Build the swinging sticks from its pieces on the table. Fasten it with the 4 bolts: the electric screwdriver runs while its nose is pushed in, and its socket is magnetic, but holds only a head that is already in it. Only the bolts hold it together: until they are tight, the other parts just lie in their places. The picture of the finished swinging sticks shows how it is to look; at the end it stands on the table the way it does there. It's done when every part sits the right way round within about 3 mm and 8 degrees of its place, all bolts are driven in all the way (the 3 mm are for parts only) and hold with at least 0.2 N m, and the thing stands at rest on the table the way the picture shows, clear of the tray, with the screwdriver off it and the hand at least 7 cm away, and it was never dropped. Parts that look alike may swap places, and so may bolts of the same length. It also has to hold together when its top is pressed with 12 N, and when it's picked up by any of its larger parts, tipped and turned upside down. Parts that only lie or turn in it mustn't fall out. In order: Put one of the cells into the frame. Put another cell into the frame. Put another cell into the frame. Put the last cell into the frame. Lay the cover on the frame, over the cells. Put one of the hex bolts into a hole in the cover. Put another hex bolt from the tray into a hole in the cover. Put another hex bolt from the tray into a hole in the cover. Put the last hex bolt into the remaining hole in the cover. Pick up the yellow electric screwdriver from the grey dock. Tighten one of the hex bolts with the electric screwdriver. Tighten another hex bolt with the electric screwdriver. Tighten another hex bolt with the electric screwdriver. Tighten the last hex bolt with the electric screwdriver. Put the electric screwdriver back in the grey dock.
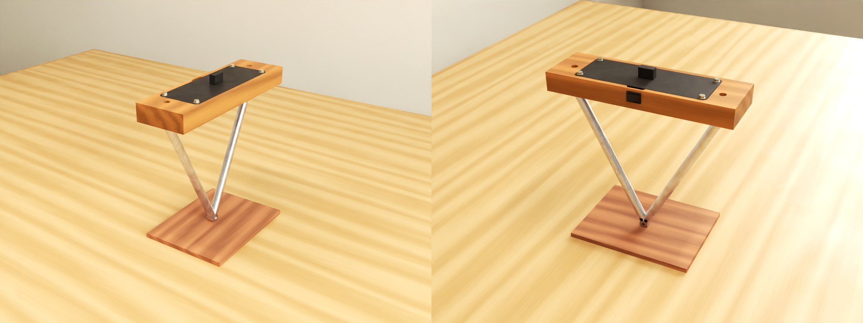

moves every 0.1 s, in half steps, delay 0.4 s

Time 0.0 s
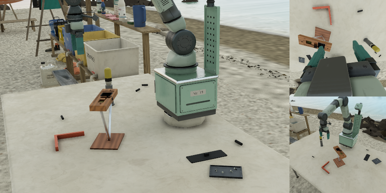C518 R422587671500600500464500593094e497501688

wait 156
R498504502500502500460
R493512507500508500460
R485530518500518500460
R474552528500530500460
R464574539500542500469
R458584548500548500500
R458586552500550500500
R456586550500550500500
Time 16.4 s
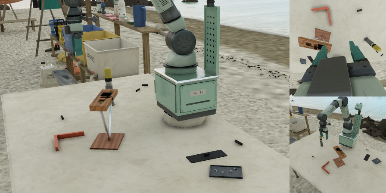C518 R421589672500600500469500595067e495502688

R457586546500550502500
R456590548500550502500
R456592550500552500500
R454588550500550500500
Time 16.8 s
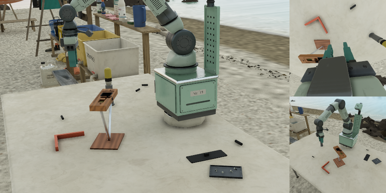C518 R413606682501600500502500600036e484509688

R456584550502550502500
R458584548502550502500
R458588548500552500500
R457588546500552500500
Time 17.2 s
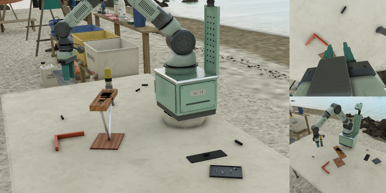C518 R403627693501600500541500591036e468523689

R459586543500548502500
R461586543500546502500
R468580538500538502500
R478574525500528500500
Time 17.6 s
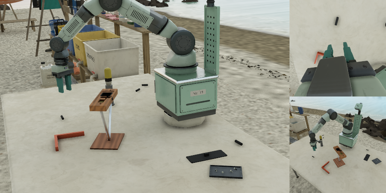C518 R394644703501600500571499570036e456538691

R488564512500518500500
R495548505502510502500
R498532502502506502500
R500518500
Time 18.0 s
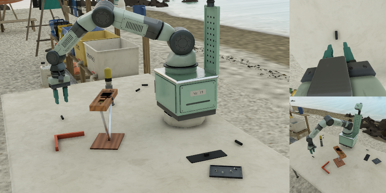C518 R387661711500600500589500546036e449555695

R500510500
R500504500
hold
hold
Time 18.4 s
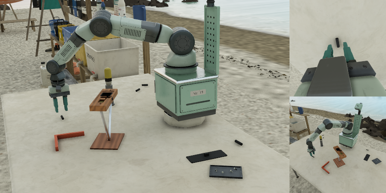C518 R386671712500600500592500539036e447561695

hold
hold
hold
hold
hold
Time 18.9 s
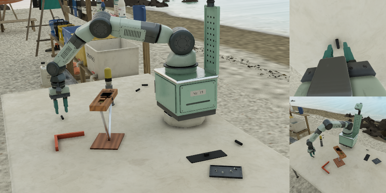C518 R386671713500600500592500539036e447561695

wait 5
R500502500500500500486
R500512498500502500500
R501524494500504500500
R501528494500504500500
R501526496
R500518500
R500512500
hold
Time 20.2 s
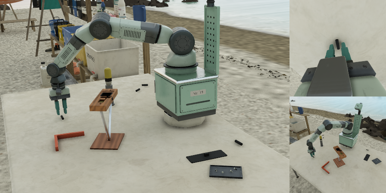C518 R386674712500600501592500538022e447563695

hold
R500500500500500500485
hold
hold
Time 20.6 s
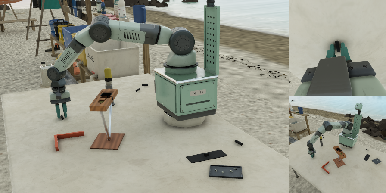C518 R386678712500600501593500537022e446566695

hold
hold
hold
hold
R500496500
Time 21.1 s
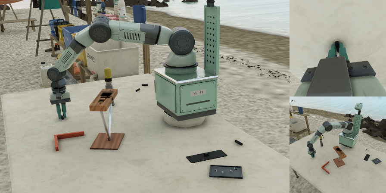C518 R386678712500600501593500537010e446566695

R500488500
R500480500
R500476500
R500480500
R500488500
hold
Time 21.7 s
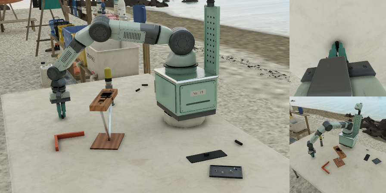C518 R386676712500600500593500537010e446565695

hold
hold
hold
hold
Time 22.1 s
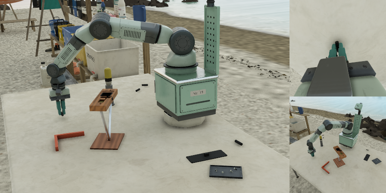C518 R386673712500600501593500537010e447562694

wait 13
R500490498
R503472496500498500500
R519452483500490500500
R539440465500480500500
R554430447500472500500
R561424442500470500500
R566424439500470498500
R568424437500468498500
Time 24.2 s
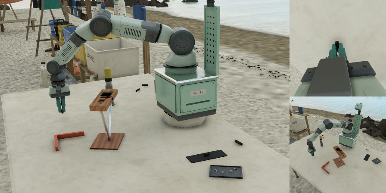C518 R389667709500600500591500541010e450553692

R570428438500468498500
R570428438498468500500
R568428439498468498500
R565426441500470498500
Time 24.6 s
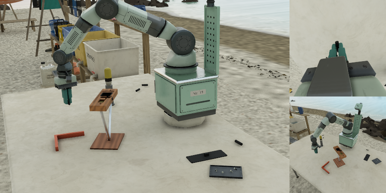C518 R401651697500600501580500560010e460533685

R568424439500470498500
R570424440500468500500
R574430438500468498500
R576438434500468498500
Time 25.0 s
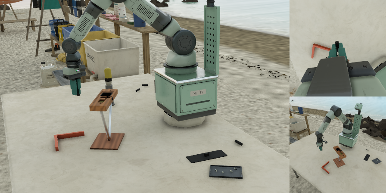C518 R415636685500600500564500576010e475518681

R577456432500468498500
R582474425500468500500
R578488427500470500500
R568494435500474500500
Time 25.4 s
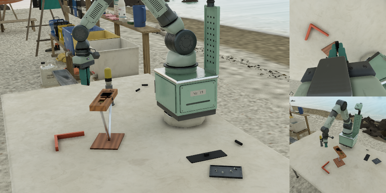C518 R430621672500600500546500589010e491506679

R552508451500480498500
R535526467500486498500
R521538479500490498500
R512540490498494500500
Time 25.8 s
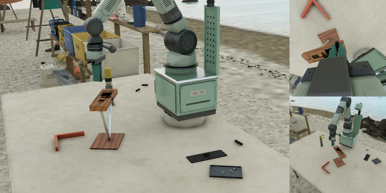C518 R444616658499600500527500596010e501502678

R505532497498496500500
R500520502
R500510502
hold
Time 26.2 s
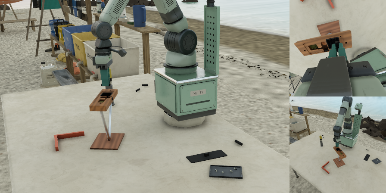C518 R452622650500600501515499599010e501502674

hold
hold
hold
hold
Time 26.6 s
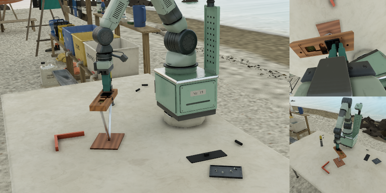C518 R453626650500600500514500599010e499504673

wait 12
R500504502
R499508504
R499510504
R500510502
R500508502
hold
R500502500
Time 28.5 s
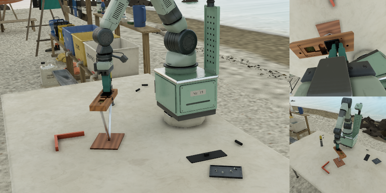C518 R453627651500600500514500599010e498504673

hold
R500502500500500500504
hold
hold
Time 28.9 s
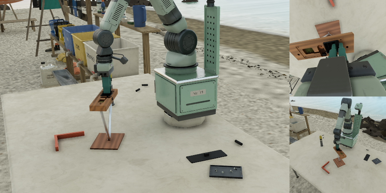C518 R453628651500600500514500599010e498504673

hold
hold
hold
hold
hold
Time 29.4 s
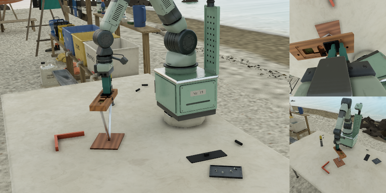C518 R452628651500600500514500599014e497504673

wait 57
R500496500500498500500
R502480498500494500500
R502468498500492500500
R502476498500494500500e509490524
Re489496531
Re481500534
R500500500e481502534
Re481502534
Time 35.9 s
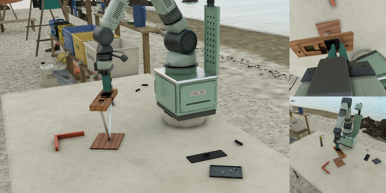C518 R453624651500600500510500599014e500503676

Re479504533
Re479506535
Re479506535
Re476508537
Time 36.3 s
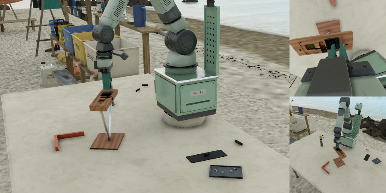C518 R453624651500600500510500600014e496503682

Re476510537
Re474512539
R500498500500498500522e474514541
R510476498500482500500e496500540
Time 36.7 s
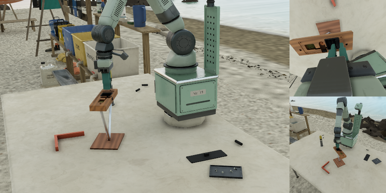C518 R453624651500600500510500600014e493504688

R527442492500458500500
R542422488500436500500
R550424487500428500500e564468522
R561434487500422500500
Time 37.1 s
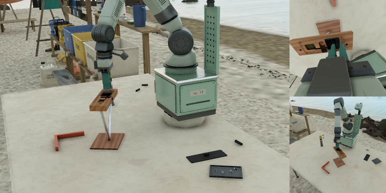C518 R453623651500600500508500600014e488506698

R567448486500420500500
R573466485500422498500e551482508
R579480483500422498500
R588490481500420500500e531492511
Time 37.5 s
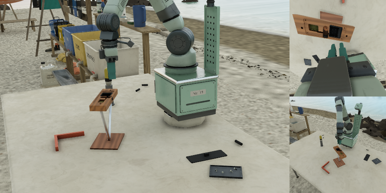C518 R460610649500600500471500596014e498501701

R590494479500422500500
R592496479500422500500
R592498479500422498500
R594500478500420498500
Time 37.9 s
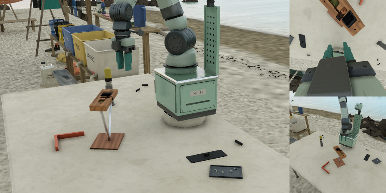C518 R477602645500600500420500559036e511496704

R594500478500422498500
R592500479500424500500
R595498476500422500500
R595500476500422498500
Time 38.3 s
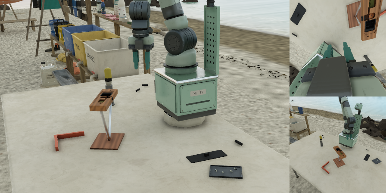C518 R496601640500600500400500507036e509497707

R594502478500422498500
R590504481500422498500
R587504483500422498500
R584510482500422498500
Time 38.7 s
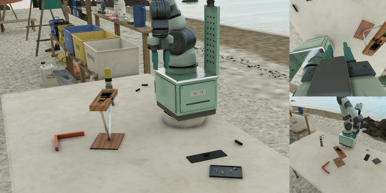C518 R516601635499600500412499453036e505498702

R578520481498424500500
R576532481498424500500
R574542481500422498500
R572552480500422498500
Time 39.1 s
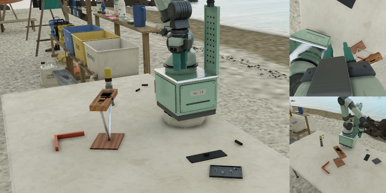C518 R534602631500600501451500413036e504498691

R565558481500422500500
R563564483500422500500
R561568485500422498500e503556383
R558572488498422498500
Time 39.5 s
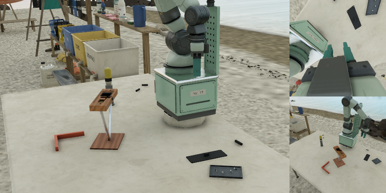C518 R550609627500600500504500400036e506501672

R554574488498422500500
R552578488498422500500
R552580488500422500500
R550580489500422500500e533582412
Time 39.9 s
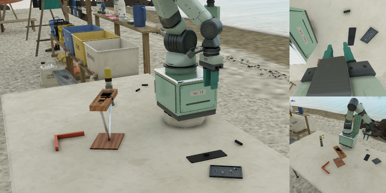C518 R562623624500600501556501417036e507512649

R546576489498424500500
R544582488498422498500
R542584488500422498500
R536586491500432500500
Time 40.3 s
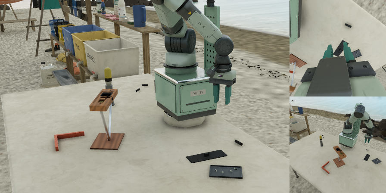C518 R573639621499600501592501460036e514527629

R527584494498446500500
R516570498498464500500
R506550499500480500500e511544481
R502530500500490498500
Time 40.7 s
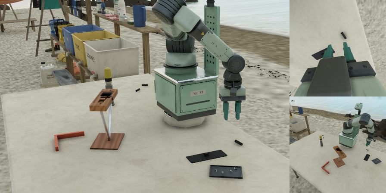C518 R582656619500600501599500515036e523544616

R500518500500496498500
R502508500498498500500
R502504500
R500500500500500500500
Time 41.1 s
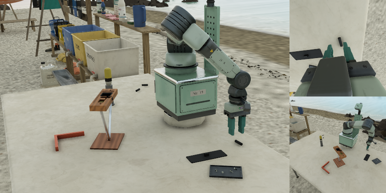C518 R585670618499600500593500537036e527554611

hold
hold
hold
hold
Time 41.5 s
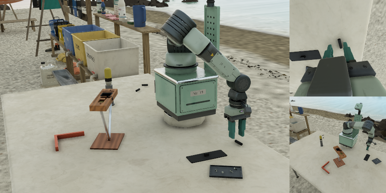C518 R585671619500600500592500539036e527555611

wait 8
R500500500500500500486
R504506501500496500500
R510518499500492500500
R514526498500492500500
R510528498500494500500
R506524499500496500500
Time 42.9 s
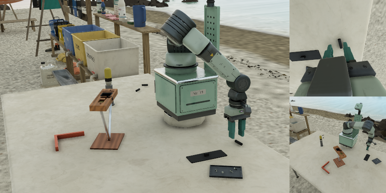C518 R585671619500600500592500539036e527556611

R502514498
R500506498
R500502498
R500502500500500500485
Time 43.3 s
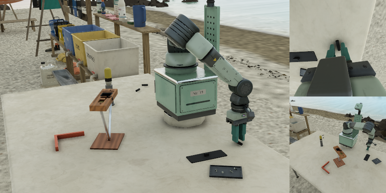C518 R587676618500600500590500544022e530559609

hold
hold
hold
hold
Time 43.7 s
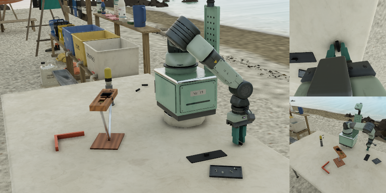C518 R587678618500600500590500544022e531561609

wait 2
R500496500
R500488500
R500482500
R500476500
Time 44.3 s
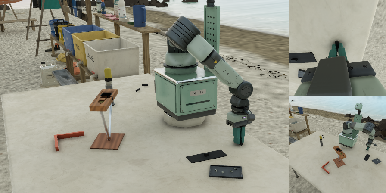C518 R587678618500600500590500544010e531561609

R498480500
hold
hold
hold
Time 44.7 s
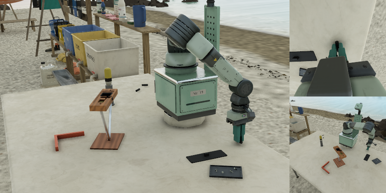C518 R587675618500600500590500544010e530559609

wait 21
R498488500500502500500
R494474499500504500500
R475462494500514500500
R449458490500526500500e442460522
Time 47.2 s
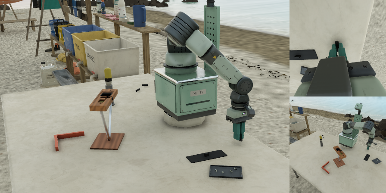C518 R587673618500600500590500544010e530557610

R423456489500536500500
R407458488500542500500
R399458489500544500500
R396458493500544500500
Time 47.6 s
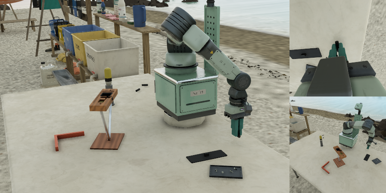C518 R582666617500600500594500535010e523551613

R397460497500544500500e418450565
R393462498500546500500
R393464500502546500500
R394464503502544502500
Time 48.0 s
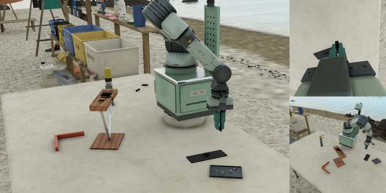C518 R562658615500600500600500505010e506539623

R398464505500544502500
R396462507500546502500
R396462509500546500500
R401462514500544500500e461468589
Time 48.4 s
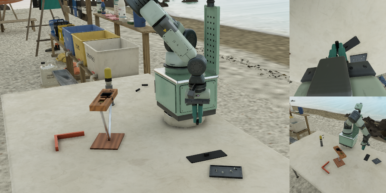C518 R540650616500600500596500473010e491529639

R398460517500544500500
R400460522502544500500
R395460525502546500500
R397460529500546500500
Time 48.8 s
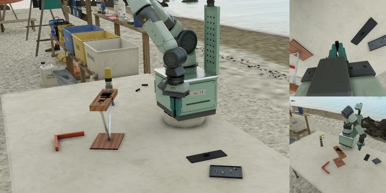C518 R518642618500600500582500443010e483521657

R398462533500546500500
R402464532500544500500
R400464536500546502500
R399464538502546502500
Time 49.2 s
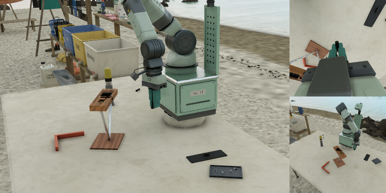C518 R500634622500600500563500422010e479517671

R403464540502546500500
R409464539500544500500
R416466538500542500500
R418468538500538500500
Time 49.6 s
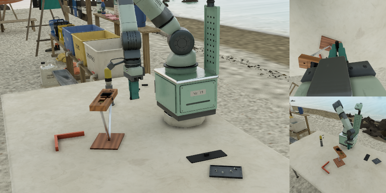C518 R480627630500600500534500406010e479512688

R435488531500532500500
R450512523502526502500
R472530512502516500500
R485534504500510500500
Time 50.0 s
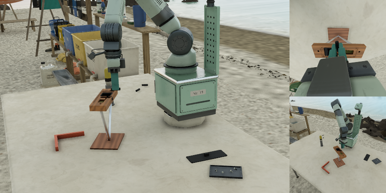C518 R459619639501600500501500400010e481510700

R496528501
R500518500500502502500
R500508500
hold
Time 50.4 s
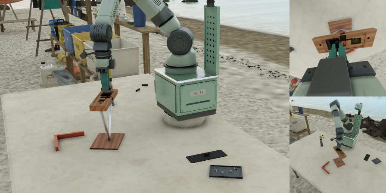C518 R452622642501600500488500401010e479512701

hold
hold
hold
hold
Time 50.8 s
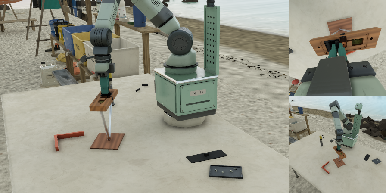C518 R452625642500600500486500401010e477514699

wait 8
R500502500
R500506500
R498510502
R498512502
R498510500
R500506500
R500504500
hold
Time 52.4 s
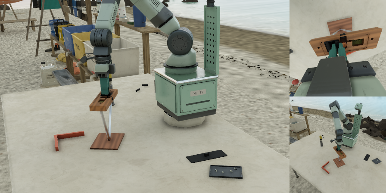C518 R452626642500600500486500401010e476514699

R500500500500500500504
hold
hold
hold
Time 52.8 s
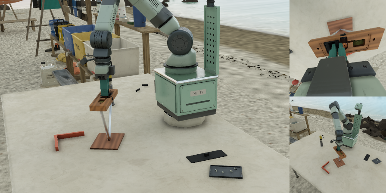C518 R452628642500600500486500401010e475515699

hold
hold
hold
hold
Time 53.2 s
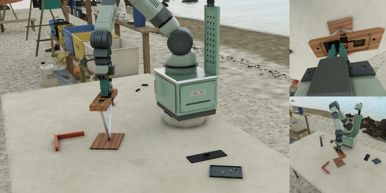C518 R452628642500600500486500401014e475515699

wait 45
R500488502500502500500
R501472506500504500522
R504458525500510500500
R509458552500516500500
R511466578500522500500
R513474601500528500500
R516484612500532498500
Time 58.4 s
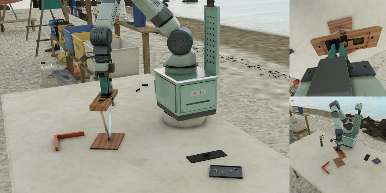C518 R452623644500600500483500402015e479512701

R520490612500532498500
R520494610500530500500
R520496612502530500500
R518498614502532500500
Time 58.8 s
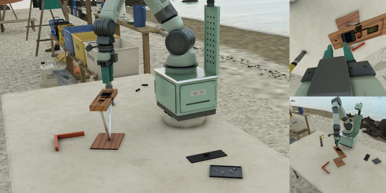C518 R455617663500600500465500406036e493504711

R516500612500532500500
R516500610500532498500
R518498610500530498500
R520500610502530500500
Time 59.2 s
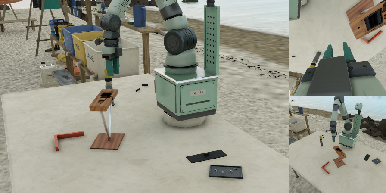C518 R459616686499600500445500417036e507499716

R520502614502530500500
R520504610500530500500
R516504610500532500500
R516506608502532500500e516508541
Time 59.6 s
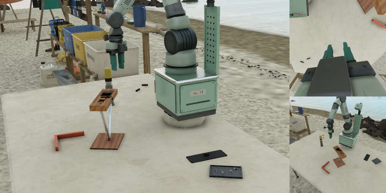C518 R463616709500600500428500431036e517497719

R518506610502530498500
R520508608500530498500
R516512610500532500500
R517522606502532500500
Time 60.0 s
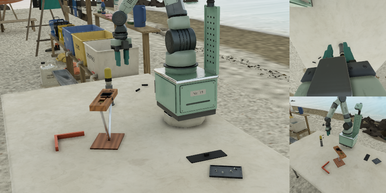C518 R467617732499600500414499449036e521498725

R519532606502532500500
R517544604502532500500
R515554603502534500500
R510560595502532500500
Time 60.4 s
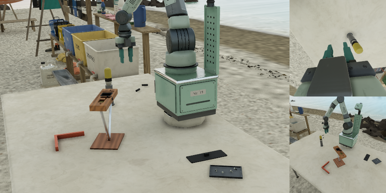C518 R470619752500600499406500467036e523500733

R511564593500532500500
R509568586500530500500
R511572587502530500500
R512570585502530500500
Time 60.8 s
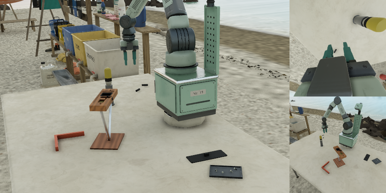C518 R474631775500600500400500492036e521510750

R511570587502530500500
R510570584502530500500
R512574583500530500500
R510574568500526500500
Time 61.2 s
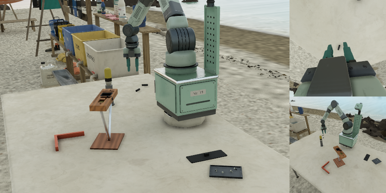C518 R477645793500600500401500514036e518523764

R507570548502520500500
R504560527502512500500
R500544512502506500500
R501530504
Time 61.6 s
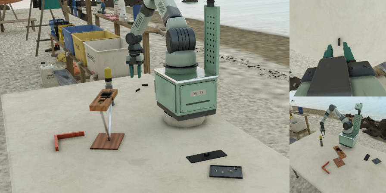C518 R479658808500600499405500532036e517534772

R500518500
R500508500
hold
hold
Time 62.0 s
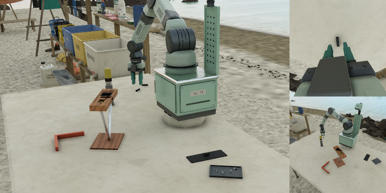C518 R480670813500600500408500540036e515545778

hold
hold
hold
hold
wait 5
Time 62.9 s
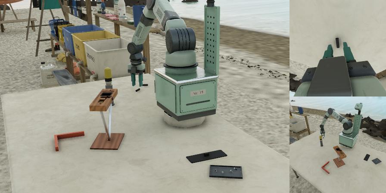C518 R480671813500600500408500540036e514546779

hold
R500504500500504500486
R502516500500510500500
R502526500500512500500
R502530500500510500500
R498524500500506500500
R500518500500504500500
R500508502
R502504500
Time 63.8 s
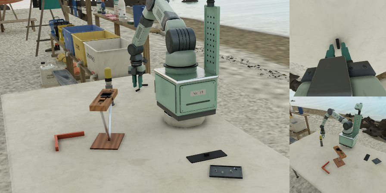C518 R481674813500600500411500545022e513548779

hold
hold
R500500500500500500485
hold
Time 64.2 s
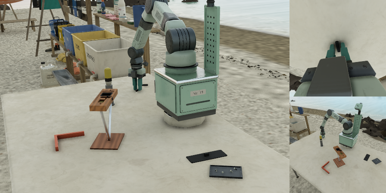C518 R481678813500600500412500548022e512551780

hold
hold
hold
hold
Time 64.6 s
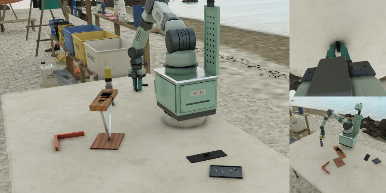C518 R481678813500600500412500548014e512551780

R500498500
R500490502
R500484500
R500478500
R500478500
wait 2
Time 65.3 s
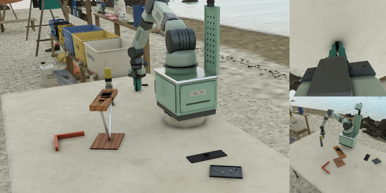C518 R481677813500600500412500548010e512550780

hold
hold
hold
hold
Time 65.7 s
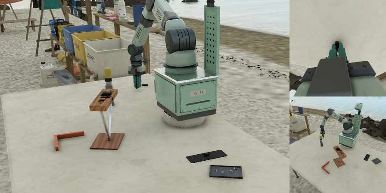C518 R481674813500600500412500548010e513548779

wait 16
R500494498
R501478496500502500500
R498460486500504500500
R493442463500510500500
R487432437500516500500
R484426419498520500500
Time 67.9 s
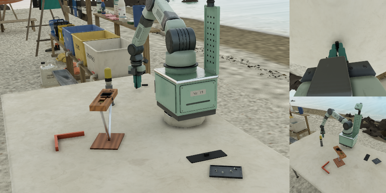C518 R481672813500600500412500548010e513546778

R485428411498522500500
R487430411498522500500
R489432411498522500500
R487428407498522500500
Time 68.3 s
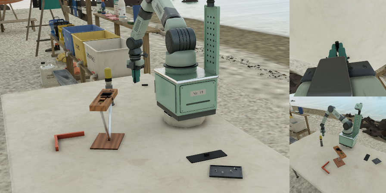C518 R479661804500600501416499555010e512537773

R485428409498522498500
R483430409498522498500
R482432404500522500500
R484438401500520500500
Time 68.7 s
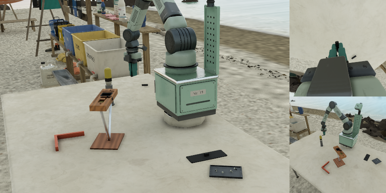C518 R476646786500600500426500568010e510520759

R483444396498520500500
R481450396498522500500
R481458396498522500500
R482462392500522500500
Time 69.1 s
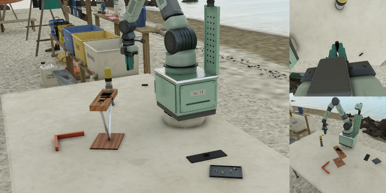C518 R472630764500600501439499579010e511505737

R482468390500522500500
R482474390498522500500
R480480386498522500500
R480490388498520500500
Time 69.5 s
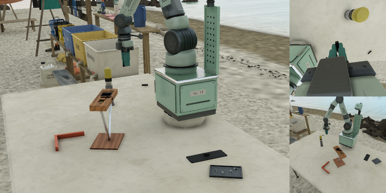C518 R468621742500600501452500588010e513498720

R482496388498520500500
R481500384498522500500
R481500382500522500500
R481502384500522500500e477504480
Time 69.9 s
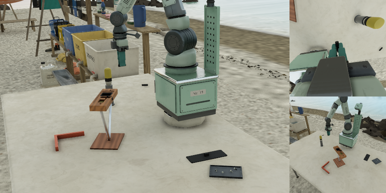C518 R464617719500600500466500594010e515495709

R481500384498522502500
R481502384498522502500
R481500382498522500500
R480500388500520500500
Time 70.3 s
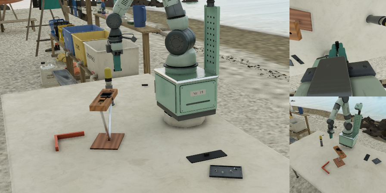C518 R460617695501600501481499598010e512495703

R482498392500520500500
R484498392500522500500
R486504401498520500500
R488518419498516502500
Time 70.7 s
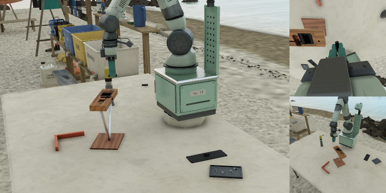C518 R456617672500600500496500600010e505498697

R490532446498512502500
R494538469500508500500
R498536488500504500500
R498526500
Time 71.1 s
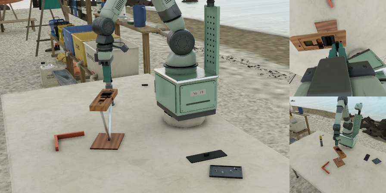C518 R453618652500600500510500600010e497501689

R500514502
R500504502
hold
R500500500
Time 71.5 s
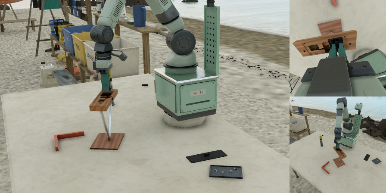C518 R452625648500600500514500599010e491505685

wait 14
R500502500
R500506500
R502510498
R502510498
R502510500
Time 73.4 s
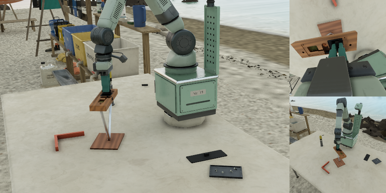C518 R452626648500600500514500599010e491505685

R500508500
R500500500
hold
hold
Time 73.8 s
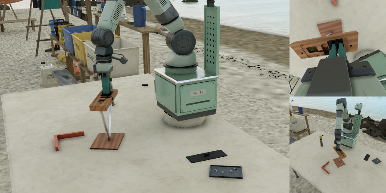C518 R452627648500600500514500599010e490506684

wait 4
R500498500
R500494500
R500492500
R500494500
hold
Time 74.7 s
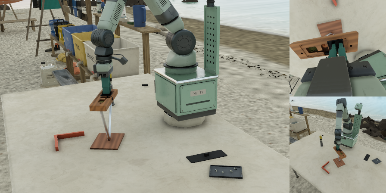C518 R452627648500600500514500599010e490506684

hold
hold
hold
hold
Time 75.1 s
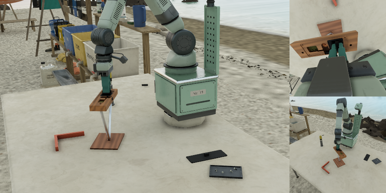C518 R452626648500600500514500599010e491505685

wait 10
R500502500
R498504502
R498508502
R498508500
R500506498
R500504500
hold
R500502500500500500515
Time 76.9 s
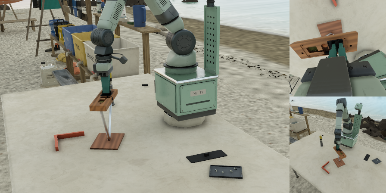C518 R452627648500600500514500599010e490506685

R500500498500500500504
hold
hold
hold
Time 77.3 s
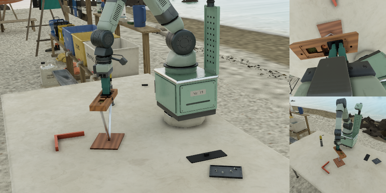C518 R452628648500600500514500599010e489506684

hold
hold
hold
hold
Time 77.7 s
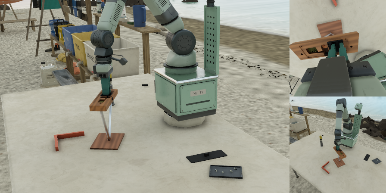C518 R452628648500600500514500599014e489506684

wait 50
R500498502
R502484502
R503468507500500500522
R506460529
R508460556
R514466583
R520476600
R522486610
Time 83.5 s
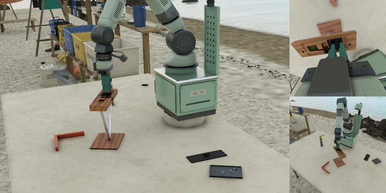C518 R453623650500600500514500599024e493503687

R522492610
R522498610
R522500610
R522502608
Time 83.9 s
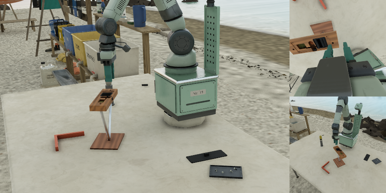C518 R456617669500600500514500599036e505498695

R522502608
R522502610
R520500608
R518500608
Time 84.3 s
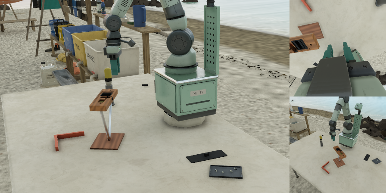C518 R461617692500600500514500599036e512495701

R520500610
R522498614
R523498615
R523498615502498500500
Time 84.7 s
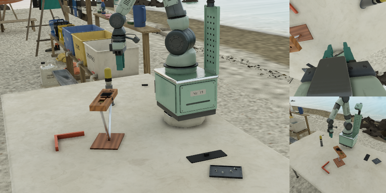C518 R465617711500600500514500599036e515495704

R522498612
R520498610e497510548
R520498610
R522500610
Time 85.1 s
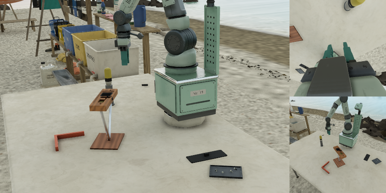C518 R471617738500600500513500599036e516495712

R522504610
R522512612
R522522610
R519532602
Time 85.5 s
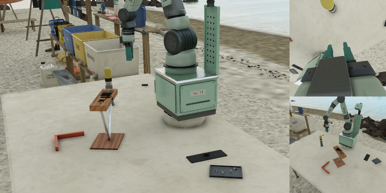C518 R475617760500600500513500599036e516498722

R518542598
R517552593
R518562596
R515566589
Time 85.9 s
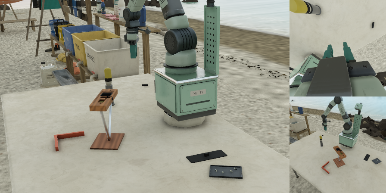C518 R480621782500600500513500599036e513504736

R515568587
R514568585
R515568587
R517568589
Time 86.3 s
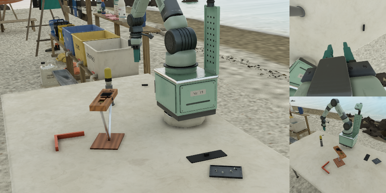C518 R484633802500600500513500599036e511515753

R517566589
R516568585
R515570577
R514572559
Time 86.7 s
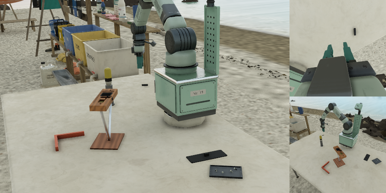C518 R486645817500600500513500599036e510526764

R508568540
R503554521
R501540510
R500526502500498500500
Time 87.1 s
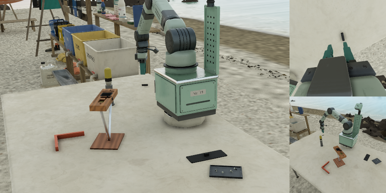C518 R491662835500600499513501599036e512548779

R500516500
hold
hold
R498500500
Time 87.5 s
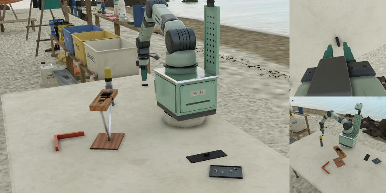C518 R491671838500600500512500599036e511556782

hold
hold
hold
hold
hold
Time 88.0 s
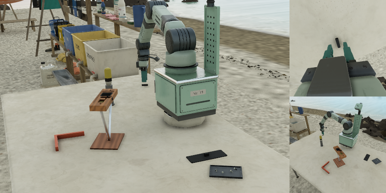C518 R491671838500600500512500599036e511557782

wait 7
R500500500500500500486
R502508500500496500500
R502520498500492500500
R502528500500490500500
R500528500500492500500
R500522502
R498514502
hold
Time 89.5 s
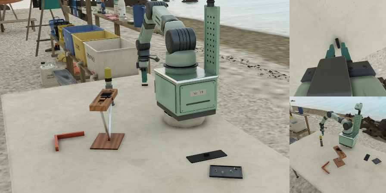C518 R491674838500600500508500600022e512559783

hold
R500500500500500500485
hold
hold
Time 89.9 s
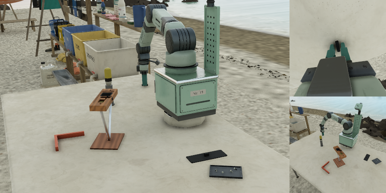C518 R491678838500600500506500600022e511562784

hold
hold
R500496500
R500488500
R500480500
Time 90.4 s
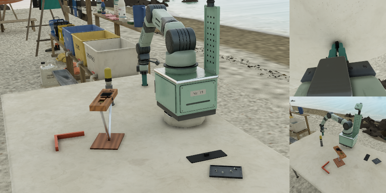C518 R491678838500600500506500600010e511562784

R500476502
R500482502
hold
hold
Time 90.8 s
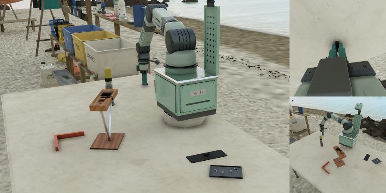C518 R491676838500600500506500600010e512560783

hold
hold
hold
hold
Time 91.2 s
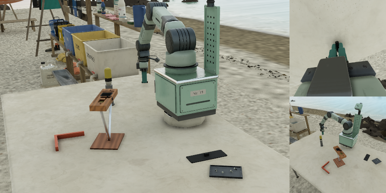C518 R491673838500600500506500600010e512559783

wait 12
R500496498
R499484496500496500500
R496470487500490500500
R492464460500480500500
R486464431500470500500
R483468407500458500500
R483470394500454500500
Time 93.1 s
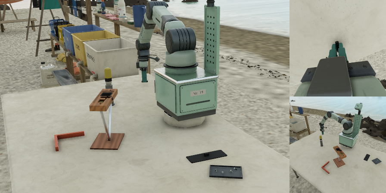C518 R491670837500600500503500600010e512556782

R482472390500452500500
R478470390500452500500
R476470389498452500500
R476468389498452500500
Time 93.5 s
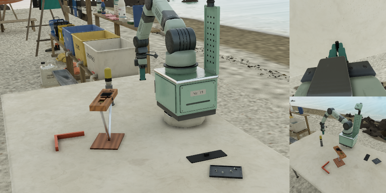C518 R488664823500600500480500598010e512545777

R477472394498452500500
R475472393500452500500
R478474392500452500500
R478472390500450500500
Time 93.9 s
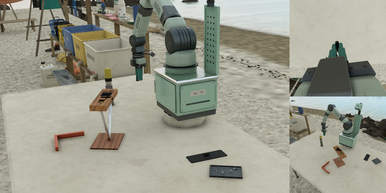C518 R483657797500600500444500583010e509528765

R480472392498450500500
R479470394498452500500
R481468394500452498500
R482468392500452500500
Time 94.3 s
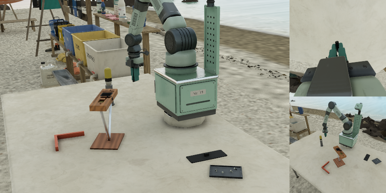C518 R478652775500600501419499559010e505518754

R480470388498452500500
R480472390498452500500
R480470390500452500500
R480468390500452500500
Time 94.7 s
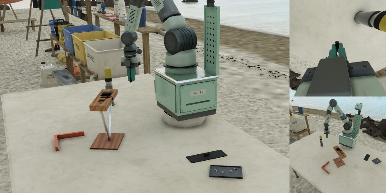C518 R474645753500600501404500528010e502510741

R478468388498452500500
R478470390498452500500
R480474392498452500500
R480474390500452500500
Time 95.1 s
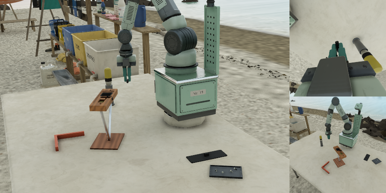C518 R469639730500600501400500494010e501505727

R480472390500452500500
R480470388498452500500
R480472392498452500500
R478472392498452500500e483504479
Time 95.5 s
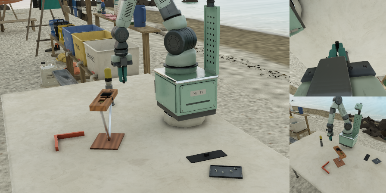C518 R465633708500600501408500460010e501501717

R478470392500452500500
R478468392498452500500
R477470394498452500500
R475470395498452500500
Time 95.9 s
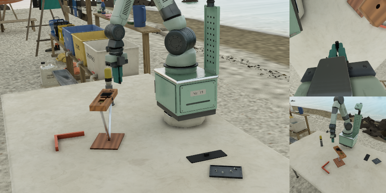C518 R461627685500600500428500431010e499501710

R477474397500454500500
R480480404500456500500
R487502421500462500500
R490522442498470500500
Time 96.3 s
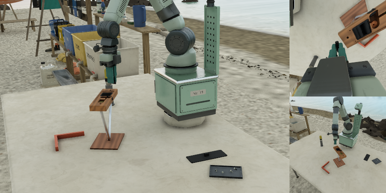C518 R456620663500600500455500411010e493503706

R495534467498480500500
R498534488500490500500
R500526498
R500518498
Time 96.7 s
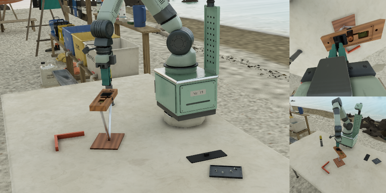C518 R453619648500600501479501402010e486507701

hold
hold
hold
hold
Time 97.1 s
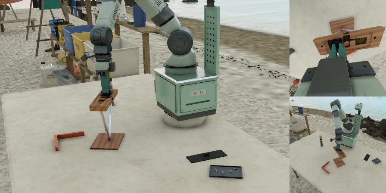C518 R452626645500600500486500401010e479512698

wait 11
R500502502
R500506502
R500510502
R500510500
R498508500
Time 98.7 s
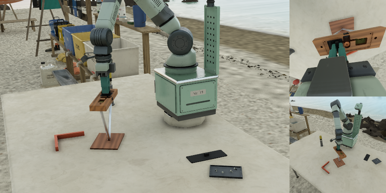C518 R452626645500600500486500401010e479512698

hold
R500502500
R500500500500500500504
hold
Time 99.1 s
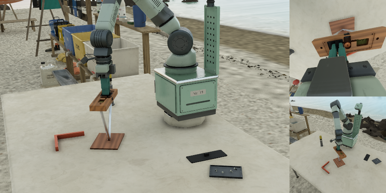C518 R452628645500600500486500401010e478513698

hold
hold
hold
hold
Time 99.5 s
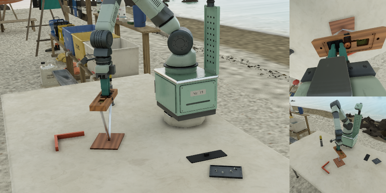C518 R452628645500600500486500401014e478513697

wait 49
R502490500
R502474498500502500522
R515460492500506500500
R537452481500512500500
R563460469500518500500
R583472456500524500500
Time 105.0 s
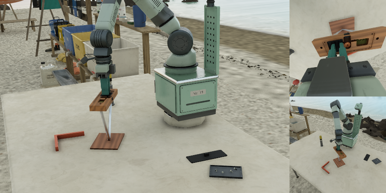C518 R452626645500600500485500401014e480512698

R594486449500528500500
R596494450500528500500
R601496448500526500500
R601498446500526500500
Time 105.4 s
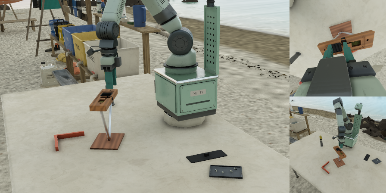C518 R464618639500600500473500404036e489505694

R599502448500528498500
R599508446498528498500
R598518450498528500500
R594532453500528500500
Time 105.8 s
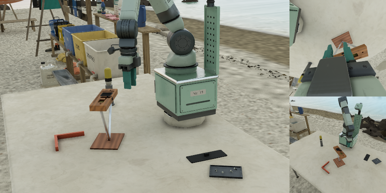C518 R484617628499600501455500411036e498501685

R589546457500528498500
R583558456500528498500
R581564457500528500500
R581564459498528500500
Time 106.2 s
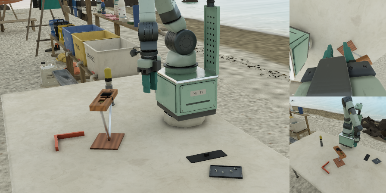C518 R501619619499600500440500420036e502501677

R583566460498528500500
R581566459500528500500
R579566459500526500500
R577566459498526500500
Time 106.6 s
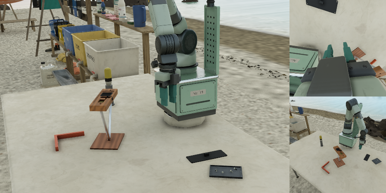C518 R521633609500600500424500435036e506508655

R577568461498526500500
R574568462500526500500
R561570469500524500500
R542572476498518500500
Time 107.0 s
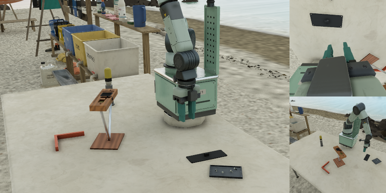C518 R537647600500600500413500451036e517518637

R522562487498510500500
R511548496500506500500
R502532498
R498518498
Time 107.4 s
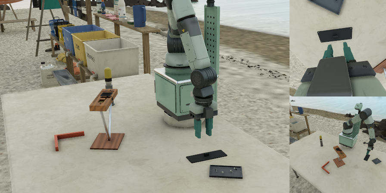C518 R549662593500600500406500466036e530530624

R500508498
hold
R500502500
hold
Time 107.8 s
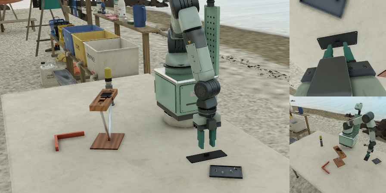C518 R551669592500600501405500468036e533535620

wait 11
R500500500500500500492
R500510502
R499524504
R499534504
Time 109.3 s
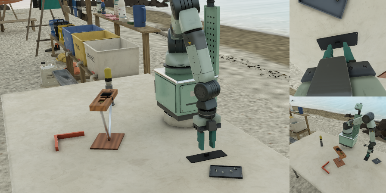C518 R551670592500600500405500468036e533536620

R500536502
R500528500
R500518500
R502508500
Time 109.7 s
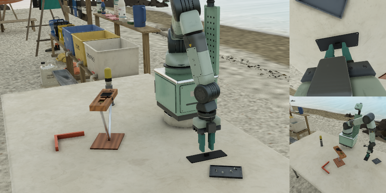C518 R551674593500600500405500468028e535539618

hold
R500500500
R498500500500502500485
hold
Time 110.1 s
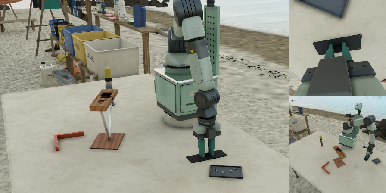C518 R551678593500600500405500468028e536542616

R500500500
hold
hold
R500500500500500500495
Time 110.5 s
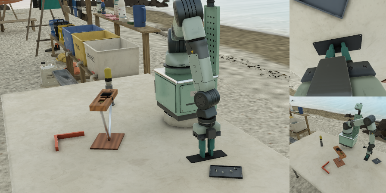C518 R551678593500600500405500469017e536542616

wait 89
R500492500
R500476502500502500500
R491456505500510500500
R472434512500522500500e464444535
R452424521502534500500
R431422528502542500500
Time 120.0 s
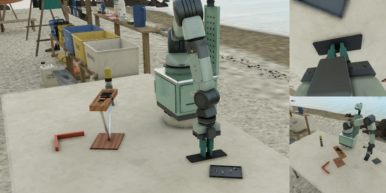C518 R551677593500600500405500469017e536542616

R422428533502548500500
R416434536502552500500
R420436535504550501500
R414434534504552501500
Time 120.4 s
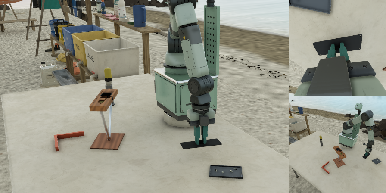C518 R544664596500600501401500487017e530531623

R416432534502550500500
R418430536502550500500
R418428538502552500500
R418430536504552501500
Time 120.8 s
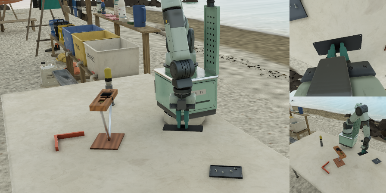C518 R527649603500600502403500523017e520518635

R416432536504550501500
R414436536502550500500
R407442539502552500500
R403454540502552498500
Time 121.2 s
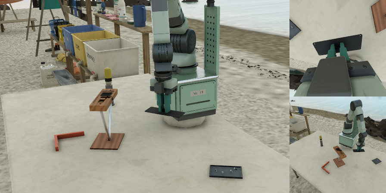C518 R508633612501600503420499560017e512506655

R401464542502550498500
R401474544502550498500
R400482546502552500500
R398492546502550500500
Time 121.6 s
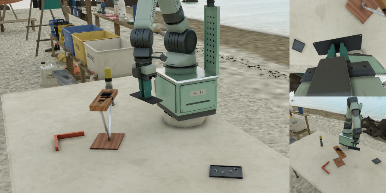C518 R489621620503600504447498585017e510501667

R401498544500548500500
R412496537500544498500
R429502530500538500500
R448518523502530500500
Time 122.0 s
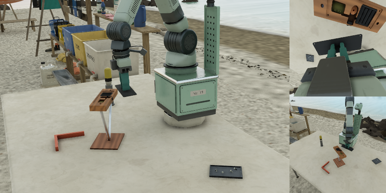C518 R468617629505600503481498598017e505502671

R468532513502520500500
R483538506500512500500
R496532501500506500500
R500522500
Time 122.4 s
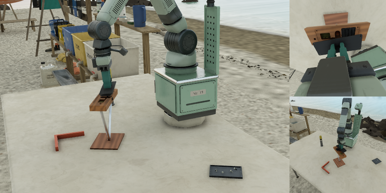C518 R454618636507600502506498600017e499504672

R500512500
hold
hold
hold
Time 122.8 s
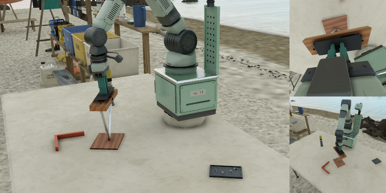C518 R451625637507600502514497599017e494508669

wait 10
R500502500
R500506498
R500508500
R500504500
hold
hold
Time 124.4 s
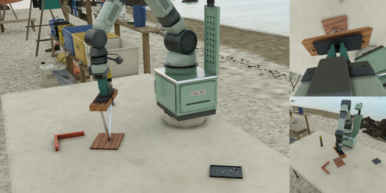C518 R451626637507600502514497599017e493508669

hold
R500500500500502500508
hold
R500500500500500500500
R500502500
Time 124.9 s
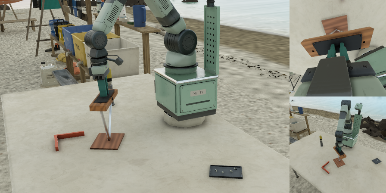C518 R451626637507600502514497599017e493508669

hold
hold
R498500498
R496500497
R494502497
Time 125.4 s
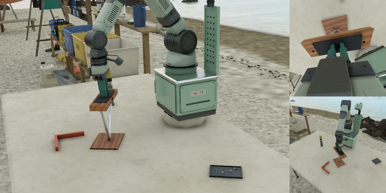C518 R451627637507600502514497599017e493508669

R496502499499500504500
R498502500497498510500
R498500498496498512500
R498500498
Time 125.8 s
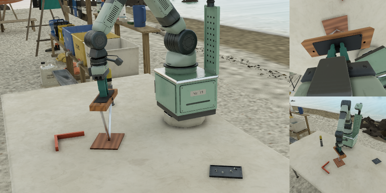C518 R451627637507600502514497599017e492509668

R500500500500502502500
R500502500500504500500
hold
R498500498500500500500
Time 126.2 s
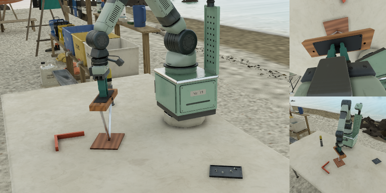C518 R450627636502600501513499599017e494508669

hold
hold
hold
R500500500
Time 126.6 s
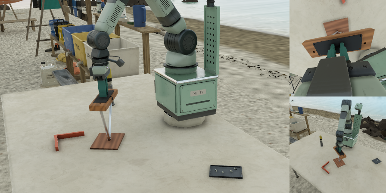C518 R450627637502600501515499599017e494508668

hold
R500500500498500500514
R500500500498500500509
hold
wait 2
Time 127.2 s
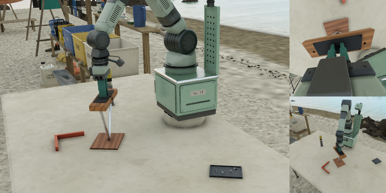C518 R450627637502600501515499599017e494508668

hold
hold
hold
hold
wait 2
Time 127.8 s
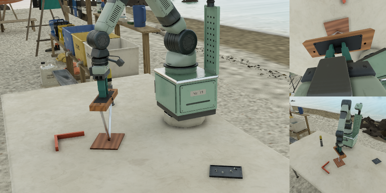C518 R450627637502600500515500599026e494508669

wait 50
R500498498
R502484498500498500500
R507466495
R523456481500494500500
R543458466500492500500
R568468449500488500500
R584480436500486500500
R591492431500484500500
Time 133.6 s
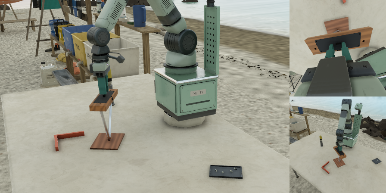C518 R451622636502600500514500599026e496506670

R595496429500484500500
R593496429500484500500
R589498428500486500500
R589500428500486500500
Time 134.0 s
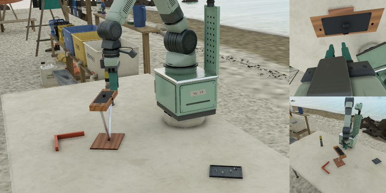C518 R468616623502600500503500600026e506502668

R594502427500484500500
R592510427498484500500
R585520428498484500500
R583530429500484500500
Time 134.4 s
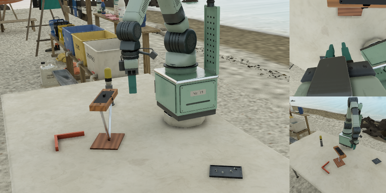C518 R487616608501600501493499600026e513503662

R581538431500484500500
R583550433498484500500
R582558437498484500500
R579562441498484500500
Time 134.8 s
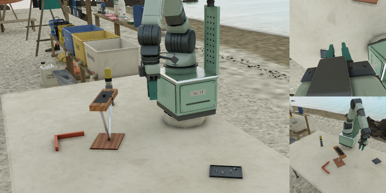C518 R504620593501600501481499598026e517506652

R578562441498486500500
R576566440498486500500
R575570442500484500500
R569572445500484500500
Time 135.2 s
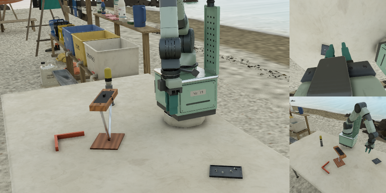C518 R521631579501600500470500595026e522515638

R571576444498484500500
R569574445498486500500
R566572447498486500500
R553572457498488500500
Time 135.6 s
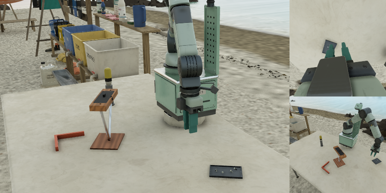C518 R537645567500600501460500592026e529529625

R537570469498490500500
R519558483498494500500
R507544493
R500528498
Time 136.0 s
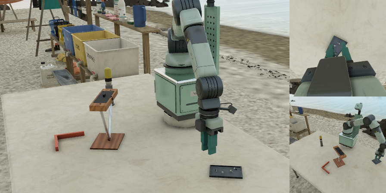C518 R549659558500600500452500588026e535541617

R500518500
R500506500
hold
hold
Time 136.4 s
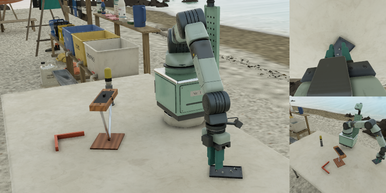C518 R552670555500600500449501586026e539553611

hold
hold
hold
hold
hold
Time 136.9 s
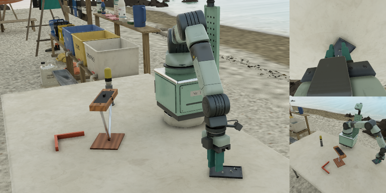C518 R552671555501600499449501586026e539554611

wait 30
R500500500500498500500
R500500500500492500500
R502500502500482498500
R505502507501462496500
R506504513503442496500
R506506515503430494500
R506506517505424495500
R506504515505426495500
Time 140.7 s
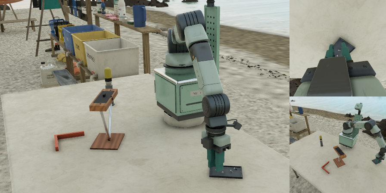C518 R553671555502600500437501578026e537554611

R506504513505434495500
R502502510505446497500
R503502508504462499500
R503502507502474498500
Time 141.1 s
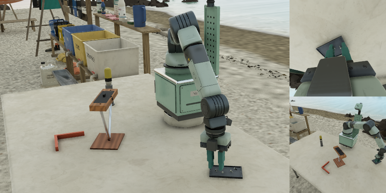C518 R554672558504600504410502543026e532555611

R501502504500484498500
R502502502500492500500
hold
R500500500
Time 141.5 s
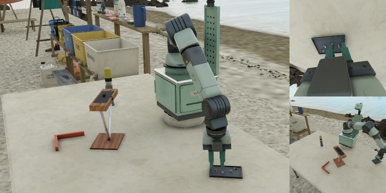C518 R555673560504600508400504508026e529558610

hold
hold
hold
hold
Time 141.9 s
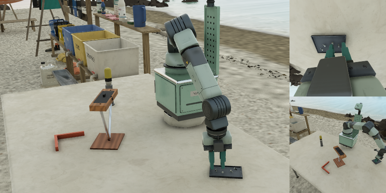C518 R555673561504600508400504503026e528558610

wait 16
R501502504502500500486
R502506516506500503500
R500510526507500505500
R500514528507502505500
R499516520506502503500
R499516510
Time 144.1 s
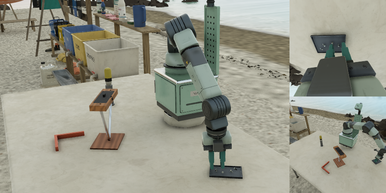C518 R555673561504599509400504503020e528558610

R499512504
hold
hold
hold
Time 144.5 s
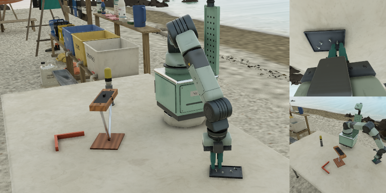C518 R555677566501599514400501504012e530559609

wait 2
R500502500
hold
R500504500
hold
R500504500
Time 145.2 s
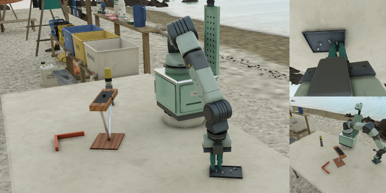C518 R555677566501599514400501504012e530560609

hold
R500504500
R500504500500500500488
R500502500
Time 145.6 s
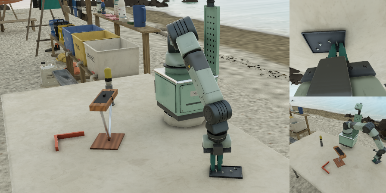C518 R555678566501599514400501504012e530560609

hold
hold
hold
hold
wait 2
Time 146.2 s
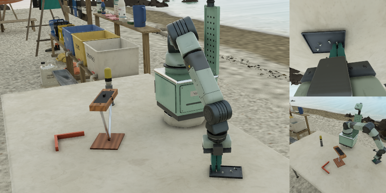C518 R555678566501599514400501504006e530560609

hold
hold
hold
hold
Re518496501
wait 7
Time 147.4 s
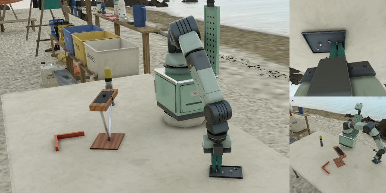C518 R555678566501599514400501504006e532560609

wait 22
R498496500
R498478500502498500500
R490458502506494501500
R471442508512490500500
R445438516518484501500
R416440522524478502500
R401450528528476502500
R391450526530474504500
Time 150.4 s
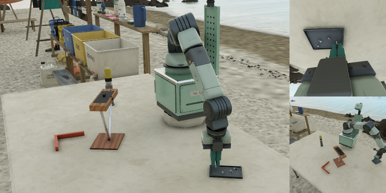C518 R554672567501599516400500502006e532557610

R389448528529472506500
R389448528529472508500
R390450530529472510500
R390450532529472510500
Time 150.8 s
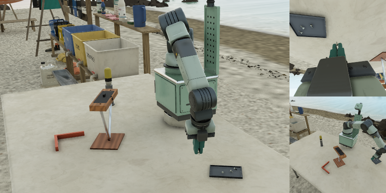C518 R536661572496594533401501487006e523553612

R390450534529472512500
R387450538528472514500
R393450541526472516500
R393450543526472516500
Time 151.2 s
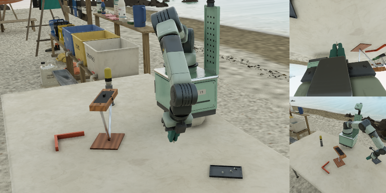C518 R511649579482584551406501465006e515551615

R397452543526474516500
R392450545526472518500
R395448543523472520500
R395448543521472521500
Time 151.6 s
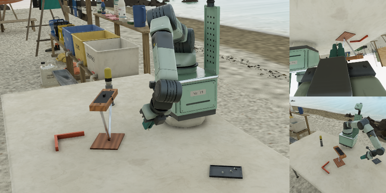C518 R491640586465573559414500450006e512549616

R397448543521472521500e485470522
R399448544521472523500
R402448544519472523500
R406448545517474523500
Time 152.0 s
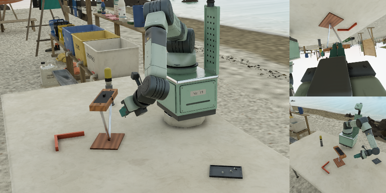C518 R467628597443554562427500432006e509542621

R417456542513476520500
R438478537510482516500
R461502531506486511500
R480520525505492507500
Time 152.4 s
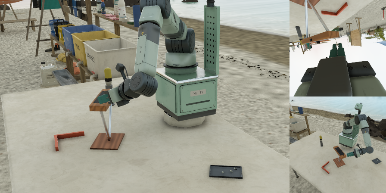C518 R446617606424535555441500419006e507535626

R493528517
R501526510500500502500
R501516506
R502508502
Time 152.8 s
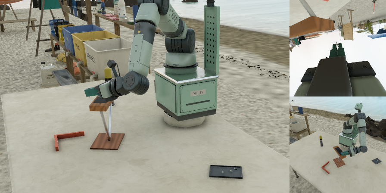C518 R437616613416526549450501413006e505534627

hold
hold
hold
hold
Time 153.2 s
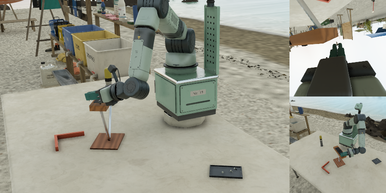C518 R437619614416525548450500413006e505536626

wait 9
R502500502
R508504513
R515508524
R518510529
R516510527
R513510518
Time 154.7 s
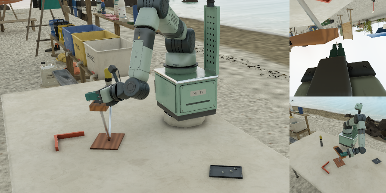C518 R438620615416525549450500413006e505536626

R507508509
hold
R500502502
hold
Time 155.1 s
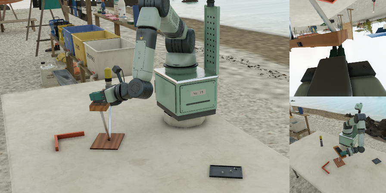C518 R441622620416525548450500413006e506535626

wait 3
R500502500
hold
R498502498
R500502498
hold
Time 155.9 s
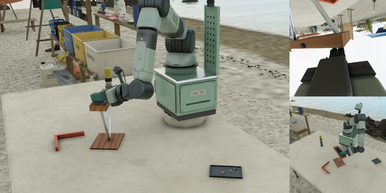C518 R441623621416525549450500413006e506535626

R502502500
hold
R502504500
hold
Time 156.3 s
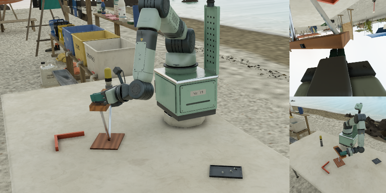C518 R441623621416525549450500413006e506535626

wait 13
Re519500493
hold
R502504498
hold
R501504496
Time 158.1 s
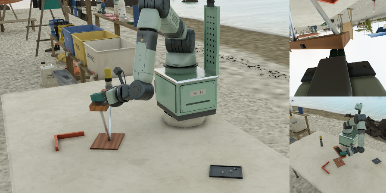C518 R441623621416524548450500413006e507536625

hold
R498504498
R498504502
hold
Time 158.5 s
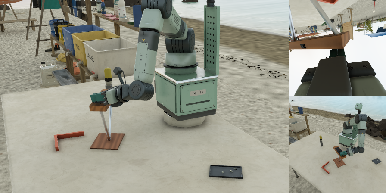C518 R441623621416524549450500414006e508536624

R500502502
R502502502
R504502501
hold
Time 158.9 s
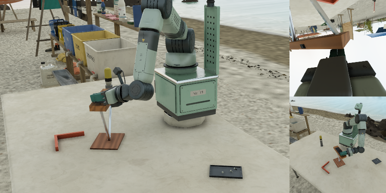C518 R441623621416524549450500414006e508536625

hold
R500502500
hold
R500502500
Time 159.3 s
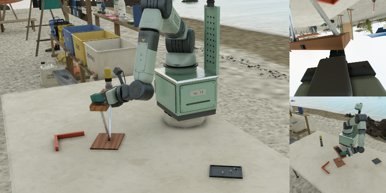C518 R441623621416525548450500413006e508536625

hold
hold
hold
hold
hold
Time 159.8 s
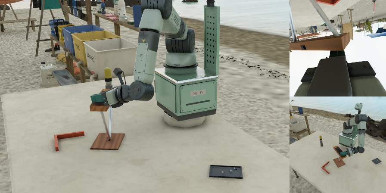C518 R441624621416525548450500413006e508536624

hold
R500502500
hold
R500502500
R500502500
hold
R500502500
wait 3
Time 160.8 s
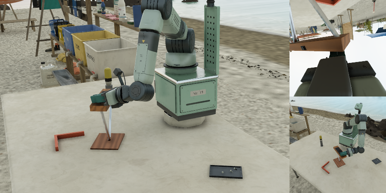C518 R441624620416525549450500413006e508537624

hold
hold
R500502500500500498514e519502493
R500502500500500498509
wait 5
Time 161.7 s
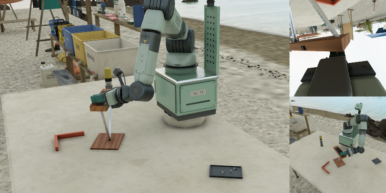C518 R441624620416525549450500413007e511537623

hold
hold
hold
hold
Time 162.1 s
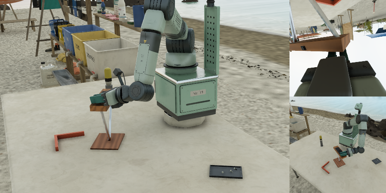C518 R441624620416525549450500413015e511537623

hold
hold
hold
hold
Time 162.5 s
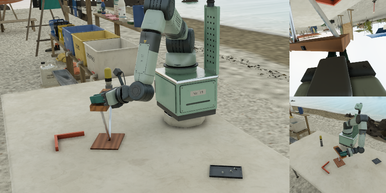C518 R441624620416525549450500413015e511537623

hold
hold
hold
hold
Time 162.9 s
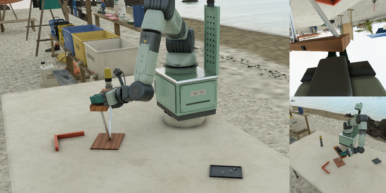C518 R441624620416525549450500413015e511537623

hold
hold
hold
hold
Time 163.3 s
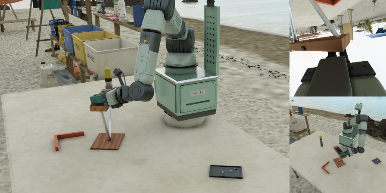C518 R441624620416525549450500413015e511537623

hold
hold
hold
hold
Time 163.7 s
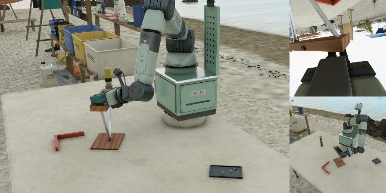C518 R441624620416525549450500413015e511537623

hold
hold
hold
hold
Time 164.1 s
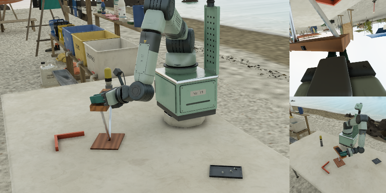C518 R441624620416525549450500413015e511537623

hold
hold
hold
hold
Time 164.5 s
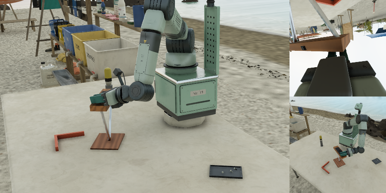C518 R441624620416525549450500413015e511537623

hold
hold
hold
hold
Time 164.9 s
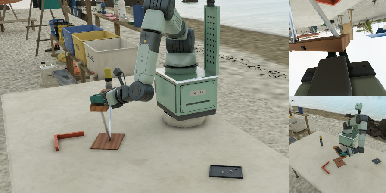C518 R441624620416525549450500413015e511537623

hold
hold
hold
hold
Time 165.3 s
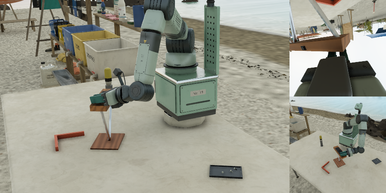C518 R441624620416525549450500413015e511537623

hold
hold
hold
hold
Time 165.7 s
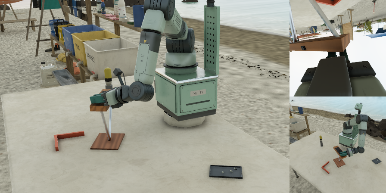C518 R441624620416525549450500413015e511537623

hold
hold
hold
hold
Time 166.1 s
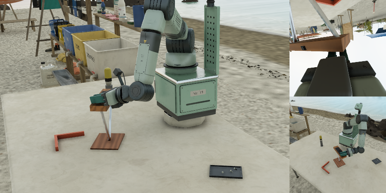C518 R441624620416525549450500413015e511537623

hold
hold
hold
hold
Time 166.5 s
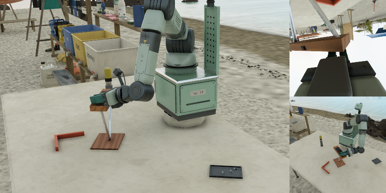C518 R441624620416525549450500413015e511537623

hold
hold
hold
hold
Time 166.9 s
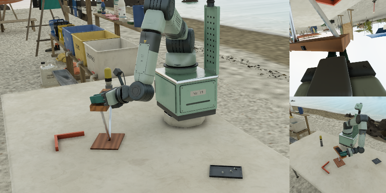C518 R441624620416525549450500413015e511537623

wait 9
R502498500
R504484499
R513466494498496500511
R533450479495484493500
R558444464494472487500
R578458451493462481500
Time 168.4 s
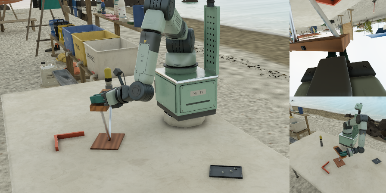C518 R441624621416525549450500413015e511537623

R591478447493454477500
R602494442494450475500
R601502444496452475500
R604504443498452473500
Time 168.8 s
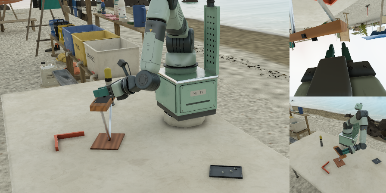C518 R450614615412532536462500407026e518522632

R603504444502452474500
R605506445504450474500
R609508443506450473500
R607518443508450473500
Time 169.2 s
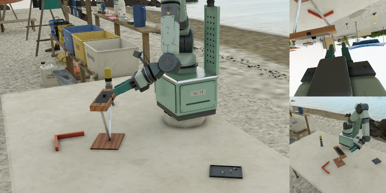C518 R470613603413548503496500400026e527512641

R603530444510450475500
R600546450512448475500
R598554454514450476500
R597564458517450478500
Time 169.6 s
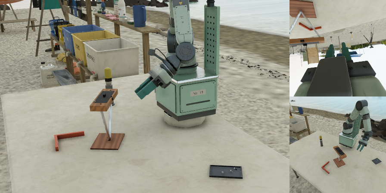C518 R489614593424562479527501404026e530508647

R595568459517450480500
R593570459519450481500
R587568460521452483500
R586568462522452485500
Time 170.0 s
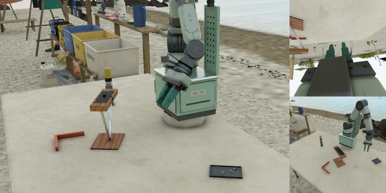C518 R513624581450577461562500422026e530509644

R584570466524450487500
R586574464524450489500
R584574466524452491500
R581572470525452494500
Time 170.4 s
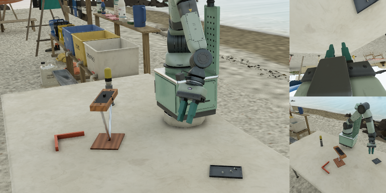C518 R532638573475588460585501448026e529518634

R573572474523454495500
R557574482519464497500
R536570491510478499500
R517556496504490501500
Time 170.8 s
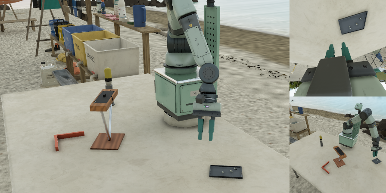C518 R550653566494595470598501481026e524534622

R506542499502496500500
R500526498
R500514500
hold
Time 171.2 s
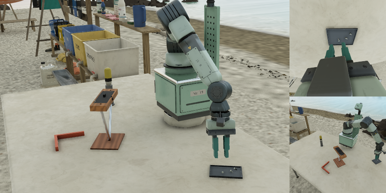C518 R560668563500598481600500503026e523550613

R498502500
hold
hold
hold
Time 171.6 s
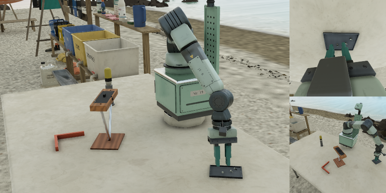C518 R560673562500598482600500504026e524553612

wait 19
R500500498500500500486
R500504486
R498508473500502500500
R498516469
R498518473498502500500
R500518484
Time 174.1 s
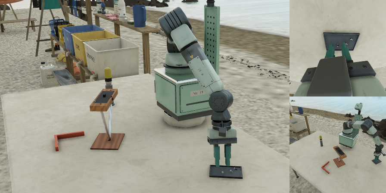C518 R560673562500598482600500503026e524553612

R501512492
hold
hold
hold
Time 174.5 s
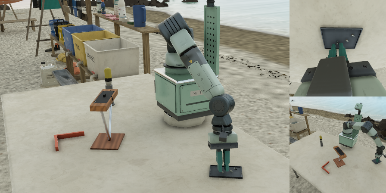C518 R559676556500598481600500502012e524559610

hold
hold
hold
R500502500
hold
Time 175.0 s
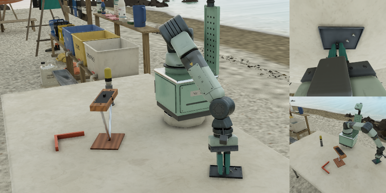C518 R560677556500598481600500502012e524559610

R498504500
R498504500
hold
R500502500
R500504500
hold
R500504500
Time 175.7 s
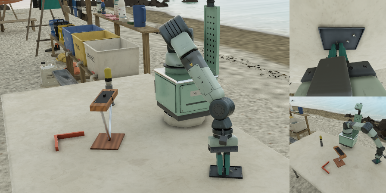C518 R560678556500598481600500502012e524560610

R500504500500500500488
hold
hold
R498502500
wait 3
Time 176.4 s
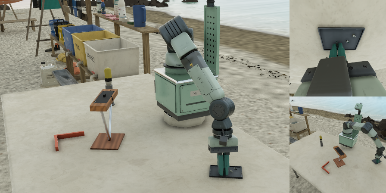C518 R560678556500598481600500502006e524560610

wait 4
Re510498499
hold
hold
hold
R500504500
hold
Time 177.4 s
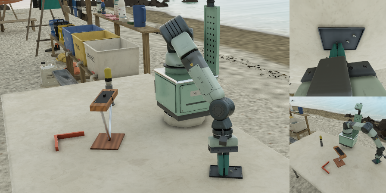C518 R560678556500598481600500502006e525560610

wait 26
R500498500500502500500
R498482500500504500500
R493462503500508500500
R478444511500516500500
R458438522500528500500
R432444534498540500500
R417454542496548501500
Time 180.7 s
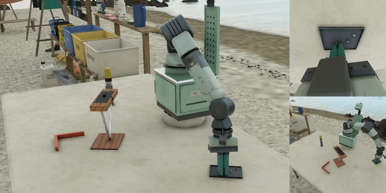C518 R559676556500598481600500500006e525557611

R406454545493550503500
R404452545491552505500
R401452542489552506500
R397454541489552508500
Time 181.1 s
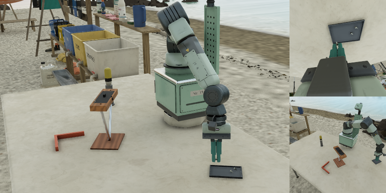C518 R552665560497598480598500482006e522546615

R397454541486552510500
R399452544486552514500
R397450543485552520500
R395450543484552524500
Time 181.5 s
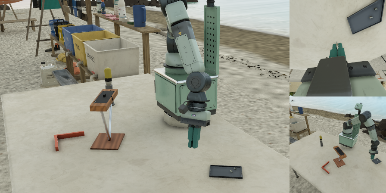C518 R529654571484596476583500444006e524527627

R395450541486552526500
R395448543485552530500
R394448547487552534500
R395448551490552539500
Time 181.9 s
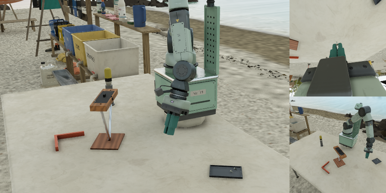C518 R508644580465591476557500418006e530519634

R393446553494552544500
R395446551497552548500
R395444553503552551500e511536463
R399444554506552553500
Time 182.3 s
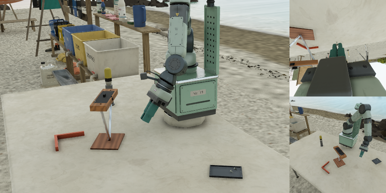C518 R486634589439578485524500403006e533516636

R410446551511548550500
R420454547511544546500
R440476540513534538500
R461500531510522528500
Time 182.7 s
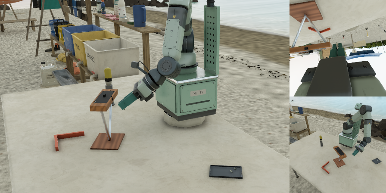C518 R465622600416554511487500401006e534522630

R480518525508512515500
R493526517503506507500
R501524510
R503516505
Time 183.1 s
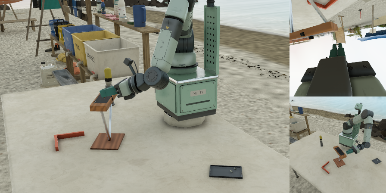C518 R450615609411525538460500408006e532534621

hold
hold
hold
hold
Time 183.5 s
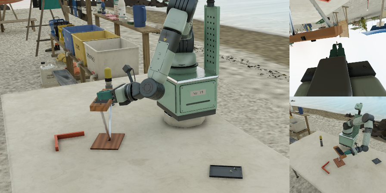C518 R448619613412520543456499410006e531538618

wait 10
R500502500
R505504509
R512508518
R515508524
R515510524
R512510518
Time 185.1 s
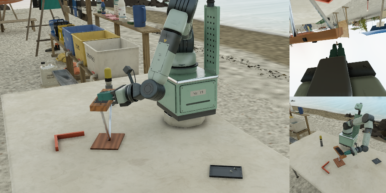C518 R449620613412520543456499410006e532538618

R506508511
R503506505
hold
hold
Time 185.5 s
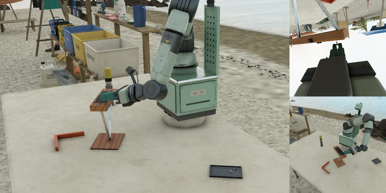C518 R452622617412520542457499410006e533538618

hold
hold
hold
R500500502
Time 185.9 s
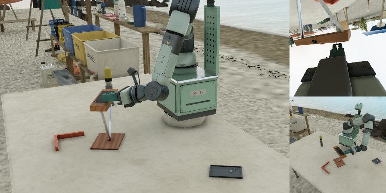C518 R452623618412520543456499410006e533538618

R500502502
R500502502
hold
R500502500
hold
R502504500
R502504498
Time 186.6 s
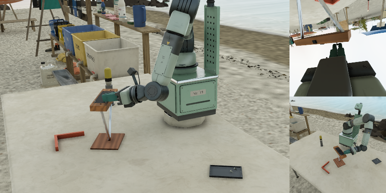C518 R452623619412520543456499410006e533538618

hold
hold
R502502500
hold
R500504500
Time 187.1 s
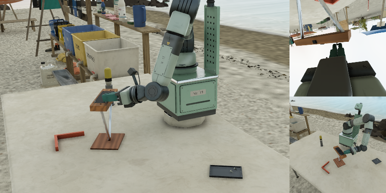C518 R452623619412520543456499410006e533539618

hold
hold
R500502498
hold
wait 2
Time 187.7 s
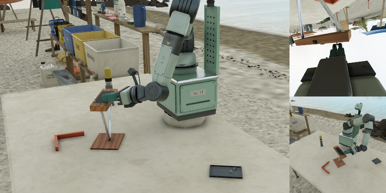C518 R453623619412520543456499410006e533539618

hold
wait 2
Re475494504
hold
R502504500
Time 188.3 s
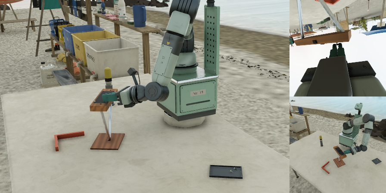C518 R453623619412520543456500410006e533539618

hold
hold
R500502498
hold
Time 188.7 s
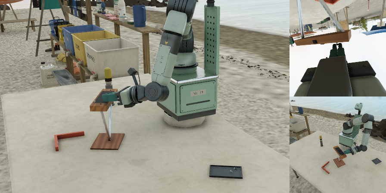C518 R453623619412520543456499410006e530538619

R498504500
hold
R500502502
hold
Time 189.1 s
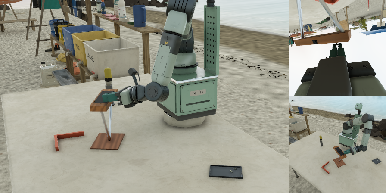C518 R453623619412520543456499410006e530538619

R502504502
hold
R504502501
R502502500
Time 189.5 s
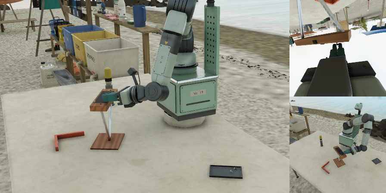C518 R453623619412520542457499410006e530538619

hold
R500504498
hold
hold
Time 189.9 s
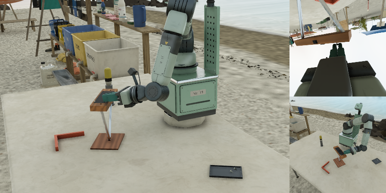C518 R453623619412520542457499410006e531538619

hold
hold
hold
Re483494506
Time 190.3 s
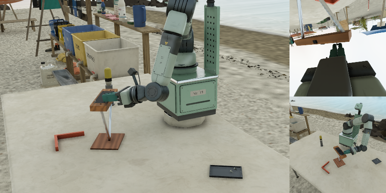C518 R453623619412520543456499410006e530538618

R502502498
R500498498
R500496500
R500498500500500498500
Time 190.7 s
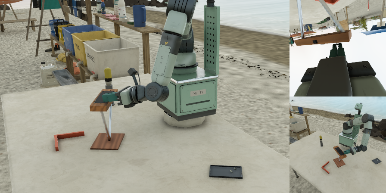C518 R453623619412519543456499410006e529538619

R500502502
hold
hold
hold
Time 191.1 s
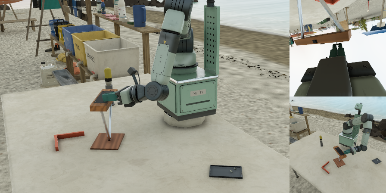C518 R453622619412521543456500410006e528536620

hold
hold
hold
R500502500
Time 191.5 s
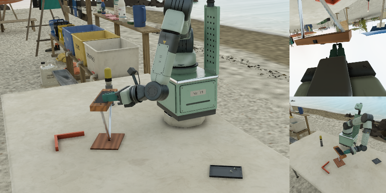C518 R453623619412521543456500410006e528537619

R498502502
hold
R500502500
R502502500
R502504500
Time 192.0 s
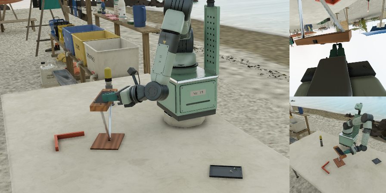C518 R453623619412520543456500410006e528537619

R504502499
R502502498
R498502500
R496502499
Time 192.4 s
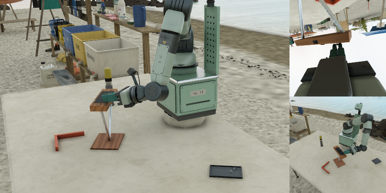C518 R452623619412521543456500410006e528537619

hold
R500502498
R502502498
R502502498
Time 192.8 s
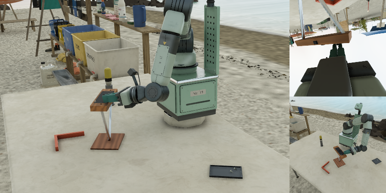C518 R453624619412521543456500410006e528538619

R500502500500498500500
R500504500
hold
hold
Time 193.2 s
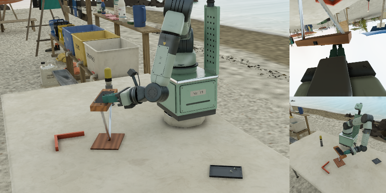C518 R453624619412520543456500410006e528538619

hold
hold
hold
hold
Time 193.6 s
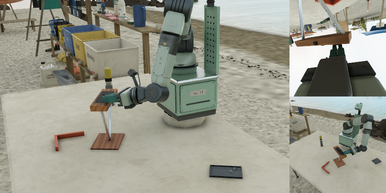C518 R453624619412520542457500410006e528538619

R500502500500500498514e485496504
R500502500500500498509
R500502500
hold
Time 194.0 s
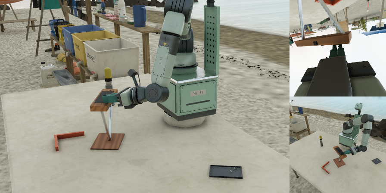C518 R453624619412520542457500410006e528538619

hold
hold
hold
hold
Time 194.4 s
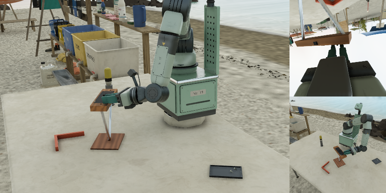C518 R453624619412520542457501410015e526538619

hold
hold
hold
hold
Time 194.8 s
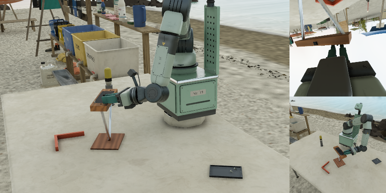C518 R453624619412521542457501410015e526538619

hold
hold
hold
hold
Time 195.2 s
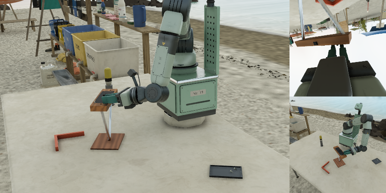C518 R453624619412521542457501410015e526538619

hold
hold
hold
hold
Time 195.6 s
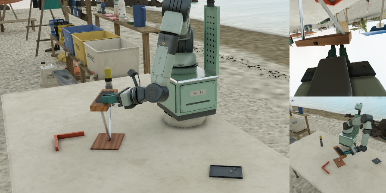C518 R453624619412521542457501410015e526538619

hold
hold
hold
hold
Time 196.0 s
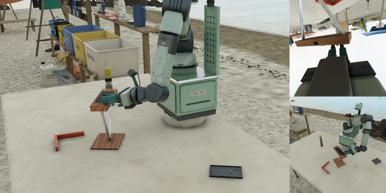C518 R453624619412521542457501410015e526538619

hold
hold
hold
hold
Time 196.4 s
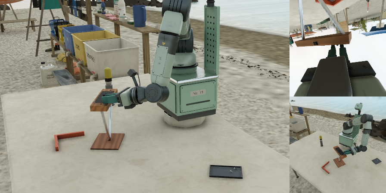C518 R453624619412521542457501410015e526538619

hold
hold
hold
hold
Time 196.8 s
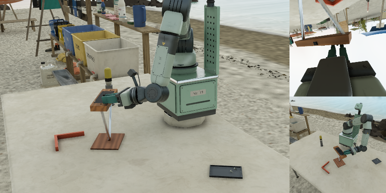C518 R453624619412521542457501410015e526538619

hold
hold
hold
hold
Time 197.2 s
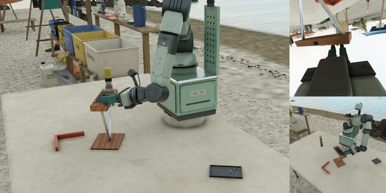C518 R453624619412521542457501410015e526538619

hold
hold
hold
hold
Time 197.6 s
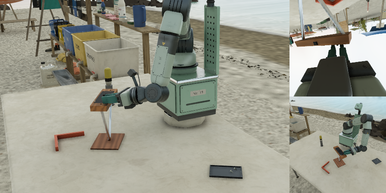C518 R453624619412521542457501410015e526538619

hold
hold
hold
hold
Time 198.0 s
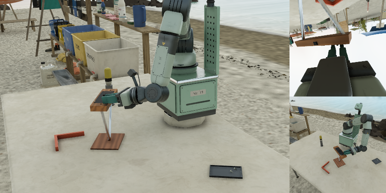C518 R453624619412521542457501410015e526538619

hold
hold
hold
hold
hold
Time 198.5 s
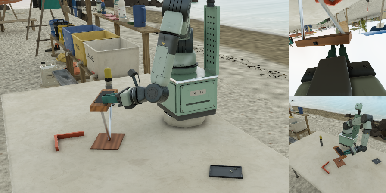C518 R453624619412521542457501410015e526538619

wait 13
R502492498
R508478497
R522470491497502495511
R541478482495504491500
R563496469492508485500
R581520457489510478500
R594536451486512474500
R598542450484512471500
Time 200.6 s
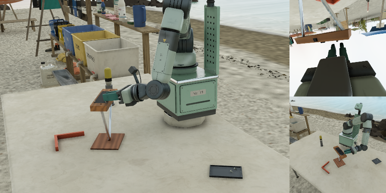C518 R455621618412522543457500410015e527534621

R600542450484514471500
R600542450482514471500
R600544450482514471500
R601546448480512473500
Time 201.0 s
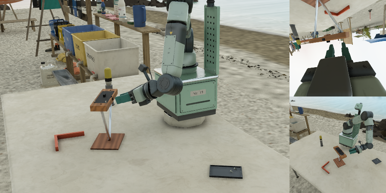C518 R473625608421540546450500413026e531531623

R600546450480512473500
R605546449480514473500
R604542451480514473500
R605540449477514474500
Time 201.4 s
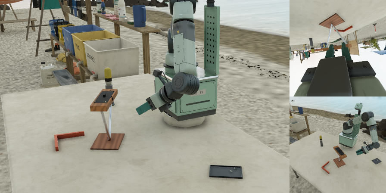C518 R494633598435560547442500419026e533534621

R603538448477514474500
R601540448477512474500
R601542446477512476500
R601542446475514476500
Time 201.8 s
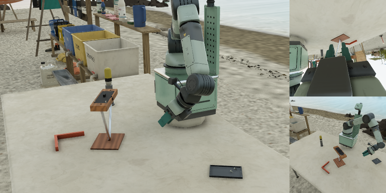C518 R515642587452578541435500424026e535538618

R603542446475514476500
R603540444475512478500
R601540444475512480500
R601540446475512480500
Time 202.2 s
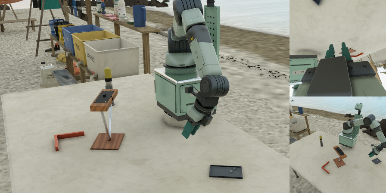C518 R537651576470590532428500431026e537544615

R586544454478510483500
R564552465484508485500
R538552477489506490500
R516546488492502497500
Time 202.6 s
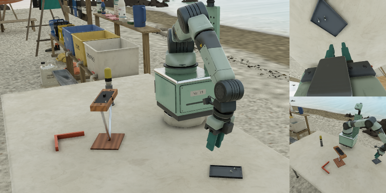C518 R555658566484597519423500437026e541548613

R505534497
R500522500
R498510500
hold
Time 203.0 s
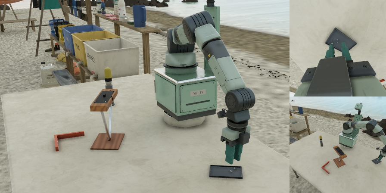C518 R569668558495600508419501442026e546557611

R500502500
hold
hold
hold
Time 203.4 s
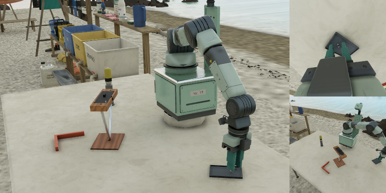C518 R570673558495600507419500442026e547560610

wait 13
R500500502500500500486
R492504511
R483508520
R480514525
R485518522
R490518513
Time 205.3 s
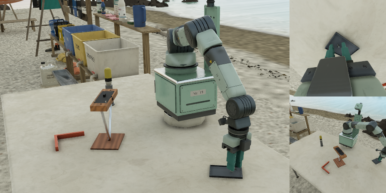C518 R569673559495600506419500442022e546560610

R495514505
hold
hold
hold
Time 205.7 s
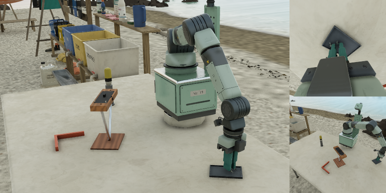C518 R566677563495600506419500442012e545558610

R500500500
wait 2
R500502500
hold
R500504500
hold
R500504500
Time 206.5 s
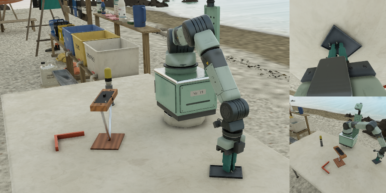C518 R566678563495600506419500442012e545559610

hold
R500504500
R500504500500500500488
hold
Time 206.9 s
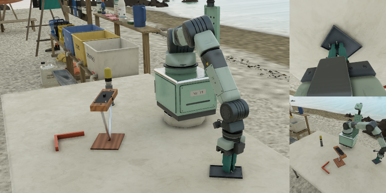C518 R566678563495600506419500442012e545560610

hold
R500502500
hold
hold
hold
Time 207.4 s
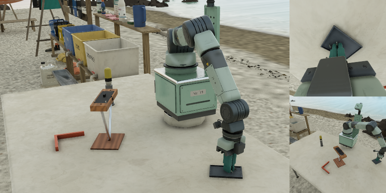C518 R566678563495600506419500442006e545560610

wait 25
R500492502502502500500
R497474504502506500500
R488454512506518503500
R474440528509532505500
R452444550517548507500
R435452567521562507500
R428460578525568506500
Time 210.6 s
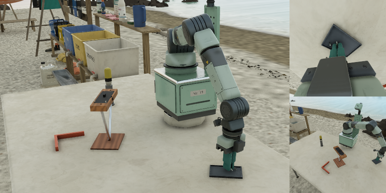C518 R565674564495600508416500446006e544556611

R427460582526572504500
R427460584528572502500
R429458583527572498500
R431458581527572494500
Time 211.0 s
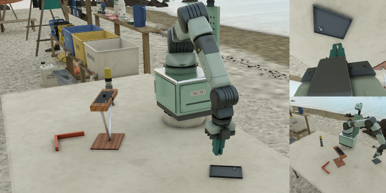C518 R554663576497597523401501483006e538545615

R434458575526570490500
R433458573524570487500
R435456571520570485500
R435454573519572483500
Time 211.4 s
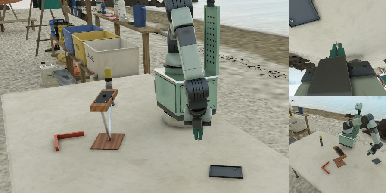C518 R539655593514591538406500534006e524536620

R437454572517572480500
R435456569515570478500e420470573
R433456567511568477500
R430456566508570475500
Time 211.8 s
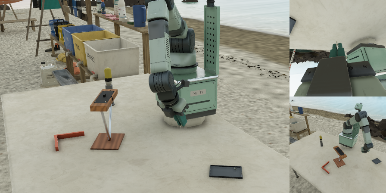C518 R528647607539584538429500571006e511530628

R430454564506570475500
R428454562502570474500
R426454560500568476500
R427456558496570475500
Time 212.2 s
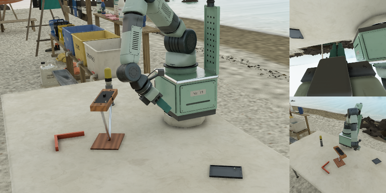C518 R513637622568571515478501598006e490522648

R425458558492570475500
R423460555489568476500
R419458557487570478500
R419456555485568482500
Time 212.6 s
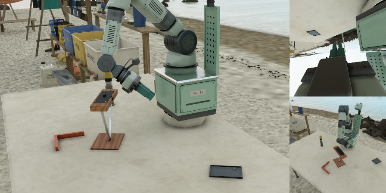C518 R499628634578560482523500597006e481519663

R423458555482566483500
R430474546484556487500
R442496536487542492500
R457514520493526495500
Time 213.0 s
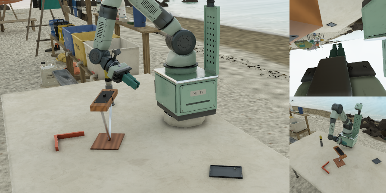C518 R481618647564542435571500570006e474517688

R471526506496514497500
R484526498
R492518499
R496510499
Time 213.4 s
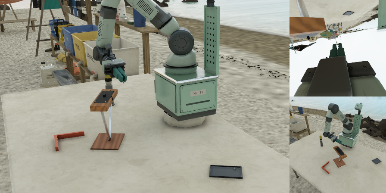C518 R469616654542531415590500545006e470520700

hold
hold
hold
hold
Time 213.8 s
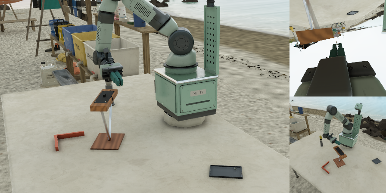C518 R467620654540531414591500542006e467524700

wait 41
R492500497
R479502491
R471504488
R470506485
R477508489e490512486
R487508494
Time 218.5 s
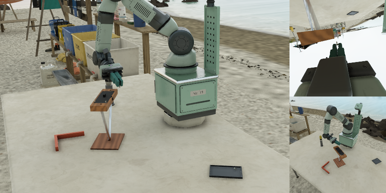C518 R466620654540531414591500542006e466524700

R494506499
R498504500
hold
hold
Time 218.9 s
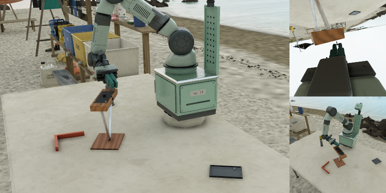C518 R460621651540531414591500543006e464527698

hold
hold
hold
R498502500
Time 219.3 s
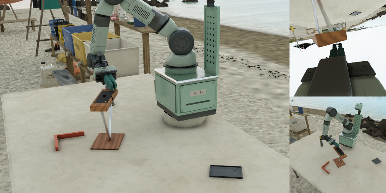C518 R460622651540531414591500542006e464527698

hold
R500502500
R500502500
R500504500
hold
R500502500
R500502500
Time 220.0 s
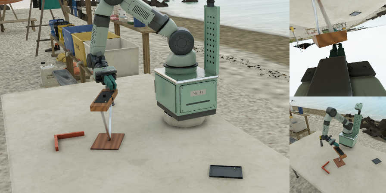C518 R460622651540531414591500542006e464527698

R500504502
hold
R500504502
hold
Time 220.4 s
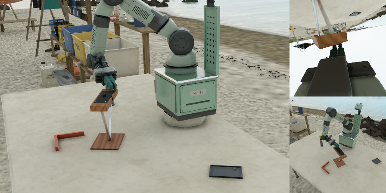C518 R460623651540531414591500542006e463528698

hold
R500502500
hold
R500504500
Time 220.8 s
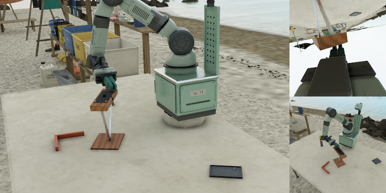C518 R460624651540531414591500542006e463528698

hold
R500504502
hold
hold
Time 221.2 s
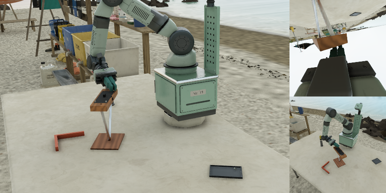C518 R460624651540531414591500542006e463529698

hold
hold
hold
hold
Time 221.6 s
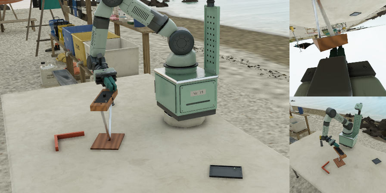C518 R460624651540530414591500542006e462529698

hold
Re501500536
R500502500502500500514
R500502502502500500509
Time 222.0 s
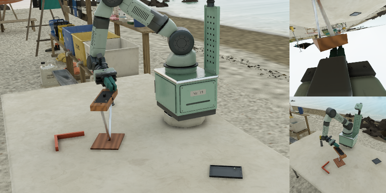C518 R460624651540530414591500542006e462529698

hold
hold
hold
hold
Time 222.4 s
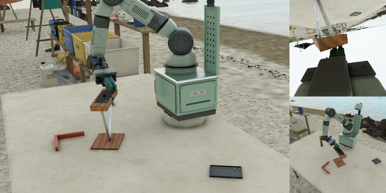C518 R460624651540531414591500542006e463529703

hold
hold
hold
hold
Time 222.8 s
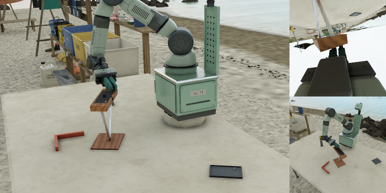C518 R460624651540531414591500542015e463529703

hold
hold
hold
hold
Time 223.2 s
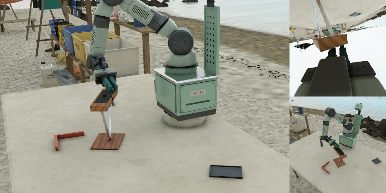C518 R460624652540531414591500542015e463529703

hold
hold
hold
hold
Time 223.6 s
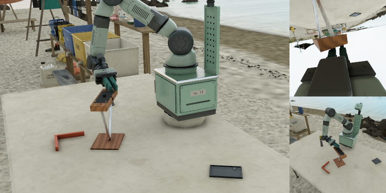C518 R460624651540531414591500542015e463529703

hold
hold
hold
hold
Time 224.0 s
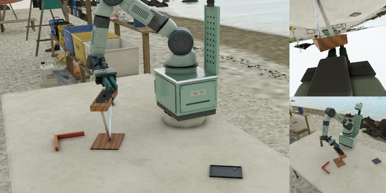C518 R460624651540531414591500542015e463529703

hold
hold
hold
hold
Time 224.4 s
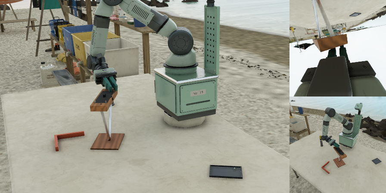C518 R460624651540531414591500542015e463529703

hold
hold
hold
hold
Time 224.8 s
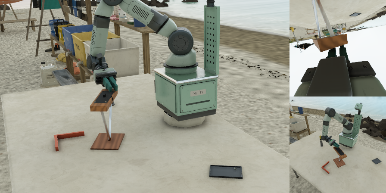C518 R460624651540531414591500542015e463529703

hold
hold
hold
hold
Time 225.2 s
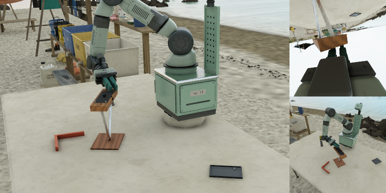C518 R460624651540531414591500542015e463529703

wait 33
R500490502
R499474504500498500511
R512458498504488503500
R533452485507474505500
R562456467511458508500
R586470452514444512500
R600482442514434516500
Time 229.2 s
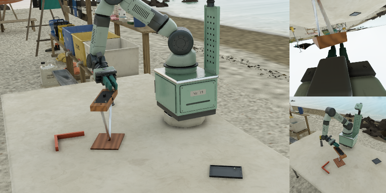C518 R460621652541531414590500543015e466525702

R600492442513434518500
R596500441512434518500
R594504439509434520500
R590504438505434521500
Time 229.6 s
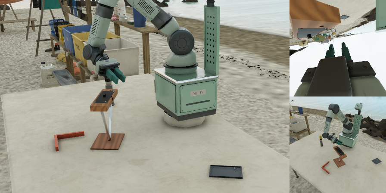C518 R471614646560540430576501565026e473518693

R587504444503436523500
R585506442501434522500
R583506442499436522500
R584508438495434521500
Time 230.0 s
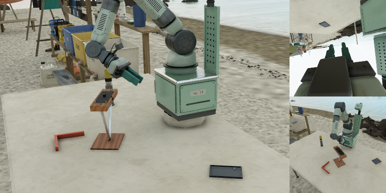C518 R493613632579555473531502595026e484512674

R580512437493434521500
R578518435489432519500
R576522434487434518500
R574530434485434516500
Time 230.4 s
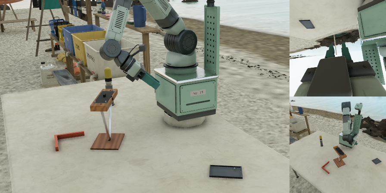C518 R511615620573568510484503599026e494512659

R574540434482436515500
R574548436480434513500
R576550436478432511500
R572556438479434507500
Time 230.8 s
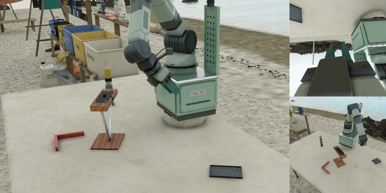C518 R527618606551578535440504580026e504517643

R570564436477434505500
R566570435477434503500
R562572436476434500500
R562574438476434496500
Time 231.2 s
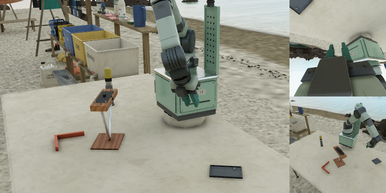C518 R542628593525587542409506542026e516527629

R566576437477434495500
R566576437479434493500
R566576439479436489500
R558578448483444489500
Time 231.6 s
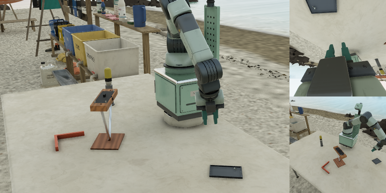C518 R555643579506594535401508494026e528539618

R541576466487460490500
R525566481493474493500
R510550489
R501534494498496500500
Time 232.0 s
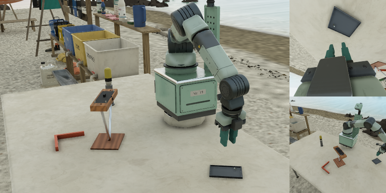C518 R569658567498598522415510449026e538555611

R496522497498500500500
R498512500
hold
hold
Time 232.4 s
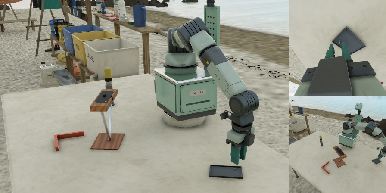C518 R574671563499598518424510435026e541564608

hold
hold
hold
hold
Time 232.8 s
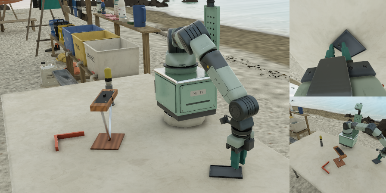C518 R574673563499599517424510435026e541565608

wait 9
R498500500502500502486
R493500509507500509500
R485504516512500516500
R483510520513500518500
R483514518513498518500
R490514511508498511500
R495512503503500505500
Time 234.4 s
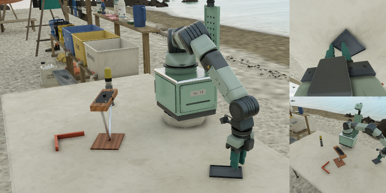C518 R573673564495598520424509436015e543566608

R498508500
hold
hold
hold
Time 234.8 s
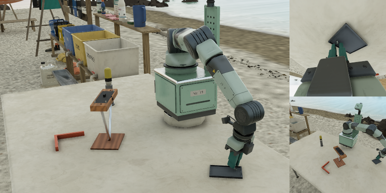C518 R570676567485595527424506436012e547571607

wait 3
R500502500
hold
R500504500
hold
R500504500500500500488
hold
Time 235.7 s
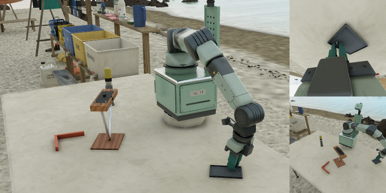C518 R570677567485595527423506436012e547571607

hold
hold
hold
hold
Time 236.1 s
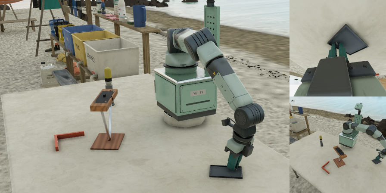C518 R570677567485595527423506436007e547572607

R500502500
hold
R500504500
hold
R500502502
hold
hold
R500502500
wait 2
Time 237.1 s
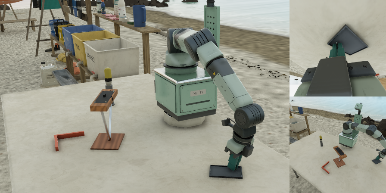C518 R570677567485595527423506436006e547572607

hold
Re518494503
hold
hold
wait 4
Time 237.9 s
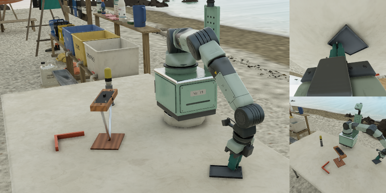C518 R570677567485595527424506436006e549571608

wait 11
R500500500
R498484502502504502500
R493464505502510502500
R481438517505524505500
R467420532511542508500
R453416548517558509500
R443422560521568509500
R436424563523572507500
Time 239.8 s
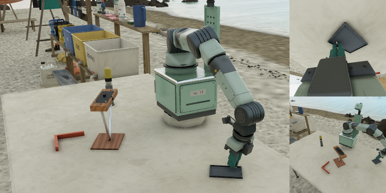C518 R569673568485595529420506440006e547565609

R436424563525574506500
R440426562526574502500
R443426560525572498500
R441424560523574495500
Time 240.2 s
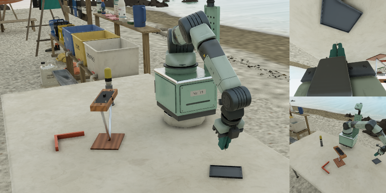C518 R561658576493591541404505471006e540554611

R441428560524572491500
R439434560522572489500
R437436557520572487500
R437440555518572485500
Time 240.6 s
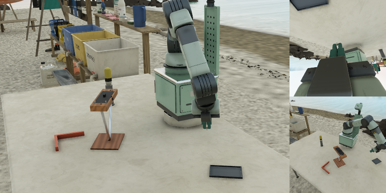C518 R547641591521582554405504530006e520537620

R437442555517572480500
R435448555513572480500
R431452555511572479500
R427460554507572477500
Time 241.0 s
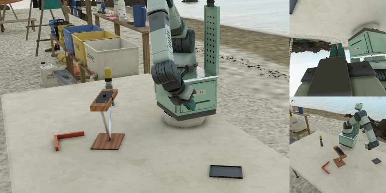C518 R535627603553571546433503574006e504525635

R423468555505572477500
R419478555502570476500
R415486554499570478500
R413492556495570477500
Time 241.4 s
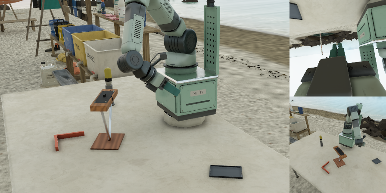C518 R521617614579559516478502598006e492517653

R410494560493570479500
R408494561489570480500
R404492561487570482500
R398494562485572482500
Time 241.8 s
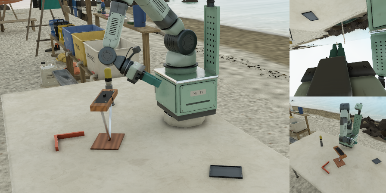C518 R505612625586544473529501596006e482515671

R398498562484570485500
R398502562481570489500
R402504560479568491500
R413516552481558493500
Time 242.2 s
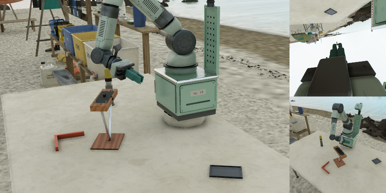C518 R485611638566529430573501569006e473518689

R430528538486544496500
R453534519492524499500e468544522
R473532508498510500500
R486524500500504500500
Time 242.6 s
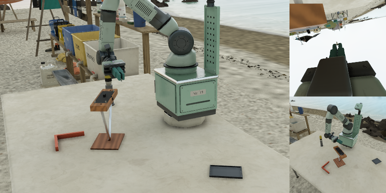C518 R464611651526513404597500526006e466525706

R492516499
hold
hold
hold
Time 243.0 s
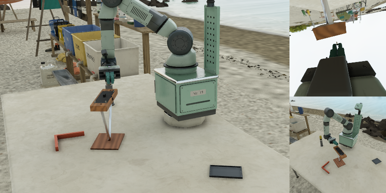C518 R456617655511508401599500511006e462531709

hold
hold
hold
hold
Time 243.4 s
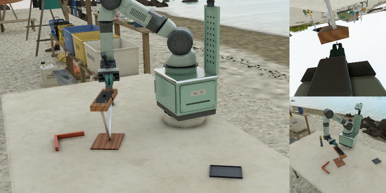C518 R455619655510508401599500510006e460533709

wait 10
R490504499
R477506495
R469510493
R469512493
R477512495
R484508496500500500500
R492506499
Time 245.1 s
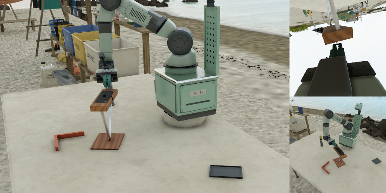C518 R451620654510508401599500510006e459535708

hold
hold
hold
hold
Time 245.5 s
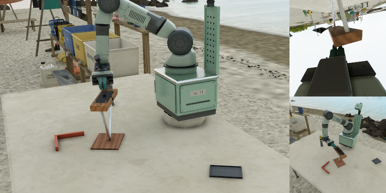C518 R447622653511508401599500511006e458537708

hold
R502502500
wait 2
R500502500
R500504500
R500504502
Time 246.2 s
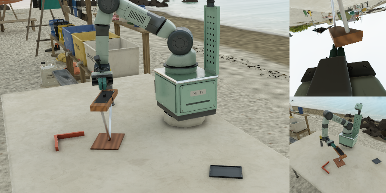C518 R448622653510508401599500510006e457537708

hold
hold
hold
R500502500
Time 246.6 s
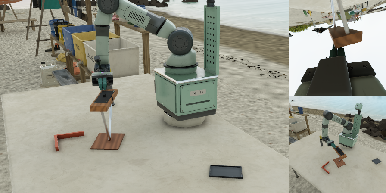C518 R448623653510508401599500510006e457538708

hold
R500502500
R500502500
R500504500
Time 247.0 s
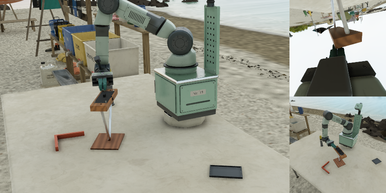C518 R448623653510508401599500510006e457538708

hold
R500502500
R500502500
R500504500
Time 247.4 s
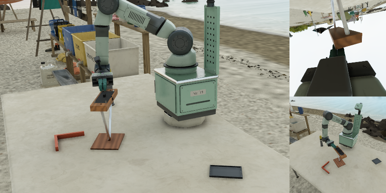C518 R448624653510508401599500510006e457539708

hold
hold
hold
hold
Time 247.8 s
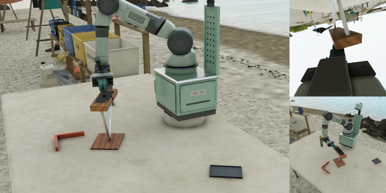C518 R448624653510508401599500510006e457539708

Re506500539
R500504500502500500514
R500504500502500500509
hold
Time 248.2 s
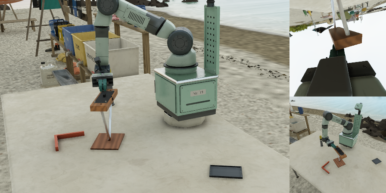C518 R448624653510508401599500510006e457539709

hold
hold
hold
hold
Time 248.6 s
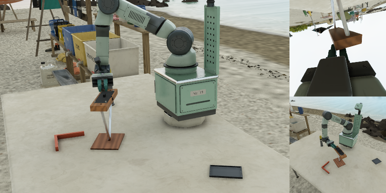C518 R448624653511508401599500511015e457539714

hold
hold
hold
hold
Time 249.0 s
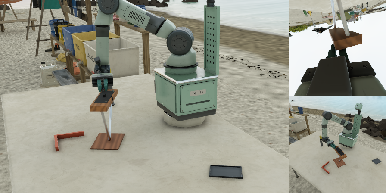C518 R448624653511508401599500511015e457539714

hold
hold
hold
hold
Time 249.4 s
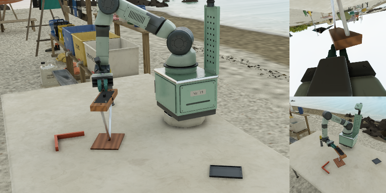C518 R448624653511508401599500511015e457539713

hold
hold
hold
hold
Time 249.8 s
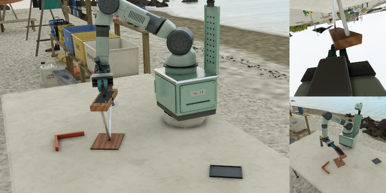C518 R448624653511508401599500511015e457539713

hold
hold
hold
hold
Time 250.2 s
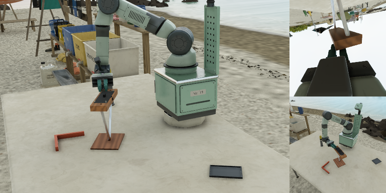C518 R448624653511508401599500511015e457539713

hold
hold
hold
hold
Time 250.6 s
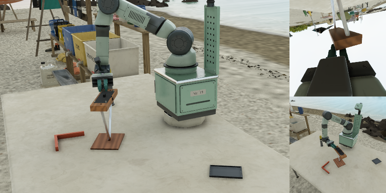C518 R448624653511508401599500511015e457539713

hold
hold
hold
hold
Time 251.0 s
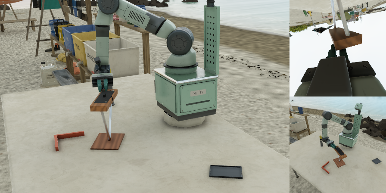C518 R448624653511508401599500511015e457539713

hold
hold
hold
hold
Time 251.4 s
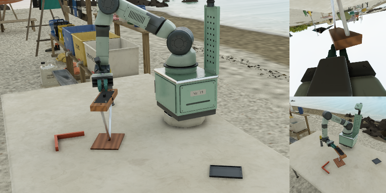C518 R448624653511508401599500511015e457539713

hold
hold
hold
hold
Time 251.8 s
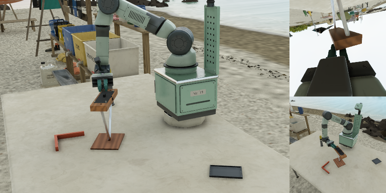C518 R448624653511508401599500511015e457539713

hold
hold
hold
hold
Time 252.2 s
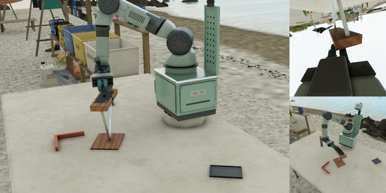C518 R448624653511508401599500511015e457539713

hold
hold
hold
hold
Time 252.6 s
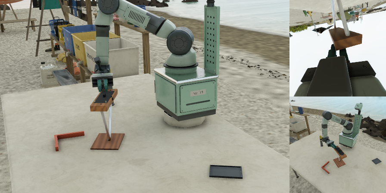C518 R448624653511508401599500511015e457539713

hold
hold
R500494502
R501480506
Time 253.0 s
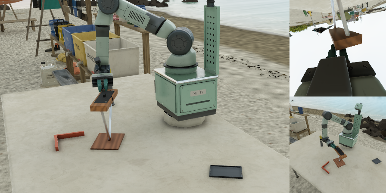C518 R448624653511508401599500511015e457539713

R501468518504496501540
R503466537512488502540
R501474559523476505540
R502488583535464509539
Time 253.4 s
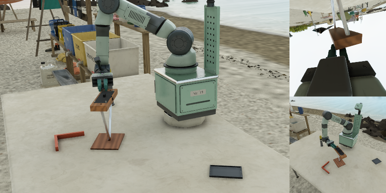C518 R448623654510508401599500511015e458538714

R503500602542454514500
R505506614546450519500
R503506620545448523500
R500502623545448527500
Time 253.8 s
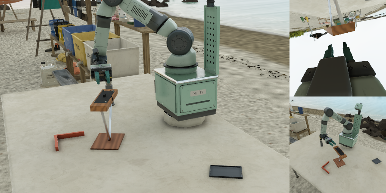C518 R448617666525524406597501526048e465528713

R498500623542448532500
R496500623539448536500
R493500626537446538500
R491498626532446541500
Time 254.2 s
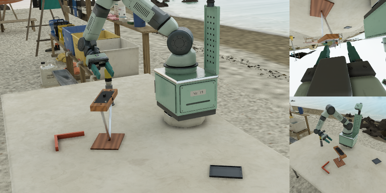C518 R449618690548557433581501558058e469522710

R491498626528446545500
R489496626524448546500
R486494623521446550500
R485494615517448551500
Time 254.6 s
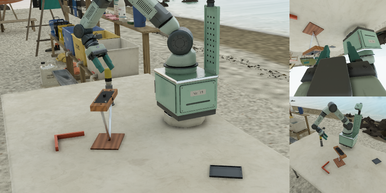C518 R448618715547582468555501584058e476515708

R486496605511450548500
R487500587506458539500
R490506565504470531500
R494518542503482521500
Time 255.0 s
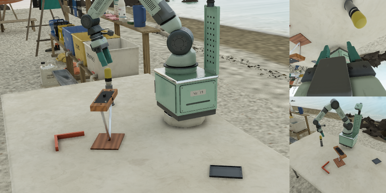C518 R446617737527596492525501597058e483510710

R495524518501490510500
R497520504
R500512502
R500504500
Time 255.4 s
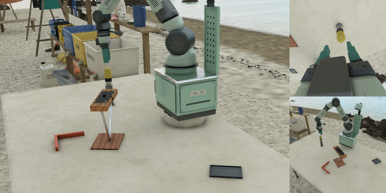C518 R444618754501600500498500600058e493505718

hold
hold
hold
hold
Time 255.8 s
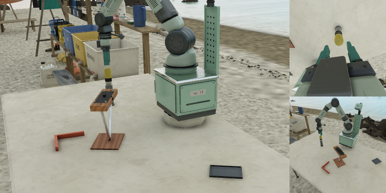C518 R443621755500600500496500600058e492507719

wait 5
R500504500
R500514502
R499530506
R499552506
R499568504
R500566500
R500556498
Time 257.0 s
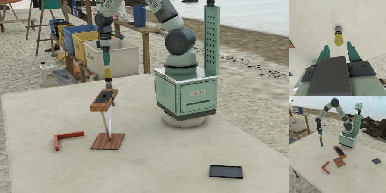C518 R443623755500600500496500600058e490508720

R500542498
R502530500
R500520500
R500512500
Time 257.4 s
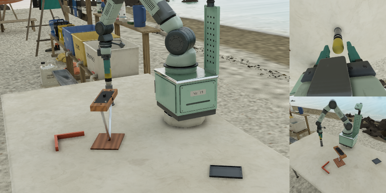C518 R443634756500600500496500600058e485512724

R498506502
hold
R500500500
R500500500500500500460
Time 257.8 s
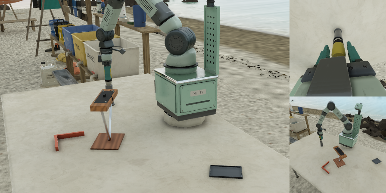C518 R443641756500600500496500600058e481516726

R500500500500500500460
R500500500500500500460
R500500500500500500460
R500500498500500500490
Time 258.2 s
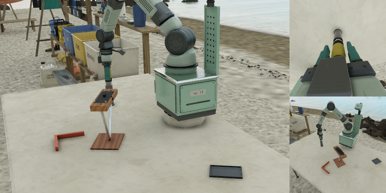C518 R443642756500600500496500600058e481516726

R500500498500500500490
R500500498500500500490
hold
hold
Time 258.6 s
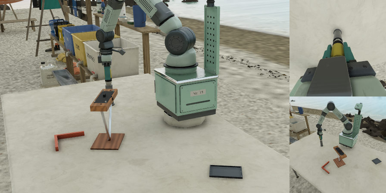C518 R443642756499600500496500600037e481516726

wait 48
R500498498
R500490498
R500474498
R500444498
R500416502
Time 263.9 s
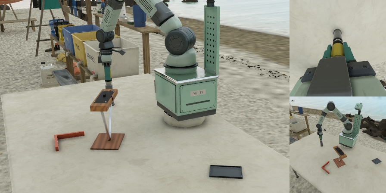C518 R443642756499600501496499600037e481516726

R500396502
R500388502
R500386500
R499396492
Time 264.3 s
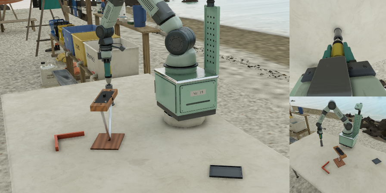C518 R443632756499600500496500600037e486511723

R500420472500502500500
R499446449
R502464421500504500500
R504472402500504500500
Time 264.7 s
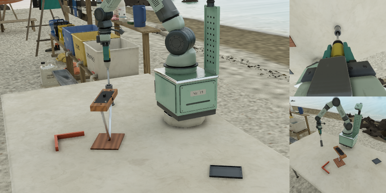C518 R443609755499600500497500600037e497503716

R504476389500504500500
R504474391498506500500
R504470389498506500500
R504470391500506500500
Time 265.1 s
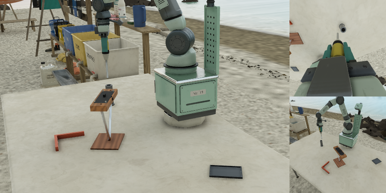C518 R444601740499600501499499600037e505498708

R504472389500504500500
R505472385500504500500
R507472386498504500500
R507472386498506500500
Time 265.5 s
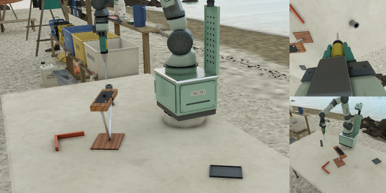C518 R444595718499600500503500600037e513495701

R505472387498506500500
R504470389500506500500
R504470389500504500500
R505470385500504500500
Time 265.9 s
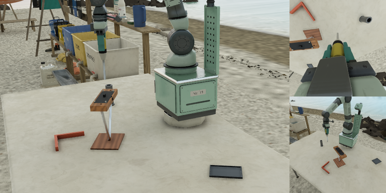C518 R445591698499600500506500600037e518494698

R504474391498504500500
R505476400498504500500
R505486414500504500500
R503500438500504500500
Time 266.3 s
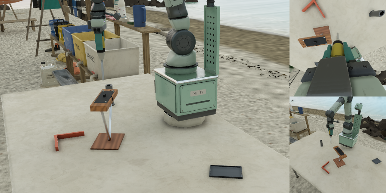C518 R446584671499600501510499599037e519494693

R502516462
R500526484
R501524496
R500514500
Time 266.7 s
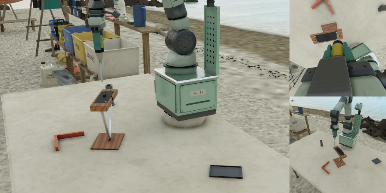C518 R447581655499600501513499599037e516495690

hold
hold
hold
hold
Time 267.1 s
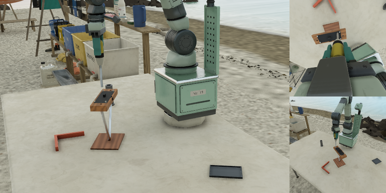C518 R447586651499600500513500599037e513496688

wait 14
R500500502
R502504512
R503506519
R504506515
R501506504
R502508500
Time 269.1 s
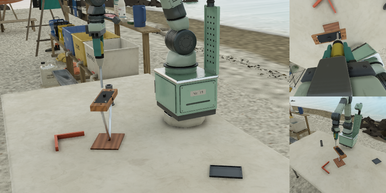C518 R447587652499600500513500599037e513496688

R500508500
R500508500
R500506500
R500506500
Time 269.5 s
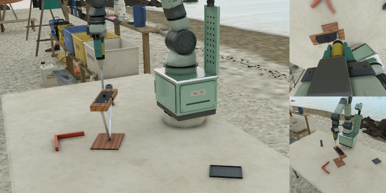C518 R448589654499600500513500599037e514495689

R500506500
R500508500
hold
R500506500
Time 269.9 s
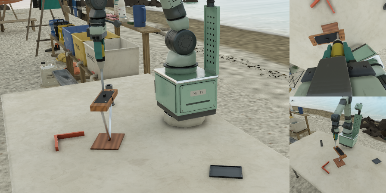C518 R448590654499600500513500599037e513496688

R500506500
R500508500
hold
R500506498
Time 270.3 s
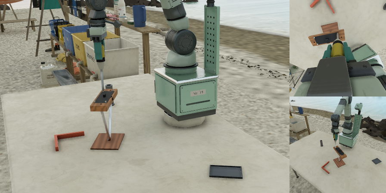C518 R448591654499600500513500599037e513496688

R500508500
hold
hold
R500506498
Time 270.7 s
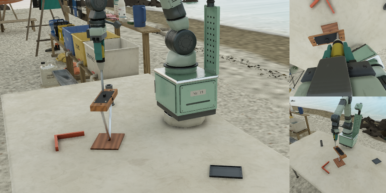C518 R447591654499600501514500599037e512496688

R500508498
hold
R500508500
hold
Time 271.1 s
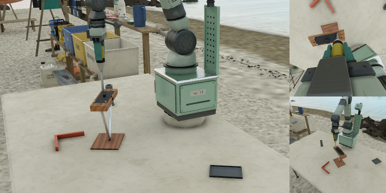C518 R447592654499600500513500599037e512496688

R500508500
hold
hold
R500508500
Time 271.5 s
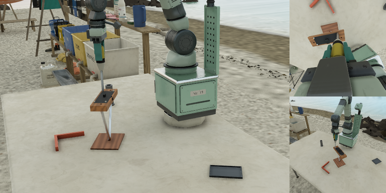C518 R447592654500600501513499599037e512496688

hold
hold
R500508498
hold
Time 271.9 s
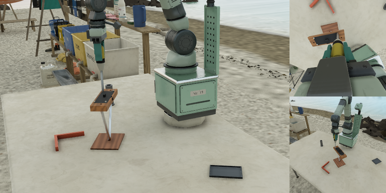C518 R447592654500600501513499599037e512496688

R500508500
R500508500
hold
hold
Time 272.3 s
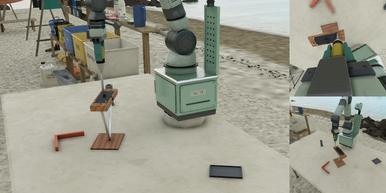C518 R447592654500600501514499599037e512496688

hold
R500510500
hold
hold
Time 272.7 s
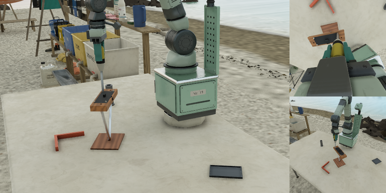C518 R447593654500600501513499599037e512496688

hold
hold
hold
Re503500490
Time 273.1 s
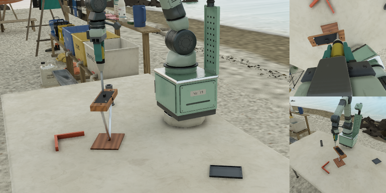C518 R447593654500600501513499599037e512496688

hold
R502508498
hold
hold
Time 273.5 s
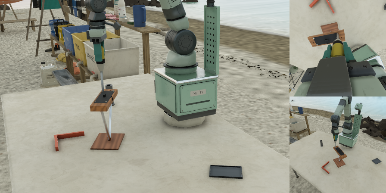C518 R447593654500600500513500599037e512496687

R500508500
hold
hold
hold
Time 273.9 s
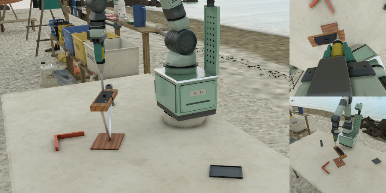C518 R447593654499600501513499599037e512496687

hold
hold
hold
hold
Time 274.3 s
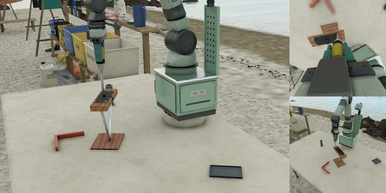C518 R447593654500600501513499599037e512496687

hold
hold
hold
hold
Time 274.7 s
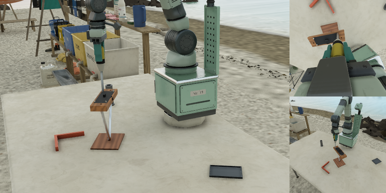C518 R447593654500600501513499599037e512496687

hold
hold
hold
hold
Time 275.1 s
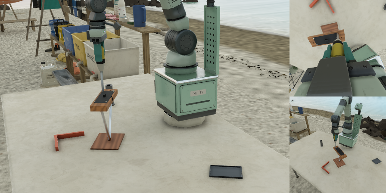C518 R447593654500600501513499599037e512496687

hold
hold
hold
hold
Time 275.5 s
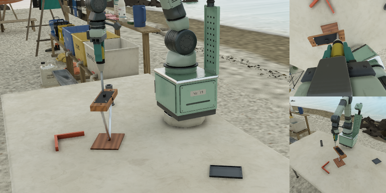C518 R447593654500600501513499599037e512496687

hold
hold
hold
hold
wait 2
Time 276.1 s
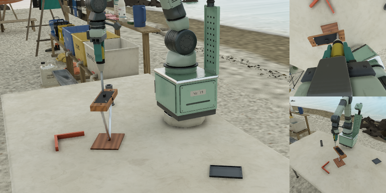C518 R447593654500600501513499599037e512496687

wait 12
R500506498
R501498496
R499492492502500500500
R497496481510500499500
R496502471516500498500
R495502465520500499500
R495502463520500499500
R495504463522500499500
R497508465522500499500
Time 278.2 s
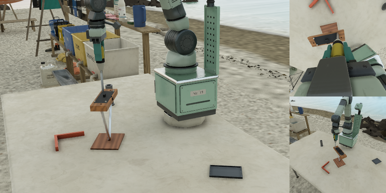C518 R447592653500600505513495599037e511496685

R497510467523500497500
R496510471521500497500
R498510475519500497500
R497508477516500498500
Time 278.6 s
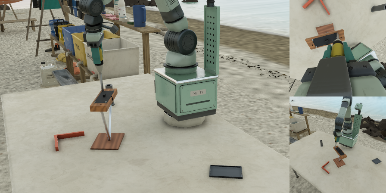C518 R446592645502597526513474596037e503502674

R499504482512500498500
R499496490510500499500
R500486498504500501500
R500476500496500499500
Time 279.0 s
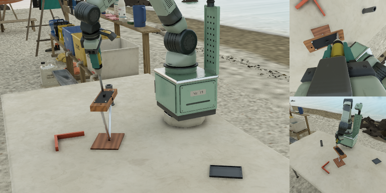C518 R446595640504591542512458590037e497507665

R499464494486500500500
R497460479479500503500
R497466463471500504500
R497476453467500503500
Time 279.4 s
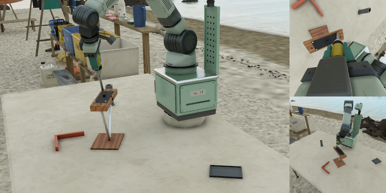C518 R446593638504589546513454588037e497508664

R495484449465500505500
R493490450465500505500
R494496459469500504500
R496500469473500502500
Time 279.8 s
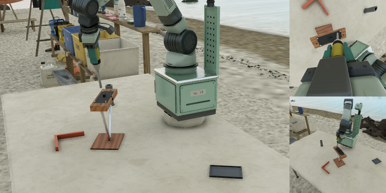C518 R445587634503594533513467593037e500505668

R497502481482500501500
R497502492490500501500
hold
hold
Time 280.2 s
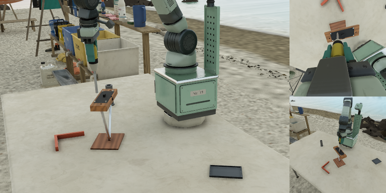C518 R444585623500600507514493599037e502503672

hold
hold
hold
hold
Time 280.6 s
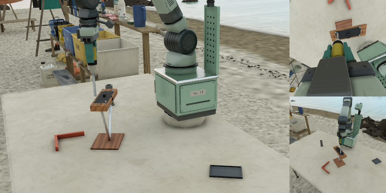C518 R443586621500600501513499599037e502502673

hold
hold
hold
hold
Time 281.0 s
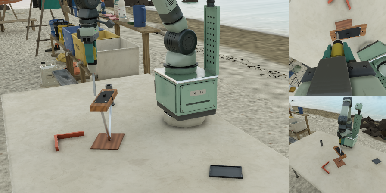C518 R443586622499600501513499599037e502502673

hold
hold
hold
hold
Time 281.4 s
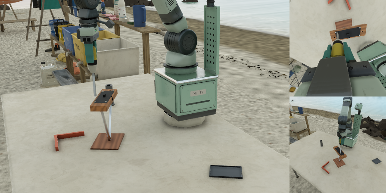C518 R443586622499600501514499599037e502502673

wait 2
R500498498
R499502490
R496506483
R498508488
R499508494
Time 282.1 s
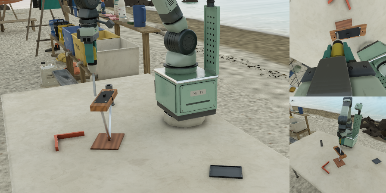C518 R443586621499600501514499599037e502502673

R500506498
R500506500
R500506500
R500506500
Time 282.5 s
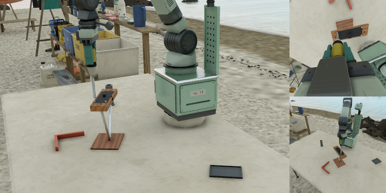C518 R443587619500600501514499599037e501503672

R500506500
R500506500
R500506500
R500506500
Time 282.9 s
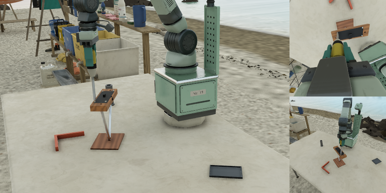C518 R443589619499600501514499599037e500504671

R500506500
R500508500
R500508500
R500508500
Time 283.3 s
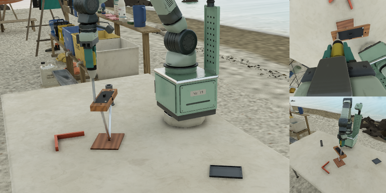C518 R443590619499600501514499599037e500504671

R502508500
R502508500
R500508500
hold
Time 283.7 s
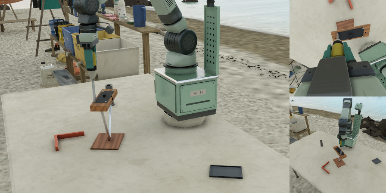C518 R443591619499600501513499599037e500504671

R500508500
hold
R500510500
hold
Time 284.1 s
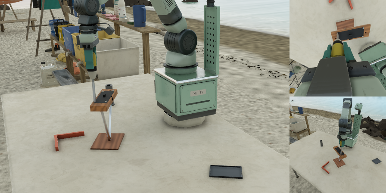C518 R443592619499600501513499599037e499504671

hold
hold
R502510500
hold
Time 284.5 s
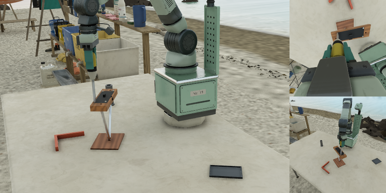C518 R443592619499600501513499599037e499504671

hold
R500510500
hold
hold
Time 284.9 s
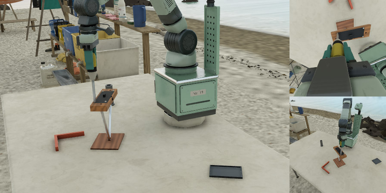C518 R443592619499600501513499599037e499504671

hold
hold
R500510502
hold
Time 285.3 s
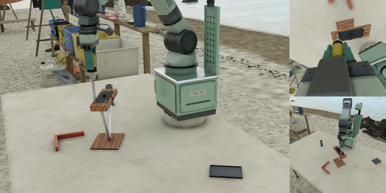C518 R443592619499600501513499599037e499504670

hold
R502510500
hold
hold
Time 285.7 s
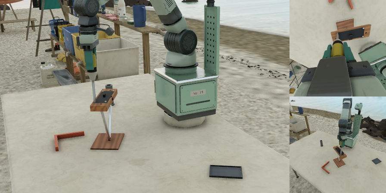C518 R443592619500600501513499599037e499504670

hold
hold
hold
hold
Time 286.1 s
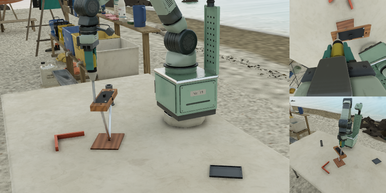C518 R443593619499600501513499599037e499504670

Re510500485
R500510500
hold
hold
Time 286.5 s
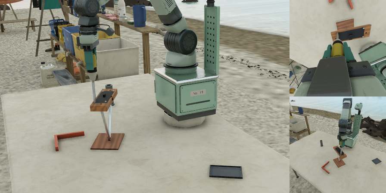C518 R443593619499600501513499599037e499504670

hold
R502510500
hold
hold
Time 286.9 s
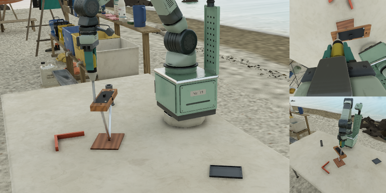C518 R443593619499600501514499599037e501504669

R500510500
hold
hold
hold
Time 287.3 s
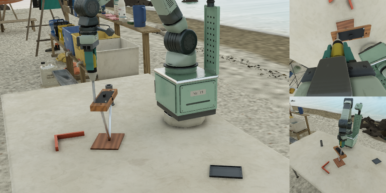C518 R443593619499600501513499599037e501504669

hold
hold
hold
hold
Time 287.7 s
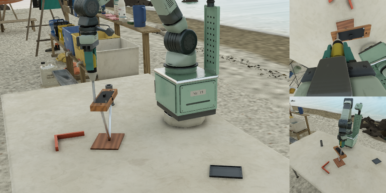C518 R443593619499600501513499599037e501504669

hold
hold
hold
hold
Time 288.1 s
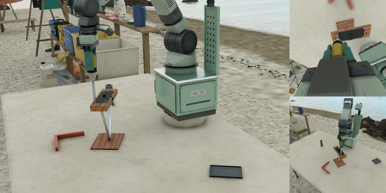C518 R443593619499600501513499599037e501504669

hold
hold
hold
hold
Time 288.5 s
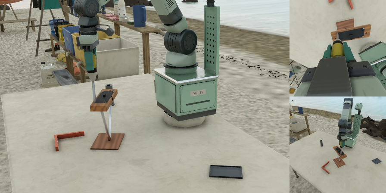C518 R443593619499600501513499599037e501504669

hold
hold
hold
hold
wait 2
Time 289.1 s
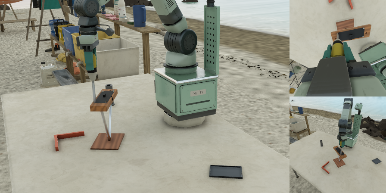C518 R443593619499600501514499599037e501504669

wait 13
R502508502
R503502505
R505494509498500502500
R510496518491500505500
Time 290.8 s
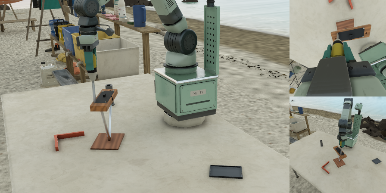C518 R443593619499600501514499599037e501504669

R512500526485500506500
R515502533483500508500
R515502533480500509500
R515504533480500509500
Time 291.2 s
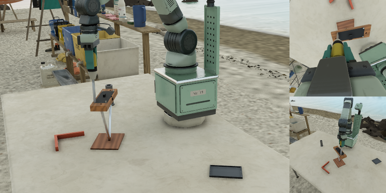C518 R444592620497600497513504599037e503502672

R516506531480500509500
R514506528480500509500
R512506526483500508500
R513508524483500508500
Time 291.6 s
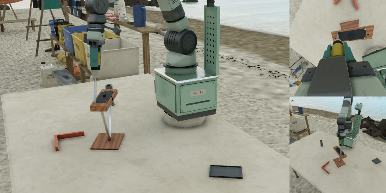C518 R446592626489597480512521597037e511497681

R511506522485500508500
R508504517487500506500
R504500513491500505500
R501490504
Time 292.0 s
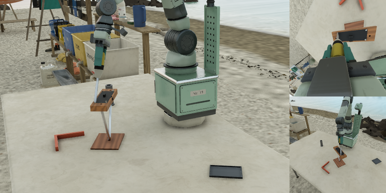C518 R449594631483593467510535593037e516495686

R500478500502500500500
R505470507511500496500
R511466522518500490500
R517468537526500488500
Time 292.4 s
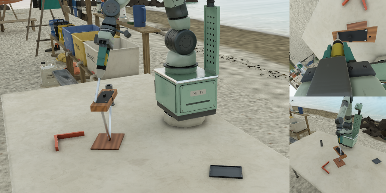C518 R450594634479589459509543590037e520494690

R521476548531500484500
R523486552533500485500
R523490550533500485500
R518496541530500486500
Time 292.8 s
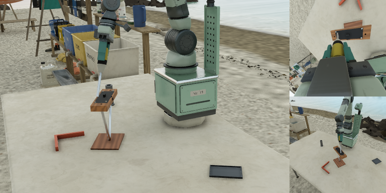C518 R452588638484594470511532594037e524493691

R513500532524500487500
R509502520518500490500
R507502509511500496500
hold
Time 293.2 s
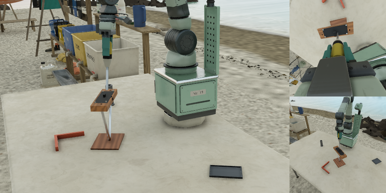C518 R457586648495599491513509599037e524493691

hold
hold
hold
hold
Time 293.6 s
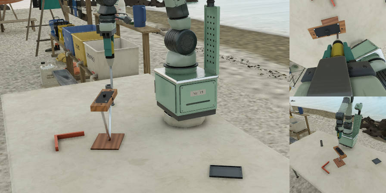C518 R458587650499600500513500599037e522494690

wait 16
R501500506
R502504516
R503506519
R502506512
R501504504
R500506500
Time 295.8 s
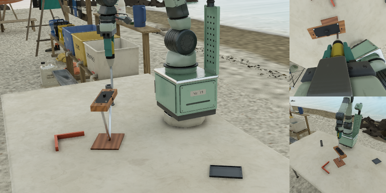C518 R458587652499600500513500599037e522493690

R500506498
R500506500
R500506500
R500506500
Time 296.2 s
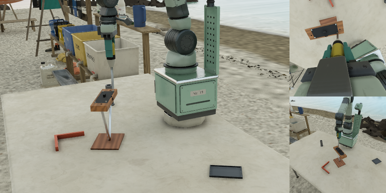C518 R459589653499600500513500599037e522493690

R500506500
R500508500
hold
R500506500
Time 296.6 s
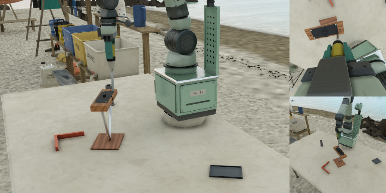C518 R459590653499600500513500599037e522494690

R500508500
hold
R500506500
R500506500
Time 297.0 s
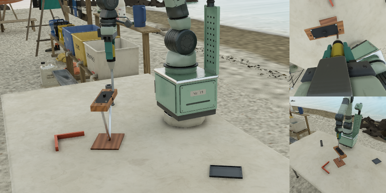C518 R459591653499600500513500599037e521494690

hold
R500508500
hold
hold
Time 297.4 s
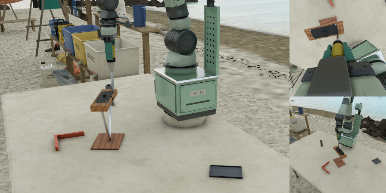C518 R459591653499600500513500599037e521494690

R500508500
hold
hold
hold
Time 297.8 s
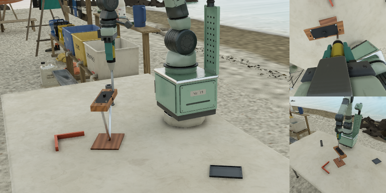C518 R459592653499600500513500599037e521494690

R500508500
hold
hold
hold
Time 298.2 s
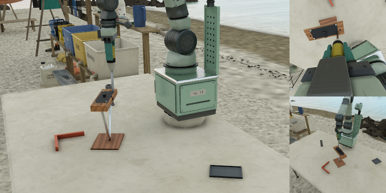C518 R459592653499600500513500599037e521494690

R500508500
hold
hold
hold
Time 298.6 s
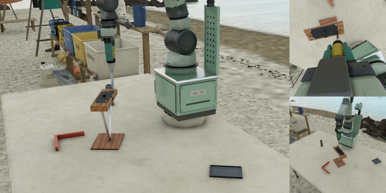C518 R459592653499600500513500599037e521494689

R500508500
hold
hold
hold
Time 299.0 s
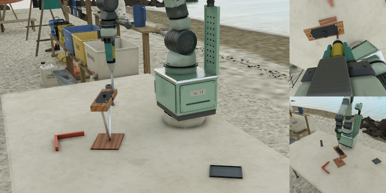C518 R459592653499600500513500599037e521494689

R502508500
hold
R500508500
hold
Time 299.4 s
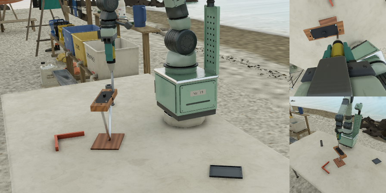C518 R459592653499600500513500599037e520494689

hold
hold
hold
hold
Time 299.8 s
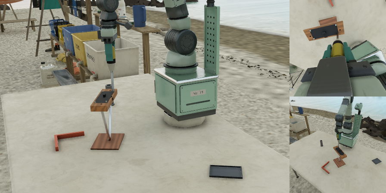C518 R459593653499600500513500599037e521494689

hold
R500508500
hold
R500508500500502500500
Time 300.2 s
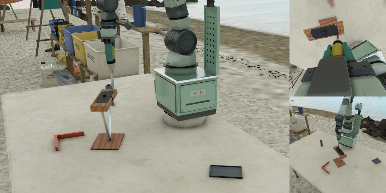C518 R459593653499600500513500599037e520494689

hold
hold
hold
hold
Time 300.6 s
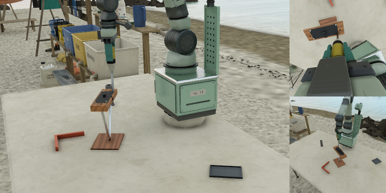C518 R459593653499600500513500599037e520494689

hold
hold
hold
hold
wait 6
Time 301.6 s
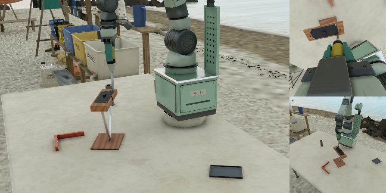C518 R459593653499600501513500599037e520494689

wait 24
R500502500
R500494498
R500492488506500499500
R498498475514500498500
R497500467520500499500
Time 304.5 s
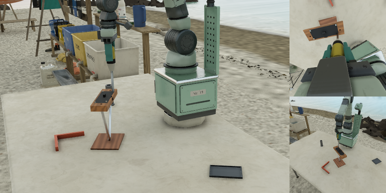C518 R459593653499600501513500599037e520494689

R497502465520500499500
R497502463522500499500
R497506465523500497500
R498508469521500497500
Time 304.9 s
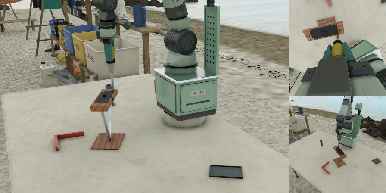C518 R458592649501599511513489598037e516495685

R498508471520500499500
R498508471520500499500
R498508475518500499500
R497506481516500498500
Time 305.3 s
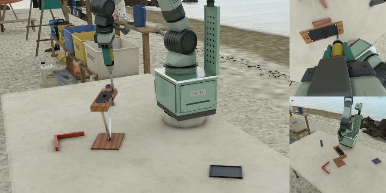C518 R458593643502596529513471595037e508499676

R498502486512500498500
R499494494
R500484500
R498472498494500501500
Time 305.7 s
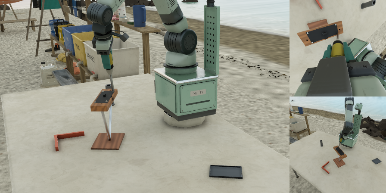C518 R457594638503591542513458590037e504503669

R498464488484500502500
R498464473473500502500
R496470459469500504500
R495478449465500503500
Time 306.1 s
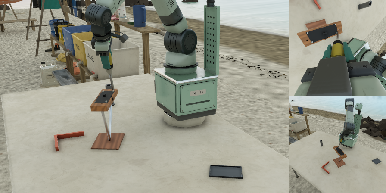C518 R457592637504589545512455589037e503504667

R494486447463500503500
R495494453467500503500
R497498463471500504500
R500500474477500503500
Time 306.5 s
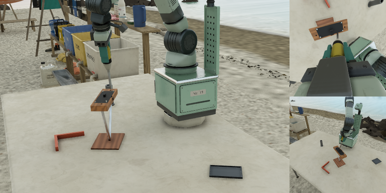C518 R456586629502597525513475596037e506501672

R498500488486500502500
R499502494492500501500
hold
hold
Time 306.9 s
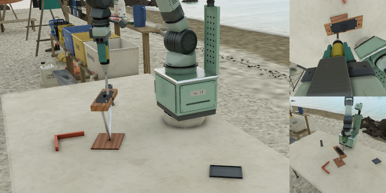C518 R455586621500600504513496599037e508499675

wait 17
R497500495
R496504487
R496508485
R497508492
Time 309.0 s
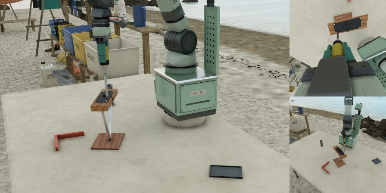C518 R455586620499600500513500599037e508499676

R498506498
R500506500
R500506500
R500506500
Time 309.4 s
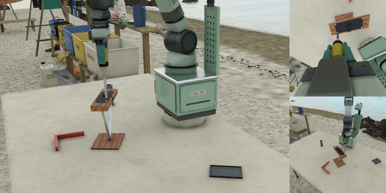C518 R454588618499600500513500599037e507500674

R500506500
R500506502
R500506500
R500508500
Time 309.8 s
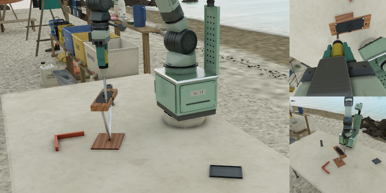C518 R454589618499600500513500599037e506500674

R500508500
R500508502
hold
R500508500
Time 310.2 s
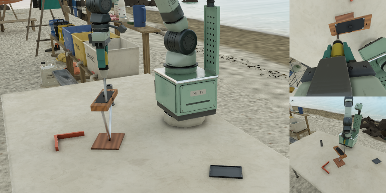C518 R455591618499600500513500599037e506501674

hold
R500508500
hold
R500508500
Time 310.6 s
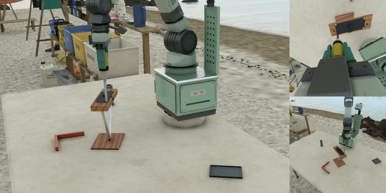C518 R454591618499600500513500599037e506501674

hold
R500508500
hold
R500508500
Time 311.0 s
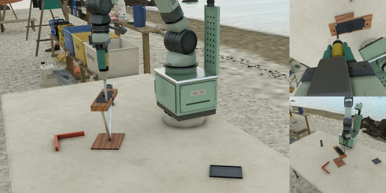C518 R454592618499600500513500599037e506501673

hold
R500510500
hold
hold
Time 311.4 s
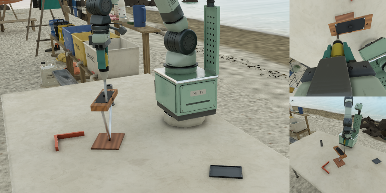C518 R454592618499600500513500599037e505501673

hold
hold
hold
hold
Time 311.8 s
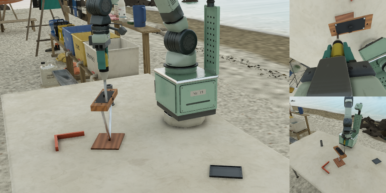C518 R454592618499600501513500599037e505501673

R500508502
hold
R500508500
R502508500
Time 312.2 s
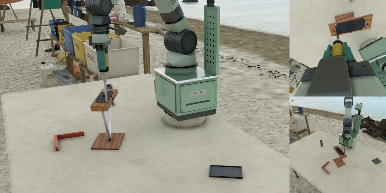C518 R454592618499600501513500599037e505501673

hold
R500510500
hold
R500508500
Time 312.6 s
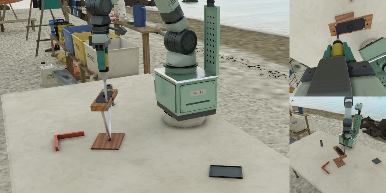C518 R455592618499600500513500599037e505501673

hold
hold
hold
hold
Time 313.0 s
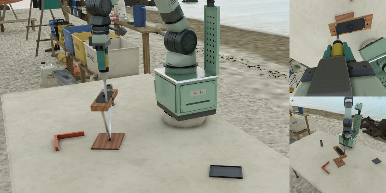C518 R454593618499600501513500599037e505501673

hold
hold
hold
R500508502
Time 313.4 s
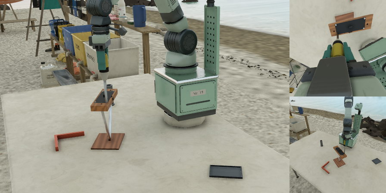C518 R455593618499600501513500599037e505501673

hold
R500510500
hold
hold
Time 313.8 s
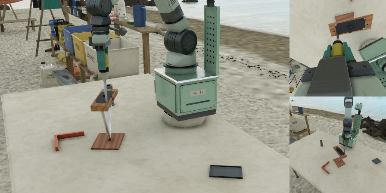C518 R455593618499600500513500599037e505501673

hold
hold
hold
hold
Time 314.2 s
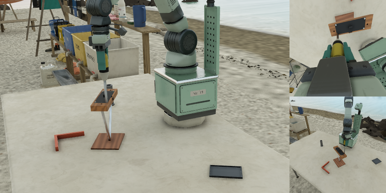C518 R454593618499600501513500599037e505501673

Re514500486
hold
R502508500
hold
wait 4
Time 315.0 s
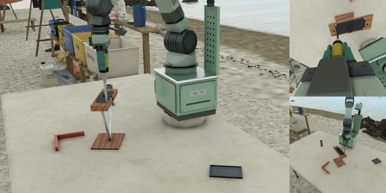C518 R454593618499600500513500599037e507501671

hold
hold
hold
hold
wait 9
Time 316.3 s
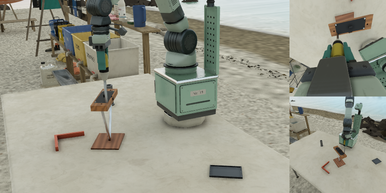C518 R454593618499600500513500599037e507501671

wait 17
R502502502
R501494504
R502492512494500501500
R500496524486500500500
R499498532480500499500
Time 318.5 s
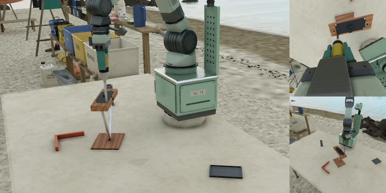C518 R454593618499600500513500599037e507501672

R499502534478500499500
R501504535478500501500
R501506533478500501500
R501508533478500501500
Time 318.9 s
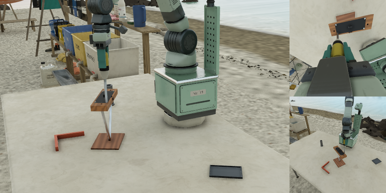C518 R455592621499600492513508599037e510498677

R501508533478500499500
R502510529480500501500
R500510526482500499500
R501506520486500500500
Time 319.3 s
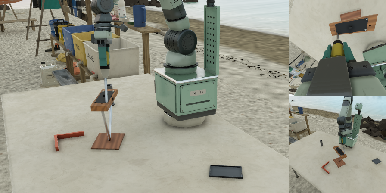C518 R455593627499597476513524596037e513496683

R500504514486500500500
R501496506
R500484502498500500500
R500470498502500498500
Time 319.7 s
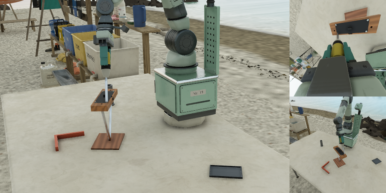C518 R455595633499591458513542590037e516495689

R498460502
R488460512502500500500
R475468533504498501500
R459482557506498501500
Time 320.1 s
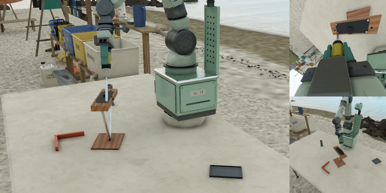C518 R455594634498589454513545588037e516495690

R450498581508496499500
R445508599512496500500
R441510609512496500500
R445510611512496502500
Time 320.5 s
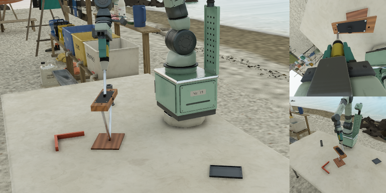C518 R452586639499590457512543590037e518494692

R456514609512494502500
R461514612514494502500
R463512614514496500500
R469512617512496500500
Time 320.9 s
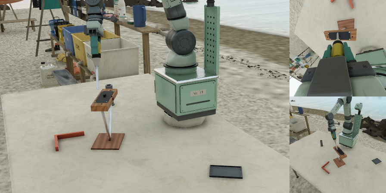C518 R441588659501593464510536593037e511496694

R477510618512496502500
R484508619512496502500
R492508620514496502500
R501510619514496500500
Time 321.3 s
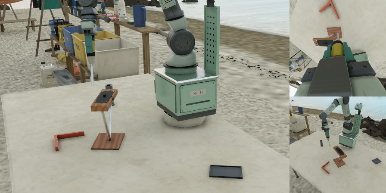C518 R433591682501596473506527596037e504498697

R511512615512496502500
R517514616512494502500
R521512616514496502500
R525512615514496500500
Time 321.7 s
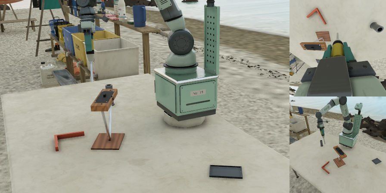C518 R430593707501598481503519598037e501499702

R531512616512496502500
R533514604512496502500
R535516592510496501500
R529532567508496501500
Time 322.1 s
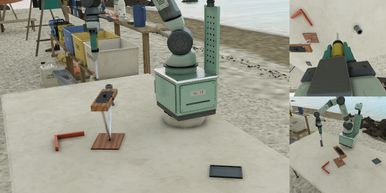C518 R433596728501599489500511599037e500500706

R520558545506498501500
R509574522
R505580509
R500576500
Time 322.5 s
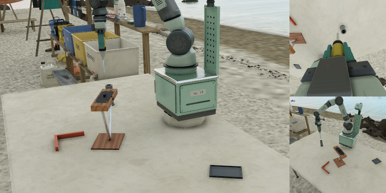C518 R441600752500600498497502600037e499501712

R500574498
R500574500
R500572500
R500562500
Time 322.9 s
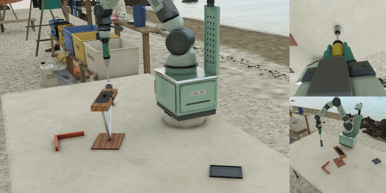C518 R443613756499600500496500600037e494504715

R500550500
R500534500
R500518500
R500508500
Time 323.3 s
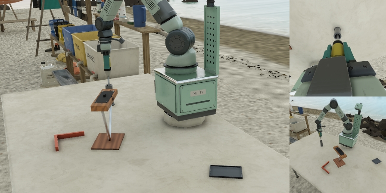C518 R443631756500600500496500600037e484512721

hold
hold
hold
hold
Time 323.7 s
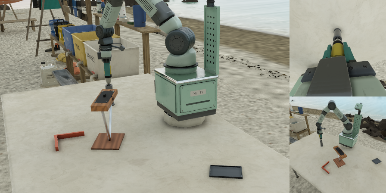C518 R443637756499600500496500600037e481515723

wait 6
R500502500
R498508500
R498510498
R498510498
R500510498
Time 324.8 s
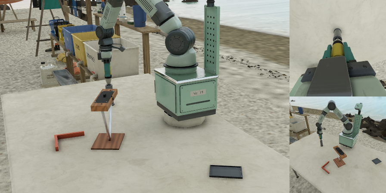C518 R443638756500600500496500600037e481515723

R500510500
R500510500
R500508500
hold
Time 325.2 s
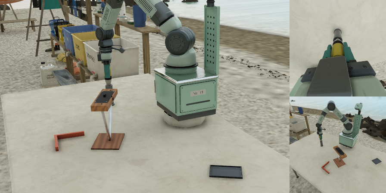C518 R443640756500600500496500600037e480516723

R500498500500500500500
hold
hold
hold
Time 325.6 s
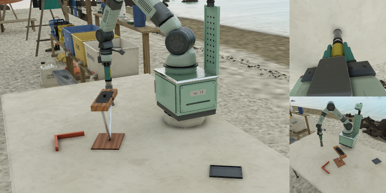C518 R443642756500600500496500600037e479517724

hold
hold
hold
R498500500500500500519
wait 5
R500494500
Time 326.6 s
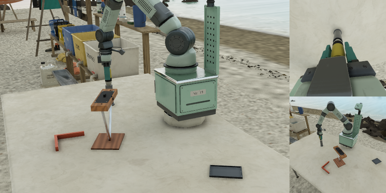C518 R443642756500600500496500600056e479517724

R500478500
R500458500
R500438498
R502430498
R500438500
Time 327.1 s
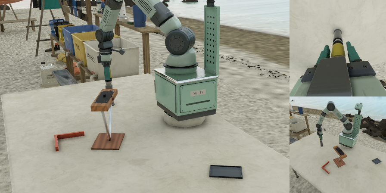C518 R443640756500600500496500600056e480516723

R500456502
R498472502500500500500
R500484502
hold
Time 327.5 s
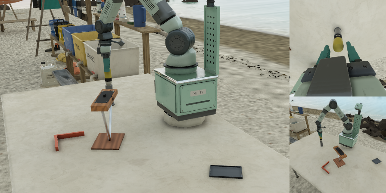C518 R443628756500600500496500600056e485511720

hold
hold
hold
hold
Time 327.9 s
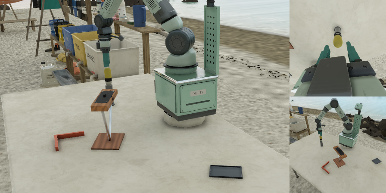C518 R443623756500600500496500600056e488508718

hold
hold
hold
hold
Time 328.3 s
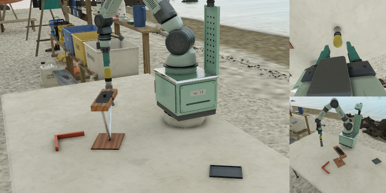C518 R443623756500600500496500600056e488508718

hold
hold
hold
hold
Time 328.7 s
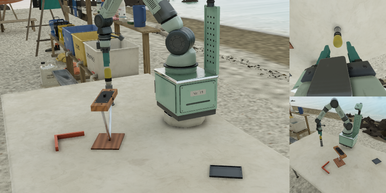C518 R443623756500600500496500600056e488508718

done
